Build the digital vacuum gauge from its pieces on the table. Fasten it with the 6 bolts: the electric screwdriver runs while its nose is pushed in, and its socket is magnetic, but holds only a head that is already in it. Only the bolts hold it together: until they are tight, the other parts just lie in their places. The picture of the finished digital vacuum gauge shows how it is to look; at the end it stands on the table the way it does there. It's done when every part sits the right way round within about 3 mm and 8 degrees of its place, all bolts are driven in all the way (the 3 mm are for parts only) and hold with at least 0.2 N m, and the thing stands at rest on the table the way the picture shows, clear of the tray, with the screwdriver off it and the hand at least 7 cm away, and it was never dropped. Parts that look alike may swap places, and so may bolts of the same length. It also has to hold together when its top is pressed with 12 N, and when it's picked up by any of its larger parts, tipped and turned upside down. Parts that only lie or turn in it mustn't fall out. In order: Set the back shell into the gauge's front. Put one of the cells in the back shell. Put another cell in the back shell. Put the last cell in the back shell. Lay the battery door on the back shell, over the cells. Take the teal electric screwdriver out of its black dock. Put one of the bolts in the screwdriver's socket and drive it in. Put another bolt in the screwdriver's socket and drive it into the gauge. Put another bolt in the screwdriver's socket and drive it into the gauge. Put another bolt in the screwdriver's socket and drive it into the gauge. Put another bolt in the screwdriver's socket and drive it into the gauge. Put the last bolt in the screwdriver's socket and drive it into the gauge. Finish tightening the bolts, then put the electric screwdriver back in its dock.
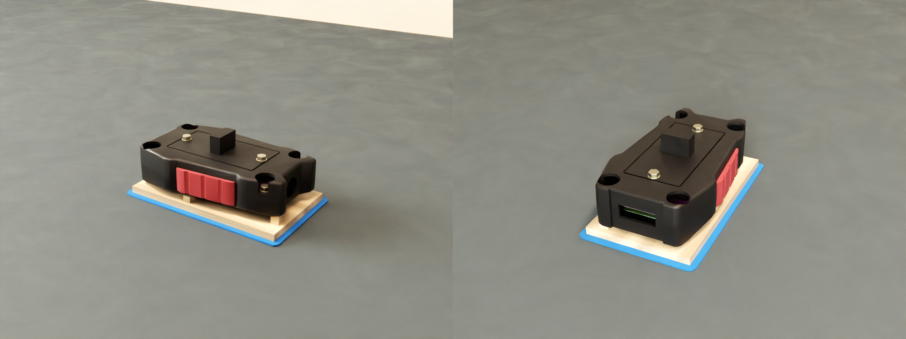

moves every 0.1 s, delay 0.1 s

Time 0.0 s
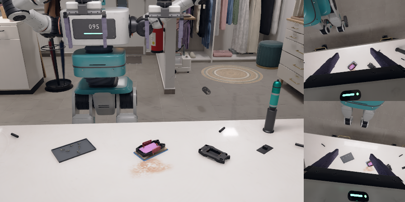C523 R438565532506600496600494507128e367524539 L513565554497600498600503507128e558515613

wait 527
B500500503
R502500500500499500500 L502500502500499500500 B500500509
R506500501500498500500 L505500506500498500500 B500500517
R510500501500497500500 L507500509500497500500 B500500525
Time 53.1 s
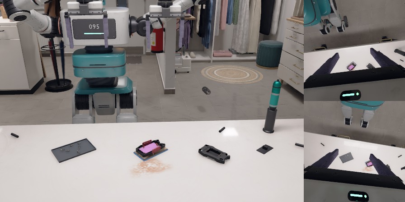C523 R441565533506600497599494511128e370524538 L516565558498600498599503512128e559516618

R511500501500497500500 L508500510500497500500 B500500533
R511500502500497500500 L508500511500497500500 B500500540
R511500502500497500500 L507500511500497500500 B500500547
R511500503500497500500 L506500510500497500500 B500500553
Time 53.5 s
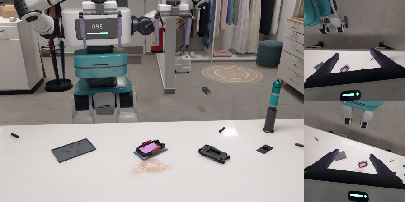C523 R457565536507600498596494527128e386523532 L527565573497600498596503528128e562522637

R510500503499497500500 L506500510500497500500 B500500559
R509500503499497500500 L505500510501497500500 B500500565
R508500503500497500500 L503500510501497500500 B500500570
R506500504 L502500509 B500500573
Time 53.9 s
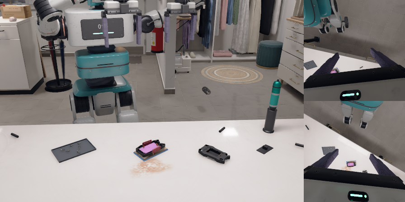C523 R478565545507600499587495550128e409523527 L537565598498600497586503550128e559528665

R505500504500498500500 L502500508500498499500 B500500576
R504500503500498499500 L501500507 B500500579
R504500503 L501500506501499500500 B500500581
R503500502500499500500 L500500504501499500500e503507499 B500500582
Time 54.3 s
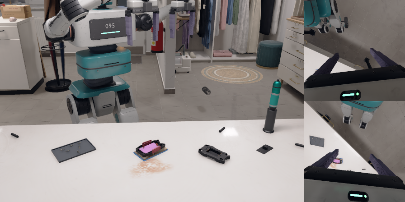C523 R498565561507600501571494571128e435523526 L540565627499600497570503571128e546532696

R502500502 L500500502500499500500 B500500582
R500500501 B500500581
B500500579
R499499498 L500500498 B500500577
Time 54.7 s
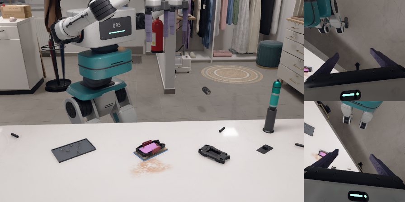C523 R512565580506600503550494586128e460523531 L537565655500600496550503587128e526534722

R499500497 L501500497 B500500574
R498500496500501500500 L501500496501501500500 B500500570
R497500495500502500500 L501500494500502500500 B500500565
R497500494500502500500 L503499493500502500500 B500500560
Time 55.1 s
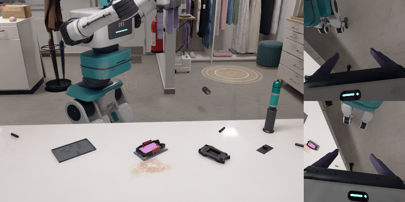C523 R520564597505600504532495595128e479523538 L529565676500600497531503595128e503531740

R498500494500502500500 L504499493500502500500 B500500554
R498500493500502500500 L504500492500503500500 B500500548
R498500491500503500500 L505500491500503500500 B500500541
R498500491500503500500 L506500490500503500500 B500500534
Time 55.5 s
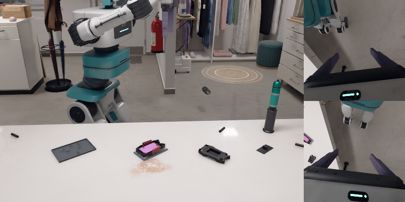C523 R523564608505600504521495598128e491523544 L522565687501600497520503598128e486526748

R498500490500503500500 L506500490500503500500 B500500527
R498500489500503500500 L507500489500503500500 B500500519
R497500489500503500500 L508500489500503500500 B500500510
R497500488501504500500 L508500489500503500500 B501500503
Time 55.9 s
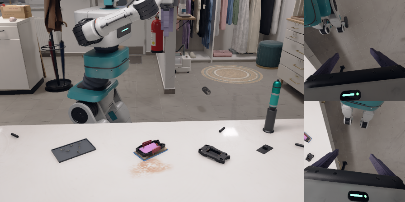C523 R523564609505600504519495598128e495524543 L522565688500600497519503598128e480520747

R498500489501504500500 L507500489500503499500 B507500500
R499500493500502500500 L505500492500503499500 B517500500
R501501496 L504500496e500493497 B528500500
B537500500
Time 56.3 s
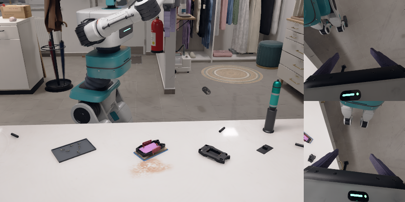C523 R528564604506600505523494597128e501524538 L530565683501600497523502597128e487515743

B545500500
B552500500
B558500500
B562500500
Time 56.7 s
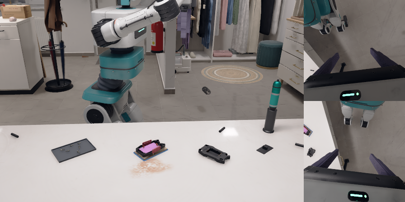C523 R550564598505600505523494597128e523524532 L552565677501600497523503597128e509515738

B565500500
R500500500500501500500 B567500499
L501500499 B567500499
B565500500
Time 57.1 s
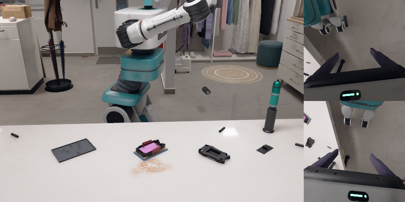C523 R579565590505600505524494597128e551524525 L581565669501600497523503597128e538515730

L499500500 B562500500
B558500500
B553500500
B545500500
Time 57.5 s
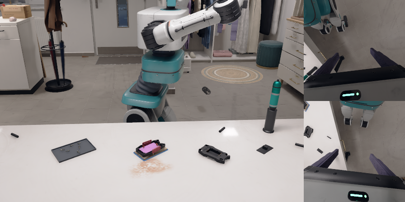C523 R604565584505600505524494597128e576524518 L606565662501600497523503597128e563515723

B537500500
B528500500
B519500500
B509500500
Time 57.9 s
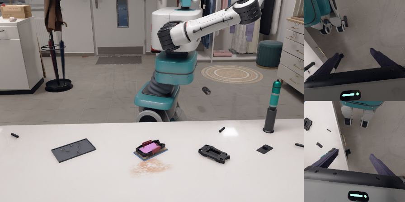C523 R617565580505600505524494597128e589524515 L619565659501600497523503597128e575515720

hold
hold
hold
hold
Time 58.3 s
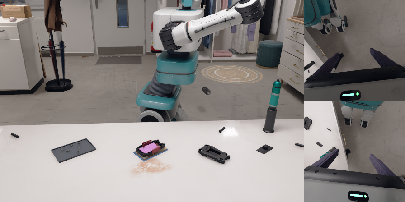C523 R617564580505600505524494597128e589524515 L619565659501600497523503597128e576515720

hold
hold
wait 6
B500500499
R500500499 L501500499 B500500496
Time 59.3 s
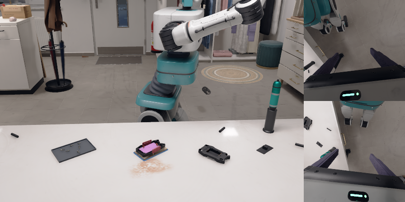C523 R617565580505600505524494597128e589524515 L619565659501600497523503597128e576515720

R499500497500501500500 L502500496500501500500 B500500489
R498500493500502500500 L504500493500502500500 B500500482
R498500491500503500500 L505500491500503500500 B500500475
R497500490500503500500 L505500490500503500500 B500500468
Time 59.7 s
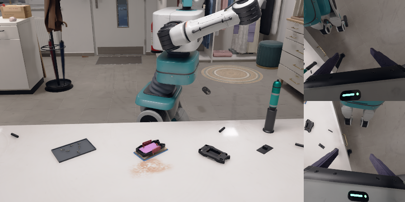C523 R615564573506600504531494595128e584524509 L623565651501600497531503595128e583513715

R497500491500503500500 L505500490500503500500 B500500462
R497500491500503500500 L505500489500503500500 B500500456
R496500491500503500500 L505500489500503500500 B500500450
R496500492500503500500 L503500490500503500500 B500500445
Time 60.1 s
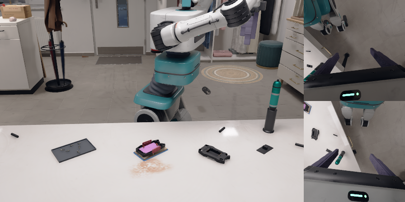C523 R609565557507600503548494588128e569525499 L631565633500600497547502588128e600509702

R496500493 L502500491 B500500440
R496500494500502500500 L502500491499502499500 B500500435
R496500494500503500500 L502499491499503499500 B500500431
R495500494 L501499492 B500500428
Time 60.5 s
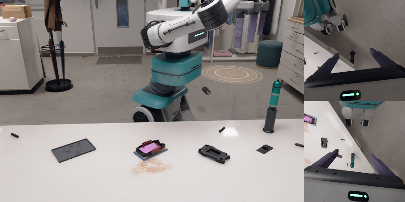C523 R596565539507600501567494574128e546525490 L635565608500600497566503575128e619506682

R495500495500501500500 L500500493500501500500 B500500424
R496500497500502500500 L500500494500502500500 B500500421
R497500497 L500500495 B500500420
R497500498500501501500 L499500496500501500500 B500500419
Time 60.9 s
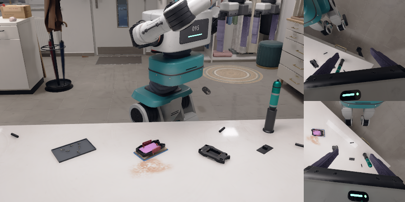C523 R578565523508600500584494554128e516525487 L633565579499600497584502555128e635505654

R498500499 L499500497 B500500417
R498500499 L499500498 B500500416
B500500417
L500500500 B500500418
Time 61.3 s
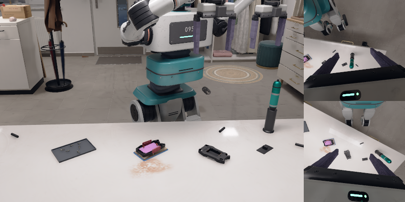C523 R552565511507600498596494527128e487526493 L621565548498600498596502528128e645504624

R501499501 B500500420
R502499501 L501500501 B500500422
R502500501 L502500503 B500500424
R503500500500499500500 L503500504 B500500427
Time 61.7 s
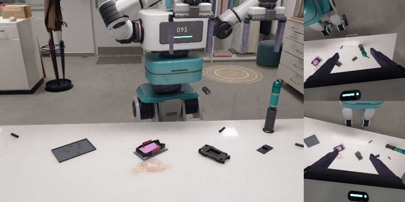C523 R533565507506600496600494507128e463525505 L609565530498600499600502508128e647504595

R504500500 L503500504499499500500 B500500431
R505500500500499500500 L504500504500498500500 B500500435
R505500500500498500500 L505500504500498500500 B500500439
R506500500500498500500 L505500505500498500500 B500500444
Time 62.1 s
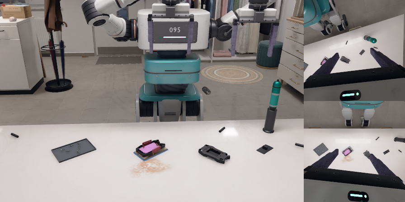C523 R516564507505600496599494489128e447525520 L594565516497600499599502489128e645506572

R507500500500498500500 L506500506500498500500 B500500450
R508500499500497500500 L507500506500497500500 B500500456
R509500498 L508500506500497500500 B500500462
R509500498500498500500 L509500506500498500500 B500500468
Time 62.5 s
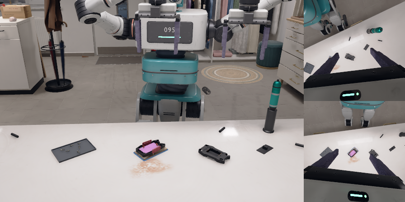C523 R506565509505600495597494478128e439525530 L585565509497600499598502479128e642508558

R509500498499497500500 L509500506500498500500 B500500475
R509500498499497500500 L509500506500497500500 B500500481
R510500498500497500500 L510500506500497500500 B500500488
R510500498500497500500 L510500506500497500500
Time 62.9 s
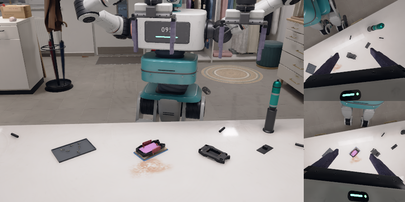C523 R505565509505600495597494477128e438525534 L584565508497600499597502478128e643512554

R509500498500497500500 L510501506500497500500
R507500499500498500500 L508500505500497500500
R504500499500499500500 L504500503
hold
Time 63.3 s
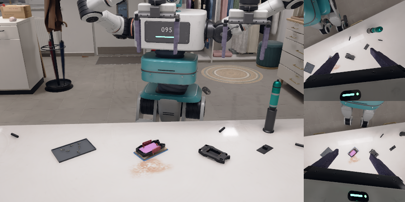C523 R508565509505600495598494480128e441524533 L587565510497600498598503481128e646515556

hold
hold
R501500500 L501500500
hold
hold
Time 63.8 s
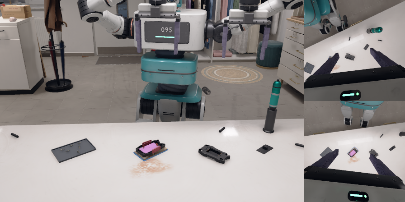C523 R508565509505600495598494480128e442524533 L587565510497600499598502481128e646515556

hold
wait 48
R500496500 L500496500
R500488500e500488500 L500488500e500488500
R500480500e499478500 L500480500e501478500
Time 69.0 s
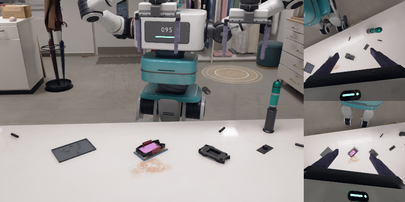C523 R508562508505600495598494480128e442522534 L587563510497600499598503481128e645513556

R500476501e499474499 L500476500e501474499
R500476500e499476499 L500476500e501475499
R500479500e499479498 L500479500e501478499
R500486500 L500486500
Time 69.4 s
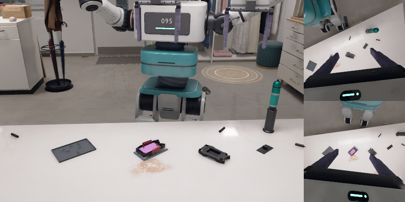C523 R508552509505600495598494480128e442512534 L587552510497600499598502481128e645503556

Le501493499
L500499500
hold
hold
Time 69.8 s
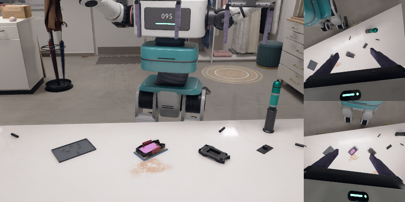C523 R508551509505600495598494480128e441510533 L587551510497600499598502481128e646501556

hold
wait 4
L501500499500498500500
L503501498500496501500
L505502496499493503500
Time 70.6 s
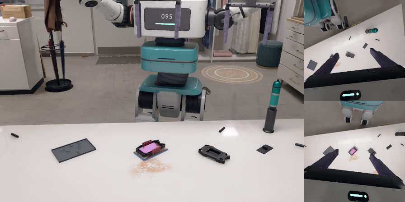C523 R508550509505600495598494480128e441510534 L587551510497600498599503483128e646501556

L507503494499489504500
L509505492500485505500e508511506
L510507491500482506500
L511508489500479507500e510519506
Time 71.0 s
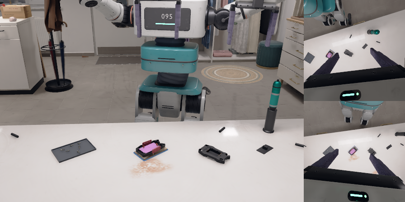C523 R508550509505600495598494480128e441510533 L591553507491599497600510502128e650508558

L511511488501477508500
L511514487502475508500e510525504
L509517486503474509500
L507520485504473510500e508531500
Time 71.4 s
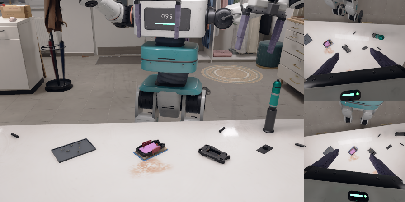C523 R508550509505600495598494480128e441510533 L596558501480598493590521538128e655520559

L503524484506473510500
L498527483508473510500
L493529482510473510500e501537487
L486530482511474509500
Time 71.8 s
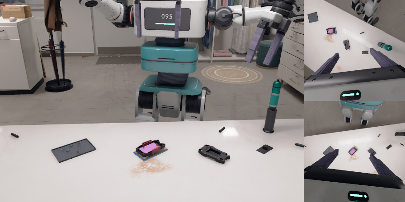C523 R508550509505600495598494480128e441510534 L597569494467594493563528573128e656535556

L479532482512475508500e494536479
L473532482513476506500e490526477
L469531483515477505500e487525474
L465533485516478503500e484523471
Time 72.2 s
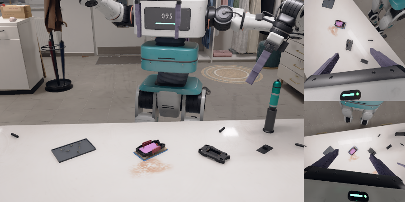C523 R508550509505600495598494480128e441510533 L587584486458591497528516595128e652550545

L462532486516478501500e481519470
L460531488516479499500e479515470
L460530491515480496500e477510469
L461528492513481493500e475507470
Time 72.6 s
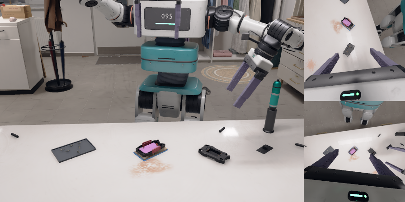C523 R508550509505600495598494480128e441510534 L571598480458590507495490599128e642557531

L464526493511482492500e474503471
L466524494509483490500e474498472
L470522495507484489500e474495473
L475519494504484488500e474492476
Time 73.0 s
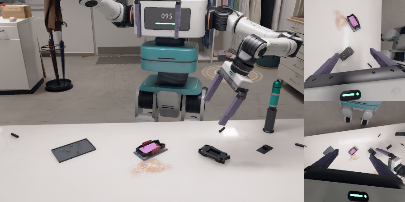C523 R508550509505600495598494480128e442510534 L555609478469594512467477592128e629557518

L479517493502485488500e475490479
L483515492500486488500e476488481
L488513491498487489500e477488484
L491510491497489490500e479487487
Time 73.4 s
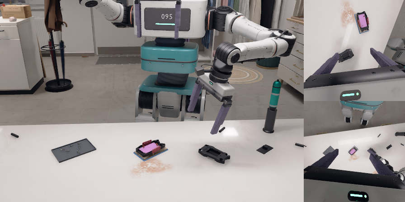C523 R508550509505600495598494480128e442510534 L546617475484598510444483581128e618552509

L494508491497490490500e481487488
L496506491496491491500e483489490
L498504491496492493500e487490493
L499502492496494495500
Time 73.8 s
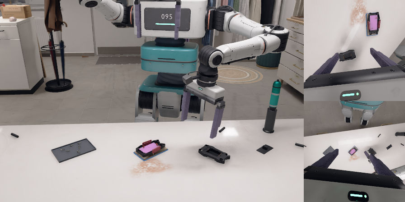C523 R508550508505600495598494480128e441510533 L543620471498600503431496572128e611547504

L500502494497496496500e492494496
L500501496498497497500
hold
hold
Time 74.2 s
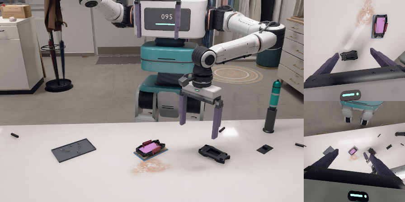C523 R508550508505600495598494480128e442510534 L543620469503600499426503567128e608545503

L500500500500500500500
hold
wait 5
L504503501
L509506502500500500496
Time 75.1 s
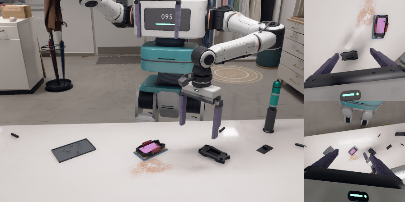C523 R508550509505600495598494480128e442510534 L544621469503600499426503567128e609545503

L518512503
L526518504
L529524505500500500506
L528528505
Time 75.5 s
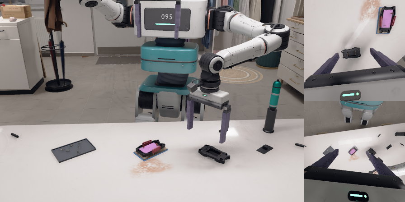C523 R508550509505600495598494480128e442510534 L553628470503600499426503567124e616548507

L521528504
L513526503
L506520502
L502513501
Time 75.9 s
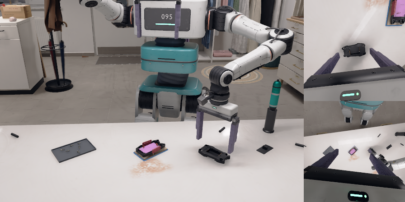C523 R508550509505600495598494480128e442510534 L560640472503600499426503567124e620553510

L500506500
hold
L499500500
hold
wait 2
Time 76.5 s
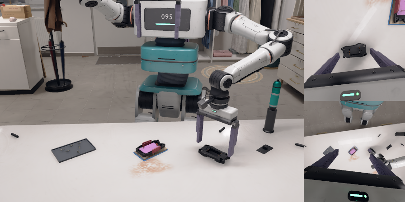C523 R508550509505600495598494480128e442510534 L560641472503600499426503567124e620553510

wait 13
L500501500
L501504500
L501508500
L500513500
L500515500e497503499
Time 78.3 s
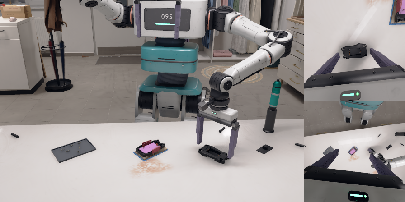C523 R508550509505600495598494480128e442510534 L560645472503600499426503567124e619555510

L501512500
L500507500
hold
hold
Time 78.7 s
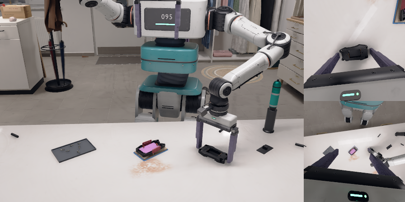C523 R508550509505600495598494480128e442510534 L560648472503600499426503567124e618556510

L501500500500499500460
L501500500500499500460
L500500500500500500460
L500500500500500500460
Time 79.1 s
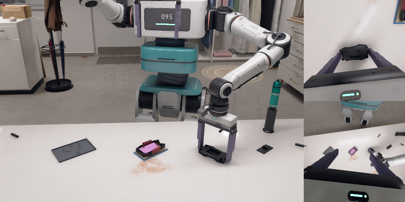C523 R508550509505600495598494480128e442510534 L560648472503600499426503567104e618556510

L500500500500500500490
L500500500500500500490
L500500500500500500490
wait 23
L500499500
L500496500
L500490499
L498483500500499500500
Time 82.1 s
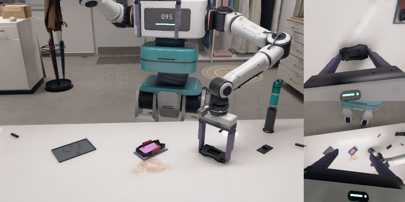C523 R508550509505600495598494480128e442510534 L560647472503600499426503567104e619555510

L494478501500497500500
L485476501500491500500
L476478503500484501500
L466486504501476501500
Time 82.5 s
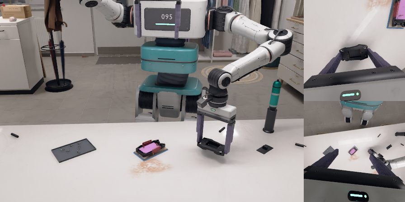C523 R508550509505600495598494480128e442510534 L556637472503600499419503559104e617552508

L457492505501470501500
L452496507501467501500
L450496508500466501500
L449497508500465501500
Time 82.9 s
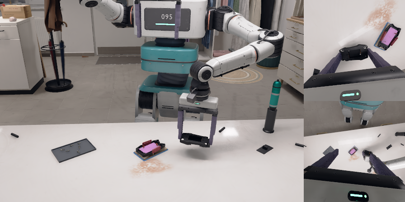C523 R508550508505600495598494480128e442510534 L537634475501600502401501517104e603554503

L448497508501464501500e458503492
L449499507501465501500
L451500506500466501500
L458503505500471502500
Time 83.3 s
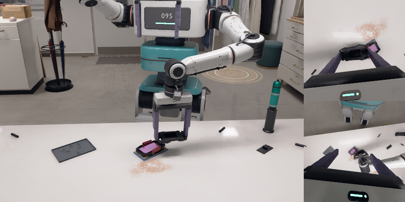C523 R508550509505600495598494480128e441510533 L514633479500600503407501464104e584556500

L467505503501477502500
L478510502501485501500
L488512501500492500500
L495511501499496500500
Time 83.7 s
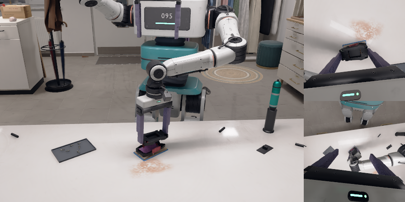C523 R508550509505600495598494480128e441510533 L500637481497600504422500437104e574559501

L499507500
L500504500500500501500
hold
hold
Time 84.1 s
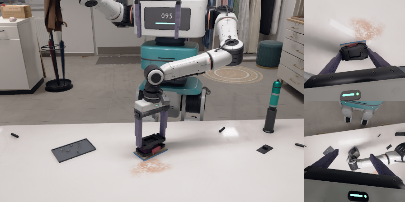C523 R508550509505600495598494480128e441510533 L500639481497600503423499436104e574560502

hold
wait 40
L500501500
L500502500
L500503500
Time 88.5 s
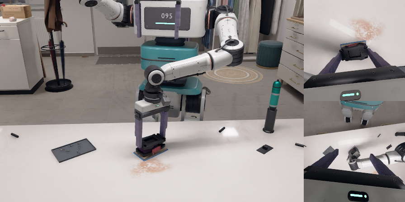C523 R508550509505600495598494480128e441510533 L500640481497600503423499436104e574560502

hold
L500501500
hold
L499501500
hold
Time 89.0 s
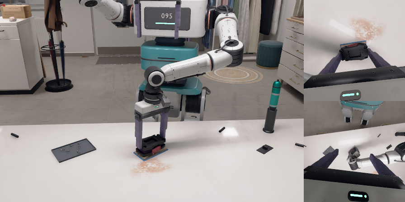C523 R508550509505600495598494480128e441510533 L500640481497600503423499436104e573561502

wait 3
L499501499
hold
L499501499
L499501499
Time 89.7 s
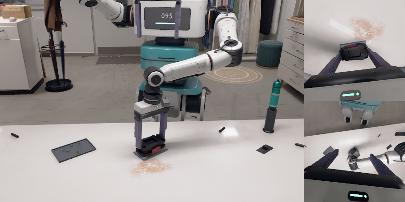C523 R508550509505600495598494480128e441510533 L500640480497600503423500436104e573560502

L499501499
L499500500499500500500
L499500501499499499500
L499501501499499498500
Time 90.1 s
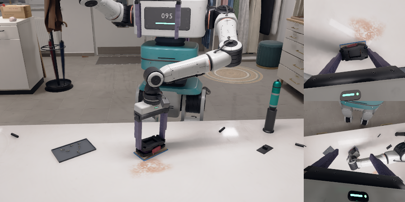C523 R508550509505600495598494480128e441510533 L500640480497600503423500436104e572561502

L500502501500500497500
hold
L500502500501501499500
hold
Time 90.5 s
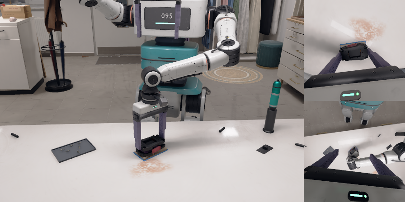C523 R508550509505600495598494480128e441510533 L499641480500600502424501435104e570560502

L500502500500502500500
hold
L501502500
hold
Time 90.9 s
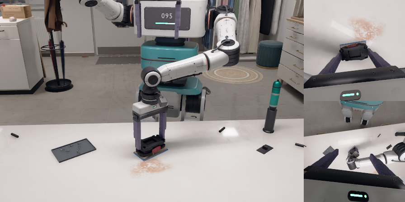C523 R508550509505600495598494480128e441510533 L500641480500600502423502437104e570560502

L502501500500499500500
hold
L502502499501499499500
L501502500
L500503501500500499500
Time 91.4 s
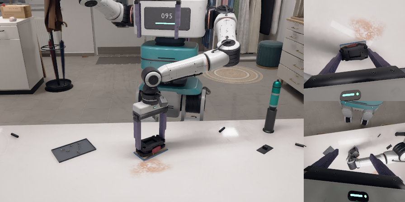C523 R508550509505600495598494480128e441510533 L500641480500600503423502436104e570560502

L499503502500500499500
L500503501501500498500
L501503500
L502502499
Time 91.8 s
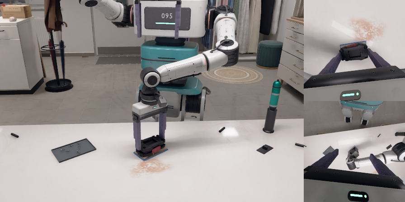C523 R508550509505600495598494480128e441510533 L500641480502600503423504436104e569560503

hold
L501502501499500501500
L501503501500499501500
L501503500501499499500
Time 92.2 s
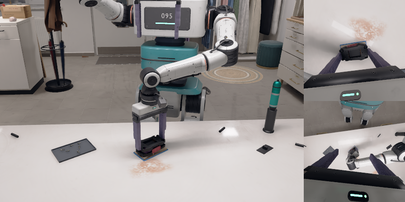C523 R508550509505600495598494480128e441510533 L500641480501600502423502436104e570560502

L501504500501499499500
L501505500500499500500
hold
hold
hold
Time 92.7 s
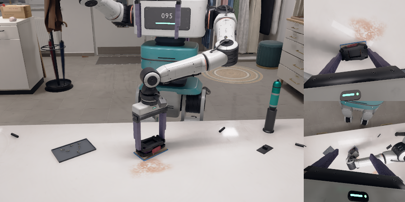C523 R508550509505600495598494480128e441510533 L500641480501600503423503436104e569560503

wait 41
L501504500
L501502499
L501501499
L501500499
hold
L501501498500500499500
hold
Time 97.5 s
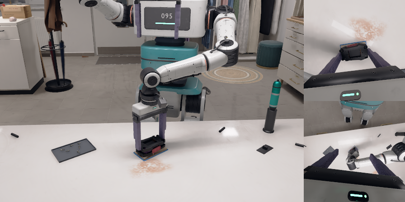C523 R508550509505600495598494480128e441510533 L500641480502600504423504436104e569560503

L501501499499499501500
L500502499499499501500
L500503500500499499500
hold
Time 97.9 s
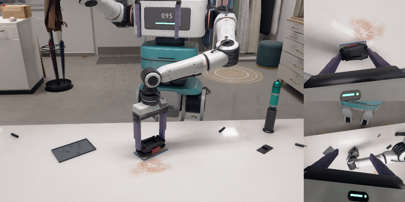C523 R508550509505600495598494480128e441510533 L500641480501600503423503436104e569561503

L501504500
L501505500500499500500
hold
hold
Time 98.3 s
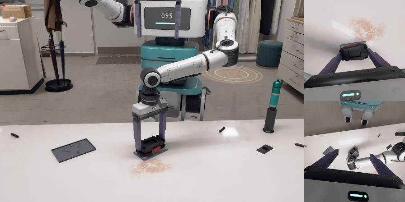C523 R508550509505600495598494480128e441510533 L500641480501600503423502436104e570561502

hold
hold
hold
hold
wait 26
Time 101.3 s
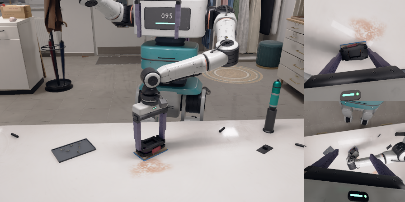C523 R508550509505600495598494480128e441510533 L500641480501600503423503436104e570561502

hold
hold
L500503500
hold
hold
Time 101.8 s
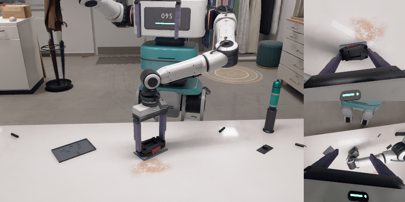C523 R508550508505600495598494480128e441510533 L500642480501600503424503435104e569561503

hold
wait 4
L500498500
L500496500
L501496500
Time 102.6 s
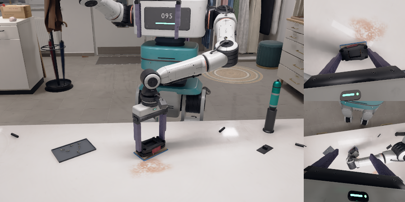C523 R508550509505600495598494480128e441510533 L500642480501600503424503435104e569561503

hold
hold
L501500499501500499500
hold
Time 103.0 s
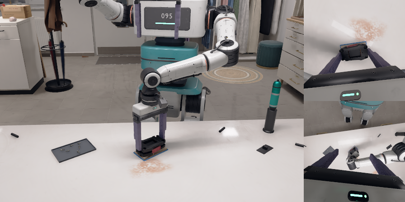C523 R508550509505600495598494480128e441510533 L500641480501600503424503435104e569561503

L501500499499500500500
L501501500
L500502501500500499500
hold
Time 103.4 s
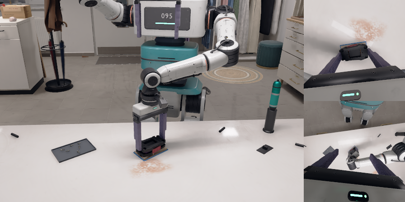C523 R508550509505600495598494480128e441510533 L500641480501600503424503436104e569561503

L500503500500500500500
L500503500
hold
hold
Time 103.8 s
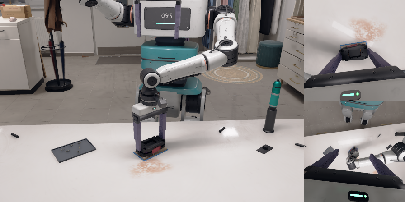C523 R508550509505600495598494480128e441510533 L500642480502600503424503436104e569561503

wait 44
L499503501
L498503501501500501500
L498504501
L498505500
L498507500
L498508500
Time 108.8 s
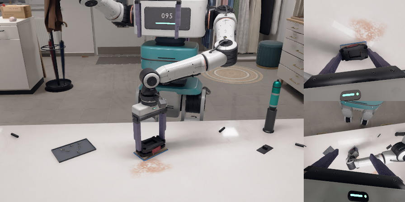C523 R508550509505600495598494480128e441510533 L500642480503600503424504436104e568561503

L500509500
L501509500
hold
L500509500
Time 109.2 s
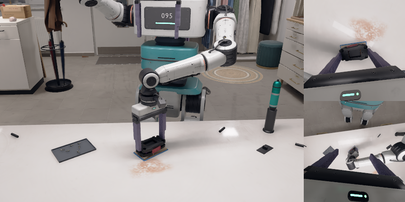C523 R508550509505600495598494480128e441510533 L500642480503600503424504436104e568561503

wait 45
L499505500
L498501500
L500501500
L501502500501500501500
L500503500
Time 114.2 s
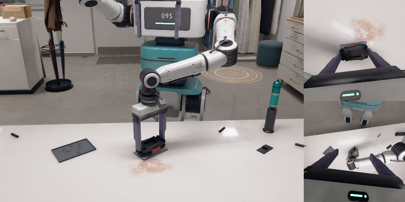C523 R508550509505600495598494480128e441510533 L500641480502600504423504436104e569561503

L498503500500500500500
L498504500
L497506500
L498507500
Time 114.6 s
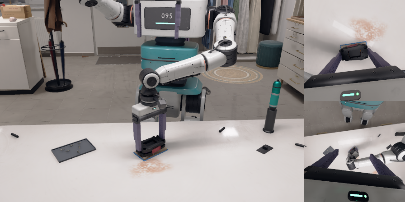C523 R508550509505600495598494480128e441510533 L500642480503600504424505436104e568561503

L498507501
L500507501
L501507500
hold
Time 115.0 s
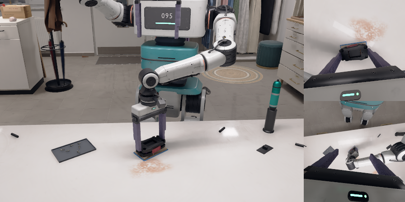C523 R508550509505600495598494480128e441510533 L500642480503600503424504436104e568561503

L500507500
hold
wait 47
L499504500500499502500
L498502501
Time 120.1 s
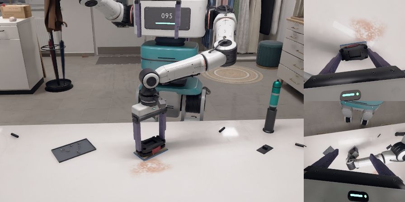C523 R508550509505600495598494480128e441510533 L500642480503600503424504436104e568561503

L500502500
L502502500501500500500
L500501501
L498501501500500500500
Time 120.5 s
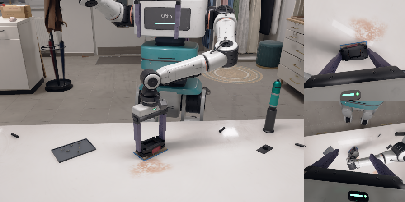C523 R508550509505600495598494480128e441510533 L500642480502600504424504435104e569561503

L498502501
L498502501
L499503501
L499503501
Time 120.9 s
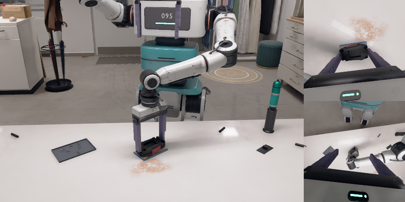C523 R508550508505600495598494480128e441510533 L500643480502600504424504435104e569561503

L501502501
L502501501
L502500501
L501500501
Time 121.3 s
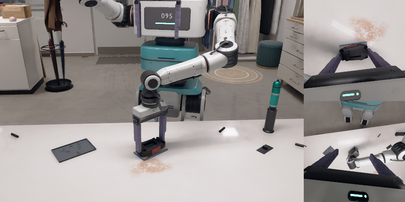C523 R508550508505600495598494480128e441510533 L500643480501600504424503435104e569562503

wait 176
L501500501500500500519
hold
hold
hold
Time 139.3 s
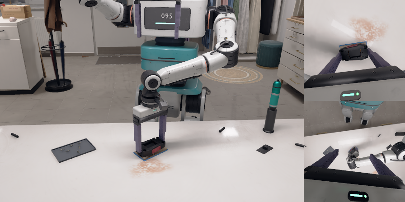C523 R508550508505600495598494480128e441510533 L500643480501600503424503435104e570562503

L500500500
hold
hold
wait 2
L500497500
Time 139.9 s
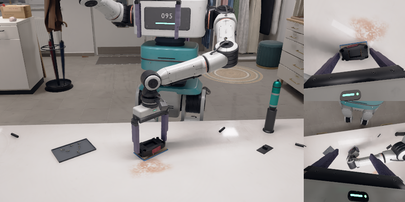C523 R508550509505600495598494480128e441510533 L500643480501600504424503435123e569562503

L499493500500500500491
L501488501500501500500
L505483503500502499479
L512481506501506499500
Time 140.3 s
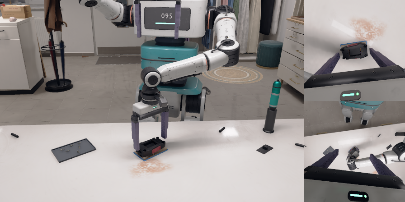C523 R508550509505600495598494480128e441510533 L501638481502600503423503436108e571559502

L519482509502510499481
L529487514503515498500
L537495520504520498487
L542500522504523498500
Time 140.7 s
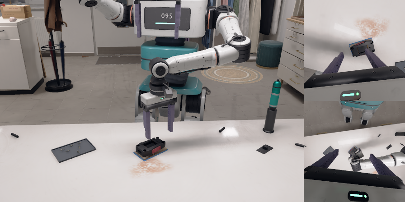C523 R508550509505600495598494480128e441510533 L515633488505600507409507459076e583556500

L545501522505523498487
L547501522505523498500
L547501523506524499487e539493506
L547501523506524499500
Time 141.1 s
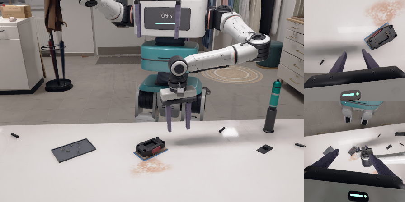C523 R508550509505600495598494480128e441510533 L533633496509599510401510490050e601554502

L547501523506524499487
L547501523506523499500
L548501523507523499490
L547501523507523500500
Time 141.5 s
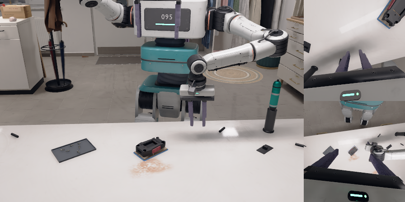C523 R508550509505600495598494480128e442510534 L554633506514598514404510527027e618552509

L545502522507523500500
L540506520507521500500
L534511517506517500500
L525515513504512501500
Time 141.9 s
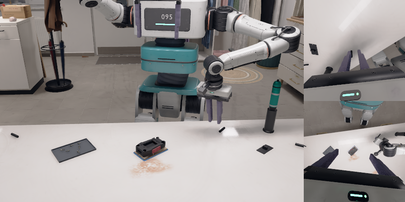C523 R508550509505600495598494480128e442510534 L572636515519597518417505556027e631551518

L516517508503508500500
L508514503
L502511501500501500500
L500506501
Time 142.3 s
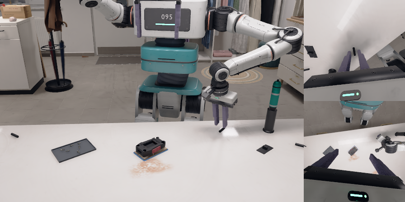C523 R508550508505600495598494480128e442510534 L576642517520596519422504562027e633553520

hold
hold
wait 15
L500502500
L500505500e498499498
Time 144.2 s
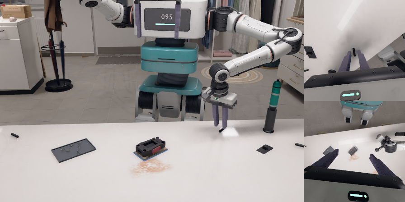C523 R508550509505600495598494480128e442510534 L576643517519596519422504562027e633553520

L501508500
L501510499
L501512500
L500509500500501500500
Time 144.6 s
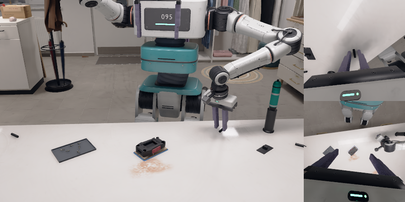C523 R508550509505600495598494480128e442510534 L576647517520596519422504562027e632554519

L500505500
L500502500500500500500
L500501500
hold
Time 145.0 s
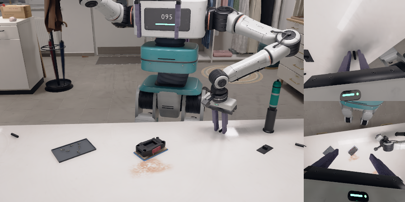C523 R508550509505600495598494480128e442510534 L576649517520596519422504562027e632555519

L499500500500500500473
hold
L500500500
hold
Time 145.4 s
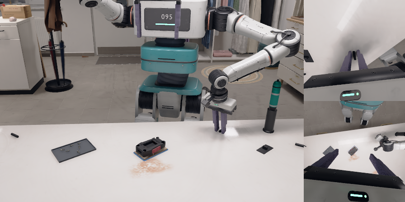C523 R508550509505600495598494480128e442510534 L576649517520596519422504562009e632555519

hold
hold
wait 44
L500499500
L500495500
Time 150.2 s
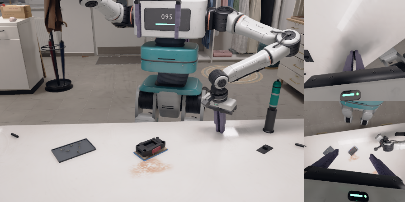C523 R508550509505600495598494480128e442510534 L576649517520596519422504562009e632555519

L500490500
L499483499
L496478498
L489476496500501500500
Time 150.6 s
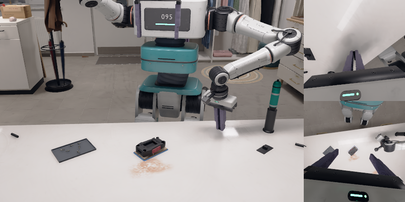C523 R508550509505600495598494480128e442510534 L576643517519596519422504562009e633553519

L481478493499501501500
L471484488499502502500
L463490482498503503500
L458493479497503503500e467499478
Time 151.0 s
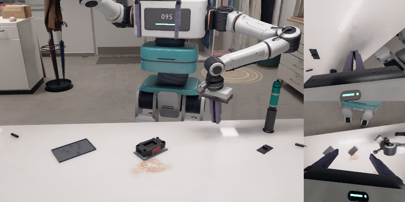C523 R508550509505600495598494480128e442510534 L566635512518597517423503564009e625551513

L456494476497503503500
L455497477497503504500
L456499478497503504500
L456498478496503504500
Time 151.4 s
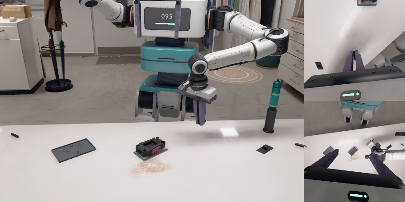C523 R508550509505600495598494480128e441510533 L547633503514598512426502568009e609552505

L455497479496503504500
L454496478496503503500
L454496477496503503500
L454496478496503504500
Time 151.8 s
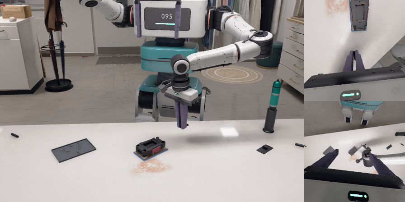C523 R508550509505600495598494480128e442510534 L527631493510599507429502571009e592553500

L455496480496503504500
L455497480496503503500
L456499480496503503500
L463502483497503503500
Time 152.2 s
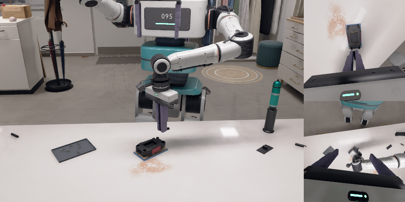C523 R508550509505600495598494480128e442510533 L507630484506600502433503574009e574553500

L472507487498502502500
L483511491498501502500
L491513495
L497512497
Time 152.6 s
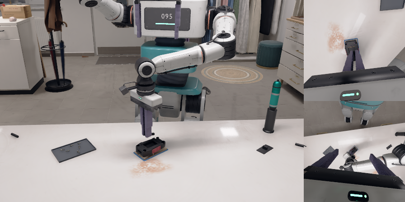C523 R508550509505600495598494480128e441510534 L496634479503600499435503576009e565555502

L500509499
hold
hold
hold
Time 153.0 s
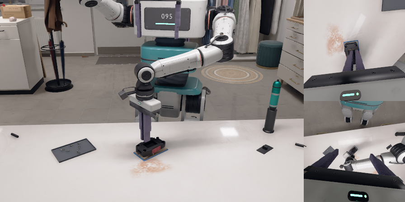C523 R508550509505600495598494480128e441510534 L496636479503600499435503576009e565556502

L500500500
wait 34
L500501500
L501504500
L501507500500501499500
L501508500
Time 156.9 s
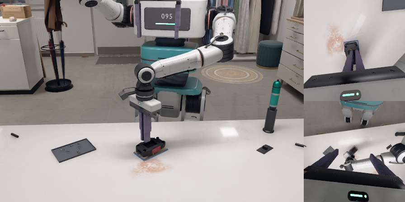C523 R508550509505600495598494480128e441510533 L496638479503600499435503576009e564557503

L500508500
L500507500
L500505500
hold
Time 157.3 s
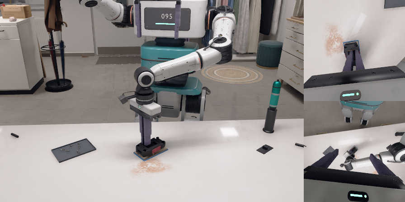C523 R508550509505600495598494480128e441510534 L496641479504600499435503576009e564559503

hold
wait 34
L500501500501500500515
L500501500501500500506
hold
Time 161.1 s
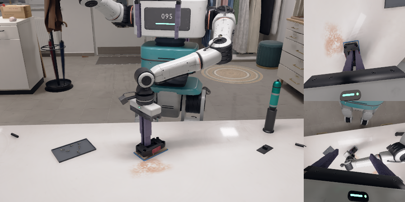C523 R508550509505600495598494480128e441510533 L496641479504600500435503576009e564559503

hold
hold
hold
hold
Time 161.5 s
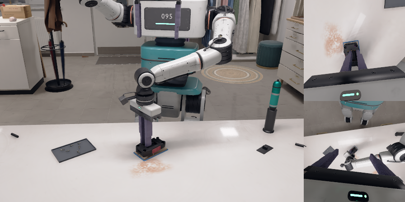C523 R508550509505600495598494480128e441510533 L496641479504600500435503576015e564559503

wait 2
L501498499
L501494499
L501487500
L504482501500501500505
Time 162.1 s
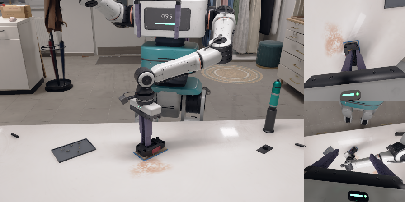C523 R508550508505600495598494480128e441510533 L496639479504600500435503576015e564557503

L512481502500503500500
L521483502500505501500
L532490502501507501500
L541497502502509501500
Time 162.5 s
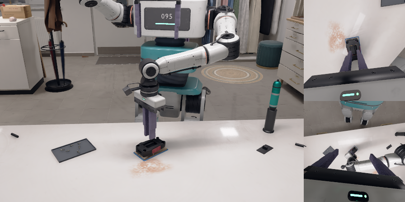C523 R508550509505600495598494480128e441510533 L505631480503600499441502581020e576553500

L546501502502510502500
L548501502501511502500
L548501502501511502500e549494507
L549501501502511502500
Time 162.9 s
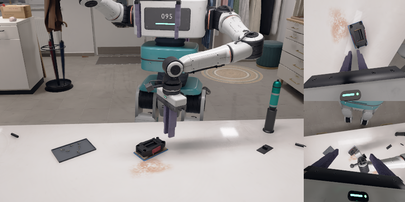C523 R508550509505600495598494480128e441510533 L523631480500600500453500588020e598552501

L550501501502511502500
L551502501501511502500
L550501500501511502500
L549500500501511502505
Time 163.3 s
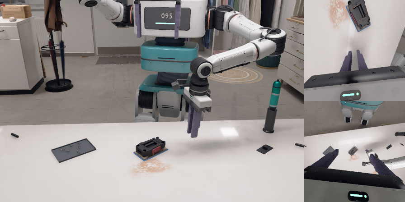C523 R508550509505600495598494480128e441510533 L546632480496600502469497595020e618551509

L548500502501511503500
L549500503501511503500
L549499504500511502500
L547498505500511502503
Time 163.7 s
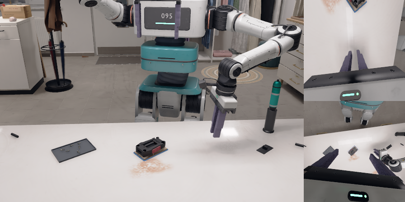C523 R508550509505600495598494480128e441510533 L567632481492600504485495599025e635549521

L547499504501511502500
L548502502500511503500
L549503502500511503500
L550502502500511502500
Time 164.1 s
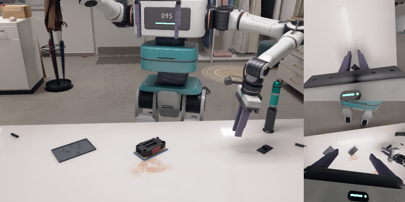C523 R508550508505600495598494480128e441510533 L588632482488599505503495600023e646546533

L550502502500511502500
L550502502500511503503
L550502503500511503500
L549501505499511503500
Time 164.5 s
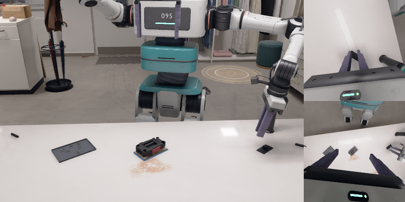C523 R508550509505600495598494480128e441510533 L610633483485599507519496598023e651544542

L549502505499511503500
L550504504499511503504
L549504502499511503500
L548503502499511503500
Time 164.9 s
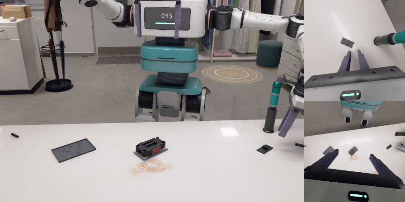C523 R508550509505600495598494480128e441510533 L632634485481598509535499594027e653543547

L543505502499510502500
L537511501499508502500
L527515500499506501500
L516517501500504500500
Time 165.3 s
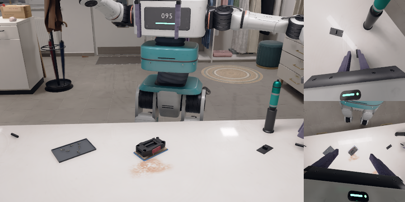C523 R508550509505600495598494480128e441510533 L650637486477597510547502588027e652546545

L507515500
L502511500
L500506499
L500503500
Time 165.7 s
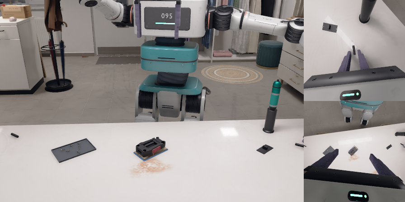C523 R508550508505600495598494480128e441510533 L653643486478597511550502587027e651548543

L500501500
hold
hold
hold
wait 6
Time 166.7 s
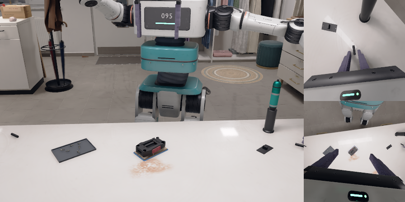C523 R508550509505600495598494480128e441510533 L653643486478597511550502587027e651548543

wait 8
L500503499
L501507499
L502511499
L502512499
L501510499
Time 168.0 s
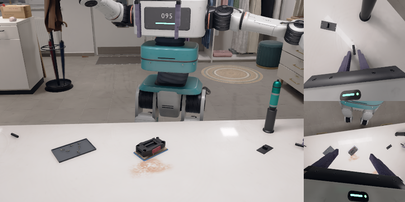C523 R508550509505600495598494480128e441510533 L653647485478597511550502587027e650550541

L501506499499500500500
L500503500
hold
hold
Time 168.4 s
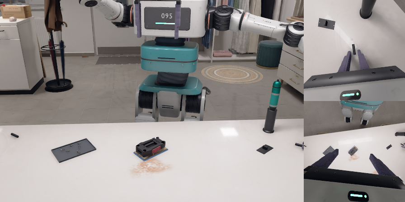C523 R508550509505600495598494480128e441510533 L654649485478597510550502587027e649550540

L500501500500500500473
hold
hold
hold
hold
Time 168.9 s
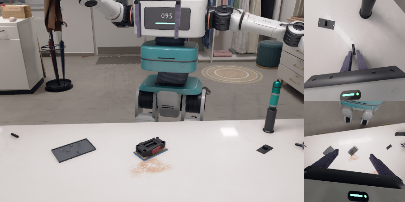C523 R508550509505600495598494480128e441510533 L654649485478597510549502587009e650550541

hold
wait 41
L499500499
L499497499
L500491500
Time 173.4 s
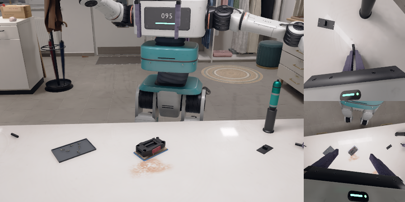C523 R508550509505600495598494480128e441510533 L654649485478597510550502587009e650550541

L500483501500501500500
L498477501
L490475500499503500500
L481477499499506501500
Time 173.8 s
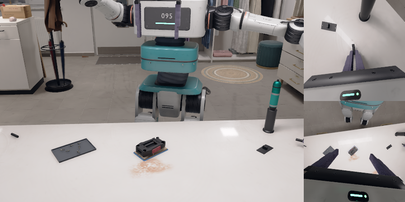C523 R508550509505600495598494480128e441510533 L653641485478597510551503586009e652546545

L470484498498510501500
L460492497497514500500
L454497497496516500500
L452498496495517501500
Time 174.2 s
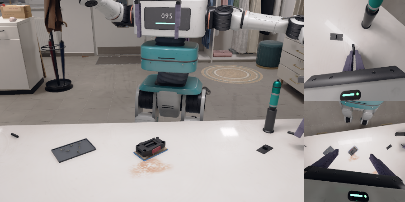C523 R508550509505600495598494480128e441510533 L638635484480598510565506576009e653544547

L451498495495517501500
L450498495496517500500
L450499495496517500500
L450500495496517501500
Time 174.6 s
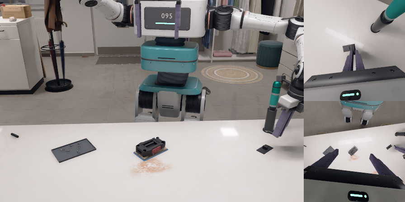C523 R508550509505600495598494480128e441510533 L616634482482598508582511556009e651546542

L450500497496517501500e489504480
L450500499496517500500
L450499498496517499500
L451498496497517500500
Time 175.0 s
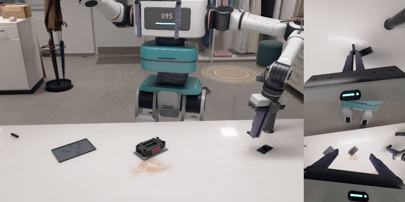C523 R508550509505600495598494480128e441510533 L594634481484599506594513531009e645549533

L452498495497517500500
L452498496497518500500
L451496496497518499500
L450495495497517499500
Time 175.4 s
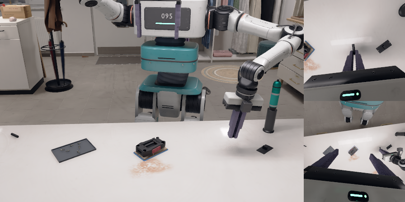C523 R508550509505600495598494480128e441510533 L572633480487599506599513504009e634552521

L449497497497517499500e465502472
L449499499497517499500
L450500499497517499500
L451501497497517499500
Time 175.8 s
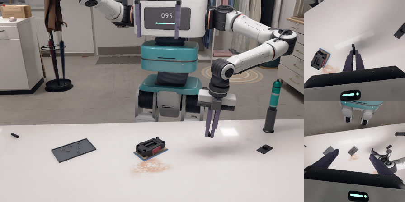C523 R508550509505600495598494480128e441510533 L549632479490599505597511478009e617554509

L451499495497518500500
L450498496498518499500
L450498497498517499500
L450499497497517499500
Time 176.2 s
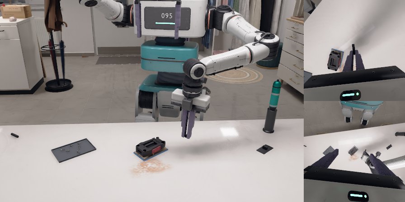C523 R508550509505600495598494480128e441510533 L527632477493600504587508452009e597555502

L451499496497517499500
L452500495498517499500
L459503496498515499500
L468507497498511499500
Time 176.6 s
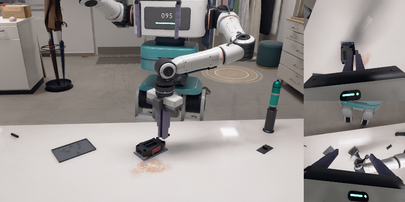C523 R508550509505600495598494480128e441510533 L506632476496600503572505431009e574555501

L479510498499507500500
L489512499499504500500
L496511498499502500500
L499508499
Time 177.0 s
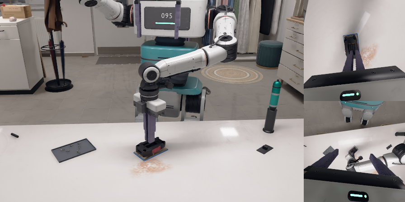C523 R508550509505600495598494480128e441510533 L498636475498600502565503424009e567557502

L501505500
L501502500
hold
hold
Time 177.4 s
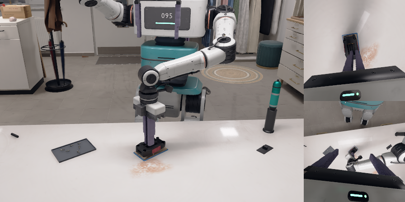C523 R508550509505600495598494480128e441510533 L498638475498600501565503424009e567558502

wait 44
L500502500499500502500
L500504500498500503500
L500505500497500503500
L500505500498500503500
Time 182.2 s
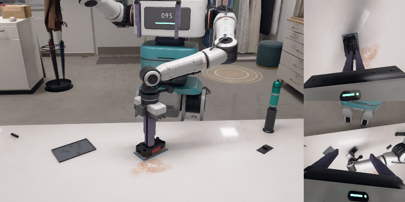C523 R508550509505600495598494480128e441510533 L498639475495600499565503424009e570559502

L500504500
L499503500
hold
hold
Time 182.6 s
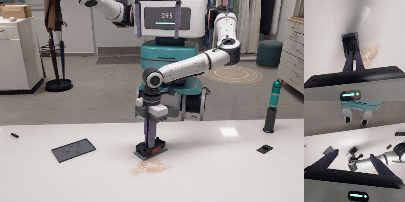C523 R508550509505600495598494480128e441510533 L498641475493600498565504424009e571559502

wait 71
L500500500500500500514
L500500500500500500506
hold
hold
hold
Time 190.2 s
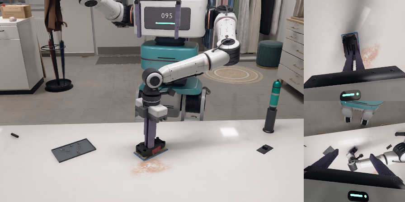C523 R508550509505600495598494480128e441510533 L498641475493600498565503424015e571559502

hold
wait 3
L500497500
L500492500
L501485500
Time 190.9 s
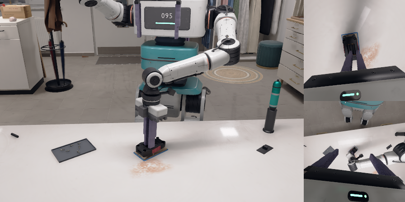C523 R508550509505600495598494480128e441510533 L498639475493600498565503424015e571559502

L501478500
L500469500
L500461499
L499455501
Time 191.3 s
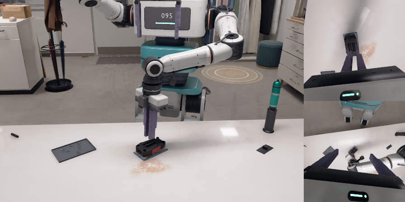C523 R508550509505600495598494480128e441510533 L498626475492600498565503424015e573552500

L499452503
L500450502
L501449500
L500450498
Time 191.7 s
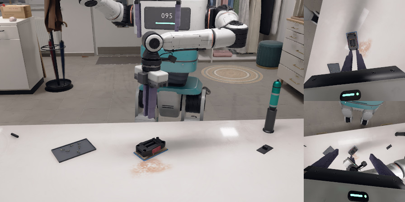C523 R508550509505600495598494480128e441510533 L498601476492600498565503424015e574541499

L500451499
L500455499
L500460498
L500470499
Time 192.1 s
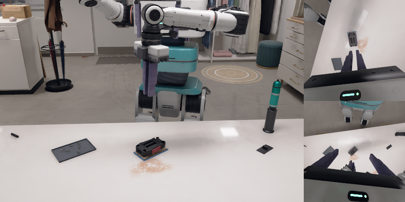C523 R508550509505600495598494480128e441510533 L498584475492600498565504424015e572531499

L501481501
L501490502
hold
hold
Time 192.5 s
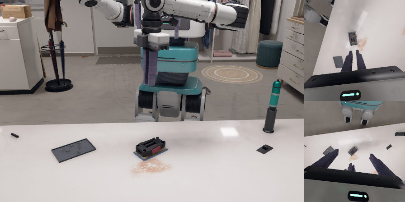C523 R508550509505600495598494480128e441510533 L498578475493600498565504424015e572528500

hold
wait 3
R501500500 L501500500500499500500 B500500504
R503500499500499500500 L504500499 B500500510
R507500499500498500500 L508500498500498500500 B500500516
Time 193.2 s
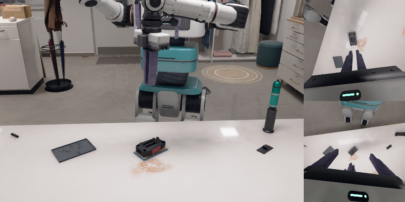C523 R509550508505600495598494481128e443510532 L499578475493600498566503425015e574528500

R509500499500497500500 L511500498500498500500 B500500523
R509500499500497500500 L513500498500497500500 B500500529
R509500499500498500500 L513500498500497500500 B500500535
R509500499500498500500 L513500499500497500500 B500500541
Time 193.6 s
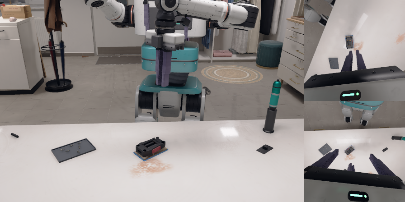C523 R520550507506600496600494492128e453509525 L514578473493600497574503433015e587528505

R509500499500497500500 L512500500500497500500 B500500547
R509500500500497500500 L512500500500498500500 B500500552
R508500501500498500500 L511500500500498500500 B500500557
R507500501499498500500 L511500501500498500500 B500500561
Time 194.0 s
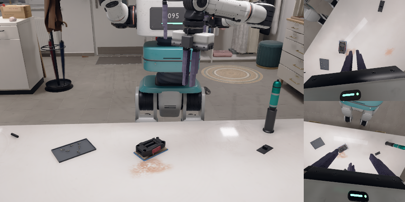C523 R538550508506600497599494511128e469509514 L539578473493600496585503448015e607529517

R507500501499498500500 L510500502500498500500 B500500565
R507500502500498500500 L509500502500498500500 B500500569
R506500502500498500500 L508500502500498500500 B500500573
R505500502500498500500 L508500503500498500500 B500500576
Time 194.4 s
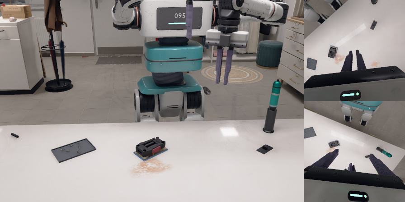C523 R562550514507600498593494537128e491509506 L573578481495600494596503473015e626529538

R505499502500498500500 L506500503501498500500 B500500579
R504500502 L505500503 B500500581
R503500502500499499500 L504500503500499499500 B500500582
R502500502 L503499502 B500500583
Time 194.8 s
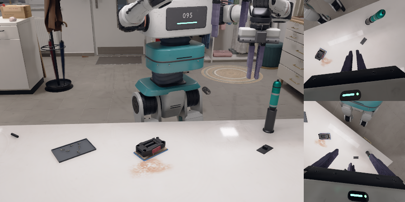C523 R582550525507600500581494558128e517509501 L599578496496600493600504496015e640529566

L502499502500499500500 B500500583
R501500501 B500500583
B500500583
R500500500 B500500582
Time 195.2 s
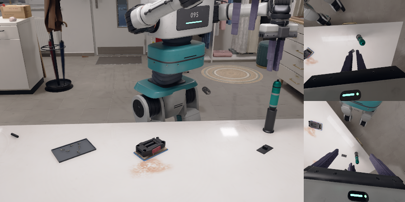C523 R599550543507600502564494577128e544509503 L624578519498600492597503523015e646529597

R499500499 L499500499 B500500580
R499500498 L499500498500501500500 B500500578
R499500498 L498500497 B500500576
R498500497500501500500 L498500496 B500500573
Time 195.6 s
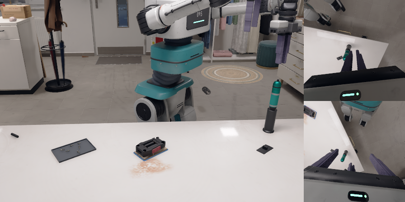C523 R611550562506600504543494590128e566509509 L641578545500600492589504545015e643529626

R498500497 L498500495501501500500 B500500570
R498500496500501500500 L498500494501502500500 B500500566
R498500495500502500500 L497500493500502500500 B500500561
R498500494500502500500 L497500492500502499500 B500500556
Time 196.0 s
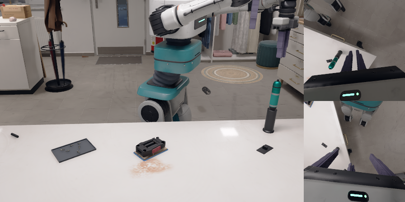C523 R617550581505600505523494597128e584509518 L650578570501600492578504563015e635529646

R498500493500502500500 L498500491500502499500 B500500552
R499500492500502500500 L498500491500502500500 B500500547
R499500493500502500500 L498500490500502500500 B500500541
R499500492500503500500 L498500489500502500500 B500500534
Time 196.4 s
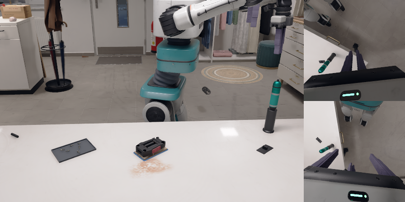C523 R619550591505600505513494599128e595509525 L653578584503600493571503571015e627529658

R499500491500503500500 L499499488500503500500 B500500528
R499500491500503500500 L499499487500503500500 B500500523
R499500491500503500500 L499500488500503500500 B500500517
R499500491500502500500 L499501488500503500500 B500500510
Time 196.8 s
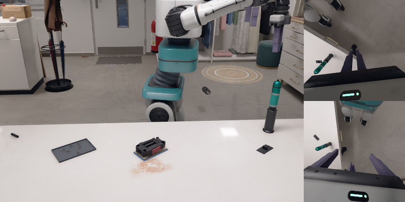C523 R619550595505600505509494599128e600510526 L653578589503600493568503573015e623529661

R499500491500502500500 L498500487500503500500 B499500503
R499500491500503500500 L498500487500502500500 B490500500
R499500493 L499500490500502500500 B476500500
R496499497500501500500 B461500500
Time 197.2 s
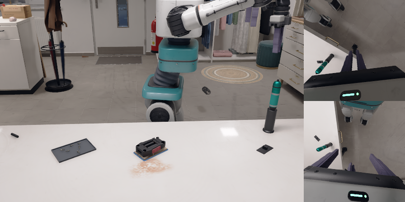C523 R617551592505600505512494599128e595510524 L651579585502600493570504571015e618528657

R496498500 L497497499 B451500500
B445500501
B446500501
B452500501
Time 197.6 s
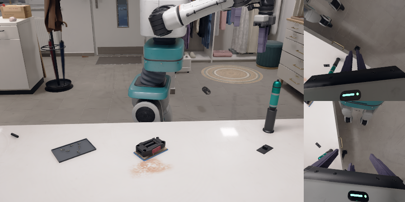C523 R595550595505600505512494599128e573510527 L629578588502600493570503571015e595528660

R501500499 L500501500 B464500500
R502501499 L501502499500500500500 B478500500
hold
hold
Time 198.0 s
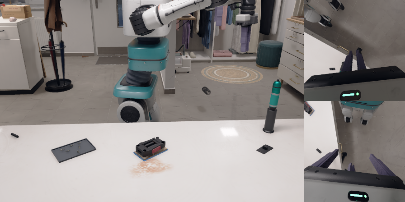C523 R580550597505600505512494599128e561510528 L614578590503600493570503571015e584528661

L502501500
hold
hold
hold
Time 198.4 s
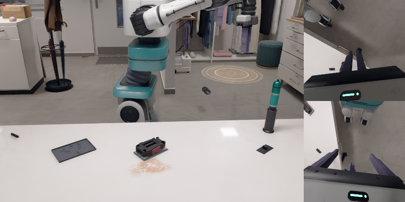C523 R581550597505600505512494599128e562510528 L615578590503600493570503571015e585528661

hold
hold
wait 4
L500500499 B500500497
R500500497500501500500 L499500496500501500500 B500500491
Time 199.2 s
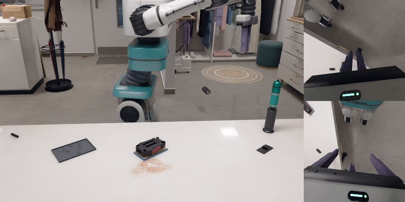C523 R581550597505600505512494599128e562510528 L615578589503600493570503571015e585528661

R499500493500502500500 L499500492500502500500 B500500483
R498500490500503500500 L498500488500503500500 B500500476
R498500490500503500500 L497500486500503500500 B500500468
R498500490500503500500 L497500485500503500500 B500500461
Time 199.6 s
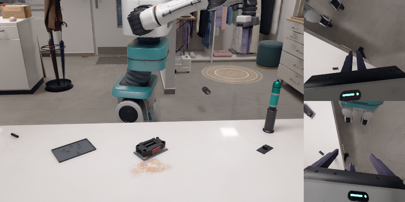C523 R580550588505600505521494598128e555510520 L613578578502600492577504564015e588528650

R497500490500503500500 L497500486500503500500 B500500455
R497500490500503500500 L496500487500503499500 B500500449
R497500491500503500500 L495500487500503499500 B500500443
R496500492500503500500 L495500488500503500500 B500500438
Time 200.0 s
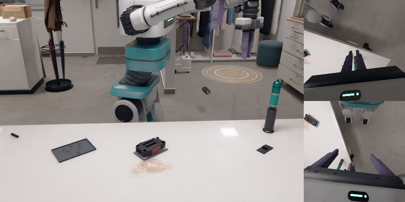C523 R574550568506600503542494590128e539511507 L604578551500600492589503546015e591528628

R496500492500502500500 L495500489 B500500433
R496499493500502500500 L495500491500502500500 B500500429
R496499494500502500500 L495500492500502500500 B500500425
R496500495500502500500 L495500494499502500500 B500500422
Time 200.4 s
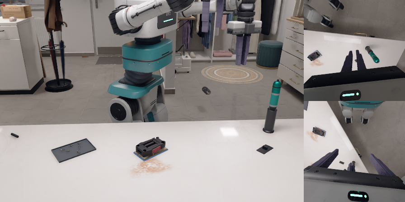C523 R563550550507600502561494579128e514511496 L589578527498600493597504526015e590527601

R497500496 L495500495499502499500 B500500420
R498500498500501501500 L496500496 B500500419
R498500499 L497499498500501500500 B500500418
R498500499500501500500 L498499499 B500500418
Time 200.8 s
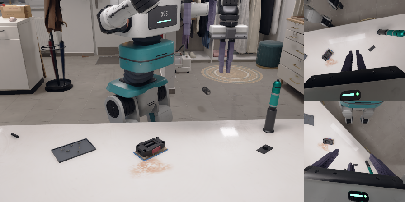C523 R546550532507600501580494560128e485512492 L564578503497600493600503499015e584527575

B500500419
L500500500 B500500420
R501500501 L502500501 B500500422
R502500501500499500500 L503500501500499500500 B500500425
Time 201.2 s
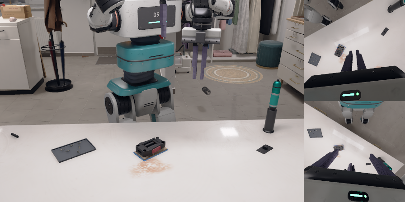C523 R525550520507600499592494538128e456512496 L535578487495600495596503473015e573527552

R504500501 L504500502 B500500428
R505500502500498500500 L506500502499499500500 B500500432
R505500502 L507500502499498500500 B500500437
R506500501500498500500 L509500502500498500500 B500500442
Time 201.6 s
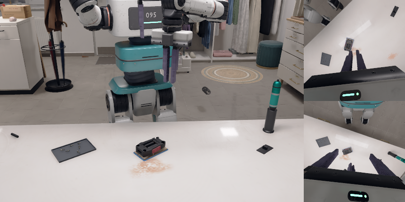C523 R507550514507600498598494519128e435512505 L511578480494600495589503455015e562527535

R507500501500498500500 L510500502500498500500 B500500448
R508500501500498501500 L510500501500497501500 B500500454
R509500501500497501500 L512500501500497501500 B500500460
R510500501500497500500 L513500502500498500500 B500500467
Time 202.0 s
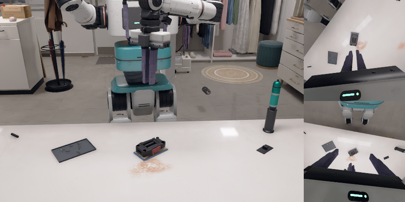C523 R496550512506600497600494507128e425511514 L495578478493600496583503445015e556528525

R510500501499497500500 L514500501500497500500 B500500474
R510500501499497500500 L514500501500497500500 B500500482
R511500501500497500500 L515500501500497500500 B500500490
R511500501500497500500 L516500501501496500500
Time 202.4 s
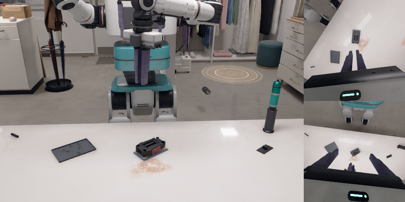C523 R493550512506600496600494505128e424511517 L492578478493600496582503442015e557528522

R510500501500497500500 L514500501501497500500
R508500500500498500500 L510500500500498500500
R504500500 L505500500
R501500500500499499500
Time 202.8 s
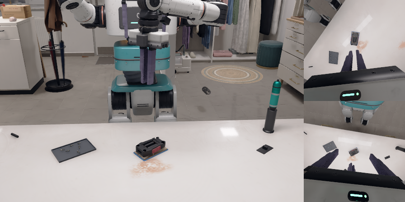C523 R497550513506600496600495508128e427510517 L497578478493600496584503446015e561528522

hold
R500500500500500500500
hold
hold
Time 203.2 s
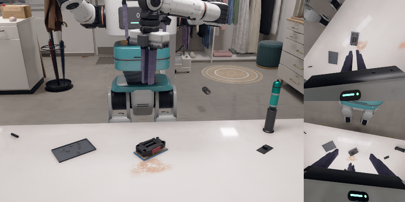C523 R497550513506600496599494509128e427511517 L497578478493600496584503446015e561528522

L500500500
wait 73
L500500500500500500505
L504502500500499500500
L510505500500497500503
L519509500501494500500
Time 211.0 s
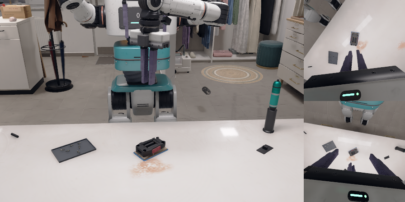C523 R497550513506600496599494509128e427511517 L498579478494600496585503447020e563529523

R500500500500500500493 L528513501501491500500
R496503500500502500500e493497501 L536517502501489500500
R491506500500504500486e484493503 L542520502501487500500
R482512499499508499500e473491506 L544521503501486500500
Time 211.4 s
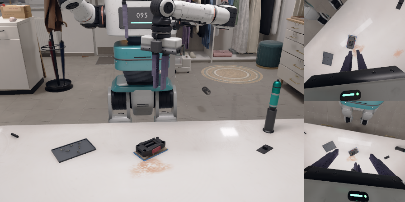C523 R496551513506600496600494507128e423509518 L512585478494600496591504459018e576533526

R473516497499512499480e462491510 L544522503501486500504
R463520498500516498500e453490514 L543521503501486500500
R457522500500518498473e448497516 L543521504501486500505
R455525501500519498500 L543521504501486500500
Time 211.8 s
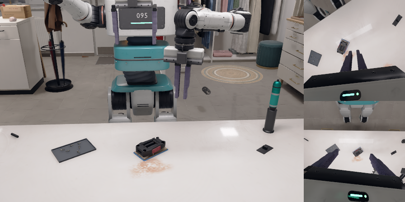C523 R483559511508600494599492486113e404506523 L531595479494600496598505480019e591538533

R457528500500519498491 L544523504501486500500
R458528499500519498500 L544522503501486500500
R456527499500520498494 L544522504501487500500
R455527498500520498500e456519527 L544521503501487500500
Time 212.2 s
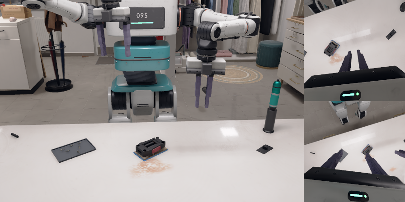C523 R463571511509599490590488458087e383515531 L551605481495600496600505502023e602543542

R456528497500519498493 L544522502501486499504
R456527498500519498500 L545522501501486499500
R455526501501519498493 L546521502501486500505
R455525501501519497500 L545521502500486500500
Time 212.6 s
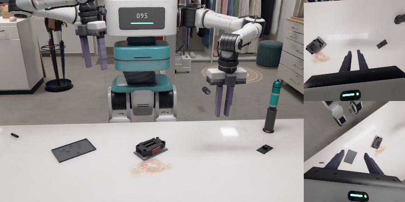C523 R443583510510599488573484434073e365525546 L571614482496600497597505523028e609546550

R456525499501519497493 L544521501500486499500
R458527498501519498500 L542521499501486499500
R459528498501519498493 L541521499501486500500
R458527498501519497500 L541521500500486499500
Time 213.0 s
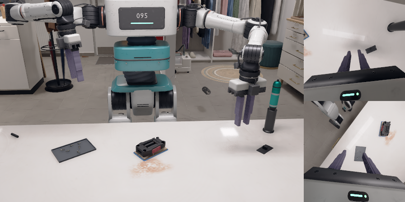C523 R423595510511598486550483415059e355534564 L590624482497600497590504543028e612549555

R456525498501519497494 L541521502500487499505e503503506
R455526499501519497500 L536523502500489499500
R455527499501519497493 L530526501500490499500
R455527499502519497500 L520525500500493499500
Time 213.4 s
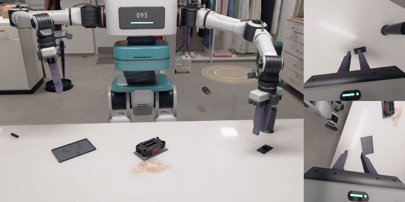C523 R403607509512598485522482404046e351539581 L607634482498600497581503559028e612552556

R455527499502520497493 L511521500500496500497
R455526499502520497500 L504516500
R456525499502519497493e500505517 L502511499
R456526500501519497500 L501505499
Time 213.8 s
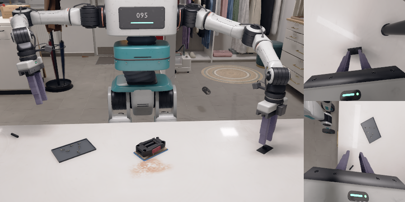C523 R383619509513598484492485401032e351540590 L611642482498600498577503564030e610556554

R455527500502519496495
R455527500502518496500 L500499500
R457528499502518497500
R462529498502516497500
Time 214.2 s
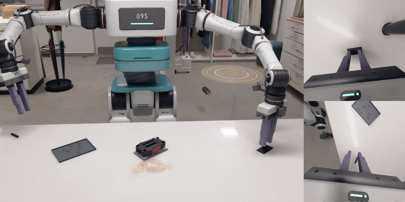C523 R363631510515598484463490407027e351541591 L611643482498600497577503564030e610556555

R468528497502514497500
R477525498501510499500
R486523499500506500500
R494518500
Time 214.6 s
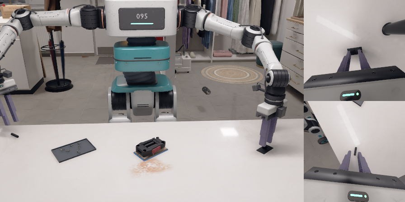C523 R351643509516597483447494416027e351541585 L611643482498600497577503564030e610556555

R499513500
R500506500500500500500
R500502500
hold
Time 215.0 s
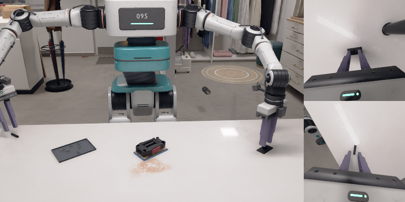C523 R349647509516597483446494416027e351542583 L611643482498600497577503564030e610556555

hold
hold
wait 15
R500502500
R501506500
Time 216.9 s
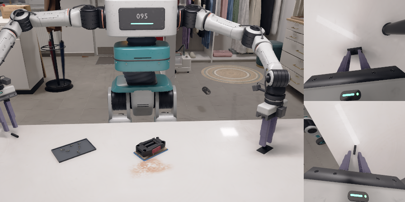C523 R350648509515597483446494416027e351542583 L611643482498600497577503564030e610556555

R502510500
R502513499
R501512498
R500509498
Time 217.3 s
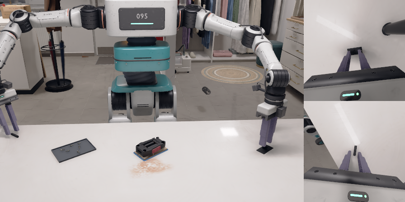C523 R350653509516597483446494416027e351542580 L611643482498600497577503564030e610556555

R500505499
R500502500
hold
R500500500500500500472
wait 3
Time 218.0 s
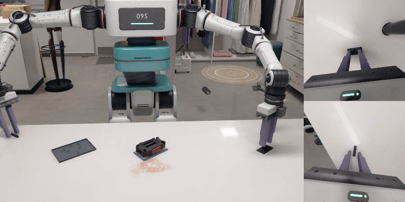C523 R350654508516597483446494416027e351543579 L611643482498600497577503564030e610556555

hold
hold
hold
hold
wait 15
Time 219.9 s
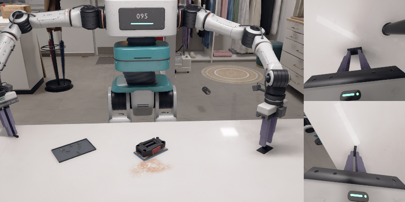C523 R350654508516597483446494416009e351543579 L611643482498600497577503564030e610556555

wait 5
R500497500
R500492500
R501484500
R503477500500501500500
R510475499501503500500
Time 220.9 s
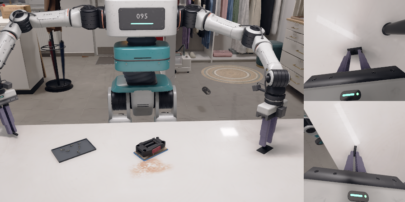C523 R351649508515597483446494416009e351542583 L611643482498600497577503564030e610556555

R518477498502506500500
R528483495503509500500
R538490493504513499500
R545496492505515499500
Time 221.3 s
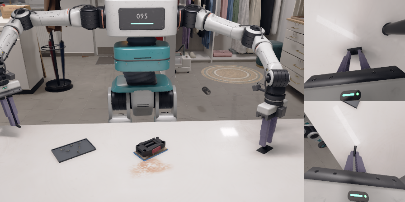C523 R360640507513598484436496423009e351541585 L611643482498600497577503564030e610556555

R548498491505516500500
R549498491504517499500
R548498492504517499500
R547500492504517500500
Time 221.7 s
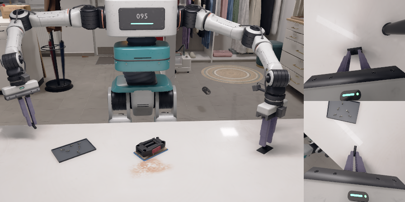C523 R381639504510599488419501441009e352542577 L611643482498600497577503564030e610556555

R547501492504518500500
R547500491504518500500e509501467
R547497489504517500500
R548497489504517500500e515501460
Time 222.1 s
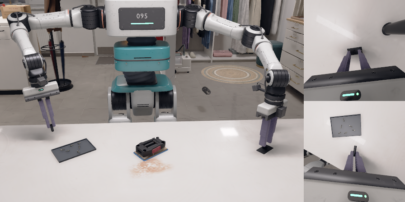C523 R402639500507599492407504464009e356543563 L611643482498600497577503564030e610555554

R549498490503518500500
R549497490503518500500
R548498492503518500500 L500499500
R547499493503518500500
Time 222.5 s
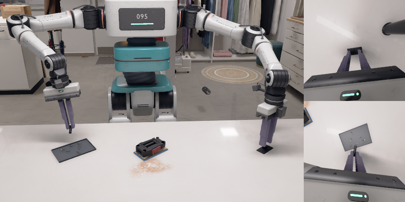C523 R423638496505600496401505490009e365544545 L611643482498600497577503564030e610556555

R547498493503517501500e531501463
R548497492503517501500
R548497491502518501500
R549499491502518501500
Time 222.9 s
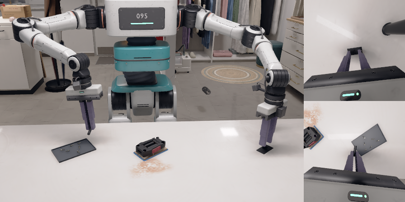C523 R444637493503600499401503517009e380546529 L611643482498600497577503564030e610556555

R550500491502517501500
R550500492502517501500e547503474
R550499491501518501500
R549498490501518501500
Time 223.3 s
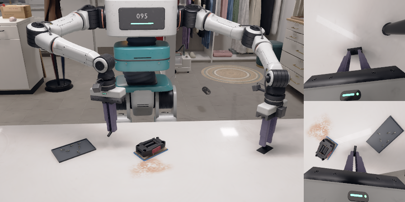C523 R467637490501600502409500543009e401547517 L611643482498600497577503563030e610556555

R548499491502517501500
R547500490501517501500
R547500489500517501500
R541502491500514501500
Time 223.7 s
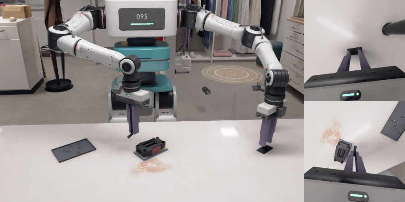C523 R491636485499600505426496568009e423550513 L611643482498600497577503564030e610556555

R533506494500511501500
R522510496500508500500
R512511497500505500500
R504510498
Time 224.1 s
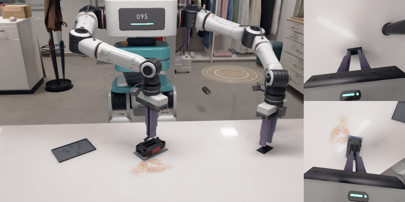C523 R501639483499600507435494576009e437553514 L611643482498600497577503564030e610556555

R501508499
R500505499
hold
hold
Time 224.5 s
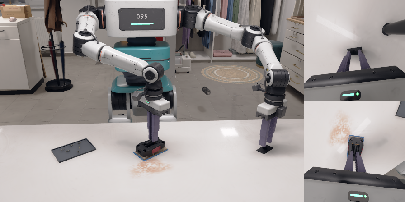C523 R502642483499600506436494577009e437554514 L611643482498600497577503564030e610556555

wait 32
R499501500
R499503500501500499500
R498506500
R498508500501501498500
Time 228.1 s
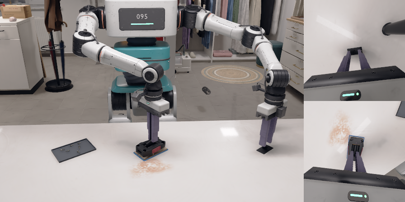C523 R502643483500600507436494577009e437555514 L611643482498600497577503564030e610556555

R498507500
R500505500
hold
R500502500
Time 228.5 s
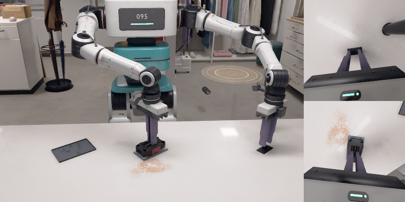C523 R501646483501600508436495577009e436557514 L611643482498600497577503564030e610556555

hold
hold
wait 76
R500501500501500500515
R500501500501500500506
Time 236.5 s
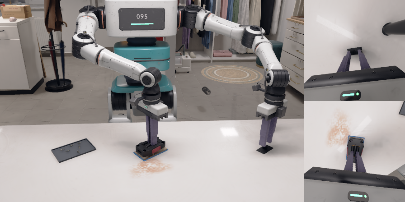C523 R501646483501600508436495577009e436557514 L611643482498600497577503564030e610556555

hold
hold
L500501500
L501505500
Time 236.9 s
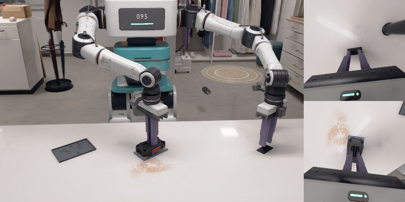C523 R501646483501600508436494577014e436557514 L611643482498600497577503564030e610556555

R500499499 L502508499
R501495499 L502511499
R500489499499499500500 L502511500499500499500
R498483500499496500500 L502508501
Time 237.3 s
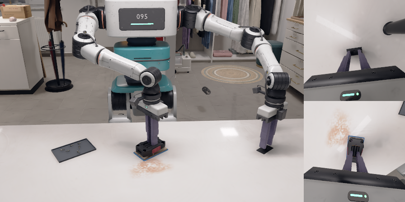C523 R501645483501600508436494577015e436555514 L612647482498600497577503563030e609558554

R495481500500491500500 L502505501500499500470
R490485500500483500500
R484489500499473500500 L500501500500500500500
R477494500499463499500
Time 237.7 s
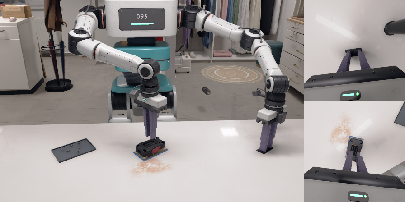C523 R498637482499600507422495563015e430551513 L613649482498600497577503564030e609559554

R472499500499456500503
R471502500499453500500
R472503500499452500497
R471502501499452501500
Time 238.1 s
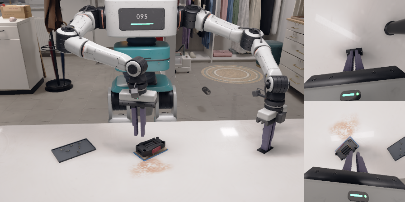C523 R485637482496600503400496501015e418550513 L613649482499600497577503564007e609559554

R471502501499452501500e475493504
R471503500499452500500
R471504500499452501500
R472503500499452501500
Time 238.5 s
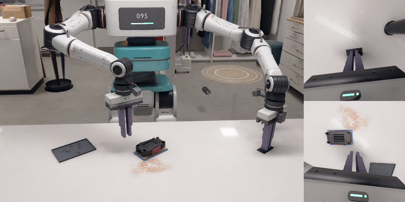C523 R472638480495600498425495434012e407548515 L613649482499600497577503564007e609558554

R472502500499452501500
R472503500499452501500
R472503500499452501503
R473503500499452502500
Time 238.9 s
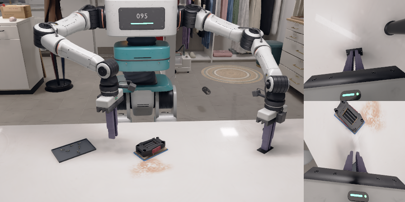C523 R460639479497600492489492401012e396547519 L613649482499600497577503564007e609558554

R472502500499452502500
R472502501499452502500e480494510
R471502501499452502503
R471502501499452502495
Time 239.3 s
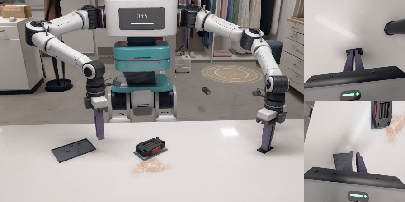C523 R449640479501599490558491419015e388545524 L613649482499600497577503564007e609558554

R471503500499452502494
R472503499499452502500
R474505499499456502500
R478509500499463502500
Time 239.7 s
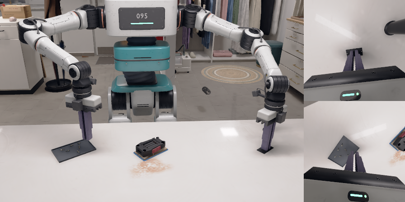C523 R437641480506599490597492478008e380545529 L613649482499600497577503564007e609558554

R484514501499471502500e495501504
R490516501500481502500
R494515500500490501500
R498512500
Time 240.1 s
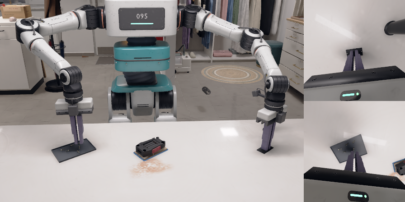C523 R432648481507599492599494516008e378546530 L613649482499600497577503564007e609558554

R499508500
R500504500
hold
hold
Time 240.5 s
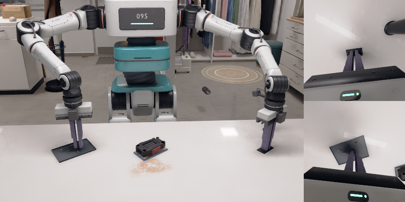C523 R431651481507599492598494517008e379547530 L613649482499600497577503564007e609558554

hold
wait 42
L500496500
L499490501
L498483500500499500500
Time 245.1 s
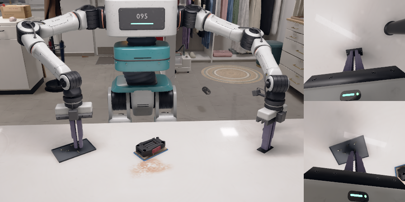C523 R431651481507599492598494517008e379547530 L612647483499600497577503564007e610558554

L495477499500497500500
L488476499501490500500
L480479499501483500500
L468485499501474500500
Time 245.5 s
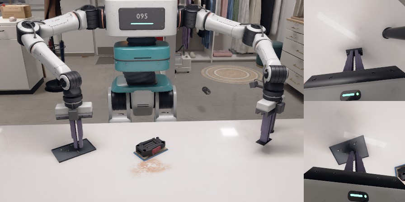C523 R431651481507599492598494517008e379547530 L607637482500600497567502575007e612554555

L456492499501466500500
L450497499501461500500
L449498499501459500500
L448499498501458501500
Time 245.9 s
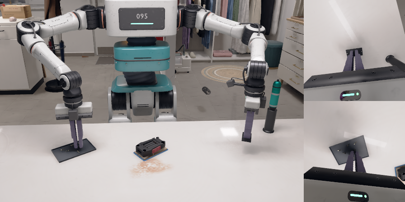C523 R431651481507599492598494517008e379547530 L584634482502600499508501600007e609554551

L447499497501458500500
L447498497501458500500
L448497499501459500500
L449497501502459499500e480502481
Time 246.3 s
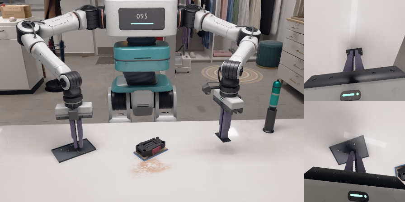C523 R431651481507599492598494517008e379547530 L564634481502600501455500589007e601556544

L449497501502458499500
L449495499501458499500
L449494498501458499500
L450496497502458498500
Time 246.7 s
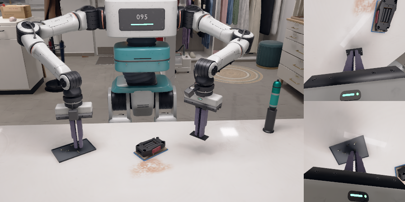C523 R431650481507599492598494517008e379548530 L542632482502600505411500545007e590558535

L449498496501458498500
L449497497501458498500
L450496498501459498500
L452498499501460498500
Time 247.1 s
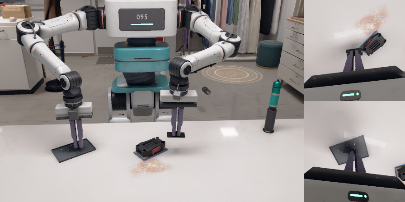C523 R431650481507599492598495517008e379548530 L519630481501600509401503484007e574560527

L455501499501462498500
L463506499501469498500
L473511498501477499500
L484515499500486500500
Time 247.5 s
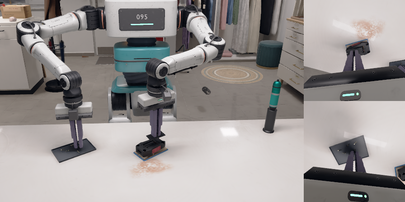C523 R431651481507599492598495517008e379548530 L502633480500599511420507440007e559562524

L493516500499494500500
L498513500
L499509500500500500500
L500505501
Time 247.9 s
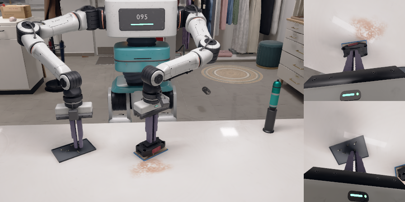C523 R431651481507599492598494517008e379548530 L500638480499599511423506436007e557564525

L500502500
hold
L500500500500499500500
hold
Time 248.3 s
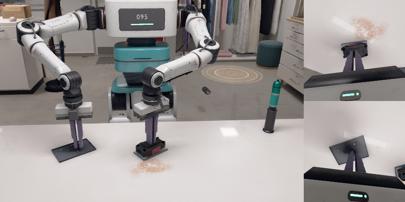C523 R431651481507599492598494517008e379548530 L500639480499599511424506435007e556565525

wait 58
L499500500
L498501500
L498502500500501499500
hold
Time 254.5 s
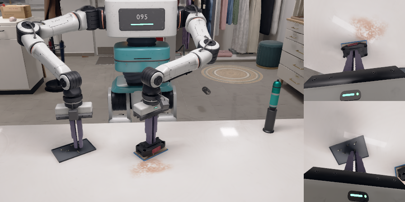C523 R431651481507599492598494517008e379548530 L500639480500599511424507436007e556565525

L500501500
hold
L500501499
L500501498
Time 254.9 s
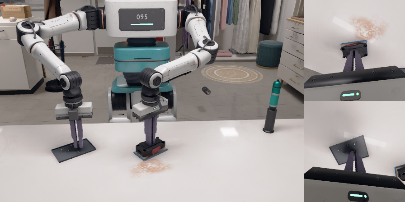C523 R431651481507599492598494517008e379548530 L500640480500599511423507436007e555565525

L500501498
L500501498499500500500
L500501499498500500500
L500501500497500499500
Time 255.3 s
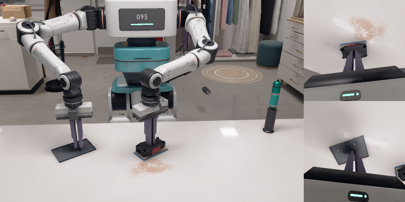C523 R431651481507599492598494517008e379548530 L500640480500600509423506436007e555565525

L500501500497500499500
L500502500497500499500
L500502501497500500500
L500502501498500500500
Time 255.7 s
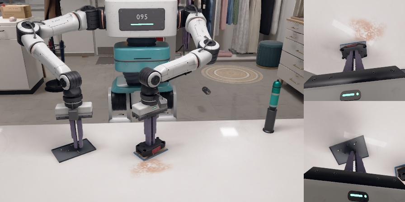C523 R431651481507599492598494517008e379548530 L499641480501600504423503436007e557565525

L500501501
L500501502500500500500
hold
hold
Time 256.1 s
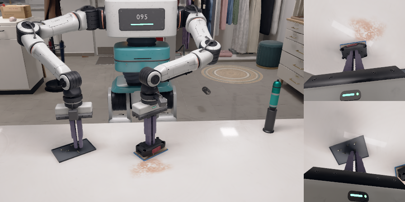C523 R431651481507599492598494517008e379548530 L499641480501600503424503436007e558565525

hold
hold
hold
hold
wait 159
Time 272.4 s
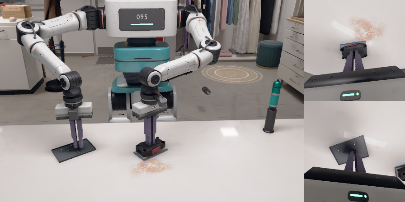C523 R431651481507599492598494517008e379548530 L499641480501600503424503435007e558565526

hold
hold
L500501501500500500514
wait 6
R500502500500497500500
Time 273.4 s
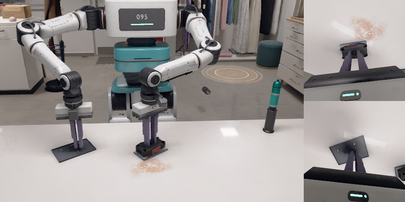C523 R431651481507599492598494517008e379548530 L499641481501600503424503436021e558565526

R500505500500494500500
R500507500500495500500 L500497500
R500506500 L500493500500500500503
R501504501 L501486500
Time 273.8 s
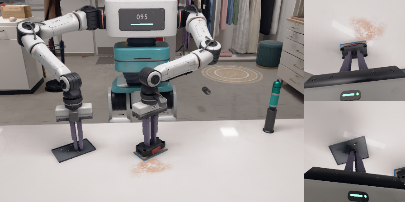C523 R431653481507599493597494523008e379549530 L499640481501600503424503436021e559565525

R500503501 L503479501500500500507
R500503500 L511474502
R500502499500500500492 L519473505500499500508
R500502499 L528476509500498500500
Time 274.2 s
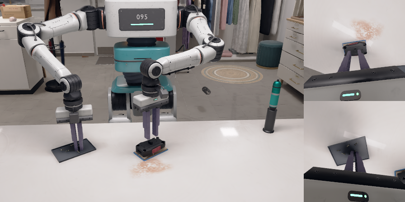C523 R431654481507599493597494523008e379549530 L503630481501600502424503435033e565560525

L536480512501498499504
L541480513501498500500
L544481514501498500505
L546482514
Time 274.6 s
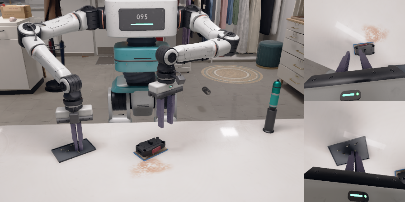C523 R431654481508599493597494523002e379549530 L519621487501600502426502433042e583556531

L545483515501498500504
L544483514
L543482514501498499505
L543480513501498499500
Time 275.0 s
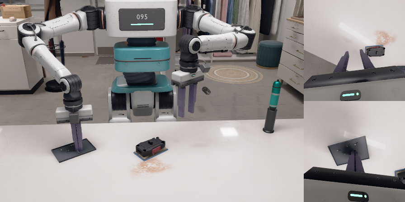C523 R431654481507599493597495523001e380549530 L539613493501600502428502431051e599552541

L542480511501498500504
L542480511501498500500
L541481513501498500505
L542481513501498499500
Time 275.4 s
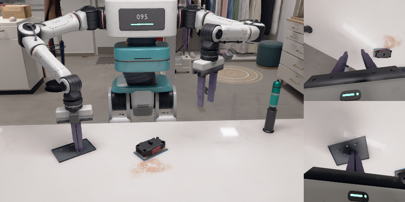C523 R431654481507599493597495523001e380549530 L557604498501600502430502429060e611548553

L544481513501498499504
L545481514501498500500
L546482515500498500503e517488533
L545482515500498500500
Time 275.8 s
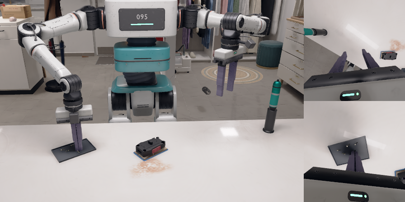C523 R431654481507599493597494523001e380549530 L577595505501600503432503427067e619543567

L544483515501498499500
L544485514
L543487513500499500500
L542491513500499500500
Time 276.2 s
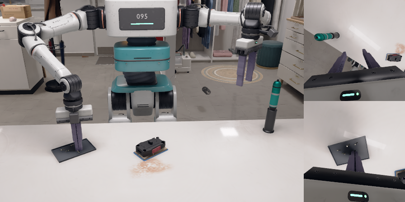C523 R431654481507599493597494523001e380549530 L597588511501600503434503425066e624541580

L542495514
L542498514
L542500512
L538500510
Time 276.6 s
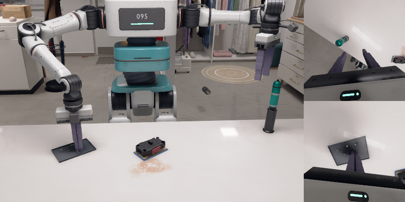C523 R431654481507599493597495523001e380549530 L615586517500600503434503425066e626540589

L533500508
L525500506
L516500504
L508500502
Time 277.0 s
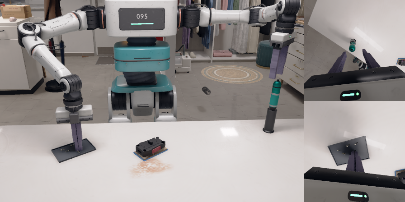C523 R431654481507599493597495523001e380549530 L628586521500600503434503425066e626539593

hold
hold
hold
hold
hold
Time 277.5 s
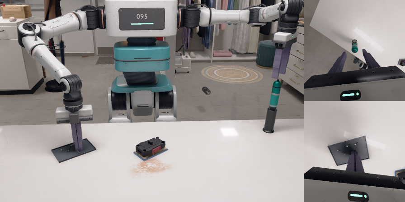C523 R431654481507599493597495523001e380549530 L629586521501600503434503425066e626539593

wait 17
L500501500
L501506499
L501512499
L501520499
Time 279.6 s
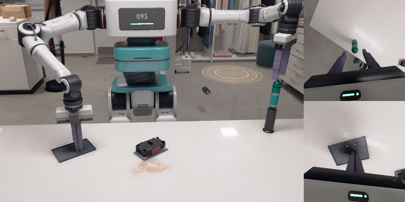C523 R431654481507599493597495523001e380549530 L630589521501600503434503425066e626540593

L500528499500499500500
L499533499
L498535499
L499536499
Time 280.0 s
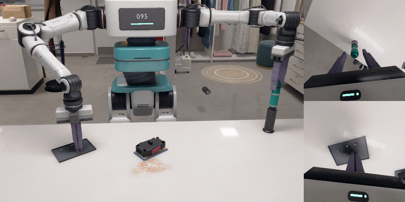C523 R431654481507599493597495523001e380549530 L629603521501600504435503424066e626541594

L499534500
L500528500
L500521500
L500514499
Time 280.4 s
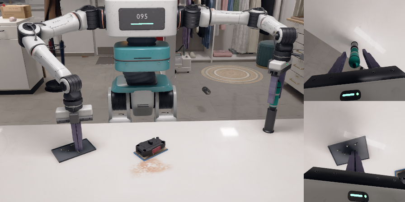C523 R431654481507599493597495523001e380549530 L629615521501600503435503424066e626542594

L500507499
L500503500
hold
L500500500
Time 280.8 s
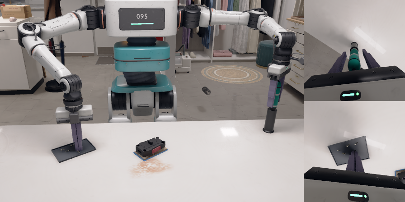C523 R431654481507599493597495523001e380549530 L629617521501600503435503424066e626542594

L500500500500500500460
L500500499500500500460
L500500500500500500460
L500500500500500500460
L500500500500500500460
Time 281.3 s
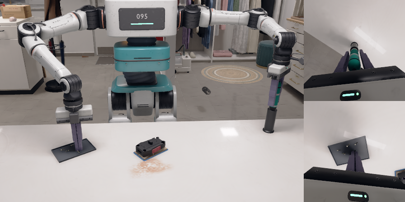C523 R431654481507599493597495523001e380549530 L629617520501600503435503424032e626542594

L500500500500500500490
L500500500500500500490
L500500500500500500490
hold
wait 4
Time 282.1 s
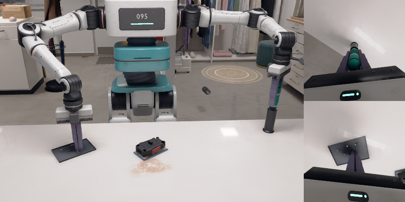C523 R431654481507599493597495523001e380549530 L629617521501600503435503424032e626542594

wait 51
R500500500 L500498500
R500496500 L500494500
R500489500500501499500 L501487500
R502482500500503498500 L500478499
R506481500501506495500 L499471500
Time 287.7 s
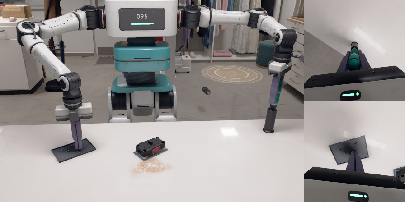C523 R432649481509599492597493521001e378547531 L630612521501600503435503424032e626542595

R511483499502512490500 L499468501
R517488499505518485500 L499466501
R524494498507523480500 L500465499
R527497497509527477500 L498467497
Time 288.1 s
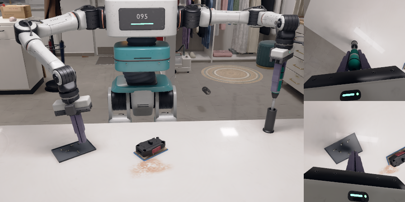C523 R440643480528596494596472495001e375548534 L629598521501600503435503424032e626540595

R528497498512528476500 L495471496
R528496498515528476500 L488476495e499496491
R528495498518527476500 L478482494501501500500
R527495498520525476500 L466489492
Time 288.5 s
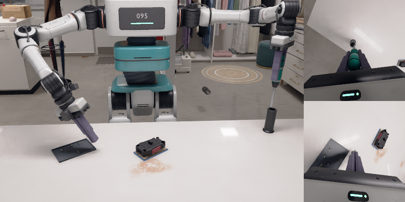C523 R452641478558581496569448449001e374555537 L624587519501600503434503425032e626539591

R526495497522523476500 L456496489500501500500
R526494497524521477500 L450498487500502500500e497500480
R527493498526518477500 L449499487
R527493498528516478500 L450500487500501501500
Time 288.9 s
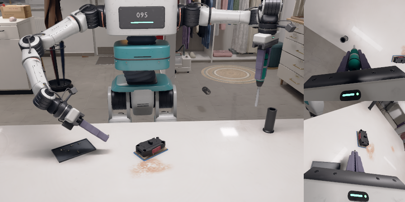C523 R464638477582557499529457414001e379566537 L603586513502600504433504426032e624540582

R526494498529514479500e520529495 L452502488500501501500e493502473
R525494498526511481500 L453500487500502500500
R524494499520507485500 L452497486
R522495500514504490500 L450497486500501501500
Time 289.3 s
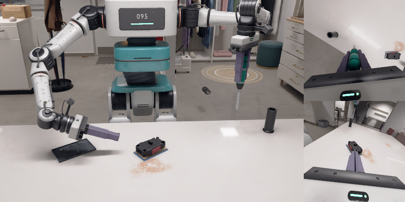C523 R475636476595531501505489401001e388577534 L582586507502600504431504427032e620541568

R519498501508503494500 L450499487499502501500
R515499501504502497500 L450499488
R510500501 L450500488500501500500e478494466
R505501500 L450499488500501500500e476488467
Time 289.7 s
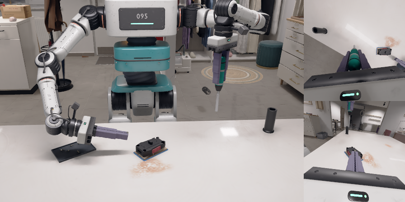C523 R482635476597526501502497400001e393579534 L560586502502600504430504429032e611540552

Re499500498 L450497487500502501500
R501501501 L451497487500502501500e469496468
L452497486
L452498486499501500500e466485474
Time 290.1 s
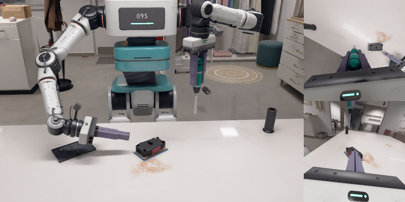C523 R482635476597526501502497400001e393579533 L538585496502600504428504430032e597538538

L452501486499502500500
L451499486
L449499487499501501500
L449499488499502501500
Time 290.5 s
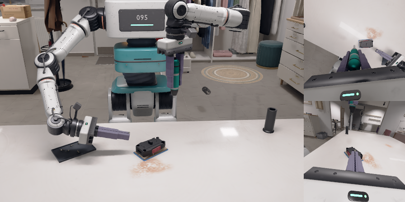C523 R482635477597526501502497400001e391580534 L516586490502600504427504432032e579534527

L449500488
L450501487500501500500
L450502486499501500500
L452503487499502501500
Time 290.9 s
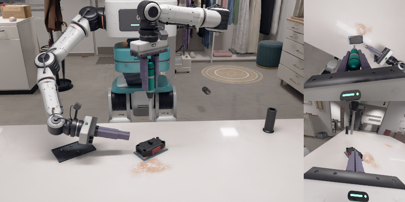C523 R482636477597526501502497400001e391580534 L491587484502600504425504434032e557533522

L459505488
L469507490
L479509493499501500500
L489510496
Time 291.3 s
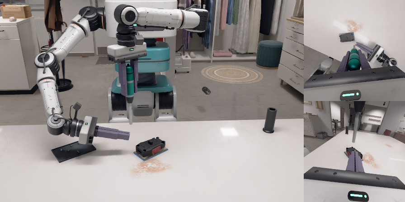C523 R482636477597526501502497400001e391580534 L479590481502600504424504435032e540534521

L497511498
L500509500
L501505501
L501502501
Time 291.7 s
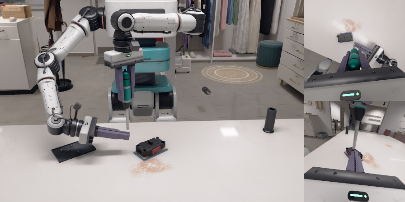C523 R482636477597526501502497400001e391580534 L478594480502600503424504435032e540536521

hold
hold
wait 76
R499499501
R497498504
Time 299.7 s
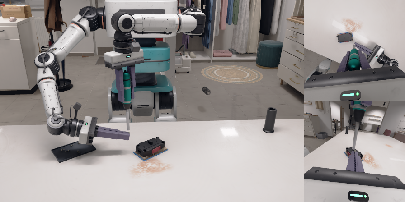C523 R482636477597526501502497400001e391580534 L479594480502600503424504435032e540536521

R497498506
R499498504
R500497501500499500500
R500497499
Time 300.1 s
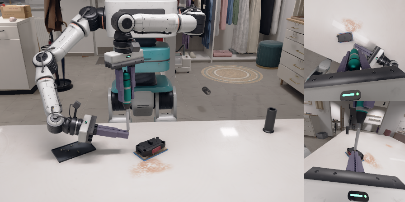C523 R481635478597526501502497400001e389579535 L478594480502600503424504435032e540536521

R501497499
R502498500
R502498501
R499498502
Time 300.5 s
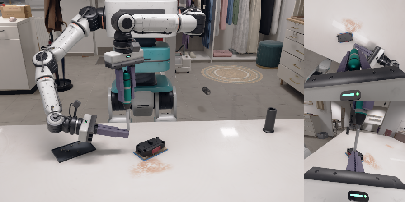C523 R482634478596526502503497400001e389579534 L479594480502600503424504435032e540536521

R497498502
R497498500
R498498498
R502499497
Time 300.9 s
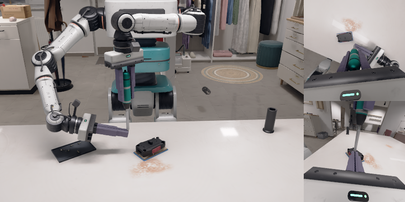C523 R481634478596526502503497400001e388579535 L478594481501600503424503435032e540536521

R504498498 L501500500500503499500
R502498500 L500499501500510500500
R499498501 L499499501500516501500
L500500500501518501500
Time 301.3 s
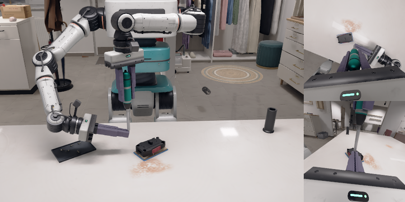C523 R481633478596526502503497400001e389579534 L479594480502600502418503443032e541536521

L500500500501518500500
L500500500500518500500
L500499500500515501500
R500500500 L500499500500508501500
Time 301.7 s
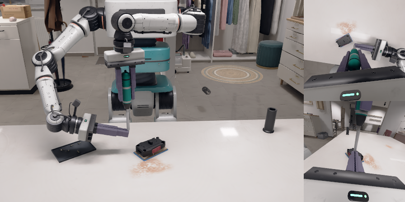C523 R481633478597526502503497400001e389579535 L479594480503600503405503469032e541536521

hold
L500499501500500500500
hold
L500499500
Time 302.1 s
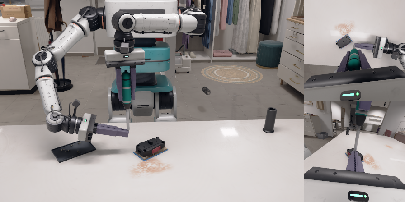C523 R481633478597526502503497400001e389579535 L479594480503600502404503471032e541536521

hold
hold
hold
hold
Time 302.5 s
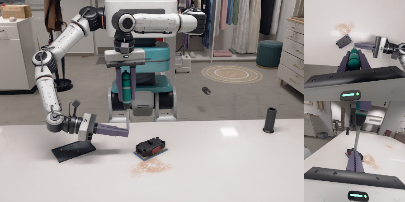C523 R481633478597526502503497400001e389579535 L479594480503600502404503471032e541536521

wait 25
R500500500500500500514
R500500500500500500508
hold
hold
hold
hold
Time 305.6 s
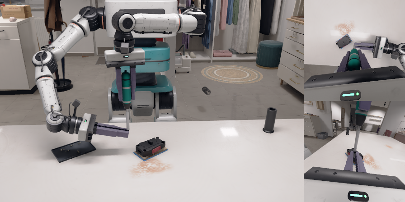C523 R481633478597526502503497400009e389579534 L479594480502600502404503471032e541536521

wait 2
R499500500
R497500500
R492500500500501501500
R486501499502501505500
R480503499505502510500 L501500500
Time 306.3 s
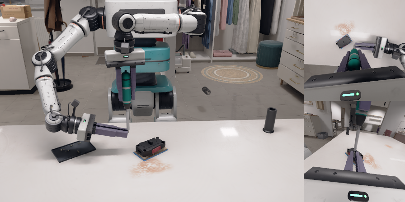C523 R479633478596528501502498400009e386577535 L479594480502600502404503471032e541536521

R476505499507503516500 L505502499
R473507499509505522500 L510505498
R470507500511507527500 L514509497
R467508500512509531505 L515514496
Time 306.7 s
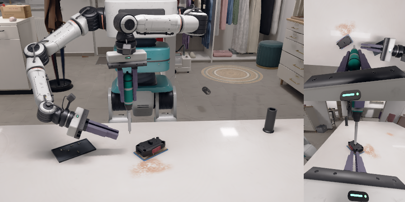C523 R465637478582557500492511401009e378564535 L483597479502600502404503471032e544537521

R465508500512511532500e493452492 L515518495
R464508499510513531500 L513519495
R464508497508514531500 L507516498
R464508496507515531505 L501511500
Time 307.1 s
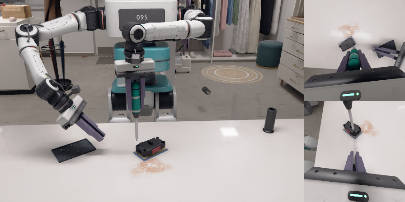C523 R450641477552585499470517406014e377545532 L488604477502600503404503471032e549542521

R463506497506516531497e517470486 L499506500
R465507498504516529500e516483488 L499503499
R470509498501514525500e514497490
R478512499500510519500e513505491 L500499500
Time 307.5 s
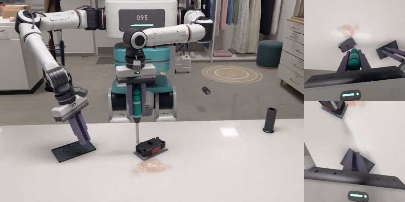C523 R433644476510599498444504417014e383537527 L488607477502600502404503471032e548543521

R486515500501507513500 Le500499500
R492514499500504507500e509506493
R498513500
R500511501
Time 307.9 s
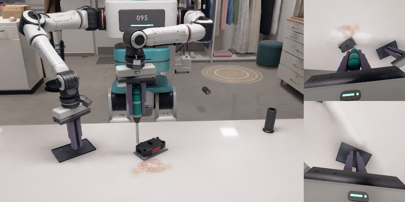C523 R427650476494600498437494423011e386540524 L488607477502600502404503471032e548543521

R501503500500500500500
R501500500
hold
R500500500
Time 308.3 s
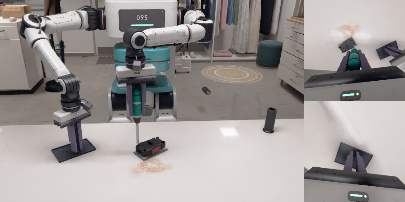C523 R427651476493600498437494423011e387540524 L488607477502600502404503471032e548543521

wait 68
L500500500
R501501500500499500500 L500502500
R501503500 L500503500
R501504500500499500500 L500502500
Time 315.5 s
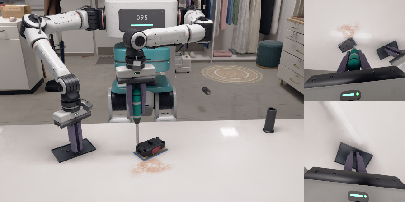C523 R428652476493600498438494422011e387541524 L488608477502600503404503471032e548544521

R500503500 L500501500
R500503500 L499500500
R500503500 L500500500
R501503499500500500489 L502500499
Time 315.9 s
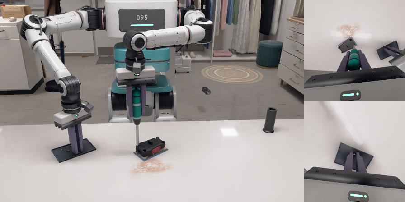C523 R428653476493600498438494422011e388542523 L488609477502600502404503471032e548544521

R501502499 L502499500
R500501500 L501499502
L499499502
L498500499
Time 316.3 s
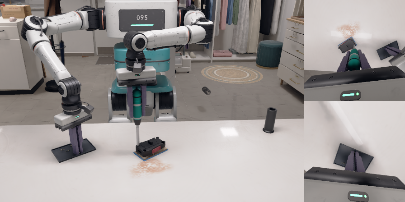C523 R428654476494600498438494422006e388542523 L488609478502600502404503471032e549544521

L499500499
L502500500
L502499501
L499499502
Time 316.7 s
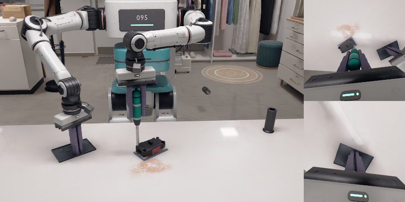C523 R428654476494600498438494422006e388542523 L488610477502600502404503471032e549544521

L498499501
L498499498
L499499498
L500500500
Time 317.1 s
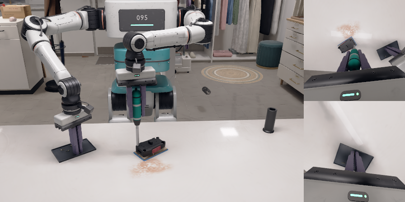C523 R428654476494600498438494422006e388542523 L488610477503600503404503471032e547544521

hold
L500501501
hold
L500500500
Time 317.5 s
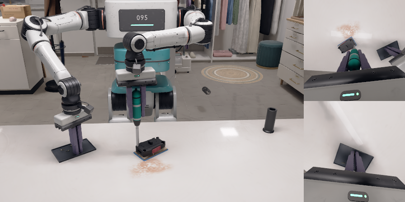C523 R428654476494600498438494422006e388542523 L488610477503600502404503471032e548545521

hold
hold
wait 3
R500498501 L500500500
R500495501 L500502500
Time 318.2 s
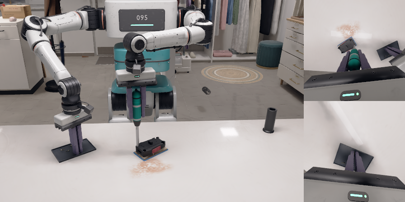C523 R428654476493600498438494422006e388542523 L488610477503600502404503471032e548545521

R499493501500493500500 L500503501
R498493502500484500500 L499504501
R497495504500473500500 L500505500
R496497506500464500500 L500507500
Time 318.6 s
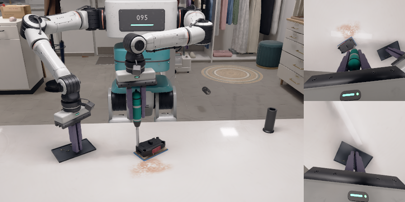C523 R427651476494600497452494412006e386541525 L488611477503600502404503471032e548545521

R495500506500462500500
R494503505501465500500e496499503
R496505503501476500500
R498507501500488500500 L501505501
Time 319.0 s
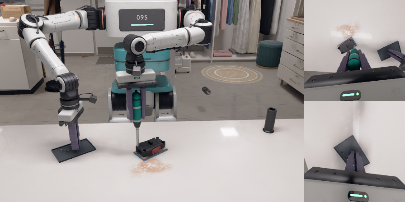C523 R426651478496600494504495400006e384541526 L488612477503600502404503471032e548545521

R500507500 L500505500
R501505499500499500515 L499504500
R501502499500500500507 L499504499
L501504499
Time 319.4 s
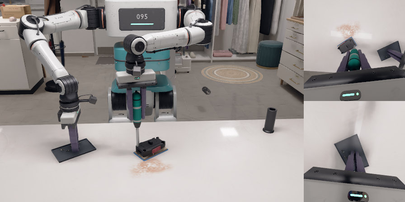C523 R426654478497600494510494401006e384542526 L488612477503600502404504471032e547545521

L501504500
L501505502
R499498500 L500505501
R499496500 L500504499
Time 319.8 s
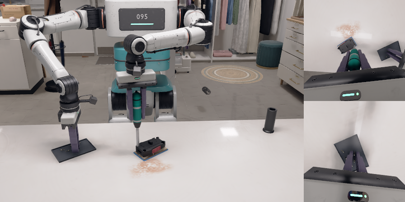C523 R426653478497600494510494401013e384542526 L488612477502600502404503471032e548545521

R499494500 L500504499
R500493500 L500505500
hold
R500499500 L500504501
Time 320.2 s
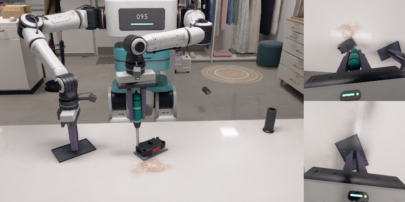C523 R426651478497600494510494401013e383540526 L488612477503600502404503471032e548545521

hold
L500504500
hold
L500505500
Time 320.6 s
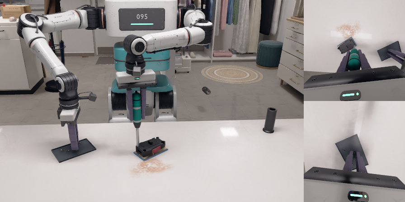C523 R426651478497600494510494401013e383540526 L488612477503600502404503471032e548545521

hold
hold
hold
L500505500
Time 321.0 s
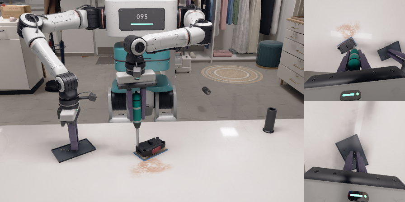C523 R426651478497600494510494401013e383540526 L488612477503600502404503471032e548545521

hold
hold
hold
L501505500
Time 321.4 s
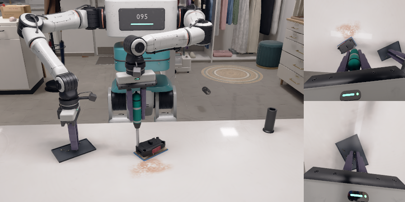C523 R426651478497600494510494401013e383540526 L488613477503600502404503471032e548545521

hold
R500500499 L501505500
hold
hold
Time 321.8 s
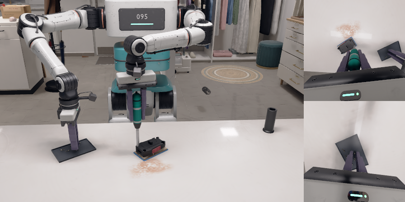C523 R426651478497600494510494401013e383540526 L488613477502600502404503471032e548545521

hold
hold
hold
hold
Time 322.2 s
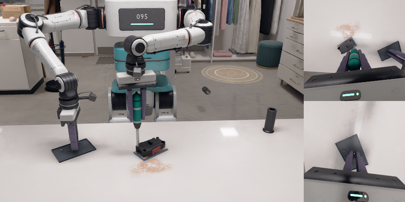C523 R426651478497600494510494401013e383540526 L488613477502600502404503471032e548545521

hold
hold
hold
L500505500
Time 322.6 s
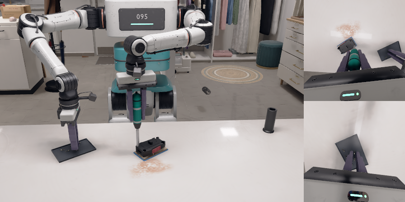C523 R426651478497600494510494401013e383540526 L488613477502600502404503471032e548545521

hold
hold
hold
hold
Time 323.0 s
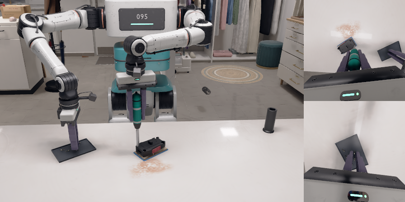C523 R426651478497600494510494401013e383540526 L488613477503600502404503471032e548546521

hold
hold
hold
hold
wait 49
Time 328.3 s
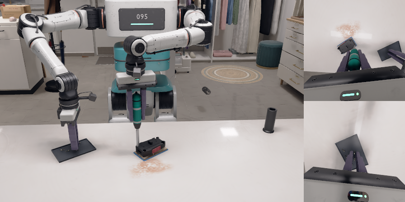C523 R426651478497600494510494401013e383540526 L488613477503600502404503471032e548546521

hold
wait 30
R500500500500505500500
R501501500500511500503
R501501500500521500500
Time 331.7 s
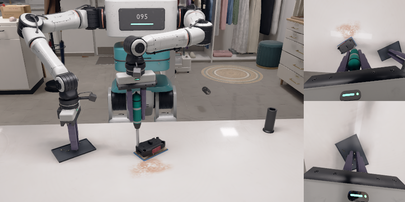C523 R426651478496600494502494400013e383540526 L488613477503600502404503471032e548546521

R502500500500531499500
R502500500501540499500
R502501500501547499495
R502501500501550499500e498505502
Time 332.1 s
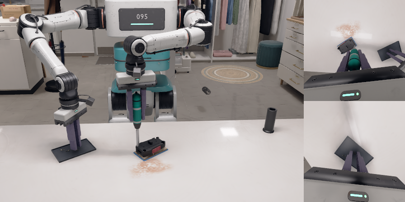C523 R426651479495600498446495416016e383541526 L488613477503600502404503471032e548546521

R502501500501551499494 Le501504500
R501501500501551500500e499501500
R502501500501551500500
R503498498501551499500 L501504500
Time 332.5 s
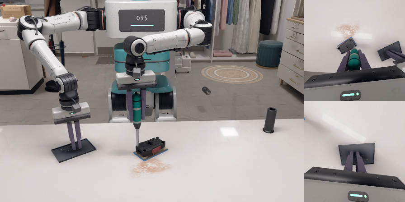C523 R427651481497600503401497487010e383542527 L488613477503600502404503471032e548546521

R502500500501551499500
R502501500502551500500
R502502500502551500503e502498498
R502501500502551499503
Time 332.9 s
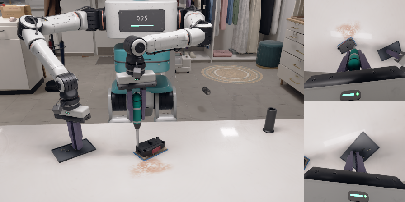C523 R428651482501600506415497552010e383542527 L488613477502600502404503471032e548546521

R502500500502550499503
R502500500502546500496
R502501500502540500500e502497498
R502500500502529499500
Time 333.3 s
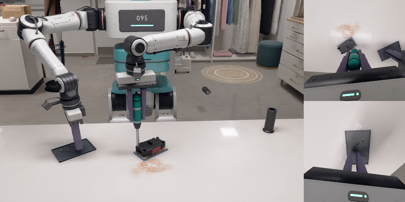C523 R430651483506600507468496595007e383541526 L488613477502600502404503471032e548546521

R501500500501519499500
R500501500501510500500
hold
hold
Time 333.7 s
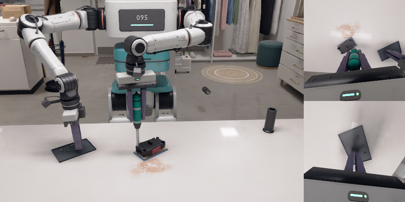C523 R431651482508599507486495599007e383541526 L488613477502600502404503471032e548546521

R500500499500500500500
hold
hold
R500501500
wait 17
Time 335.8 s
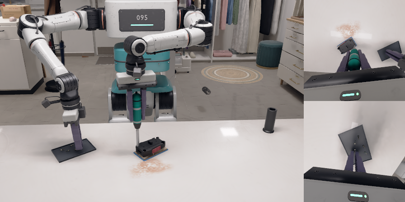C523 R431651482508599507486495599007e383541526 L488613477502600502404503471032e548546521

hold
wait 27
R499502500
R499504500
R499506499
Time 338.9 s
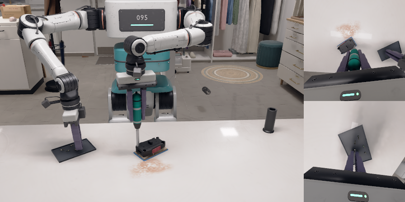C523 R431652482508599507486495599007e383542526 L488613477502600502404503471032e548546521

R500505499
R500504500
R500504500
R500503499
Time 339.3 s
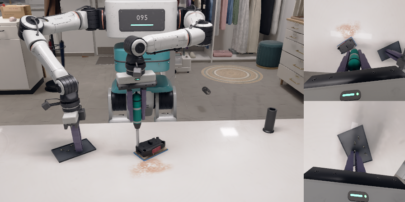C523 R431654482508599507486495599007e384543526 L488613477502600502404503471032e548546521

R500502499
R500502499500500500492
hold
hold
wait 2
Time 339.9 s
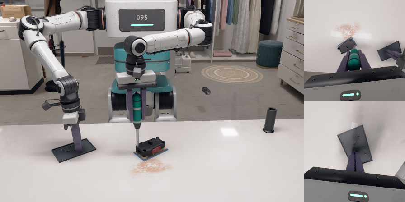C523 R431654482508599507486495599002e384543526 L488613477502600502404503471032e548546521

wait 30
R500501500
R500498500
R500492500
R502486500499498499500
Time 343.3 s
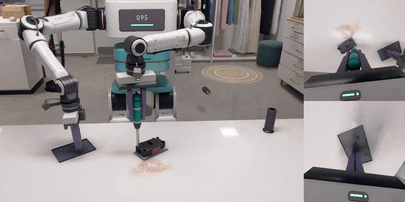C523 R431652482508599506486495599001e383542526 L488613477502600502404503471032e548546521

R504483500499494497500
R509483501498486494500
R514485501496479491500
R520491501494471488500
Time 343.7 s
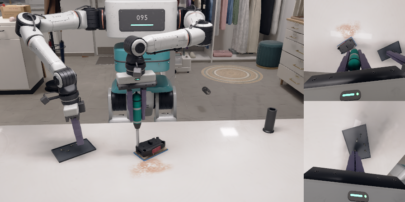C523 R435645483516599505466501594001e379540530 L488613477502600502404503471032e548546521

R524495501491465485500
R525497502488462483500
R525496502485462483500e487513513
R526496502482463484500
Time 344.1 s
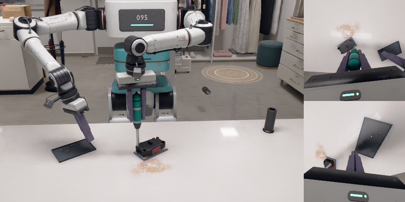C523 R445643483536593502425528560001e374545535 L488613477502600502404503471032e548546521

R526495502479463484500
R525496502476464484500
R524496502474466484500
R524497503472469484500
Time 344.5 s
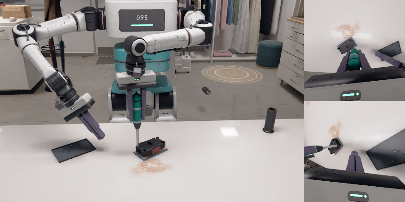C523 R456641484558582497418558500001e370554540 L488613477502600502404503471032e548546521

R524496503470470485500
R524495502468472485500
R525494502466474485500
R524494502464477486500
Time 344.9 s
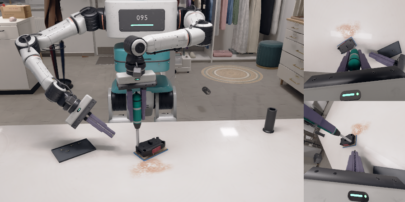C523 R468639483577563491445559441001e370567545 L488613477502600502404503471032e548546521

R523494503463479486500
R523494503462481486500
R524495502463484487500
R523498502468489489500
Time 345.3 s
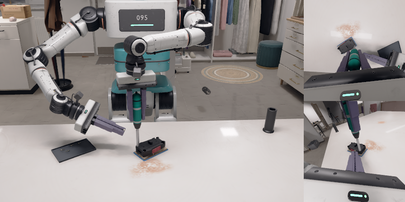C523 R479635484591539486476522405001e376582550 L488613477503600502404503471032e548546521

R523501501475492491500
R526504499483495495500
R528506498491498497500
R526509498
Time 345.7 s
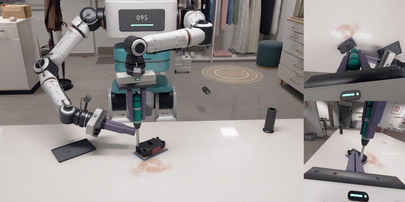C523 R490636483595526485485497401001e385592550 L488613477502600502404503471032e548546521

R522511499499500500500e516505492
R516510498
R510509498
R505508500
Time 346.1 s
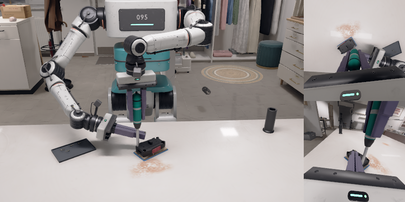C523 R498640483595526485485496401001e391594548 L488613477502600502404503471032e548546521

R501507500
R500505499
R500503499
hold
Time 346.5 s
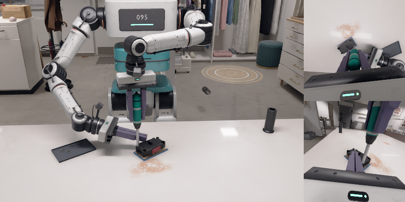C523 R498642482595526485485497401001e392595548 L488613477502600502404503471032e548546521

R500501500500500501500
hold
hold
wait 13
L500502500
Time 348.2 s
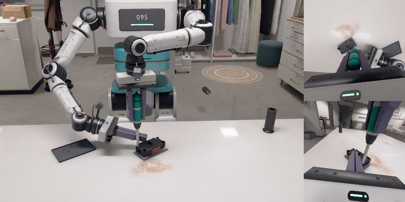C523 R498642482595526484485496401001e392595548 L488613477502600502404503471032e548546521

L500500500
L500497499
L500492499
L500482500
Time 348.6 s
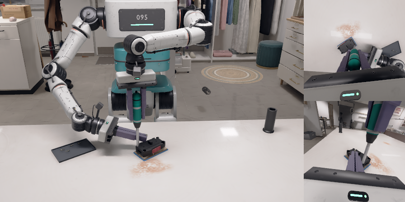C523 R498642482595526485485497401001e392595548 L488612477503600503404503471032e548545521

L500471501
R500500500 L500467501
R499499500 L499466500
R495496499 L496469502
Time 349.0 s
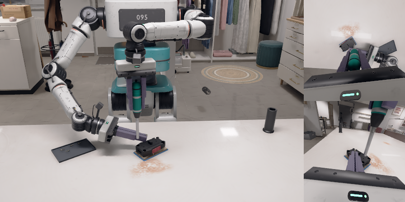C523 R498642483595526485485496401001e391595548 L488598477502600502404503471032e548538521

R490492497 L493475505
R483489496500500499500 L489483508
R477489495 L487491509
R475490495 L486499510
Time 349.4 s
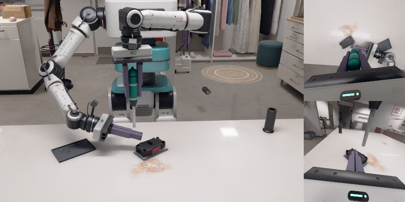C523 R491638481595526484485497401001e387592549 L483590480502600502404503471032e545534521

R476491494 L487503510
R482494496 L490506508
R489497497500500499500 L493506505
R494499498 L497505502
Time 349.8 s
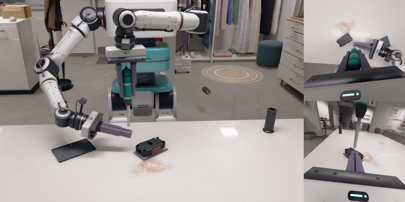C523 R483635479595525484485497401001e384590549 L479593484503600502404503471032e543535521

L500503500
L501501500
hold
hold
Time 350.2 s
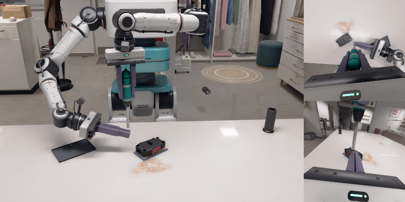C523 R482635479596525484485497401001e383590550 L479594484502600502404503471032e543536521

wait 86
R500499501
R498498504
R497496507
R498496506 L501499500
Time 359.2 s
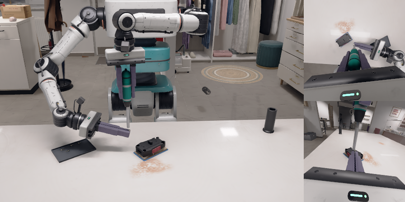C523 R482634480595525484485497401001e382589551 L479594484502600502404503471032e543536521

R499497502
R500497500 L501499500
R500496500
R501497500
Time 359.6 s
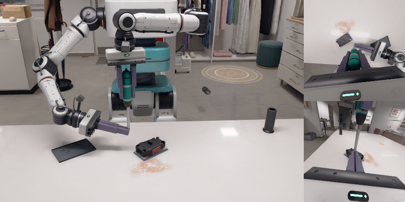C523 R481633481595526484485497401001e381589551 L479594484502600502404503471032e543536521

R502497499
R501497501
R499497503
R497497502
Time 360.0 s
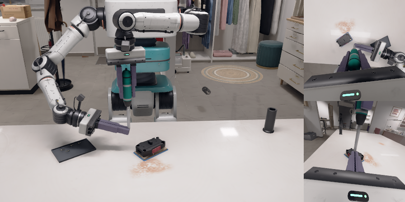C523 R481633482595526484485497401001e380588552 L479593484502600503404503471032e543536521

R497498499
R500498497
R502498497 L501501500500499499500
R501498499 L501501501500496499500
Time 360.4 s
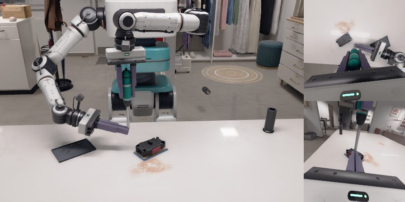C523 R481632481595525485485497401001e381588551 L479593484502600502404503471032e543536521

R499499501 L501500501500495500500
L501500501501503500500
R499500501 L501500500501511500500
L500500500500506499500
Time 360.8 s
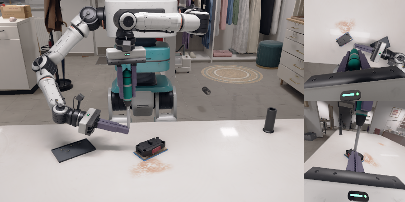C523 R481632481595525484485497401001e380588551 L479593484502600503403502474032e544536521

L500499501500497499500
L500499501500495499500
hold
hold
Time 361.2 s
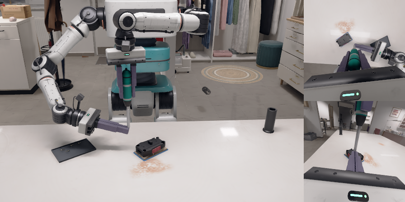C523 R481632481596525484485497401001e380588552 L479593484502600502404503471032e543536521

hold
hold
hold
L501499500
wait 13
R500500500500500500514
R500500500500500500508
hold
hold
hold
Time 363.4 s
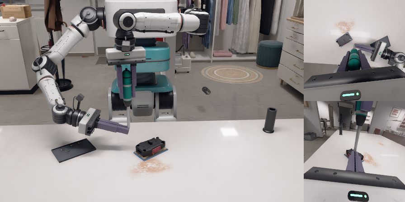C523 R481632481596525484485497401009e380588551 L480594484503600503404504471032e543536521

hold
hold
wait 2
R498500501
R496500501
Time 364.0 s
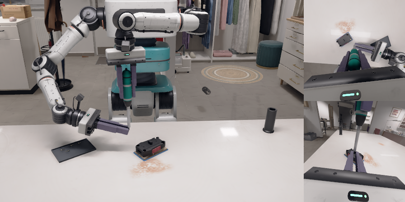C523 R481632481596525484485497401009e380588552 L479593484503600503404503471032e543536521

R491501501499500502500
R485502500499500506500
R480503499499500512500 L503500500
R476504499498501518500 L508501500
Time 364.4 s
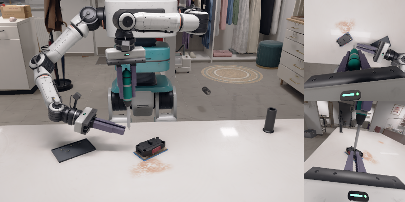C523 R474633481593534484485494401009e376584552 L480594484503600503404503471032e544536521

R473507498497501524500 L516502500
R471509496497500529500 L523503500
R469509495497499531500 L531505499
R468509496497499532500 L538507499
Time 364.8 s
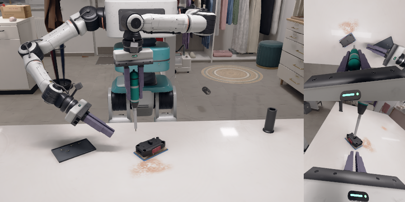C523 R459638479567571481490483402009e368568549 L492596483503600502404503471032e554537521

R466509496498499532500 L541508500
R463508496498499533500 L540508501
R463506496499498533500 L534510500
R463504496500498533500 L528513499
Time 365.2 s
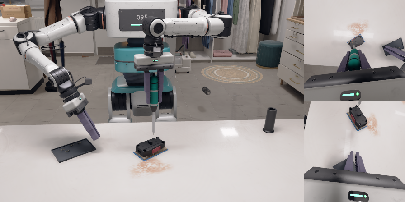C523 R442641478526594480503478402009e369559542 L508601483502600502404503471032e569540524

R464503496501498533500 L519514499
R464503497502498533500e524490473 L510513500
R465502497503497532500 L504510500
R466500497503497532500 L501506501
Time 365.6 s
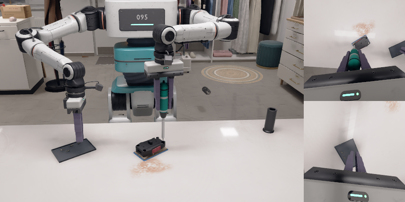C523 R427642476486597482514484402009e379554532 L512606483503600503404503471032e573543525

R469503497504498529500 L500503501
R475507498504498524500 L500500500
R483512500503499517500
R490515501502499511500
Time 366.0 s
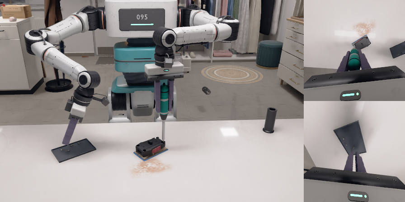C523 R416644475453587486520495402009e390556524 L512607483503600503404503471032e574543525

R495515500
R499513500500500502500
R500508501
R501503501
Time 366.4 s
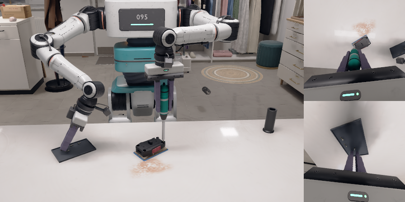C523 R414649475448584486520497402009e394559523 L512607483503600503404503471032e574543525

hold
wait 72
R499501501 L500500500
R499503501 L499503500
R499504501 L499504500
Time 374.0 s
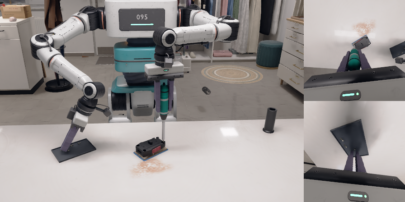C523 R414650476448584486520496402009e393559523 L512607483503600503404503471032e573543525

R500504500 L499504500
R500504500 L499502500
R500503500 L499501500
R500503500
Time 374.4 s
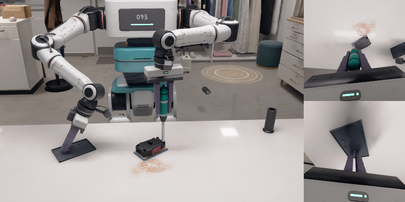C523 R414651476448584486520496402009e394560523 L512609483503600503404503471032e573544525

L501500499
R500502500500500500491 L501499500
L500499501
L499499502
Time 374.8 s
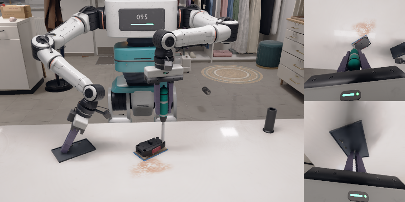C523 R414652475448584486520496402009e394560523 L512609483502600502404503471032e573544525

L498500500
L499500499
L501500499
L502499500
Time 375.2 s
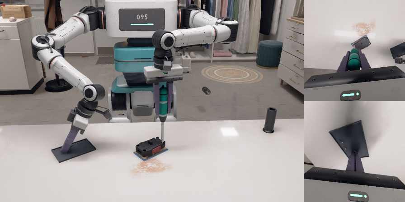C523 R414652475448584486520496402002e394560523 L511609483503600503404504471032e573544525

L500499502
hold
L498499499
L499499498
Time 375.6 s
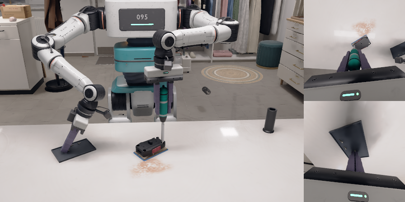C523 R414652475448584486520496402001e394560523 L512609483503600502404503471032e573544525

L500499500
hold
L500500500
hold
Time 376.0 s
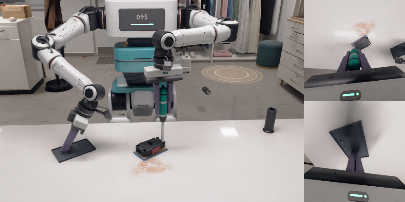C523 R414652475448584486520496402001e394560523 L512609483503600502404503471032e573544525

hold
hold
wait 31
R499501501 L500500500
R499497500 L500502500
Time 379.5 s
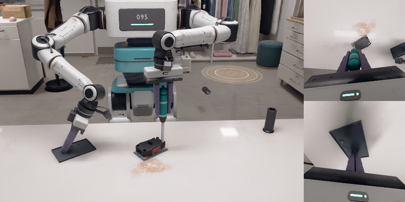C523 R414652475448584486520496402001e394560523 L512610483503600503404503471032e573544525

R500492500500500499500 L500504500
R504484500500500497500 L501504500
R510481501501500494500 L500504501
R519482500501501488500 L500505501
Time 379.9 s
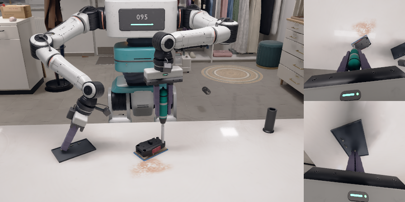C523 R415647476451586486520496402001e391557523 L512611483503600503404503471032e573545525

R530486500502501481500 L500506501
R540490501503501474500
R549492500503501469500
R553492500503502466500 L501505501
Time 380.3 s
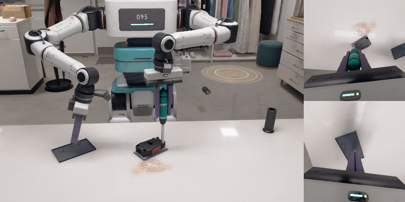C523 R431642476480597489517493402001e385556527 L512612483503600502404503471032e573545525

R554492501504502466500 L500505501
R555492502504501466500 L499505500
R555491501504501466500
R553488499505502466500 L501504500
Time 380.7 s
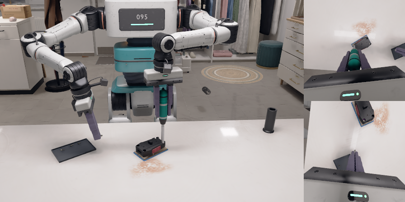C523 R456638477530595495511491401001e381562532 L511612483503600502404504471032e572545525

R550488498505502468500
R547492498504501474500 L501504501
R543496499502501481500 L499505501
R538500502501501488500e513514497 L499505500
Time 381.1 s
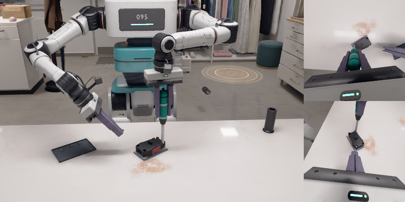C523 R481633476569572499505494400001e386572533 L512612483503600502404504471032e573546525

R533504503501500494500 L500505499
R531507503
R530509503 L501504500500500501500
R527509502
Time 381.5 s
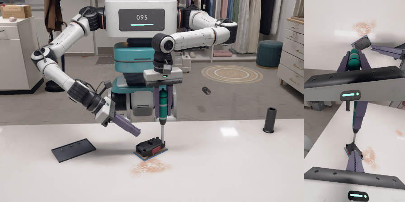C523 R495636477573568500505495400001e393576530 L512612483503600503404504471032e573546525

R522508501 L500505500
R515508500
R509508500 L500505500
R505507500 L500505500
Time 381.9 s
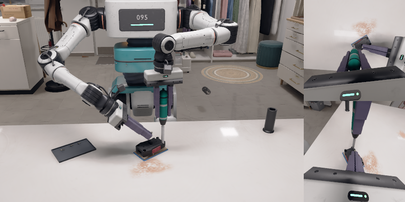C523 R502638478573568500505495400001e399578528 L512612483503600503404504471032e573546525

R501505500
R500503500 L499505500
R500502500
hold
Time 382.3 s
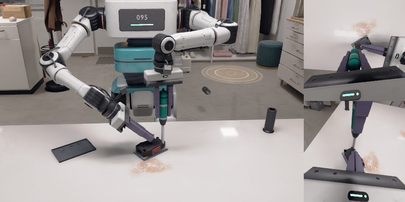C523 R503640478573568500505495400001e399578528 L512612483503600503404504471032e572546525

hold
L499505500
hold
hold
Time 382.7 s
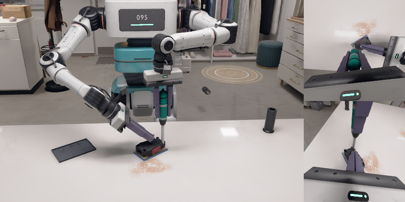C523 R503641478573568500505495400001e399578528 L511613483503600503404504471032e572546525

hold
L500505500
hold
hold
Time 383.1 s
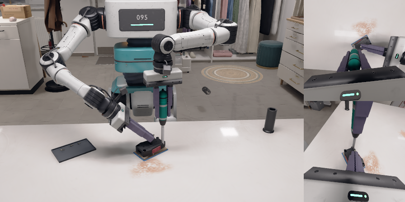C523 R503640478573568500505495400001e399578528 L511613483503600503404504471032e572546525

hold
hold
hold
L500505500
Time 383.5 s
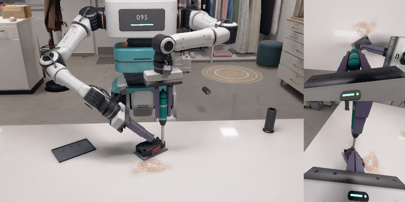C523 R503640478573568500505495400001e399578528 L511613483503600503405504470032e572546525

hold
hold
hold
hold
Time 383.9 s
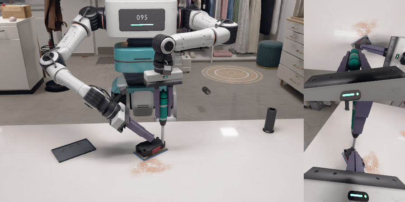C523 R503640478573568500505495400001e399578528 L512613483503600503404504471032e573546525

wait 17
L500504500
L500502500
L500498500
L501494500
L501488500
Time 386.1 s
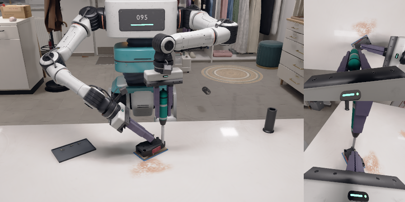C523 R503640478573568500505495400001e399578528 L512612483503600503404503471032e573546525

L500479500
L499472501
R499500500 L498468501
R497498500 L497467500
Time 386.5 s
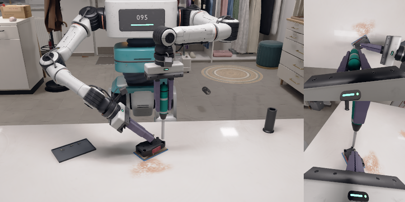C523 R503640478573568500505495400001e399578528 L512603483502600503404503471032e573540525

R494496500 L495470499
R488494499 L489476499
R480493498 L482482498
R473493498500500499500 L473489498
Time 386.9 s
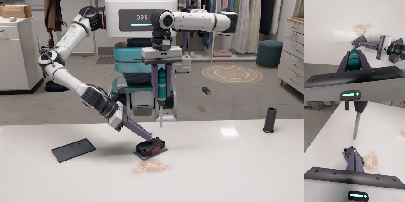C523 R499639478573569500505495400001e395577529 L508591483502600503404503471032e568535523

R468495498 L466495497
R467497497 L463499497
R471498496 L463500496
R478498497 L466501496
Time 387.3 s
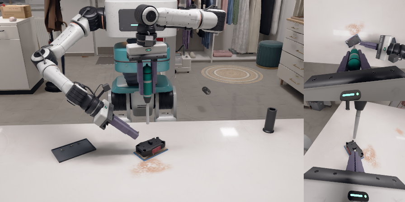C523 R484636476573568500505494400001e387575533 L491589481503600503404504471032e553534521

R485499499 L470503497
R492500500 L477504498
L484504499
L491504500
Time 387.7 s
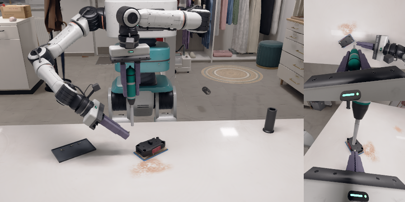C523 R479636476573568500505495400001e385575534 L481591481503600503404503471032e542534521

L496504500
R500500500500500499500 L499503500
hold
hold
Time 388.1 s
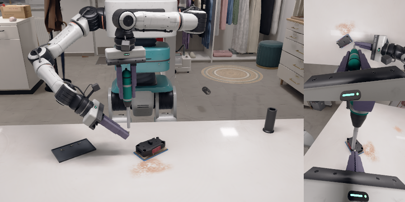C523 R479636476574567500505495400001e385575535 L480593480502600503404503471032e541535521

hold
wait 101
R500498502
R499496506 L500499500500499500500
R499495508
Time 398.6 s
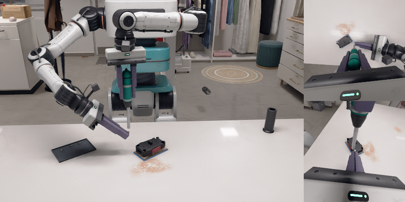C523 R479635476574567500505495400001e384575535 L480593480502600503404503471032e541535521

R499496506 L499499500500498500500
R499497502
R499496500
R501496499
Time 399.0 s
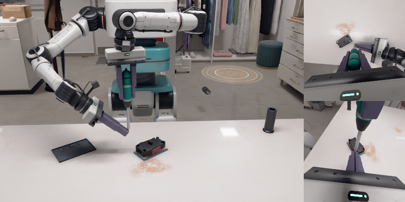C523 R479634478574567500505495400001e383574536 L479593480502600503405503469032e541535521

R502497499
L500500500
R500498502
R499498503
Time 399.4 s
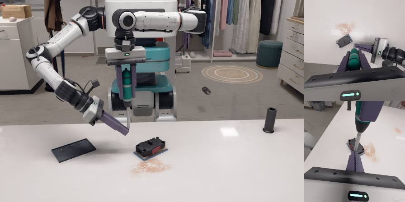C523 R479633478574567500505495400001e383574536 L479593480503600503405503469032e541535521

R498499500
R499499498
R502500497
R503500498 L501499500499498499500
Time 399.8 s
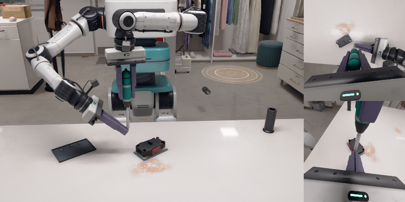C523 R479633478574567500505495400001e383574536 L479593480502600503405503469032e541535521

R501499500 L500499501500495500500
R499499501
R499500501 L499500501500506500500
L499500501500510500500
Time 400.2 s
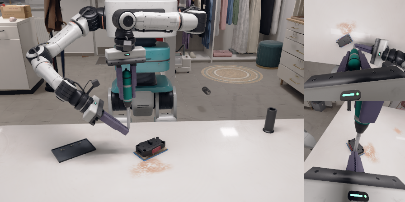C523 R479633478574567500505495400001e383574536 L479593480502600503406503466032e541535521

L499499500500503500500
L500499500500496500500
hold
hold
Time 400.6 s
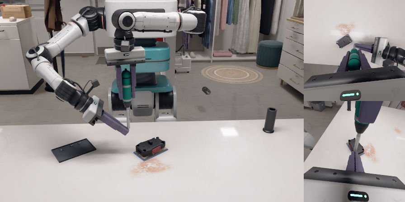C523 R479633478574567500505495400001e383574536 L479593481503600502405503469032e541535521

L500499500
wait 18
R500500500500500500514
R500500500500500500508
hold
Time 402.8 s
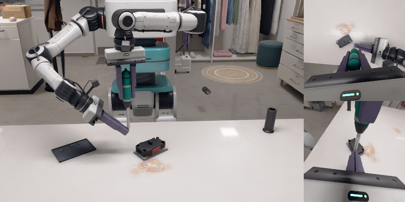C523 R479633478574567500505495400001e383574536 L479593480503600502405503469032e541535521

hold
hold
hold
hold
R500500500500500500504
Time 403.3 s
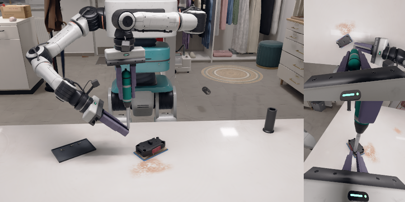C523 R479633478574567500505495400015e383574536 L479593480503600502405503469032e541535521

hold
hold
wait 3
R498498501
R494496501501501501500
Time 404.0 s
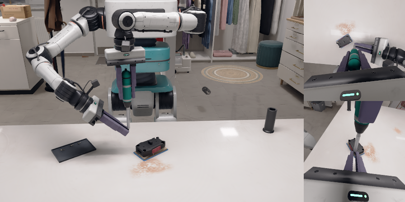C523 R479633478574567500505495400009e383574536 L479593480503600502405503469032e541535521

R488496499505505503500
R484498499509509505500
R478501501516516508500 L504501502
R473503502522523511500 L509502504
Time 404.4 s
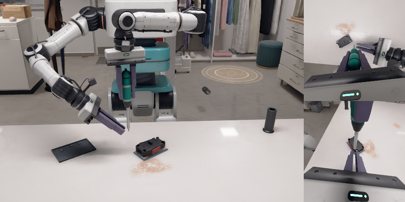C523 R473632478570571500494505400009e379570537 L479593481503600502405503469032e542535521

R469505501526529513500 L516504506
R467506501528533514500e490480500 L522506509
R467507501527535515500 L528507512
R467507501525537516500 L532507514
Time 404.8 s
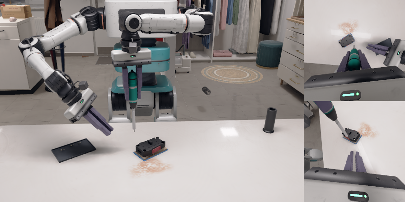C523 R458635479555584502448536422009e375562538 L487596484503600502405503469032e554537521

R467508501524539515500 L533509514
R467508501522540515500 L531511513
R467508501519541515500 L525513510
R468506501517542515500 L519514507501500500500
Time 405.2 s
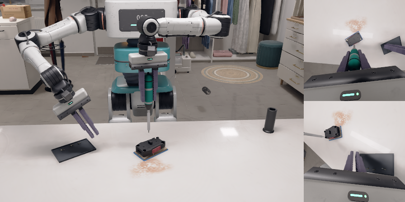C523 R443638481536593506409537480009e372557538 L501600489502600502405503469032e569540523

R467506501515543515500 L511515504
R466506501513544515500 L505513502
R466506501511544514500 L501509501
R468506500508543514500 L500504501
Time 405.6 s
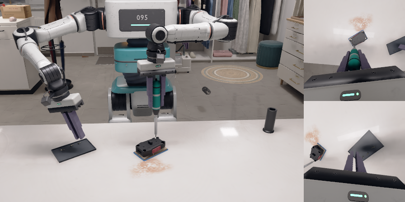C523 R428641483520598508413514548009e371554539 L505607491502600503405503469032e572543524

R472510501506538512500 L500501500
R479514501504531510500e502498497
R485517501502521507500
R492516500501512504500
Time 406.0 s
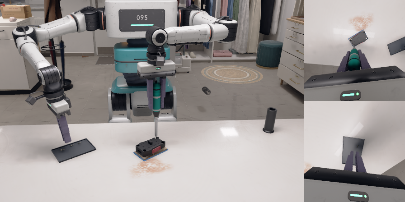C523 R418645483508599509448496586009e371554538 L505608491502600503405503469032e572544524

R497514501501506502500
R500511500
R501506500
hold
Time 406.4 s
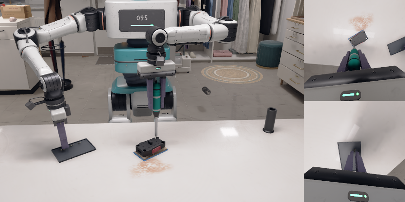C523 R417651483506599509456494589009e372555537 L505608491502600503405503469032e572544524

hold
hold
hold
hold
hold
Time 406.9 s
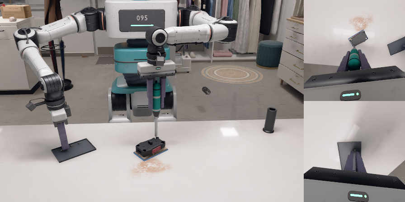C523 R417651483506599509455494589009e372555537 L505608491502600503405503469032e572544524

hold
hold
hold
hold
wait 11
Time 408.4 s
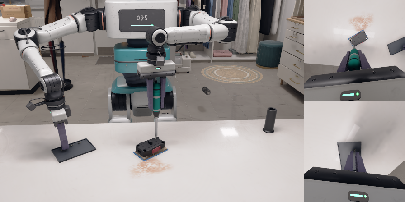C523 R417651483506599509455494589009e372555537 L505608491502600503405503469032e572544524

hold
hold
hold
hold
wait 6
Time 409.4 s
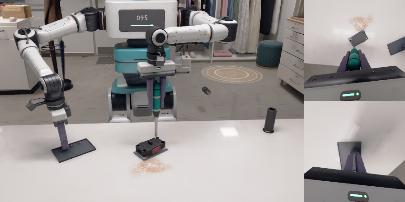C523 R417651483506599509455494589009e372555537 L505608491502600503405503469032e572544524

hold
hold
hold
hold
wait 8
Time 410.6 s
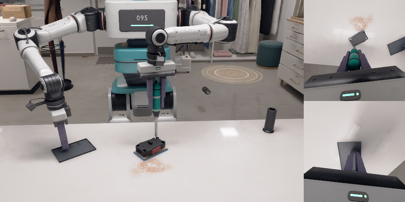C523 R417651483506599509455494589009e372555537 L505608491502600503405503469032e572544524

hold
hold
hold
hold
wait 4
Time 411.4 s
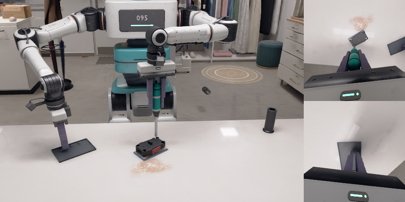C523 R417651483506599509455494589009e372555537 L505608491502600503405503469032e572544524

hold
hold
R500502500 L500500501
R500504499 L500502501
R499505500 L500503501
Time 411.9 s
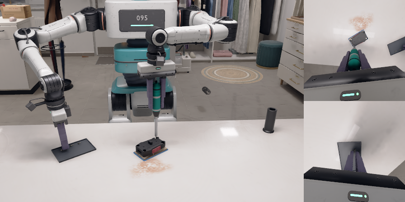C523 R417652483506599509455494589009e373556537 L505608491502600503405503469032e572544524

R499505500 L500502500
R499503500 L499501500
R499502500
R499502501
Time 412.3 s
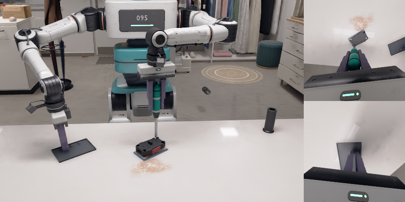C523 R416654483506599509455494589009e373556537 L505609491502600503405503469032e572545524

R499502501500500500490 L501499499
hold
L500500501
L498500501
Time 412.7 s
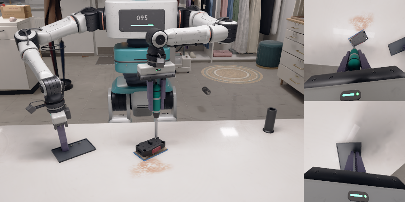C523 R416654483506599509455495589002e373557537 L505609491502600503405503469032e572545524

L498500499
L499499499
L501499500
L501499501
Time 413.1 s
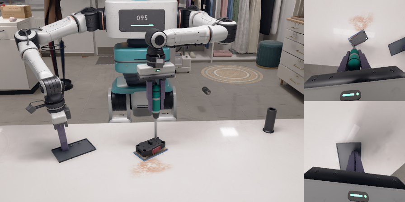C523 R416654483506599509455495589001e373557537 L505609491503600503405503469032e572545524

L499499502
L498499500
L499500498
hold
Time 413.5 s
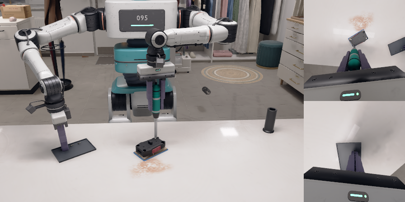C523 R416654483506599509455495589001e373557537 L505609491503600502405503469032e571545524

L500500500
L500500501
hold
L500500500
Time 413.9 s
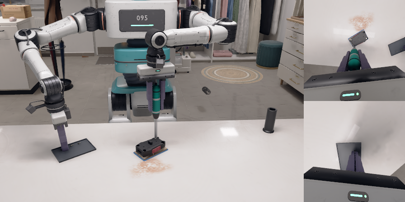C523 R416654483506599509455495589001e373557537 L505610491503600502405503469032e572545524

L500500500
hold
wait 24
R500499500 L500500500
R500495500 L500502500
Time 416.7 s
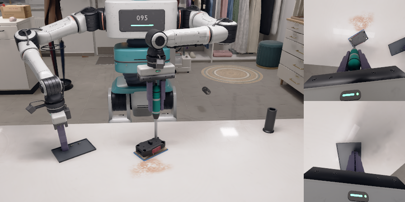C523 R416654483506599509455494589001e373557537 L505610491502600502405503469032e572545524

R501488500499499500500 L500504500
R503483499499497498500 L500504500
R508482500498491495500 L500505500
R514483501496484492500 L500506500
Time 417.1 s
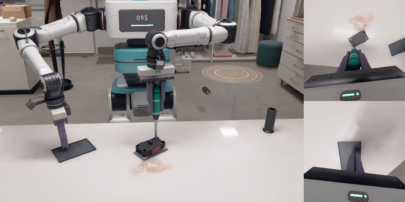C523 R417648483508599508452497588001e371554539 L505611491503600502405503469032e572546524

R523487501492477488500 L500506500
R530491501489471485500
R533494501486467484500 L500505501
R535495501484465484500 L500505502
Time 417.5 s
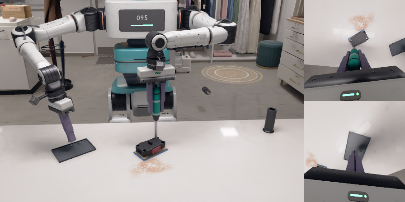C523 R428643484524597500424519562001e367555544 L505612491503600503405503469032e572546524

R536495501481466484500
R537494501478467484500 L499504500
R536493502475469485500
R534493503473470486500 L501505500
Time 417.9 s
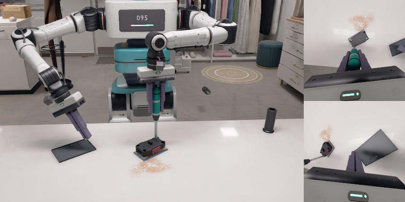C523 R444641483548587491413549508001e364559549 L505612491503600502405504468032e571546524

R534493502471472487500 L501505501
R534493502469474487500 L500505502
R534493502466476488500
R532493502465478489500 L499504500
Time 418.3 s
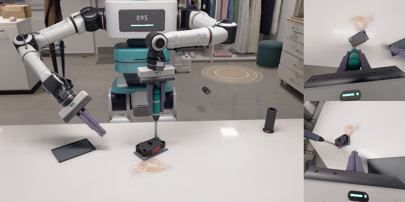C523 R459638483570569480432554450001e365568553 L505612491503600502405503468032e572546525

R532492502464480490500
R533491502462483490500 L500505500
R533493501464486491500
R532496499469490492500
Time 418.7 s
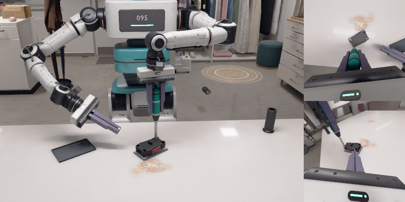C523 R475633483586543471458523412001e371584559 L505612491503600503405503469032e571546524

R532499497477493494500
R530502495485496497500
R529504494492498499500
R528506492
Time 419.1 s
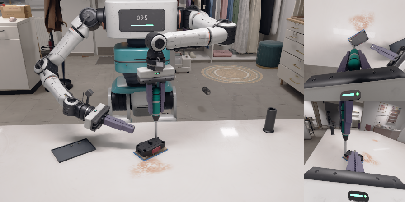C523 R489632481591526469468498405001e382596559 L505612491503600502405503469032e571546524

R525507492 L500505500
R521507493
R516507495
R512508496
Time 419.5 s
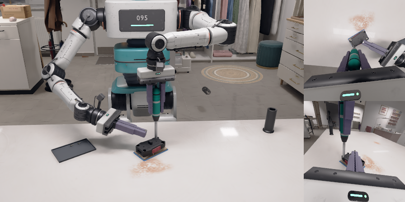C523 R499635478591526469468497405001e390599554 L505613491503600503405503469032e571546524

R507508498 L500505500
R502507499
R500506499
hold
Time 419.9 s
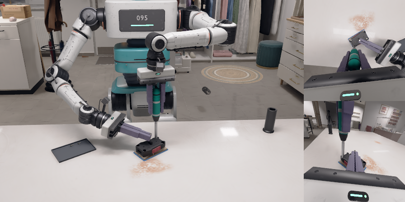C523 R501638477591526468468497405001e393600554 L505613491503600503405503469032e571546524

R500502500 L500505500
R500501500499500500500
L499505501
hold
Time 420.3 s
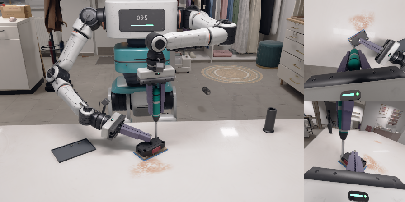C523 R502639477591526468468496405001e393601554 L505613491503600503405503468032e571547524

hold
hold
L500505501
hold
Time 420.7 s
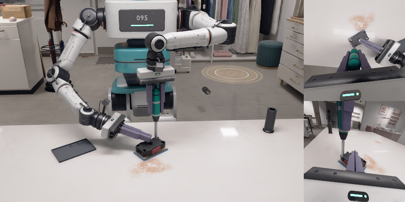C523 R502639477591526468468496405001e393601554 L505613491503600502405504468032e571547524

hold
hold
hold
hold
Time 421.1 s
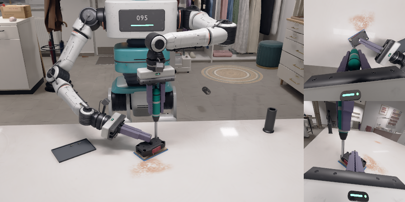C523 R502639477591526468468496405001e393601554 L505613491503600502405503469032e572547524

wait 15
L500504501
L500502501
L500499501
L499495500
L499488500
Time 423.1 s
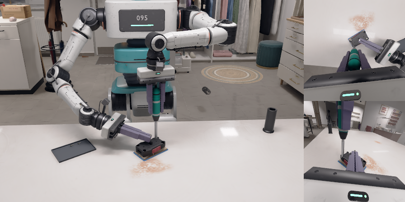C523 R502639477591526468468496405001e393601554 L505612491503600502405503469032e572546524

L500479501
L500471501
L501469501
R499499501 L498468500
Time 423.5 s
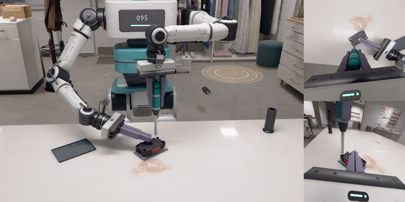C523 R502639477591526468468496405001e393601554 L505603492502600503405503469032e572541524

R497497502 L494470498
R493495502 L486476497
R488494503 L478484496
R480494505e484491507 L471491495
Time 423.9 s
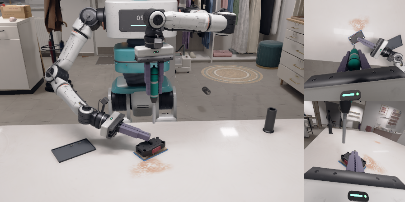C523 R499637477591526468468496405001e390599555 L501592491502600503405503469032e566535523

R472495508 L467496495
R470495509 L466501495
R473496508 L469504496
R478497505500500499500 L475504497
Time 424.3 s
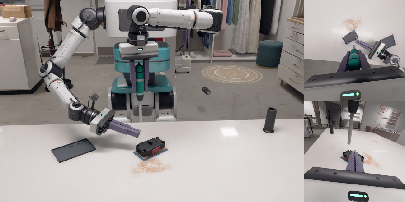C523 R488635481591526468468496405001e381595561 L487591489503600503405504469032e551535521

R486499504 L483504497
R492500502 L490504498
L495504499
L498503500
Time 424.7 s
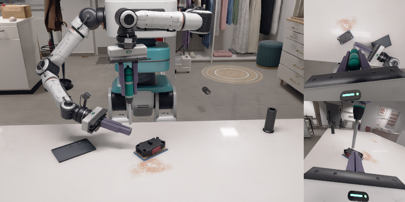C523 R482635482591525468468497405001e379595563 L480593488503600503405503469032e546535521

hold
hold
hold
hold
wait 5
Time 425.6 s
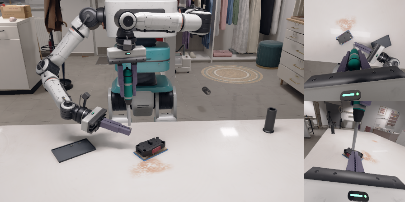C523 R482635482591525468468497405001e379595563 L480594488502600503405503469032e546536521

hold
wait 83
R498499504 L500499500500507500500
R497497509 L501499500500515500500
R497497507 L500499500500519500500
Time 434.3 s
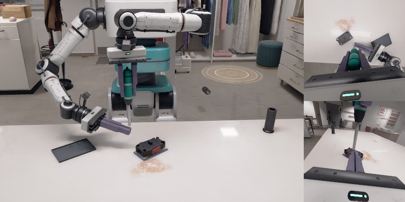C523 R481634484591526468468496405001e378594564 L480594487503600502402503479032e546536521

R499497503 L500499500500519500500
R500497501 L500499500500512500500
R500497500
R502497499
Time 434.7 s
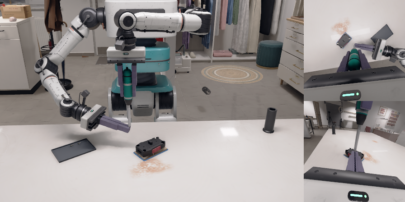C523 R481633485591526468468497405001e377594565 L480593487503600502400503498032e546536521

R503497499
R502498501
R499500503
R497500501 L499499500
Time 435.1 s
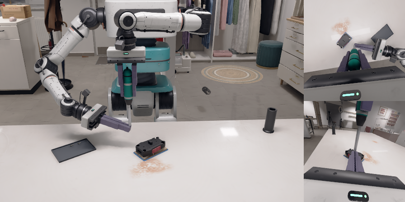C523 R482632485591525468468497405001e377593565 L480594487503600503400503497032e546536521

R497500498
R500500497
R504500498
R503500500 L500499501500497500500
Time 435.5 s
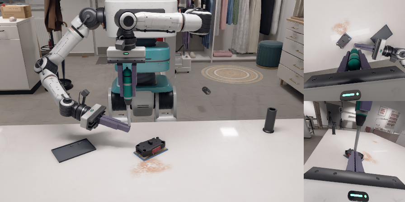C523 R482632484591525468468497405001e377594564 L480594487503600502400503497032e546536521

R499500501 L499499501501494500500
L499499500501502501500
L500500500500511501500
L500500500500506500500
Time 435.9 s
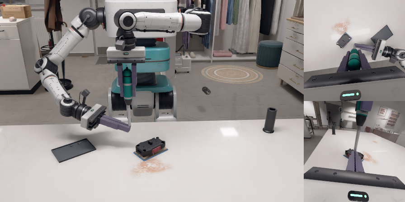C523 R481632484591525468468497405001e377594565 L480594487503600502400503501032e546536521

L500499500500497500500
L500499500500496500500
hold
hold
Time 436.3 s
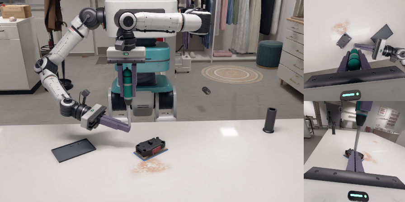C523 R481632484591526468468497405001e377593565 L480594487503600502400503498032e546536521

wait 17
R500500501500500500514
R500500501500500500508
hold
hold
hold
hold
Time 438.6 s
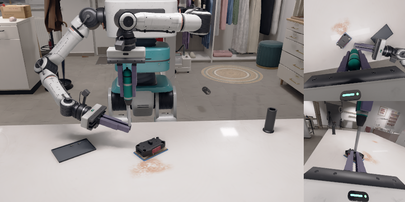C523 R481632484591525468468497405009e377593565 L480594487503600502400503498032e546536521

hold
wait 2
R498500501
R495500502
R489501503498499503500
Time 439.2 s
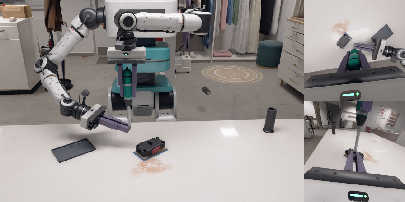C523 R480633485591526468468496405009e376593565 L480594487503600502400503498032e546536521

R484503504496498507500
R480504504493496512500 L502500497
R477505504490494519500 L505501493
R473506503488491525500 L511503486
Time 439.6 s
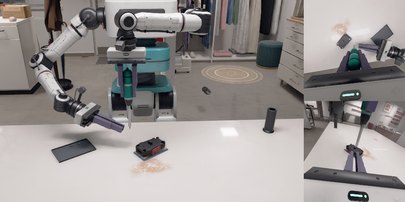C523 R472634486587539470475481405009e369585565 L481594486503600502400503498032e546536521

R471507503486488529505 L517505480
R470507503486485530500 L522508474
R469507502488483530500 L524510471
R467508501489482530496 L520513475
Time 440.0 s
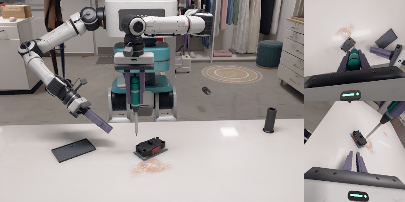C523 R458637488569569475510458410014e364571559 L490598475503600503400503498032e548538521

R466508501490480530500 L514516481
R466507502493478530500 L509517488
R465506501495477529507 L505515494
R466505501497476528500 L502511498
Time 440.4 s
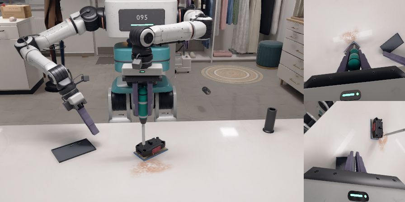C523 R443641488539591483555462426010e365566552 L494605469503600502400503498032e547541521

R468505502500475527500 L501506500
R472508502502478523500 L500503501
R477512501502482518500
R484515501502487513500
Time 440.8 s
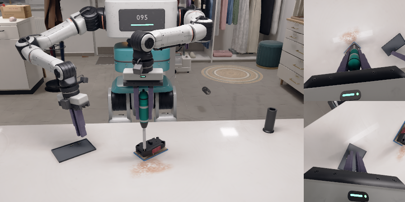C523 R430645489510599492585487449011e370566544 L495608469503600502400503498032e548542521

R492516501501493508500
R497514501501497504500
R499511501
hold
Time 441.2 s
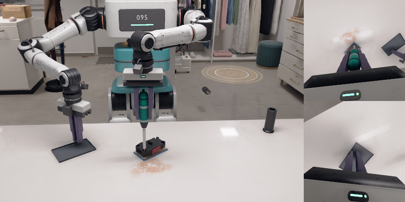C523 R427651490503600494589495455011e373568542 L495608469503600502400503498032e548542521

R501502501
hold
R500500500
hold
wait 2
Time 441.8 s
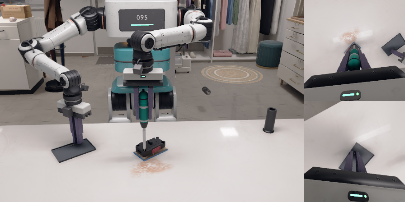C523 R428651490503600494589495455011e373568542 L495608469503600502400503498032e548542521

hold
hold
hold
hold
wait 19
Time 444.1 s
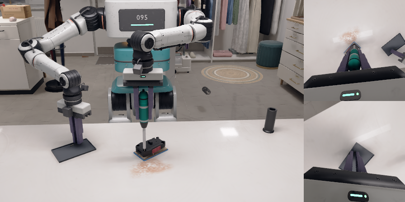C523 R428651490503600494589495455011e373568542 L495608469503600502400503498032e548542521

hold
hold
hold
hold
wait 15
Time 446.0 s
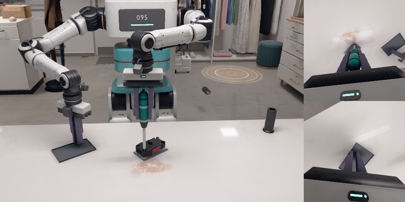C523 R428651490503600494589495455011e373568542 L495608469503600502400503498032e548542521

hold
hold
hold
hold
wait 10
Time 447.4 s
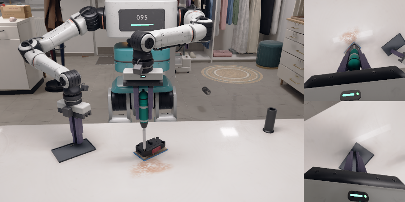C523 R428651490503600494589495455011e373568542 L495608469503600502400503498032e548542521

L500501499
R500502501 L500502499
R500503501 L500503500
R500503500
R500503500 L499501500
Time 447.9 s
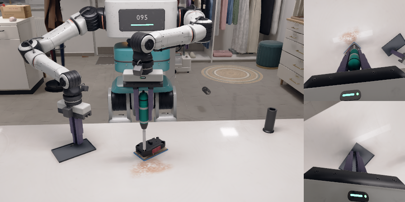C523 R428652490503600494589495455011e373568542 L495609469503600502400503498032e548543521

R500504500
R500504499 L501499500
R500503499499500500489 L502499500
L501500501
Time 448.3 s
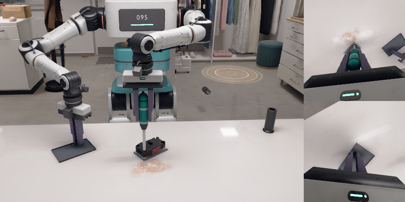C523 R428653490503600495589495455011e374569542 L495609469503600502400503498032e548543521

L499500502
R502503498500500499500 L498500500
hold
L500499498
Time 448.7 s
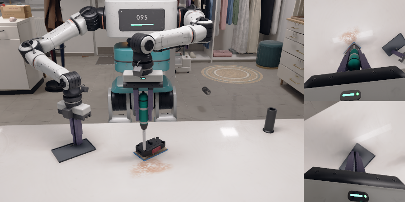C523 R427653490502600495589496455006e374569542 L494609469503600502400503498032e547543521

L501499499
L500499501
L499500501
L499499499
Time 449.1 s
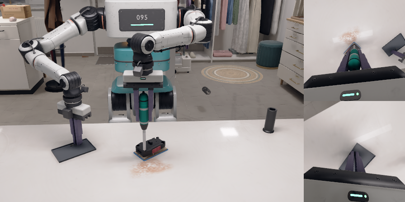C523 R427653490502600495589496455006e374569542 L495609469503600502400503498032e548543521

L499499498
L500500499
L500501500
L500501500
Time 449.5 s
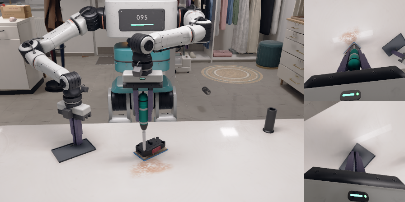C523 R427653490502600495589496455006e374569542 L494610469503600502400503498032e547544521

L500501500
hold
hold
hold
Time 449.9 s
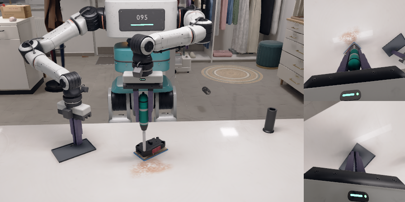C523 R427653490502600495589496455006e374569542 L495610469503600502400503498032e547544521

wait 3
R502501498 L500500499
R502497498 L500502499
R503495495 L500503500
R504495493 L500503500
R504498494 L499505500
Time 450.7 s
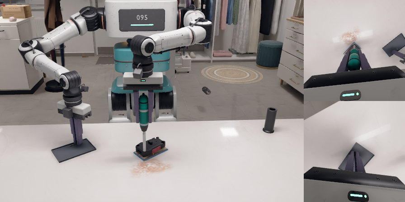C523 R428652489503600494589495455006e374568541 L495611469503600502400503498032e547544521

R503503496 L499507500
R502506497 L500507500
R501505498500500500515 L500506500
R500503499500500500507
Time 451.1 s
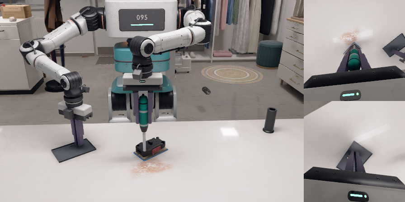C523 R429653487503600494589495455006e376569540 L495612469503600502400503498032e547545521

L500505501
L499505500
L499505499
R499499500
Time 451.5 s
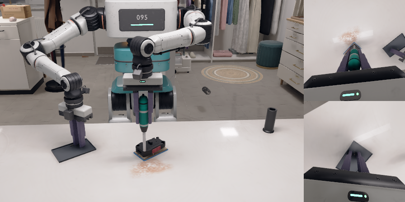C523 R429653487503600494589495455015e376569540 L494612469504600502400504498032e547545521

R499497500 L501506499
R500494500 L501506500
R501493500 L500505502
L499505501
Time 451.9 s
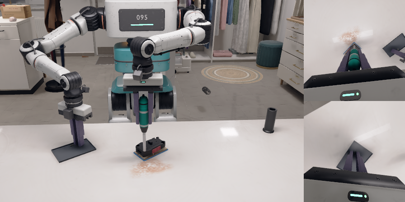C523 R429652487503600494589495455013e375569540 L495612469503600502400503498032e547545521

R500498500 L499505499
hold
R500500499 L500505500
hold
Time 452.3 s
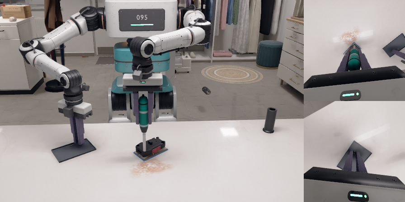C523 R429651487503600494589495455013e375568540 L494612469504600502400504498032e547545521

hold
L500505500
L501505500
hold
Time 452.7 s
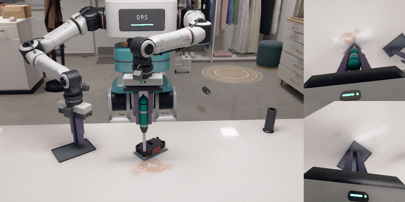C523 R429651487503600494589495455013e375568540 L495612469503600502400503498032e547545521

hold
L500505501
hold
hold
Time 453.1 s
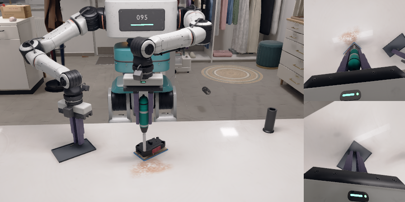C523 R429651487503600494589495455013e375568540 L495612469503600502400503498032e548545521

L500505500
hold
L500506500
hold
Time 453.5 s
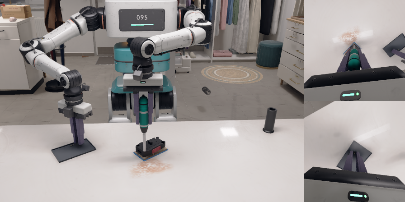C523 R429651487503600494589495455013e375568540 L495612469503600502400503498032e547545521

hold
hold
hold
hold
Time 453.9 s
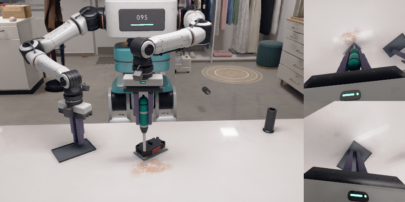C523 R429651487503600494589495455013e375568540 L495613469503600502400503498032e547545521

L500506500
hold
L500505500
hold
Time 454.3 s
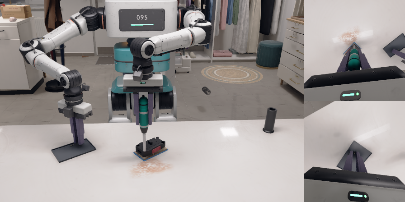C523 R429651487503600494589495455013e375568540 L495613469503600502400503498032e547545521

hold
L499505500
hold
hold
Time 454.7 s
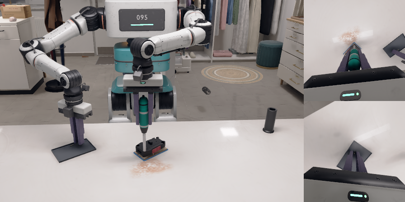C523 R429651487503600494589495455013e375568540 L495613469503600502400504498032e547545521

hold
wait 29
R500501500500505500500
R500501500500511500503
R500501500500521500500
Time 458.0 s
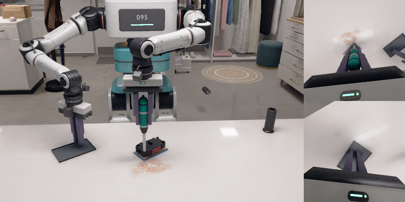C523 R429651487503600494586495450013e375569540 L494613469504600502400504498032e547545521

R501501501500530500500
R501501502501538500500
R501501501501544500495
R501501501501547500500
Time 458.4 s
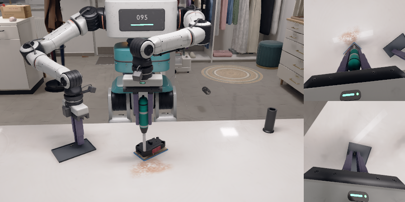C523 R429651488500600494552495415016e376571541 L494613469504600502400504498032e547545521

R501501501501547500500
R500500501501547500505
R501500500501547500500
R501500501501547501500e500502501
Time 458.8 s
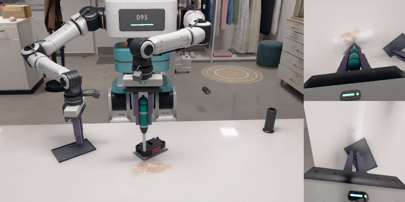C523 R428651488496600497483496402011e376573542 L494613469504600502400504498032e547545521

R501500501501548501500
R501500501501548501500
R501501501501547501503
R501501501501547501500
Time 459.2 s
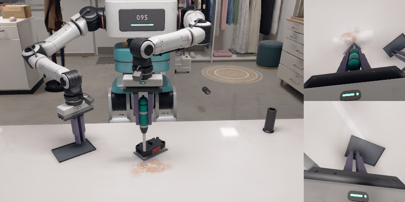C523 R427651491495600503417497445011e376575543 L494613469504600502400504498032e547545521

R501501501502547501500
R501501502502547501497
R501500501501547501500
R501501501501542501500
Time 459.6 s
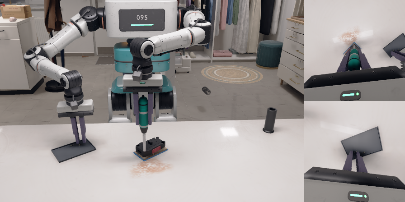C523 R428651492497600508400497504014e377578544 L494613469504600502400504498032e547545521

R501501501502536501500
R501501501502527501500
R501501500501517501500
R501501500500508500500
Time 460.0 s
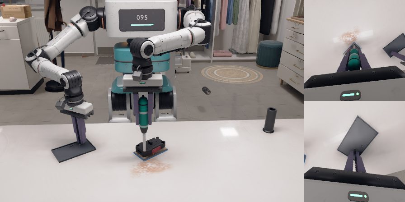C523 R429651494500599510414495551008e378580545 L494613469504600502400504498032e547545521

R500500500500503500500
hold
hold
hold
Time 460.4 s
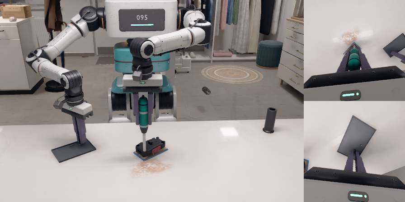C523 R430651494500599510416495555008e378580545 L494613469504600502400504498032e547545521

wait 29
R500501499
R500503499
R500505500
R500505500
R500505499
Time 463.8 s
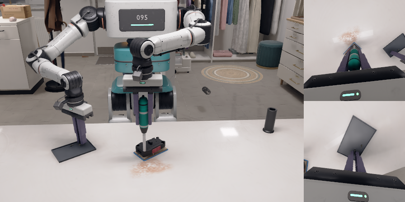C523 R430652494500599511416494555008e378580545 L494613469504600502400504498032e547545521

R500504500
R500504500
R499503500
hold
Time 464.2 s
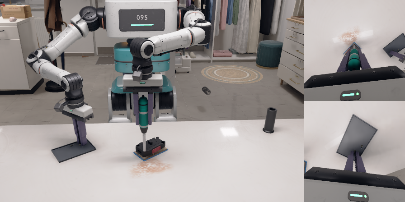C523 R430654494500599510416495555008e379581545 L494613469504600502400504498032e547545521

R499502500500500500492
hold
hold
hold
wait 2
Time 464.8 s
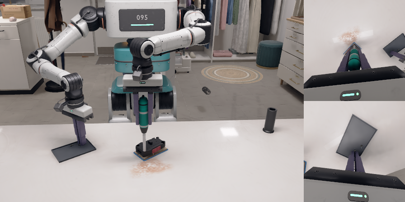C523 R429654494500599510417495555001e378581545 L494613469504600502400504498032e547545521

hold
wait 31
R500500500
R499497500
R499491499500499500500
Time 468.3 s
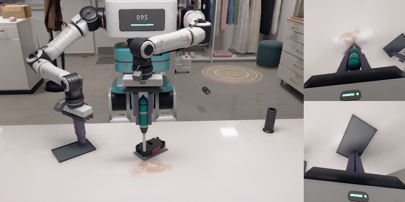C523 R429654494500599510416495555001e378580545 L494613469504600502400504498032e547545521

R501484499500497499500
R506481499499494496500
R512481498496488491500
R519484496493482487500
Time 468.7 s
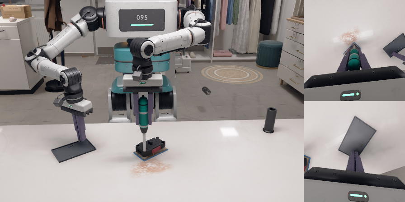C523 R431647493504600508413499548001e376578546 L494613469504600502400504498032e547545521

R526490496490476483500
R530494495487471481500
R532495494484470480500
R532495494481471480500
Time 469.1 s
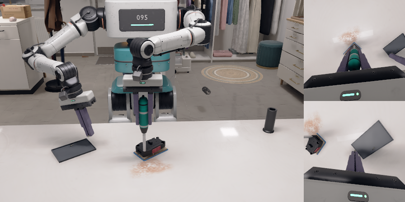C523 R443643491528596498404528510001e371578551 L494613469504600502400504498032e547545521

R532494495478472481500
R532493495475473482500
R532492495473474483500
R531492495471476483500
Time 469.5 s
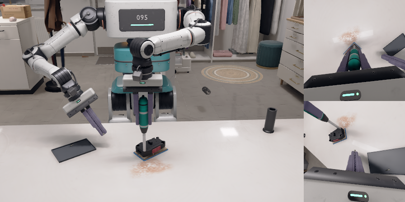C523 R458640487557581485422547458001e370581558 L494613469504600502400504498032e547545521

R530492496469479484500
R529492496467482485500
R528493496466484486500
R528494495467486487500
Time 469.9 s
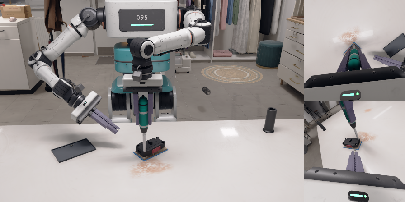C523 R472635484579555474451531418001e375591565 L494613469504600502400504498032e547545521

R528495494470489489500
R528497494476493492500
R528500494484496495500
R528503493490498497500
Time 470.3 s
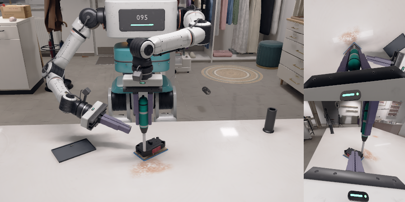C523 R485633481590530469467501406001e388603567 L494613469504600502400504498032e547545521

R528506492
R527508493
R524507494
R519506494
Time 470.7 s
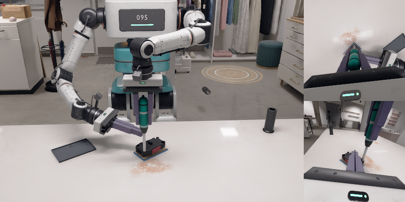C523 R497635478591526468468496405001e397607563 L494613469504600502400504498032e547545521

R513507496
R507507497500500500500
R502507499
R500506500
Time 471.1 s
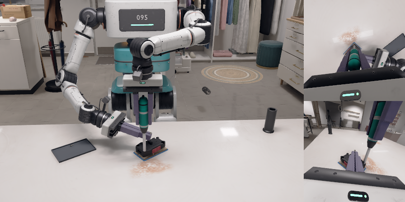C523 R502637477591526468468496405001e401608561 L494613469504600502400504498032e547545521

R498505500
R499503500
hold
hold
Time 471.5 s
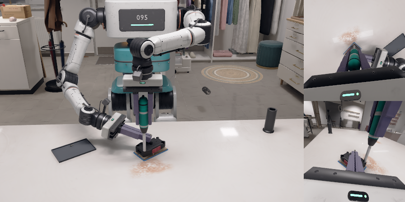C523 R502639477591526468468496405001e401608562 L494613469504600502400504498032e547545521

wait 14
L500504500
L500503500
L500501500
L500497500
L500493501
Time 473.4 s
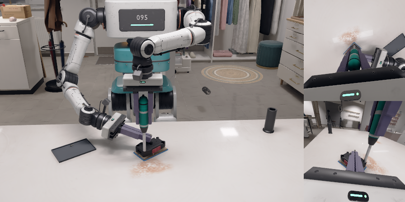C523 R502639477591526468468496405001e401608562 L495612469503600502400503498032e547545521

L499486501
L499477502
L500473500
R499500500 L501471498
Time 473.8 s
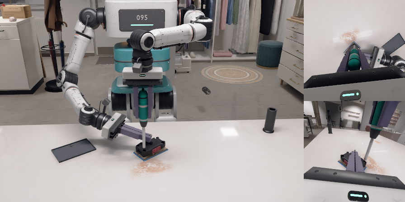C523 R502639477591526468468496405001e401608562 L494602469503600502400503498032e548541521

R497499501 L499470501500499500500
R495496501 L495471505500498500500
R490494503 L491477511500497500500
R484493505 L487486517500496500500
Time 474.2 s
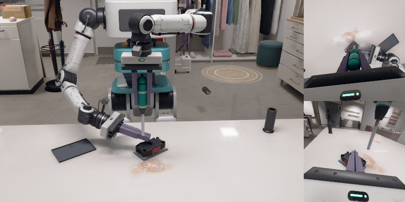C523 R499638477591527468468496405001e398607563 L492592471503600502400503495032e547535521

R477493507 L482494523500495500500
R472495509 L478498526501493500500
R472497508 L479500525501493500500
R475497507 L483502522500495500500
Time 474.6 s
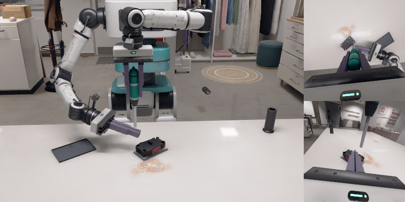C523 R488636481591527468468496405001e390605568 L484591482503600502401503486032e546534521

R481497505 L488504516500496500500
R488498504 L492505510
R495500502500499499500 L496504505
R498500501 L499503502500499500500
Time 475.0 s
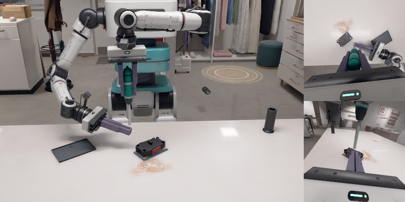C523 R482635483591526468468497405001e387604570 L480593487503600502402503482032e546535521

L500501501
hold
hold
hold
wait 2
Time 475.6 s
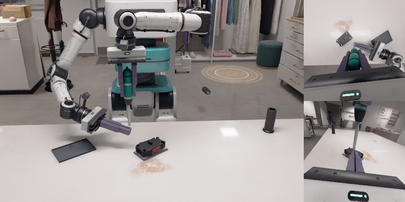C523 R482635483591526469468497405001e387604570 L480593487503600502402503481032e546535521

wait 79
R499498503500500499500 L500499500500496500500
R499497506500500498500 L500499500500491500500
R499497505 L500499500500490500500
R500497502 L501499500500491500500
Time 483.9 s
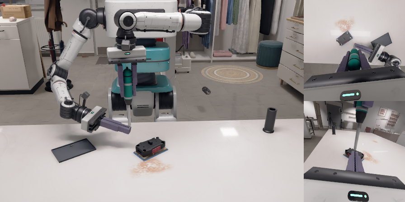C523 R482634484592524468468497405001e387604572 L480593487502600503404503471032e546535521

R500497500 L501499500500494500500
R500497499
R501497499
R502498499 L500499500
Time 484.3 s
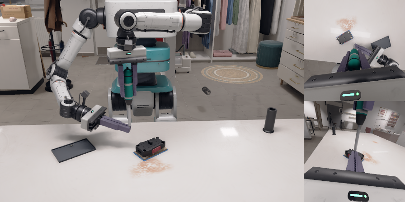C523 R482633484592524469468497405001e386604572 L480593487502600503406503466032e546535521

R501499502
R498499504
R497499501
R497500498
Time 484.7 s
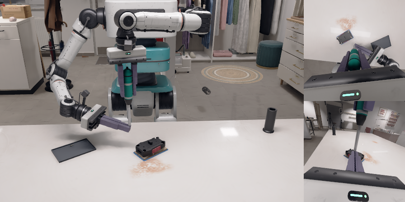C523 R481632485592524468468497405001e386603572 L480593487502600504406503466032e546535521

R500500497
R503500498 L501499500500499499500
R502499500 L500499501500496499500
R499499501 L499499501500495500500
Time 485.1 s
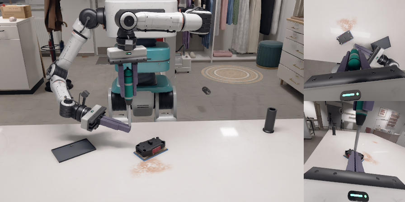C523 R482632484592524469468497405001e386604571 L480593487502600503407503464032e546535521

L499499501500503500500
L500500500500511500500
L500500500500506500500
L500500500500497500500
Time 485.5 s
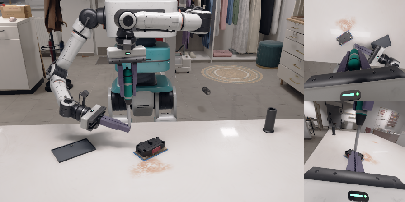C523 R481632484592524469468497405001e386604572 L480593487502600502405503470032e546535521

L500500500500495500500
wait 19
R500500501500500500515
R500500501500500500508
hold
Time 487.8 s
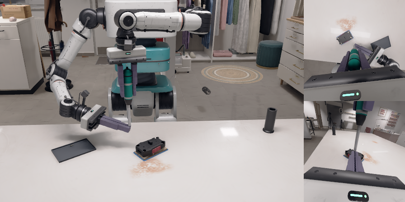C523 R481632484592524469468497405001e386603572 L480593487502600503406503466032e546535521

R500499500 L500499500
hold
hold
hold
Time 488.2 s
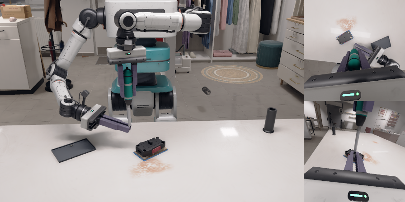C523 R481632484592524469468497405009e386603572 L480594487502600503406503466032e546535521

hold
hold
R497501501
R493501501
R487501501498499503500
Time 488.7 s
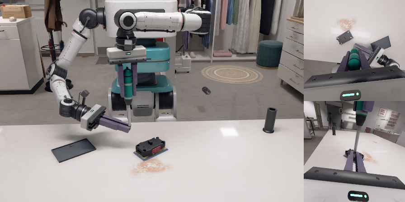C523 R481632484592524469468497405009e385603572 L480594487502600503406503466032e546535521

R481502502495498508500 L501499500
R475504502492496515500 L505500499
R472506502490494521500 L511502499
R469507500488491526500e476473489 L520505498
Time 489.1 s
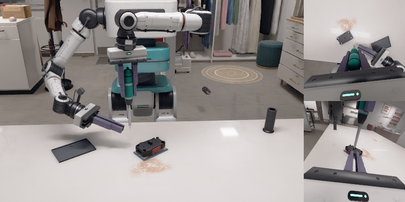C523 R471634485588537470474484405009e376596571 L481594487502600502406503466032e548536521

R467507498487488529505 L527507497
R466507498487486531500 L534508496
R464507498488484531500 L537510496
R463507498490482530500 L534511498
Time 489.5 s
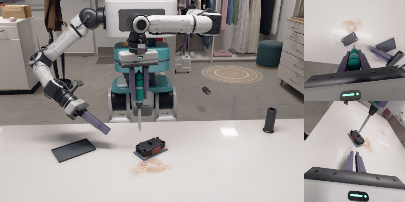C523 R456637484570567474505460408014e369584564 L494597485502600502406503466032e561538522

R462507497493481529497 L527512500
R460506496495480529500 L518512500
R459505496496478529500 L510511500
R460505498498477528500 L505507500
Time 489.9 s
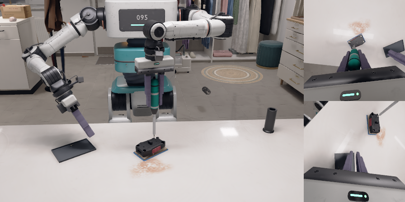C523 R439640483541590483549463421013e369577554 L505603485502600503406503466032e569541523

R461506499500477526500 L502504500
R468509499502480522500 L500501500
R477514500502485517500
R486517501502490511500
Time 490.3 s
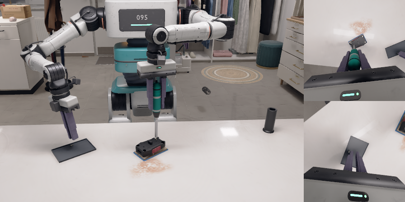C523 R422645483508599492582489444011e373575547 L505605485502600503406503466032e569542523

R492516501501495506500
R496513501
R499509501
R500505501500500500500
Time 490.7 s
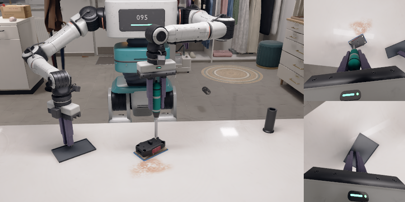C523 R420651483503600493585494448011e375576546 L505605485502600503406503466032e569542523

hold
hold
hold
hold
hold
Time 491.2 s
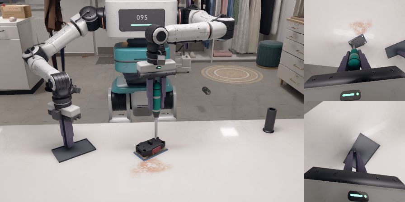C523 R420651483503600494585494448011e375576546 L505605485502600503406503466032e569542523

hold
hold
hold
hold
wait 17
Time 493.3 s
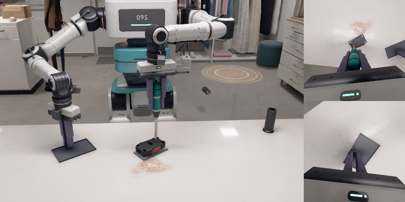C523 R420651483503600494585494448011e375576546 L505605485502600503406503466032e569542523

hold
hold
hold
hold
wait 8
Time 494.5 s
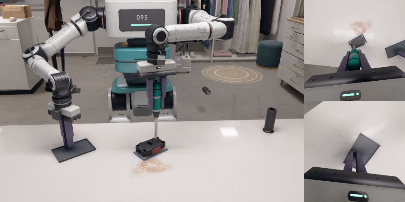C523 R420651483503600494585494448011e375576546 L505605485502600503406503466032e569542523

hold
hold
hold
hold
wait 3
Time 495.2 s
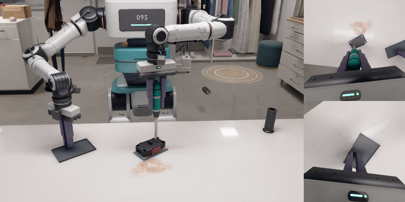C523 R420651483503600494585494448011e375576546 L505605485502600503406503466032e569542523

hold
hold
hold
hold
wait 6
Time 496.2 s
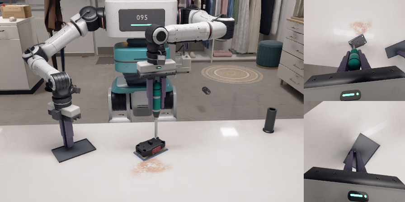C523 R420651483503600494585494448011e375576546 L505605485502600503406503466032e569542523

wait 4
L500500500
R500501500500501500500 L500501500
R500502500500502500500 L500503500
R500502500 L500503500
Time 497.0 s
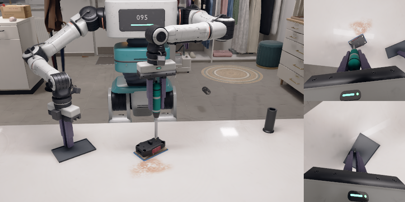C523 R420652483503600494584494447011e375577546 L505606485502600503406503466032e569542523

R500502500 L500502500
R500503501
R500504501 L500500500
R500503500 L500499499
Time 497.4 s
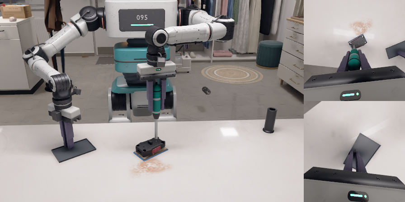C523 R420653484503600494584494446011e375577546 L505607485502600503406503466032e569542523

R500503500500500500489 L501499500
L500499501
L499499502
R500503500 L498499500
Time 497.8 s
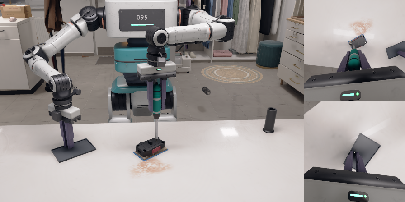C523 R420653484503600494584494446011e375577546 L505607485502600502406503466032e569542524

L499499499
L501500499
hold
L500500501
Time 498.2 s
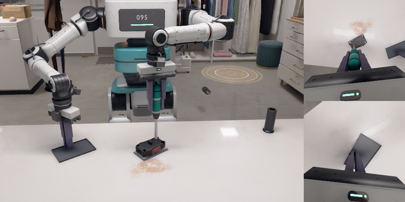C523 R419653484502600494584495446006e375577546 L506607485502600503406503466032e569543524

hold
L499499498
L499499497
L499500499
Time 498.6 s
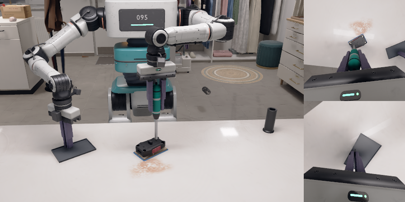C523 R419653484502600494584495446006e375577546 L505607485502600503406503466032e569542523

L500500500
L500501500
hold
L500500499
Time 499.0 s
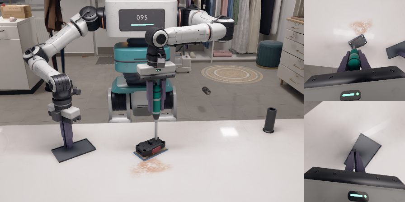C523 R419653484502600494584495446006e375577546 L505608485502600503406503466032e569543523

hold
hold
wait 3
R502500499 L500501500
R502498498 L500503500
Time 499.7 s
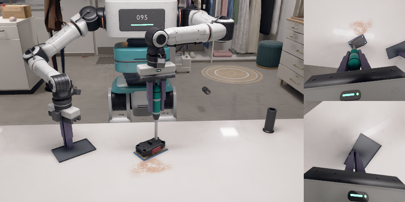C523 R419653484502600494584495446006e375577546 L505608485502600503406503466032e569543523

R504495495 L500504500
R505493492500499500500 L499503500
R504498493500498500500 L499505500
R502505495 L499507500
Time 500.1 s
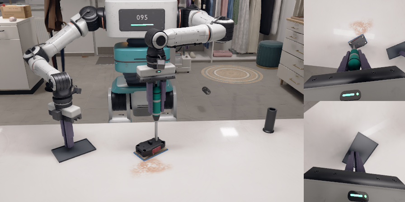C523 R421652481503600494585494448006e377577544 L505609485503600503406504466032e568543523

R501507497 L500506500
R500506499500500500514
R500504499500500500507 L500505501
L500505501
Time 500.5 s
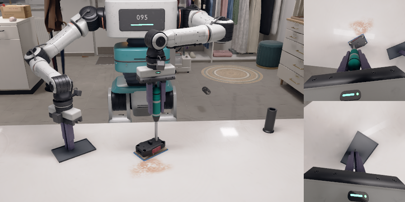C523 R421653481503600494585494448014e377578544 L505609485503600502406503466032e568544523

L499505500
R500500500 L499504499
R500497500 L500504499
R500495499 L501504499
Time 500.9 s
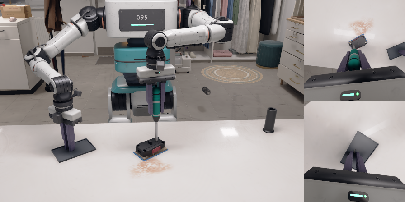C523 R421653481503600494585494448013e377578544 L505610485503600503406504466032e568544523

R501494499 L501504500
R501493499 L500504501
R500495500 L499504501
L499504499
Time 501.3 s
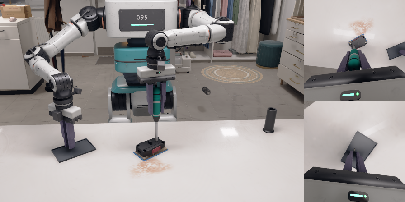C523 R422651481503600494585494448013e377577543 L505610485503600502406503466032e569544523

R500500500
L500504500
L501505501
hold
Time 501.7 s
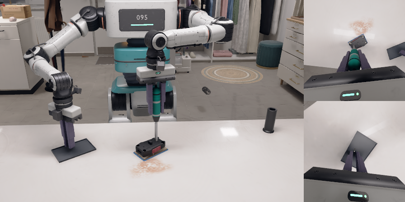C523 R422651481503600494585494448013e377577543 L505610485503600503406503466032e569544523

hold
hold
hold
L500504500
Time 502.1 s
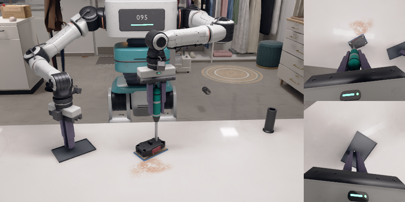C523 R422651481503600494585494448013e377577543 L505610485502600503406503466032e569544524

hold
hold
hold
hold
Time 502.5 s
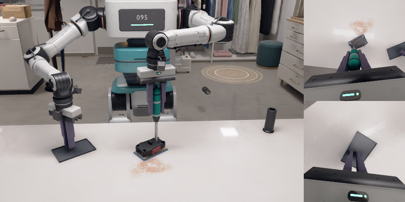C523 R422651481503600494585494448013e377577543 L505610485503600503406503466032e569544524

L500505500
hold
hold
hold
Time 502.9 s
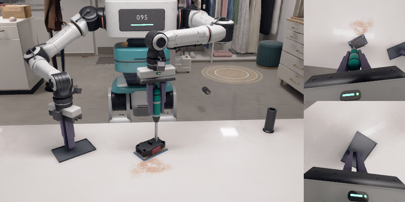C523 R422651481503600494585494448013e377577543 L505610485503600503406503466032e569544523

hold
hold
hold
L500505500
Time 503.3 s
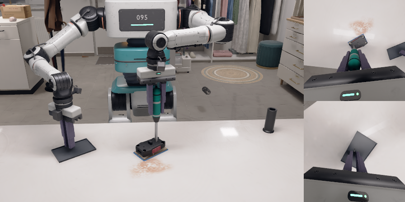C523 R422651481503600494585494448013e377577543 L505610485503600503406503466032e569544523

hold
hold
hold
L499505500
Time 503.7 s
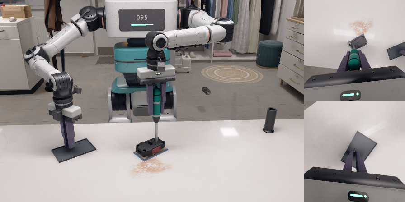C523 R422651481503600494585494448013e377577543 L505610485503600503406503466032e569544523

L500505500
hold
hold
hold
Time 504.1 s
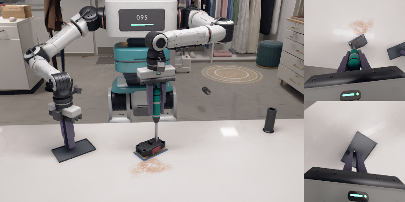C523 R422651481503600494585494448013e377577543 L505611485503600503406503466032e569544523

hold
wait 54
R500501500500502500500
R500501500500507500500
R500500500500514500503
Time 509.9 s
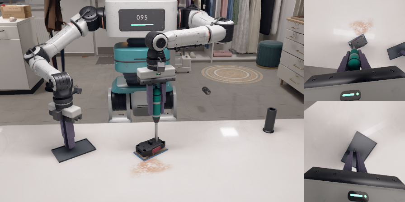C523 R422651481503600493581494441013e377577544 L505611485503600503406503466032e569544523

R500500501501524500500
R501501502501534500500
R502501502501541500500e504510504
R502500503501545500503
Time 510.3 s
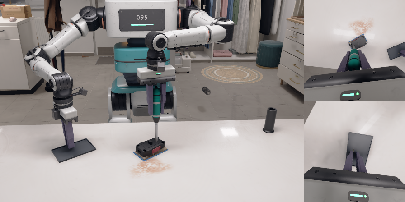C523 R421651481500600494547495412016e378579545 L505611485503600503406503466032e569544523

R502500503501547500495
R501500502501547501500
R502501502501547500500
R502502503501547500500
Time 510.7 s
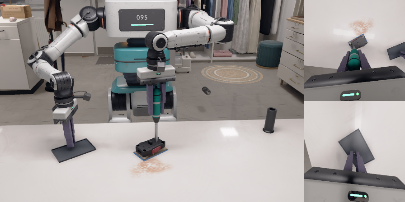C523 R421651483496600497477496403011e380583546 L505611485503600503406503466032e569544523

R501501502501547501500e506511504
R501501502502547501500
R502501502502547501500
R501500502501548501503
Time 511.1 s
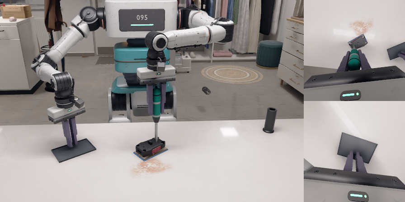C523 R421651485495600503419498442011e382587547 L505611485503600503406503466032e569544523

R501500502501548501500
R502501503502547501500e509512505
R502501502502547501500
R502501502502545501495e503504501
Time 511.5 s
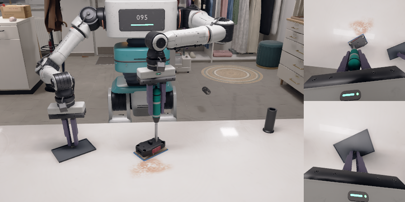C523 R422651488498600508401497510014e385592550 L505611485503600503406503466032e569544523

R501500501502540501500
R501500501501532501500e499498499
R502501501501522501504
R501500500501513501500e498497499
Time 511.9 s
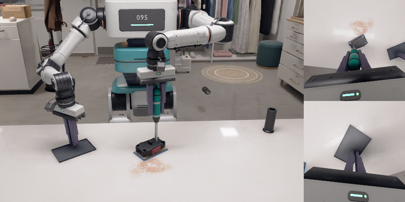C523 R423651489501599510417495556008e385592550 L505611485503600503406503466032e569544523

R500500500501506500500
hold
R500501500500500500500
hold
hold
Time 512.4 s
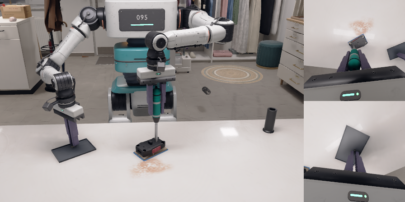C523 R423651489501599511420494560008e385591549 L505611485503600503406503466032e569544523

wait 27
R500502500
R500505500
R500506500
R500505499
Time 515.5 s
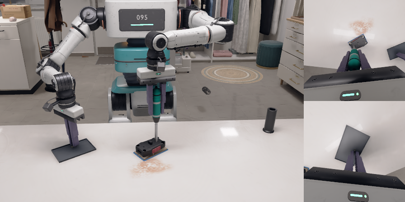C523 R423652490501599511420494560008e385591550 L505611485503600503406503466032e569544523

R500504499
R500503500
R500502500
R500502499
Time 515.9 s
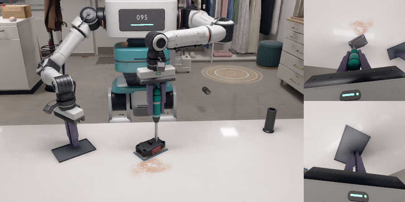C523 R423654489501599511420494560008e385592550 L505611485503600503406503466032e569544523

R500502499500500500492
hold
hold
hold
hold
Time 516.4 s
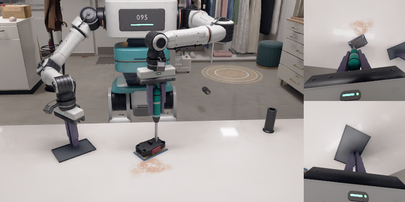C523 R423654489501599511420495560002e385592550 L505611485503600503406503466032e569544523

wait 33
R500501500
R499497500
R500491500
R503485499500497498500
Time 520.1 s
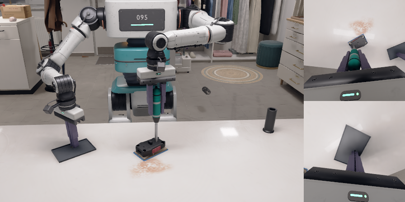C523 R423652489501599511420495560001e385591549 L505611485503600503406503466032e569544523

R507482499500493496500
R513483498499487492500
R519485496497479487500
R525489494495471482500
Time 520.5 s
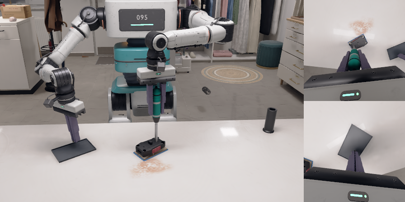C523 R427645489508599510412503547001e383589549 L505611485503600503406503466032e569544523

R530492494493467478500
R533494494490465477500e503505503
R534494494487465477500
R535493494483466476500
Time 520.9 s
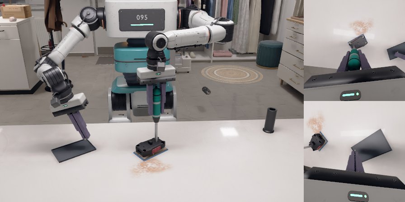C523 R443642485539592509409540490001e385590549 L505611485503600503406503466032e569544523

R533492494480468476500
R532493494478470476500
R532493494476472476500
R532493494473474476500
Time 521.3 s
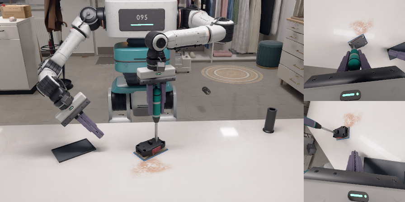C523 R456639482563577506439555443001e389594549 L505611485503600503406503466032e569544523

R532492496471477476500e520516503
R532491496469479476500
R531491495468482477500
R530492495469486479500
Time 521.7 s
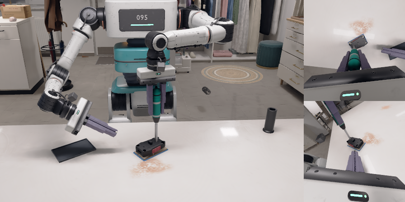C523 R472634479586551503482535408001e398600549 L505611485503600503406503466032e569544523

R530495497472489481500
R530499499479493486500
R530503500486496491500
R530507501493498496500
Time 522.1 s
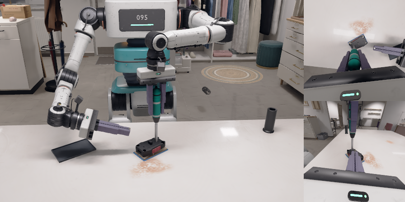C523 R486632477596529501501501400001e409603548 L505611485503600503406503466032e569544523

R530509501
R527510501499500500500
R522509501
R517509501
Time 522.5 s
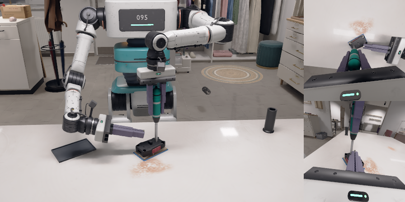C523 R498635478597526501502496400001e416604547 L505611485503600503406503466032e569544523

R511509500
R505508500
R501506499
R500505499
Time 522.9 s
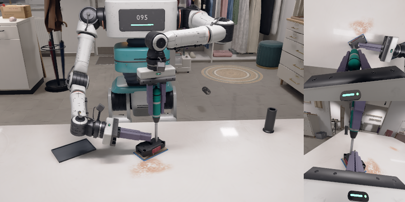C523 R502639478597526501502496400001e418604546 L505611485503600503406503466032e569544523

R500504499
hold
hold
hold
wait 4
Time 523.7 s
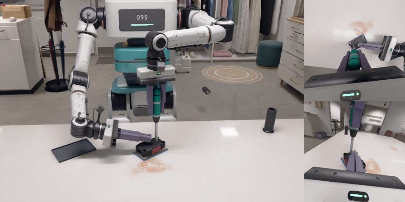C523 R503639478597525501502496400001e418604546 L505611485503600502406503466032e569544523

hold
hold
hold
hold
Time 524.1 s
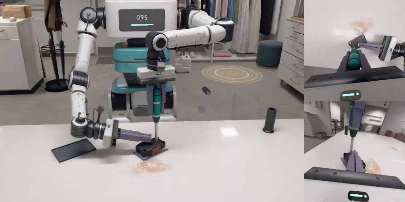C523 R503639478597525501502496400001e418604546 L505611485503600502406503466032e569544523

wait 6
L500503500
L500501500
L500497500
L500493501
L500485501
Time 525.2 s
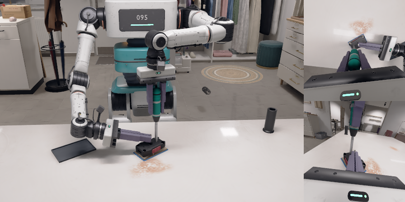C523 R503639478597525501502496400001e418604546 L505610485503600502406503466032e569544524

L500476500
L500473499
R499503500 L498470500
R498501500 L492471499
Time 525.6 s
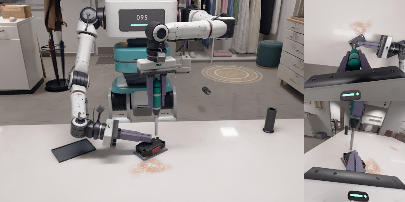C523 R503639478597525501502496400001e418604546 L505600485502600503406503466032e569538523

R496499500 L488475498
R489496500 L481484497
R482494499 L474492495
R475495498e491498501 L468498494
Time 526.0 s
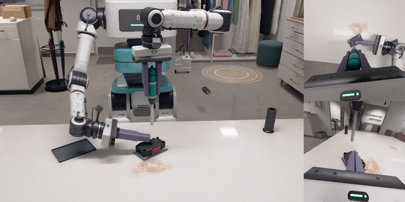C523 R499638478596527501502496400001e415604546 L499591484502600503406503466032e560534522

R471495497 L466500494
R470496497 L468502494
R473496497 L472504494
R480497498 L479505495
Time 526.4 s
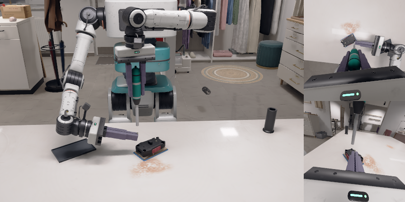C523 R485636476596526501502496400001e410602546 L483592481503600503406504466032e545534521

R487498499 L486505497
R494500499 L493504499
L497503499
hold
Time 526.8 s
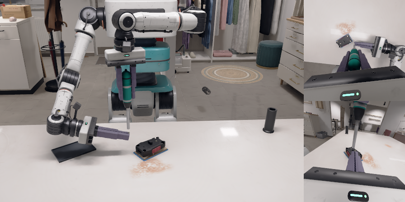C523 R482635476597526501502496400001e408602546 L479594480502600503406503466032e541535521

R500500501
hold
hold
hold
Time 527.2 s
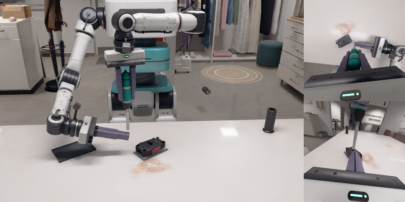C523 R482635476596526501502496400001e408602546 L479594480502600503406503466032e540535521

hold
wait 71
R499499502500500499500 L500499501500496500500
R498498505501500498500 L500499501500490500500
R498497505 L500499500500487500500
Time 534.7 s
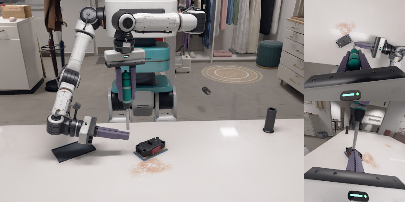C523 R482635477597525501502496400001e408602547 L479594480502600503408503462032e541535521

R499497503 L500499500500486500500
R500497501 L500499500500490500500
R499496501
R500496500
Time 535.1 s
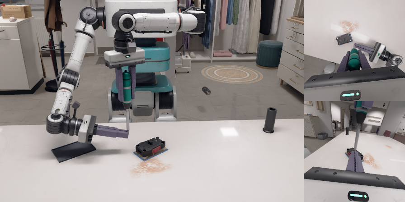C523 R481634478597525501502497400001e407603548 L479594480502600503415503447032e541535521

R502497499
R502498500
R500500503
R498500503
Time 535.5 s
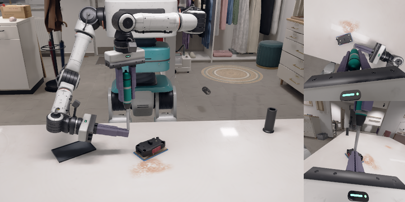C523 R482633478597525501502497400001e407603548 L479594480502600503415503447032e540535521

R496499500
R499499497
R503500497
L501499501500497499500
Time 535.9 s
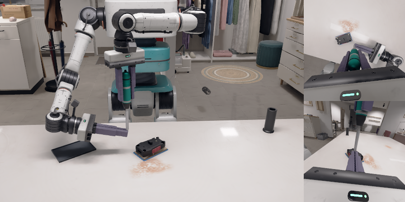C523 R481633478597525501502497400001e407602548 L479594480501600503415502447032e541535521

R500499501 L499499501500494499500
R498499502 L499499501500500500500
L500499501501510500500
L500499500500508500500
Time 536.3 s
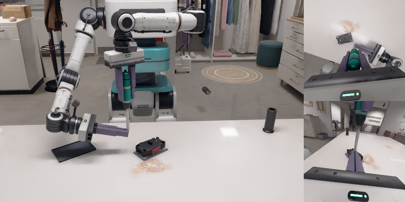C523 R481633478597525501502497400001e407603548 L479594480502600503416503447032e540535521

L499499500500499500500
L499499500500495500500
hold
hold
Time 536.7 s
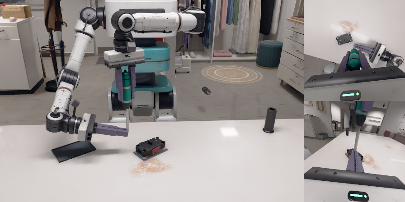C523 R481633478597525501502497400001e407603548 L478594480502600503415503447032e540535521

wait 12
R501500500500500500514
R501500500500500500508
hold
R500500500
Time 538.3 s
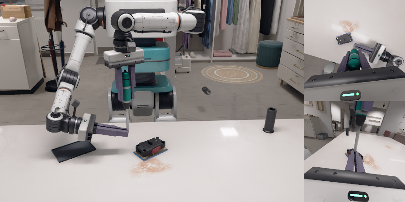C523 R481633478597525501502497400009e407603548 L478594480502600503415503447032e540535521

hold
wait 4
R498500500
R495500500
R490500499
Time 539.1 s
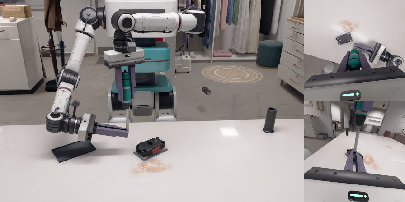C523 R481633478597525501502497400009e406603548 L478594480502600503415503447032e540535521

R487500499 L501499500
R486499499 L505501499
R486498499 L511504498
R489498499 L517507495
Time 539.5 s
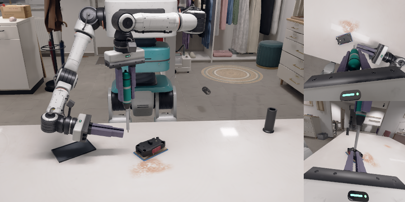C523 R475633477597525501502497400009e404601548 L480595480502600503415503447032e542535521

R494498499 L521510493
L524514492
R499500500 L523515492
L517514494
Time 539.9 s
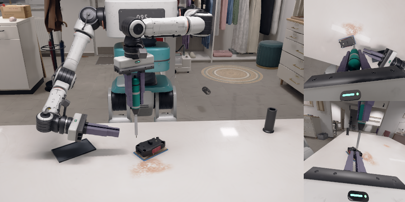C523 R473632477597525501502497400009e403601548 L489600477502600503415503447032e550539521

L510512497
L505508499
L501504500
hold
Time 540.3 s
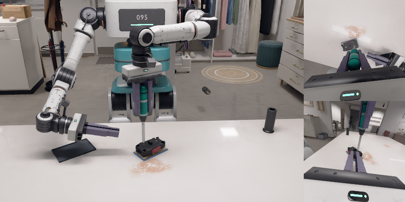C523 R472632477597525501502497400009e403601547 L493605475502600503415503447032e552541521

hold
hold
hold
hold
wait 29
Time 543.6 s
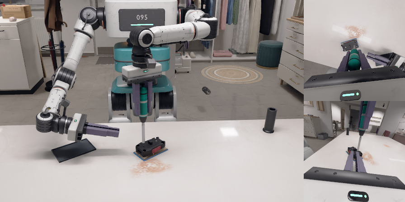C523 R472632477597525501502497400009e403601547 L493605475502600503415503447032e552541521

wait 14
L500501500
L501502500
L501502500
L501501500
L500501500
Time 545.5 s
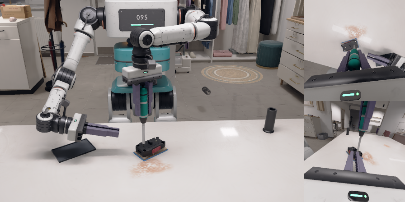C523 R472632477597525501502497400009e403601547 L493606475502600503415503447032e552541521

L499500499
L500500499
L501499499
L501499501
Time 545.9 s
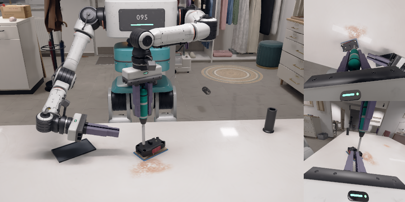C523 R472632477597525501502497400009e403601547 L493607475502600503415503447032e552542521

L501499502
L500499501
L500499499
L501499499
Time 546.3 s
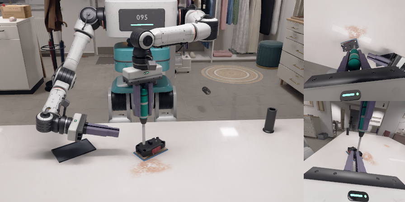C523 R472632477597525501502497400009e403601547 L494607475502600503415503447032e552542521

hold
L500499502
L499499502
L498499499
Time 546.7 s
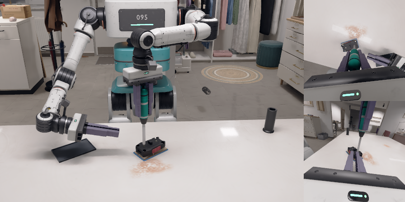C523 R472632477597525501502497400009e403601547 L494607475501600503415503447032e553542521

L499499498
L500500499
L500500501
L500501501
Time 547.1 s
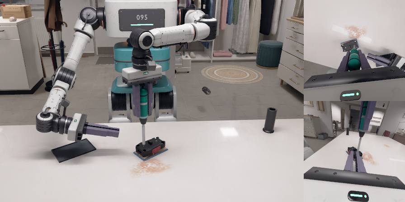C523 R472632477597525501502497400009e403601547 L493607475502600503415503447032e552542521

hold
L500500500
hold
hold
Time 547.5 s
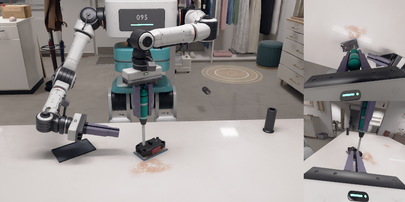C523 R472632477597525501502497400009e403601547 L493608475502600503415503447032e552542521

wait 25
R501500501500501501503
R504500502500504502503 L500501501
R509500504501507504491 L500503501
R517499507501513506500e493518537 L500503500
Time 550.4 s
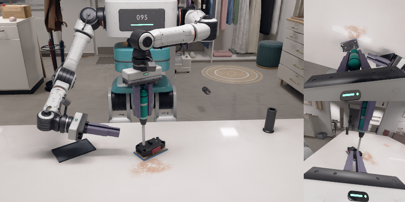C523 R474632478596527497498497400012e401603553 L493608475502600503415503447032e552542521

R524498510501518508500 L501503500
R528499512502522509500 L501504501
R531499512501523510500 L501506500
R530499509500520507500e506511532
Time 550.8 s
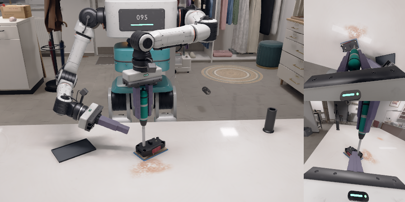C523 R484633482587540472470498405000e398610573 L494609475502600503415503447032e553543521

R528500503500515504500 L500505500
R526504496501508502500 L500505501
R524507492500503501500
R521510491 L500504500
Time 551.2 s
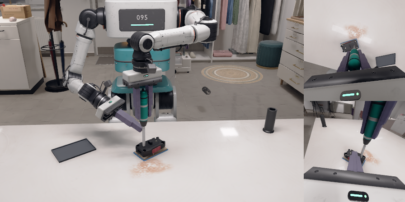C523 R495634482578545457453495412000e405614576 L493609475502600503415503447032e553543521

R517510493 L500504499
R512509495
R507509496 L501504500
R503507498 L500504501
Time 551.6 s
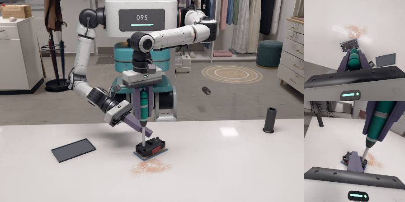C523 R502638479578546456453495412000e410615573 L493609475502600503415503447032e552543521

R501505499 L500504502
R500504499 L499504501
R500503499 L499504499
hold
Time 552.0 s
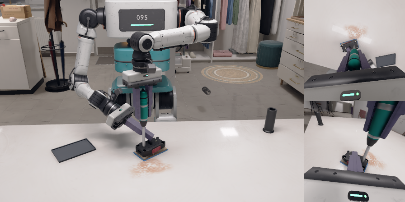C523 R503640479578545456453495412000e411615573 L493610475502600503415503447032e552543521

L500505500
hold
hold
L500505500
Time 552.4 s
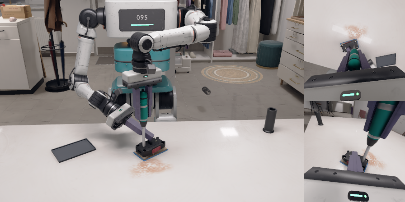C523 R503640479578545456453495412000e411615573 L493610475502600503415503447032e552543521

hold
hold
L500505500
hold
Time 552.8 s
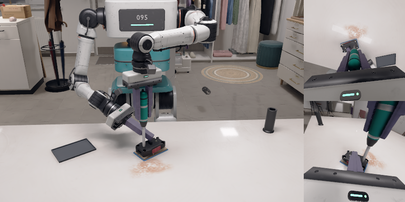C523 R503640479578545456453495412000e411615573 L493610475502600503415503447032e552543521

hold
hold
hold
hold
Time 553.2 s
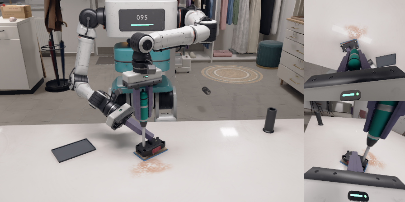C523 R503640479578545456453495412000e411615573 L493610475502600503415503447032e552544521

L500505499
hold
L500504500
hold
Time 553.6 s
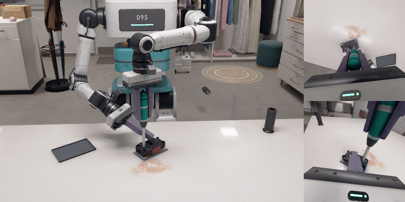C523 R503640479578545456453495412000e411615573 L493610475502600503415503447032e552544521

hold
L500504499
hold
hold
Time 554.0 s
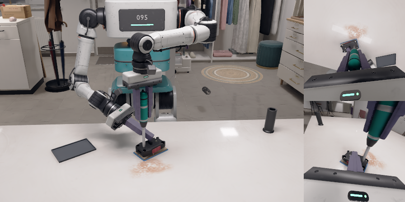C523 R503640479578545456453495412000e411615573 L493610475502600503415503447032e552544521

L500505499
hold
hold
L501505500
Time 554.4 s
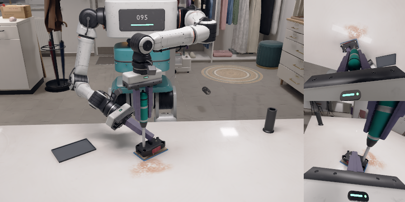C523 R503640479578545456453495412000e411615573 L493610475502600504415503447032e552544521

hold
hold
hold
hold
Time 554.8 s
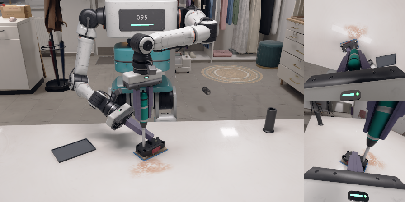C523 R503640479578545456453495412000e411615573 L494611475502600503415503447032e552544521

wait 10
L500504499
L500501499
L501498499
L501495500
L504492499
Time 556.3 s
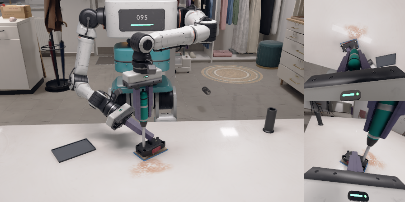C523 R503640479578545456453495412000e410615573 L494610475501600503415503447032e553543521

L512488496
L521489493
L527495494
L531497499
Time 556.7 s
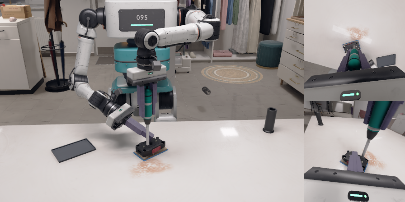C523 R503640479578545456453495412000e410615573 L500606473502600503415503447032e558541521

L529498511
L523498520
L512500523
L501501522
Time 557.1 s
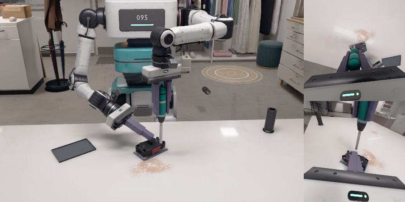C523 R503640479578545456453495412000e410615573 L511606479501600502415502447032e572541524

L493501519
L489501517
L488502516
L489502514
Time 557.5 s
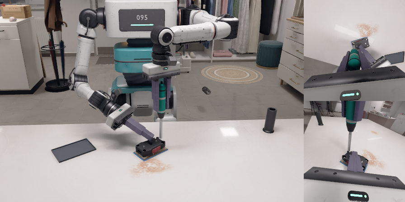C523 R503640479578545456453495412000e410615573 L508607487502600503415503447032e573542525

L492501510
L495501506
hold
hold
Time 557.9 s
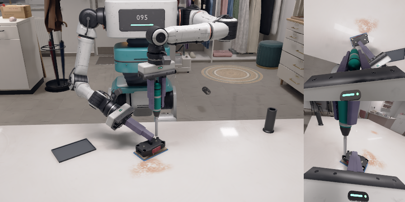C523 R503640479578545456453495412000e410615573 L505607491502600503415503447032e572542524

hold
hold
hold
hold
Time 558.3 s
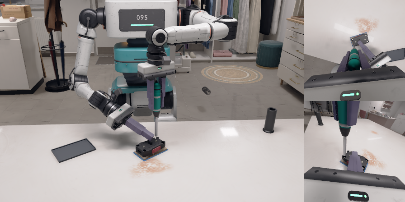C523 R503640479578545456453495412000e410615573 L505608491502600503415503447032e572542524

hold
hold
hold
hold
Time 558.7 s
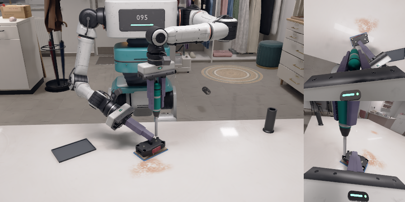C523 R503640479578545456453495412000e410615573 L505608491502600503415503447032e572542524

hold
hold
hold
hold
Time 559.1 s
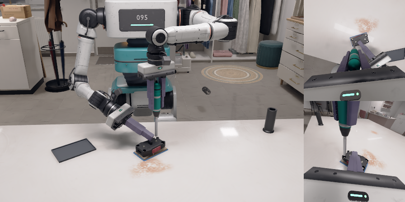C523 R503640479578545456453495412000e410615573 L505608491502600503415503447032e572542524

hold
hold
hold
hold
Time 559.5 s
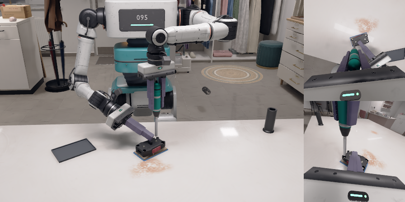C523 R503640479578545456453495412000e410615573 L505607491502600503415503447032e572542524

hold
hold
hold
hold
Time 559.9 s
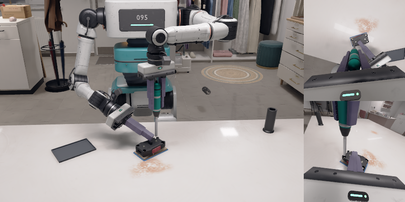C523 R503640479578545456453495412000e410615573 L505608491502600503415503447032e572542524

hold
hold
hold
hold
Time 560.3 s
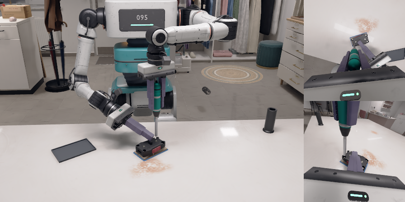C523 R503640479578545456453495412000e410615573 L505608491502600503415503447032e572542524

hold
hold
hold
hold
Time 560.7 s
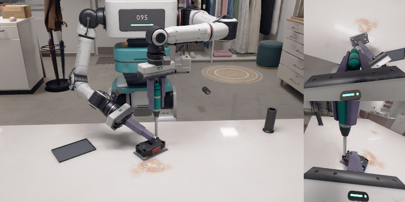C523 R503640479578545456453495412000e410615573 L505608491502600503415503447032e572542524

hold
hold
L500501500
L500504501
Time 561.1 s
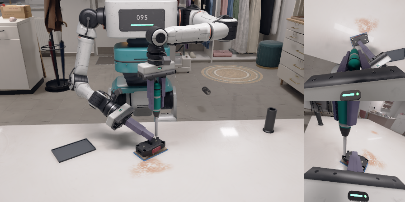C523 R503640479578545456453495412000e410615573 L505608491502600503415503447032e572543524

L500505501
L500503500
L499501500
hold
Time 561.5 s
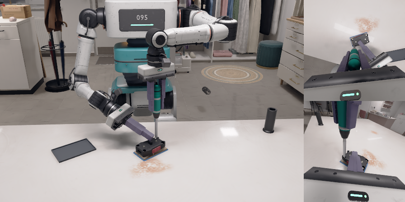C523 R503640479578545456453495412000e410615573 L505609491502600503415503447032e572543524

L500500499
hold
L500500501
L500500503
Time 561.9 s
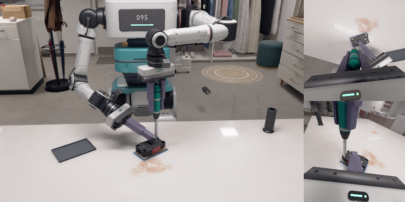C523 R503640479578545456453495412000e410615573 L505610491502600503415503447032e572544524

L499500501
L498499498
L499499499
L501500500
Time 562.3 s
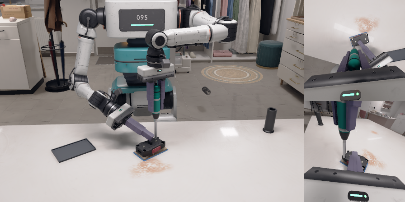C523 R503640479578545456453495412000e410615573 L505610491502600503415503447032e571544524

L501502501
L500503500
L500503500
L500504500
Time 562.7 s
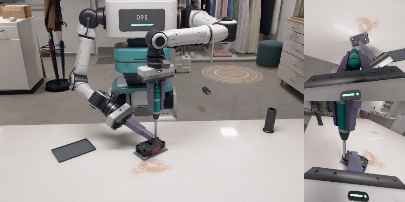C523 R503640479578545456453495412000e410615573 L505611491502600503415503447032e572544524

L500504500
L499505500
L499506500
L499506500
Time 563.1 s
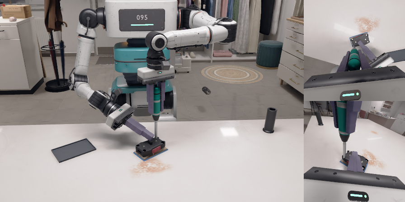C523 R503640479578545456453495412000e411615573 L505612491502600503415504447032e571545524

L500505500
hold
hold
hold
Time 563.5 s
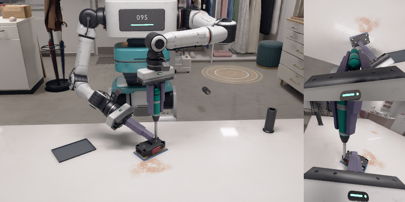C523 R503640479578545456453495412000e411615573 L505613491502600503416503447032e571545524

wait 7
L499502500
L500499500
L500494500
L500490500
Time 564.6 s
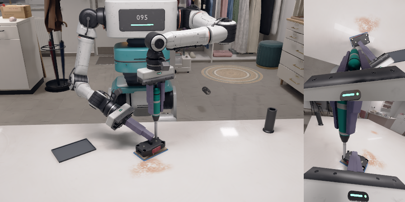C523 R503640479578545456453495412000e410615573 L505612491502600503415503447032e572545524

L502485496
L506486491
L512492486
L514497484
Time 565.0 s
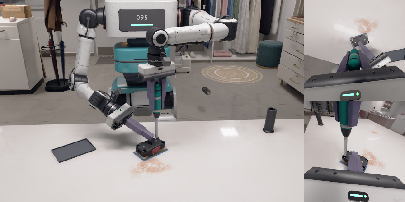C523 R503640479578545456453495412000e410615573 L507607489502600503415503447032e572542525

L511500486
L507501491
L503501495
hold
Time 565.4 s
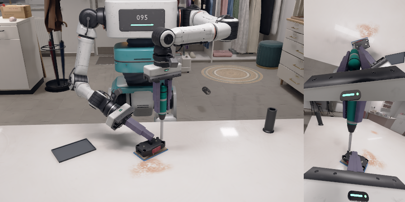C523 R503640479578545456453495412000e410615573 L511607484502600503415503447032e573542525

hold
hold
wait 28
L500501500
L501503500
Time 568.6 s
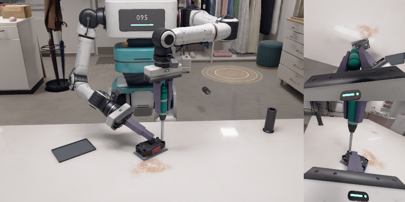C523 R503640479578545456453495412000e410615573 L511608483502600503415503447032e573543525

L501505500
L500504500
hold
L499501500
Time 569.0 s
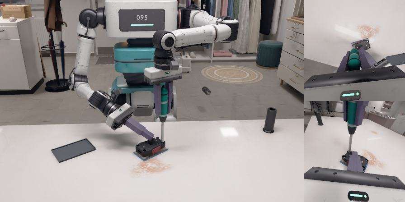C523 R503640479578545456453495412000e410615573 L511610483502600503415503447032e573544525

hold
L500500498
L501500498
L501500501
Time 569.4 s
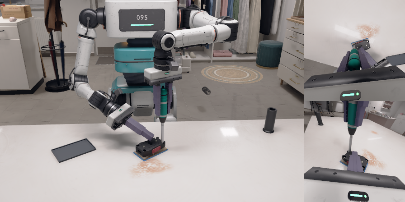C523 R503640479578545456453495412000e410615573 L511610483502600503415503447032e573544525

L500500502
L498500500
L498501499
L501501499
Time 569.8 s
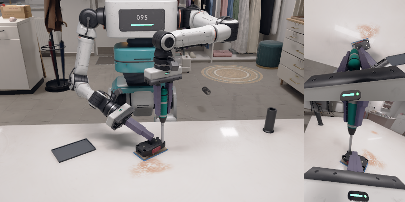C523 R503640479578545456453495412000e410615573 L511610483502600503415503447032e573544525

L503502500
L502504500
L501506500
L500507500
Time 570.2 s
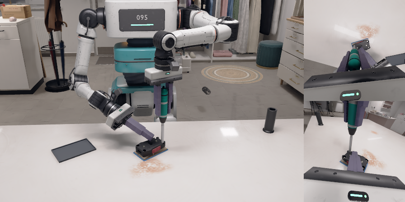C523 R503640479578545456453495412000e411615573 L511610483501600503415503447032e573544525

L499507500
L499504499
L500506500
L501507500
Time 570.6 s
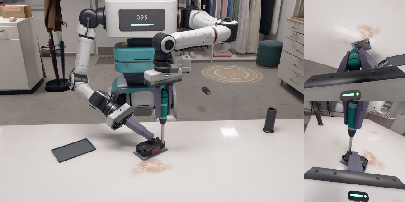C523 R503640479578545456453495412000e411615573 L511612483502600503415504447032e573545525

hold
L501505500
hold
hold
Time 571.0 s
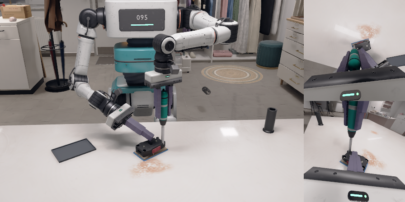C523 R503640479578545456453495412000e411615573 L512613483502600503416503446032e573545525

hold
hold
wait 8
L500502500
L500500499
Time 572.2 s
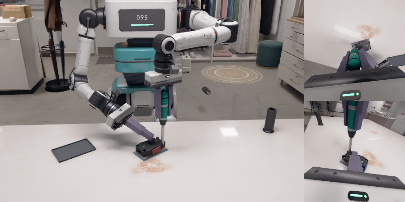C523 R503640479578545456453495412000e411615573 L512613483502600503415503447032e573545525

L500496500
L500492500
L500488495
L500486488
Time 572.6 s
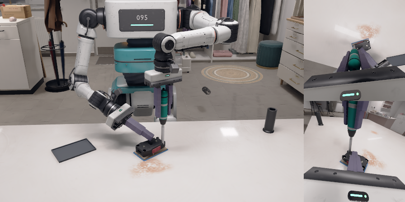C523 R503640479578545456453495412000e410615573 L512611483502600503415503447032e573544525

L495489480
L491493477
L484496476
L479499477
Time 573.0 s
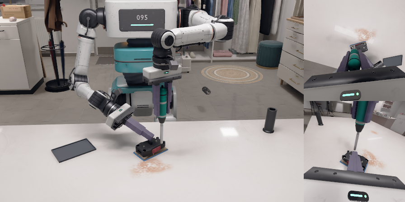C523 R503640479578545456453495412000e410615573 L509607475502600504415504447032e563542522

L477500482
L478502489
L480502496
L483501501
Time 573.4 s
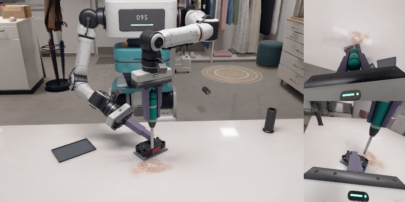C523 R503640479578545456453495412000e410615573 L498607468502600503415503447032e550542521

L487501502
L492501502
L496500501
hold
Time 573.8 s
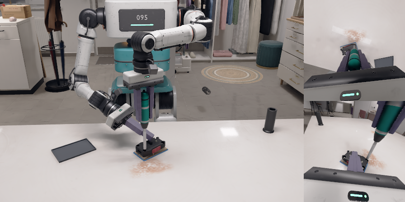C523 R503640479578545456453495412000e410615573 L494608469502600503415503447032e548543521

hold
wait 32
L500500500
L500502500
L501504500
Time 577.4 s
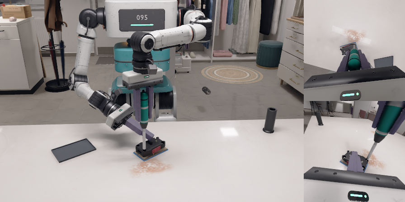C523 R503640479578545456453495412000e410615573 L494608469502600503415503447032e547543521

L501503500
L500502500
L499501500
hold
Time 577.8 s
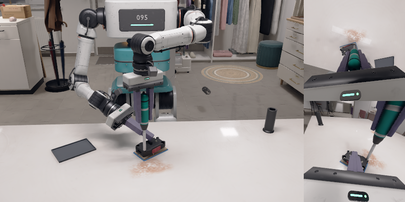C523 R503640479578545456453495412000e410615573 L494610469502600503415503447032e548544521

L500499499
L501499498
L501499500
L500499501
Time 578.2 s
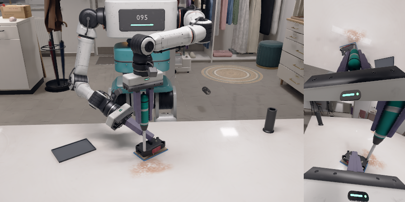C523 R503640479578545456453495412000e410615573 L494610469502600503415503447032e548544521

L498499500
L497499499
L499500499
L501500500
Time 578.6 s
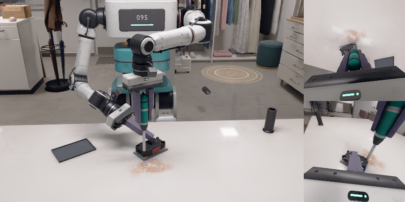C523 R503640479578545456453495412000e410615573 L494610469502600503415504447032e547544521

L501502501
L500503501
L499504500
L499506500
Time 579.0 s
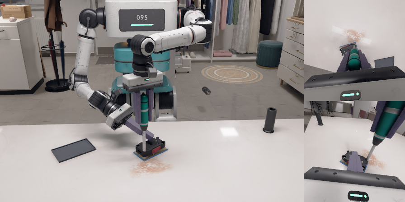C523 R503640479578545456453495412000e411615573 L494611469502600503415503447032e547544521

L500507500
L500507500
L500506500
L500507500
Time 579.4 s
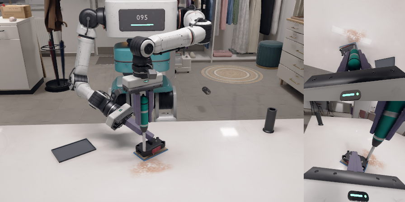C523 R503640479578545456453495412000e411615573 L494612469502600503415503447032e547545521

hold
hold
hold
hold
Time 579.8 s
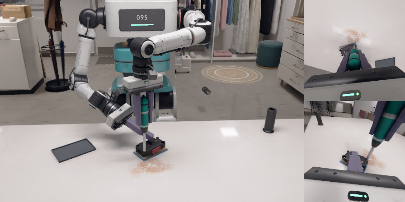C523 R503640479578545456453495412000e411615573 L494613469502600503416503447032e547545521

hold
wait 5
L499503500
L499501500
L499497500
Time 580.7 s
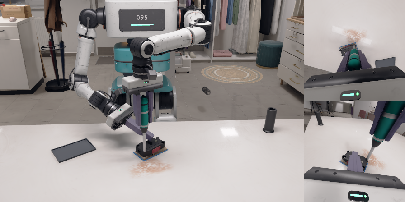C523 R503640479578545456453495412000e411615573 L494612469502600503415504447032e547545521

L500492500
L498488502
L494485506
L490490511
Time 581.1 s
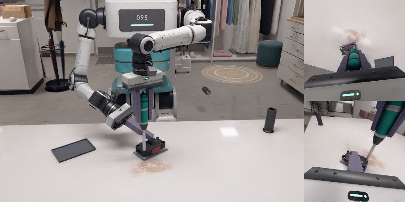C523 R503640479578545456453495412000e410615573 L493608470502600503415503447032e548543521

L487496517
L486499517
L490501512
L495501506
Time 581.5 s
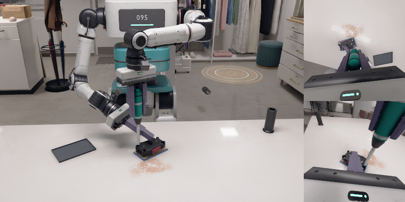C523 R503640479578545456453495412000e410615573 L488608477502600503415503447032e548542521

hold
hold
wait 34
L500500500
L501502500
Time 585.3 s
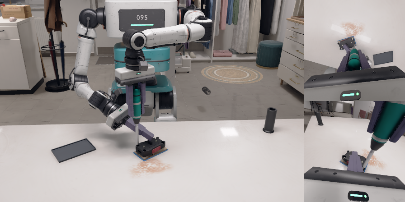C523 R503640479578545456453495412000e410615573 L487608477502600503415503447032e548543521

L501504500
L501504500
L500503500
hold
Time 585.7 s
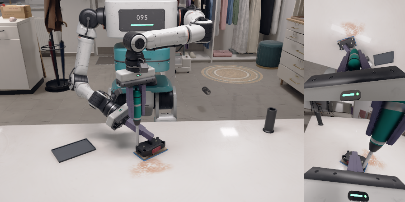C523 R503640479578545456453495412000e410615573 L488610477502600503415503447032e548544521

hold
L501499499
hold
L501500500
L500500502
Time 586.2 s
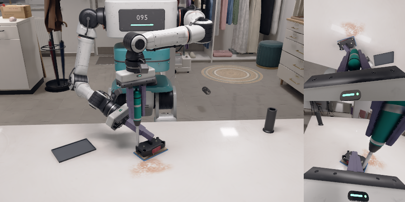C523 R503640479578545456453495412000e410615573 L488610477502600503415503447032e548544521

L499500501
L498499499
L500499499
L502500499
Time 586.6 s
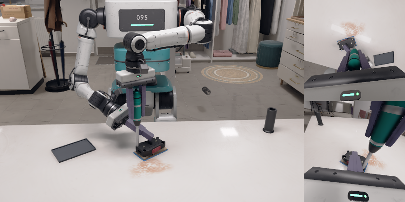C523 R503640479578545456453495412000e410615573 L487610477502600503415503447032e548544521

L501501500
L500503501
L500504500
L500506500
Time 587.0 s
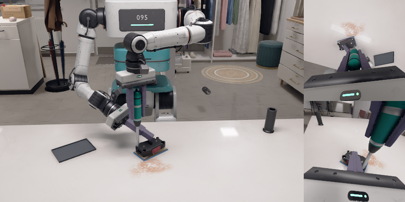C523 R503640479578545456453495412000e411615573 L488611477502600503415503447032e548544521

L500508500
L500509500
L500506500
L501506500
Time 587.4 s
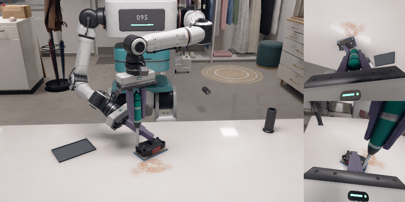C523 R503640479578545456453495412000e411615573 L488612477502600503415503447032e548545521

L501505500
hold
hold
hold
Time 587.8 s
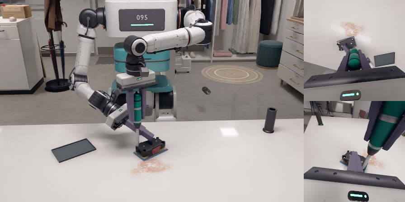C523 R503640478578545456453495412000e411615573 L488613477502600503415503447032e548545521

hold
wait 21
L500502500
L500499500
L500495500
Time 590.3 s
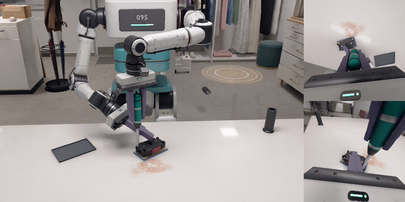C523 R503640478578545456453495412000e411615573 L488612477502600503415503447032e548545521

L500489500
L501479501
L505475502
R499500499 L512476504
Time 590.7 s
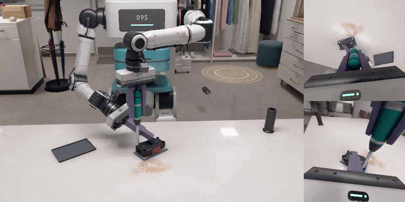C523 R503640478578545456453495412000e411615573 L488606478502600503415503447032e550541521

R498498500 L522478505
R494495502 L532482507
R489489506500500500514 L539486510
R481485509500500500509 L543487513
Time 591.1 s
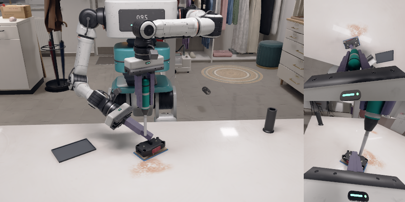C523 R501638479577546456453495412000e408614574 L499598480501600503415503447032e564537522

R475480511500500500530 L546488515
R471473513e478494513 L547490516
R473470513 L548491517
R479469511 L548492517
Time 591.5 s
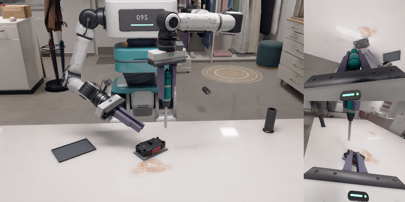C523 R489628484577546456453495412009e398612580 L520594487501600502415502447032e584536529

R486473507 L548492515
R491481505 L548491513
R496489503 L548490513
R499496501 L548490514
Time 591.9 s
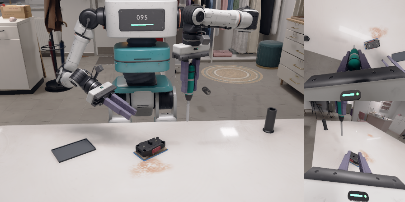C523 R483618487577546456453495412030e393609580 L541590493501600503415503447032e600536541

L548491515
L548491516
L548491515
L547493514
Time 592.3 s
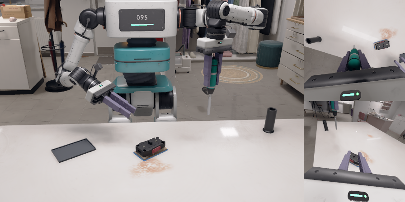C523 R483618487577546456453495412030e393609580 L565586500501600503415503447032e613536555

L547496514
L549498515
L550498516
L549499516
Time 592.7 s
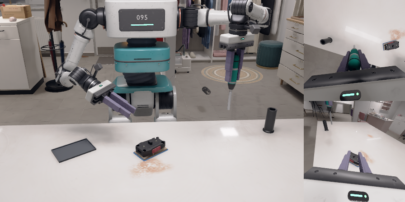C523 R483618487578546456453495412030e393609580 L584585506501600503415503447032e621537571

L548500516
L547500515
L548500515
L548500515
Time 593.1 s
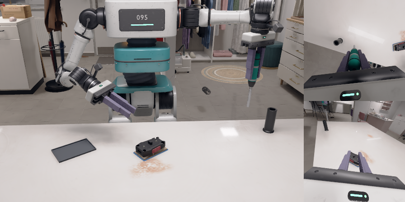C523 R483618487578546456453495412030e393609580 L605585513501600503415503447032e625539584

L545500514
L541500512
L533502510
L524504507
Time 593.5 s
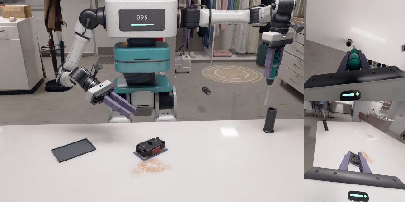C523 R483618487577546456453495412030e393609580 L626586519501600503415503447032e626539591

L515504504
L506504502
L500503500
hold
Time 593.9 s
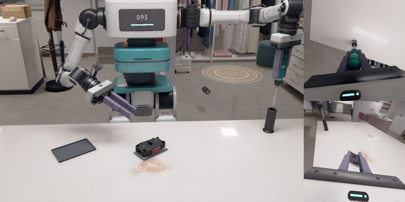C523 R483618487577546456453495412030e393609580 L630588520502600503415503447032e626540592

L499499500
hold
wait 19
L500500500
L500503500
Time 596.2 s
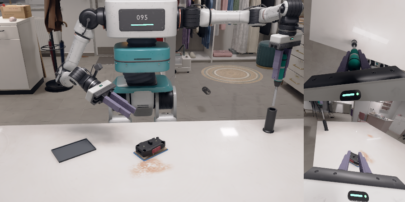C523 R483618487577546456453495412030e393609580 L629588520502600503415503447032e626540592

L501506501
L501509501
L501513501
L500516501
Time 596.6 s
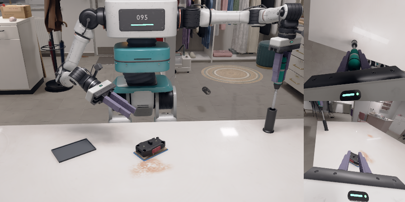C523 R483618487577546456453495412030e393609580 L630594520502600503415503447032e626540593

L499519501
L499521500
L499523499
L499524499
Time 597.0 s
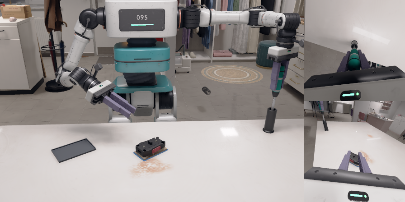C523 R483618487577546456453495412030e393609580 L630603520502600503415503447032e626541594

L500522500
L500518500
L500513500
L500510500
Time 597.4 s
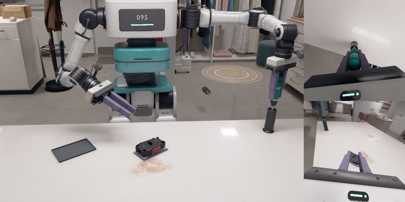C523 R483618487577546456453495412030e393609580 L630612520502600503415503447032e626542594

L500509500
L499509500
L500507499
L500505500
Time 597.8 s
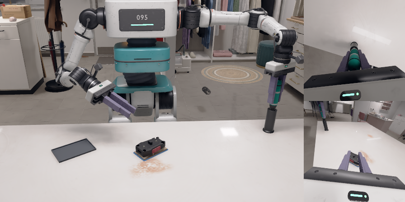C523 R483618487577546456453495412030e393609580 L629616520502600503415503447032e626542594

L500503500
L500502500
hold
hold
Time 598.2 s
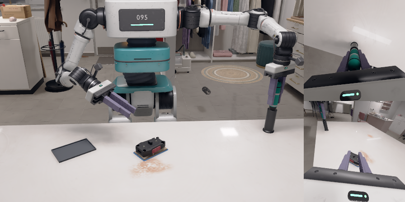C523 R483618487577546456453495412030e393609580 L630617520502600504415503447032e626543593

L500499499
hold
hold
hold
L500500499499500500532
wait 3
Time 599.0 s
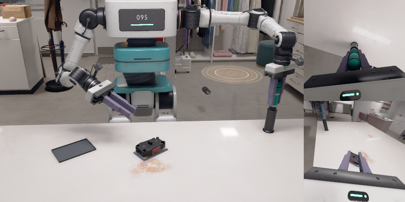C523 R483618487577546456453495412030e393609580 L630617520502600503415503447032e626543594

hold
hold
hold
hold
hold
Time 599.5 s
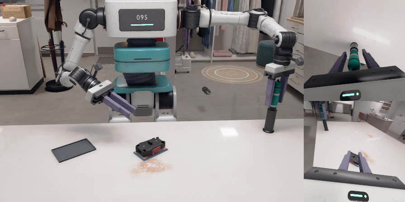C523 R483618487577546456453495412030e393609580 L630617520502600503415503447064e626542594

hold
L500499500
L500495501
L500488501
L500481500
L499475500
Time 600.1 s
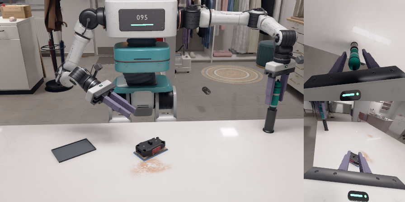C523 R483618487577546456453495412030e393609580 L630613520502600503415503447064e626542594

L498469501
L497465501
L499464500
L500467500
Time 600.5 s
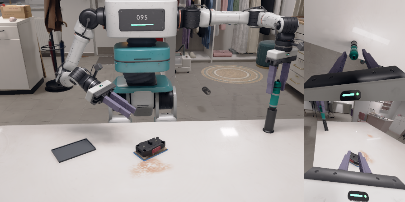C523 R483618487577546456453495412030e393609580 L629599521502600503415503447064e626541595

L500471501
L500476501
L500483500
L501490499
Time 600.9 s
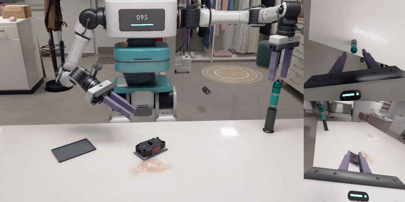C523 R483618487577546456453495412030e393609580 L629587521502600503415503447064e626540593

L501496499
L500499500
hold
hold
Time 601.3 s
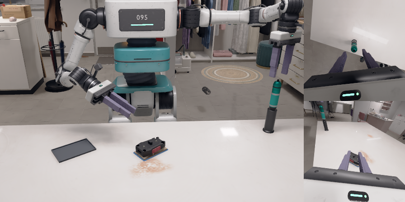C523 R483618487577546456453495412030e393609580 L629585521502600503415503447064e626540592

hold
hold
hold
hold
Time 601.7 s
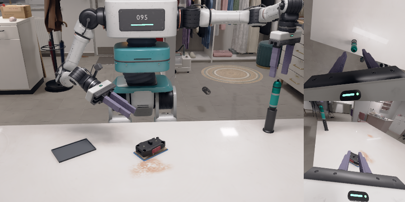C523 R483618487577546456453495412030e393609580 L629585521502600503415503447064e626540592

hold
hold
hold
hold
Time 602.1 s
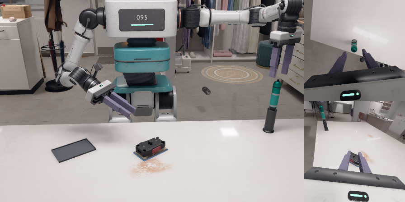C523 R483618487577546456453495412030e393609580 L629585521502600503415503447064e626540592

done
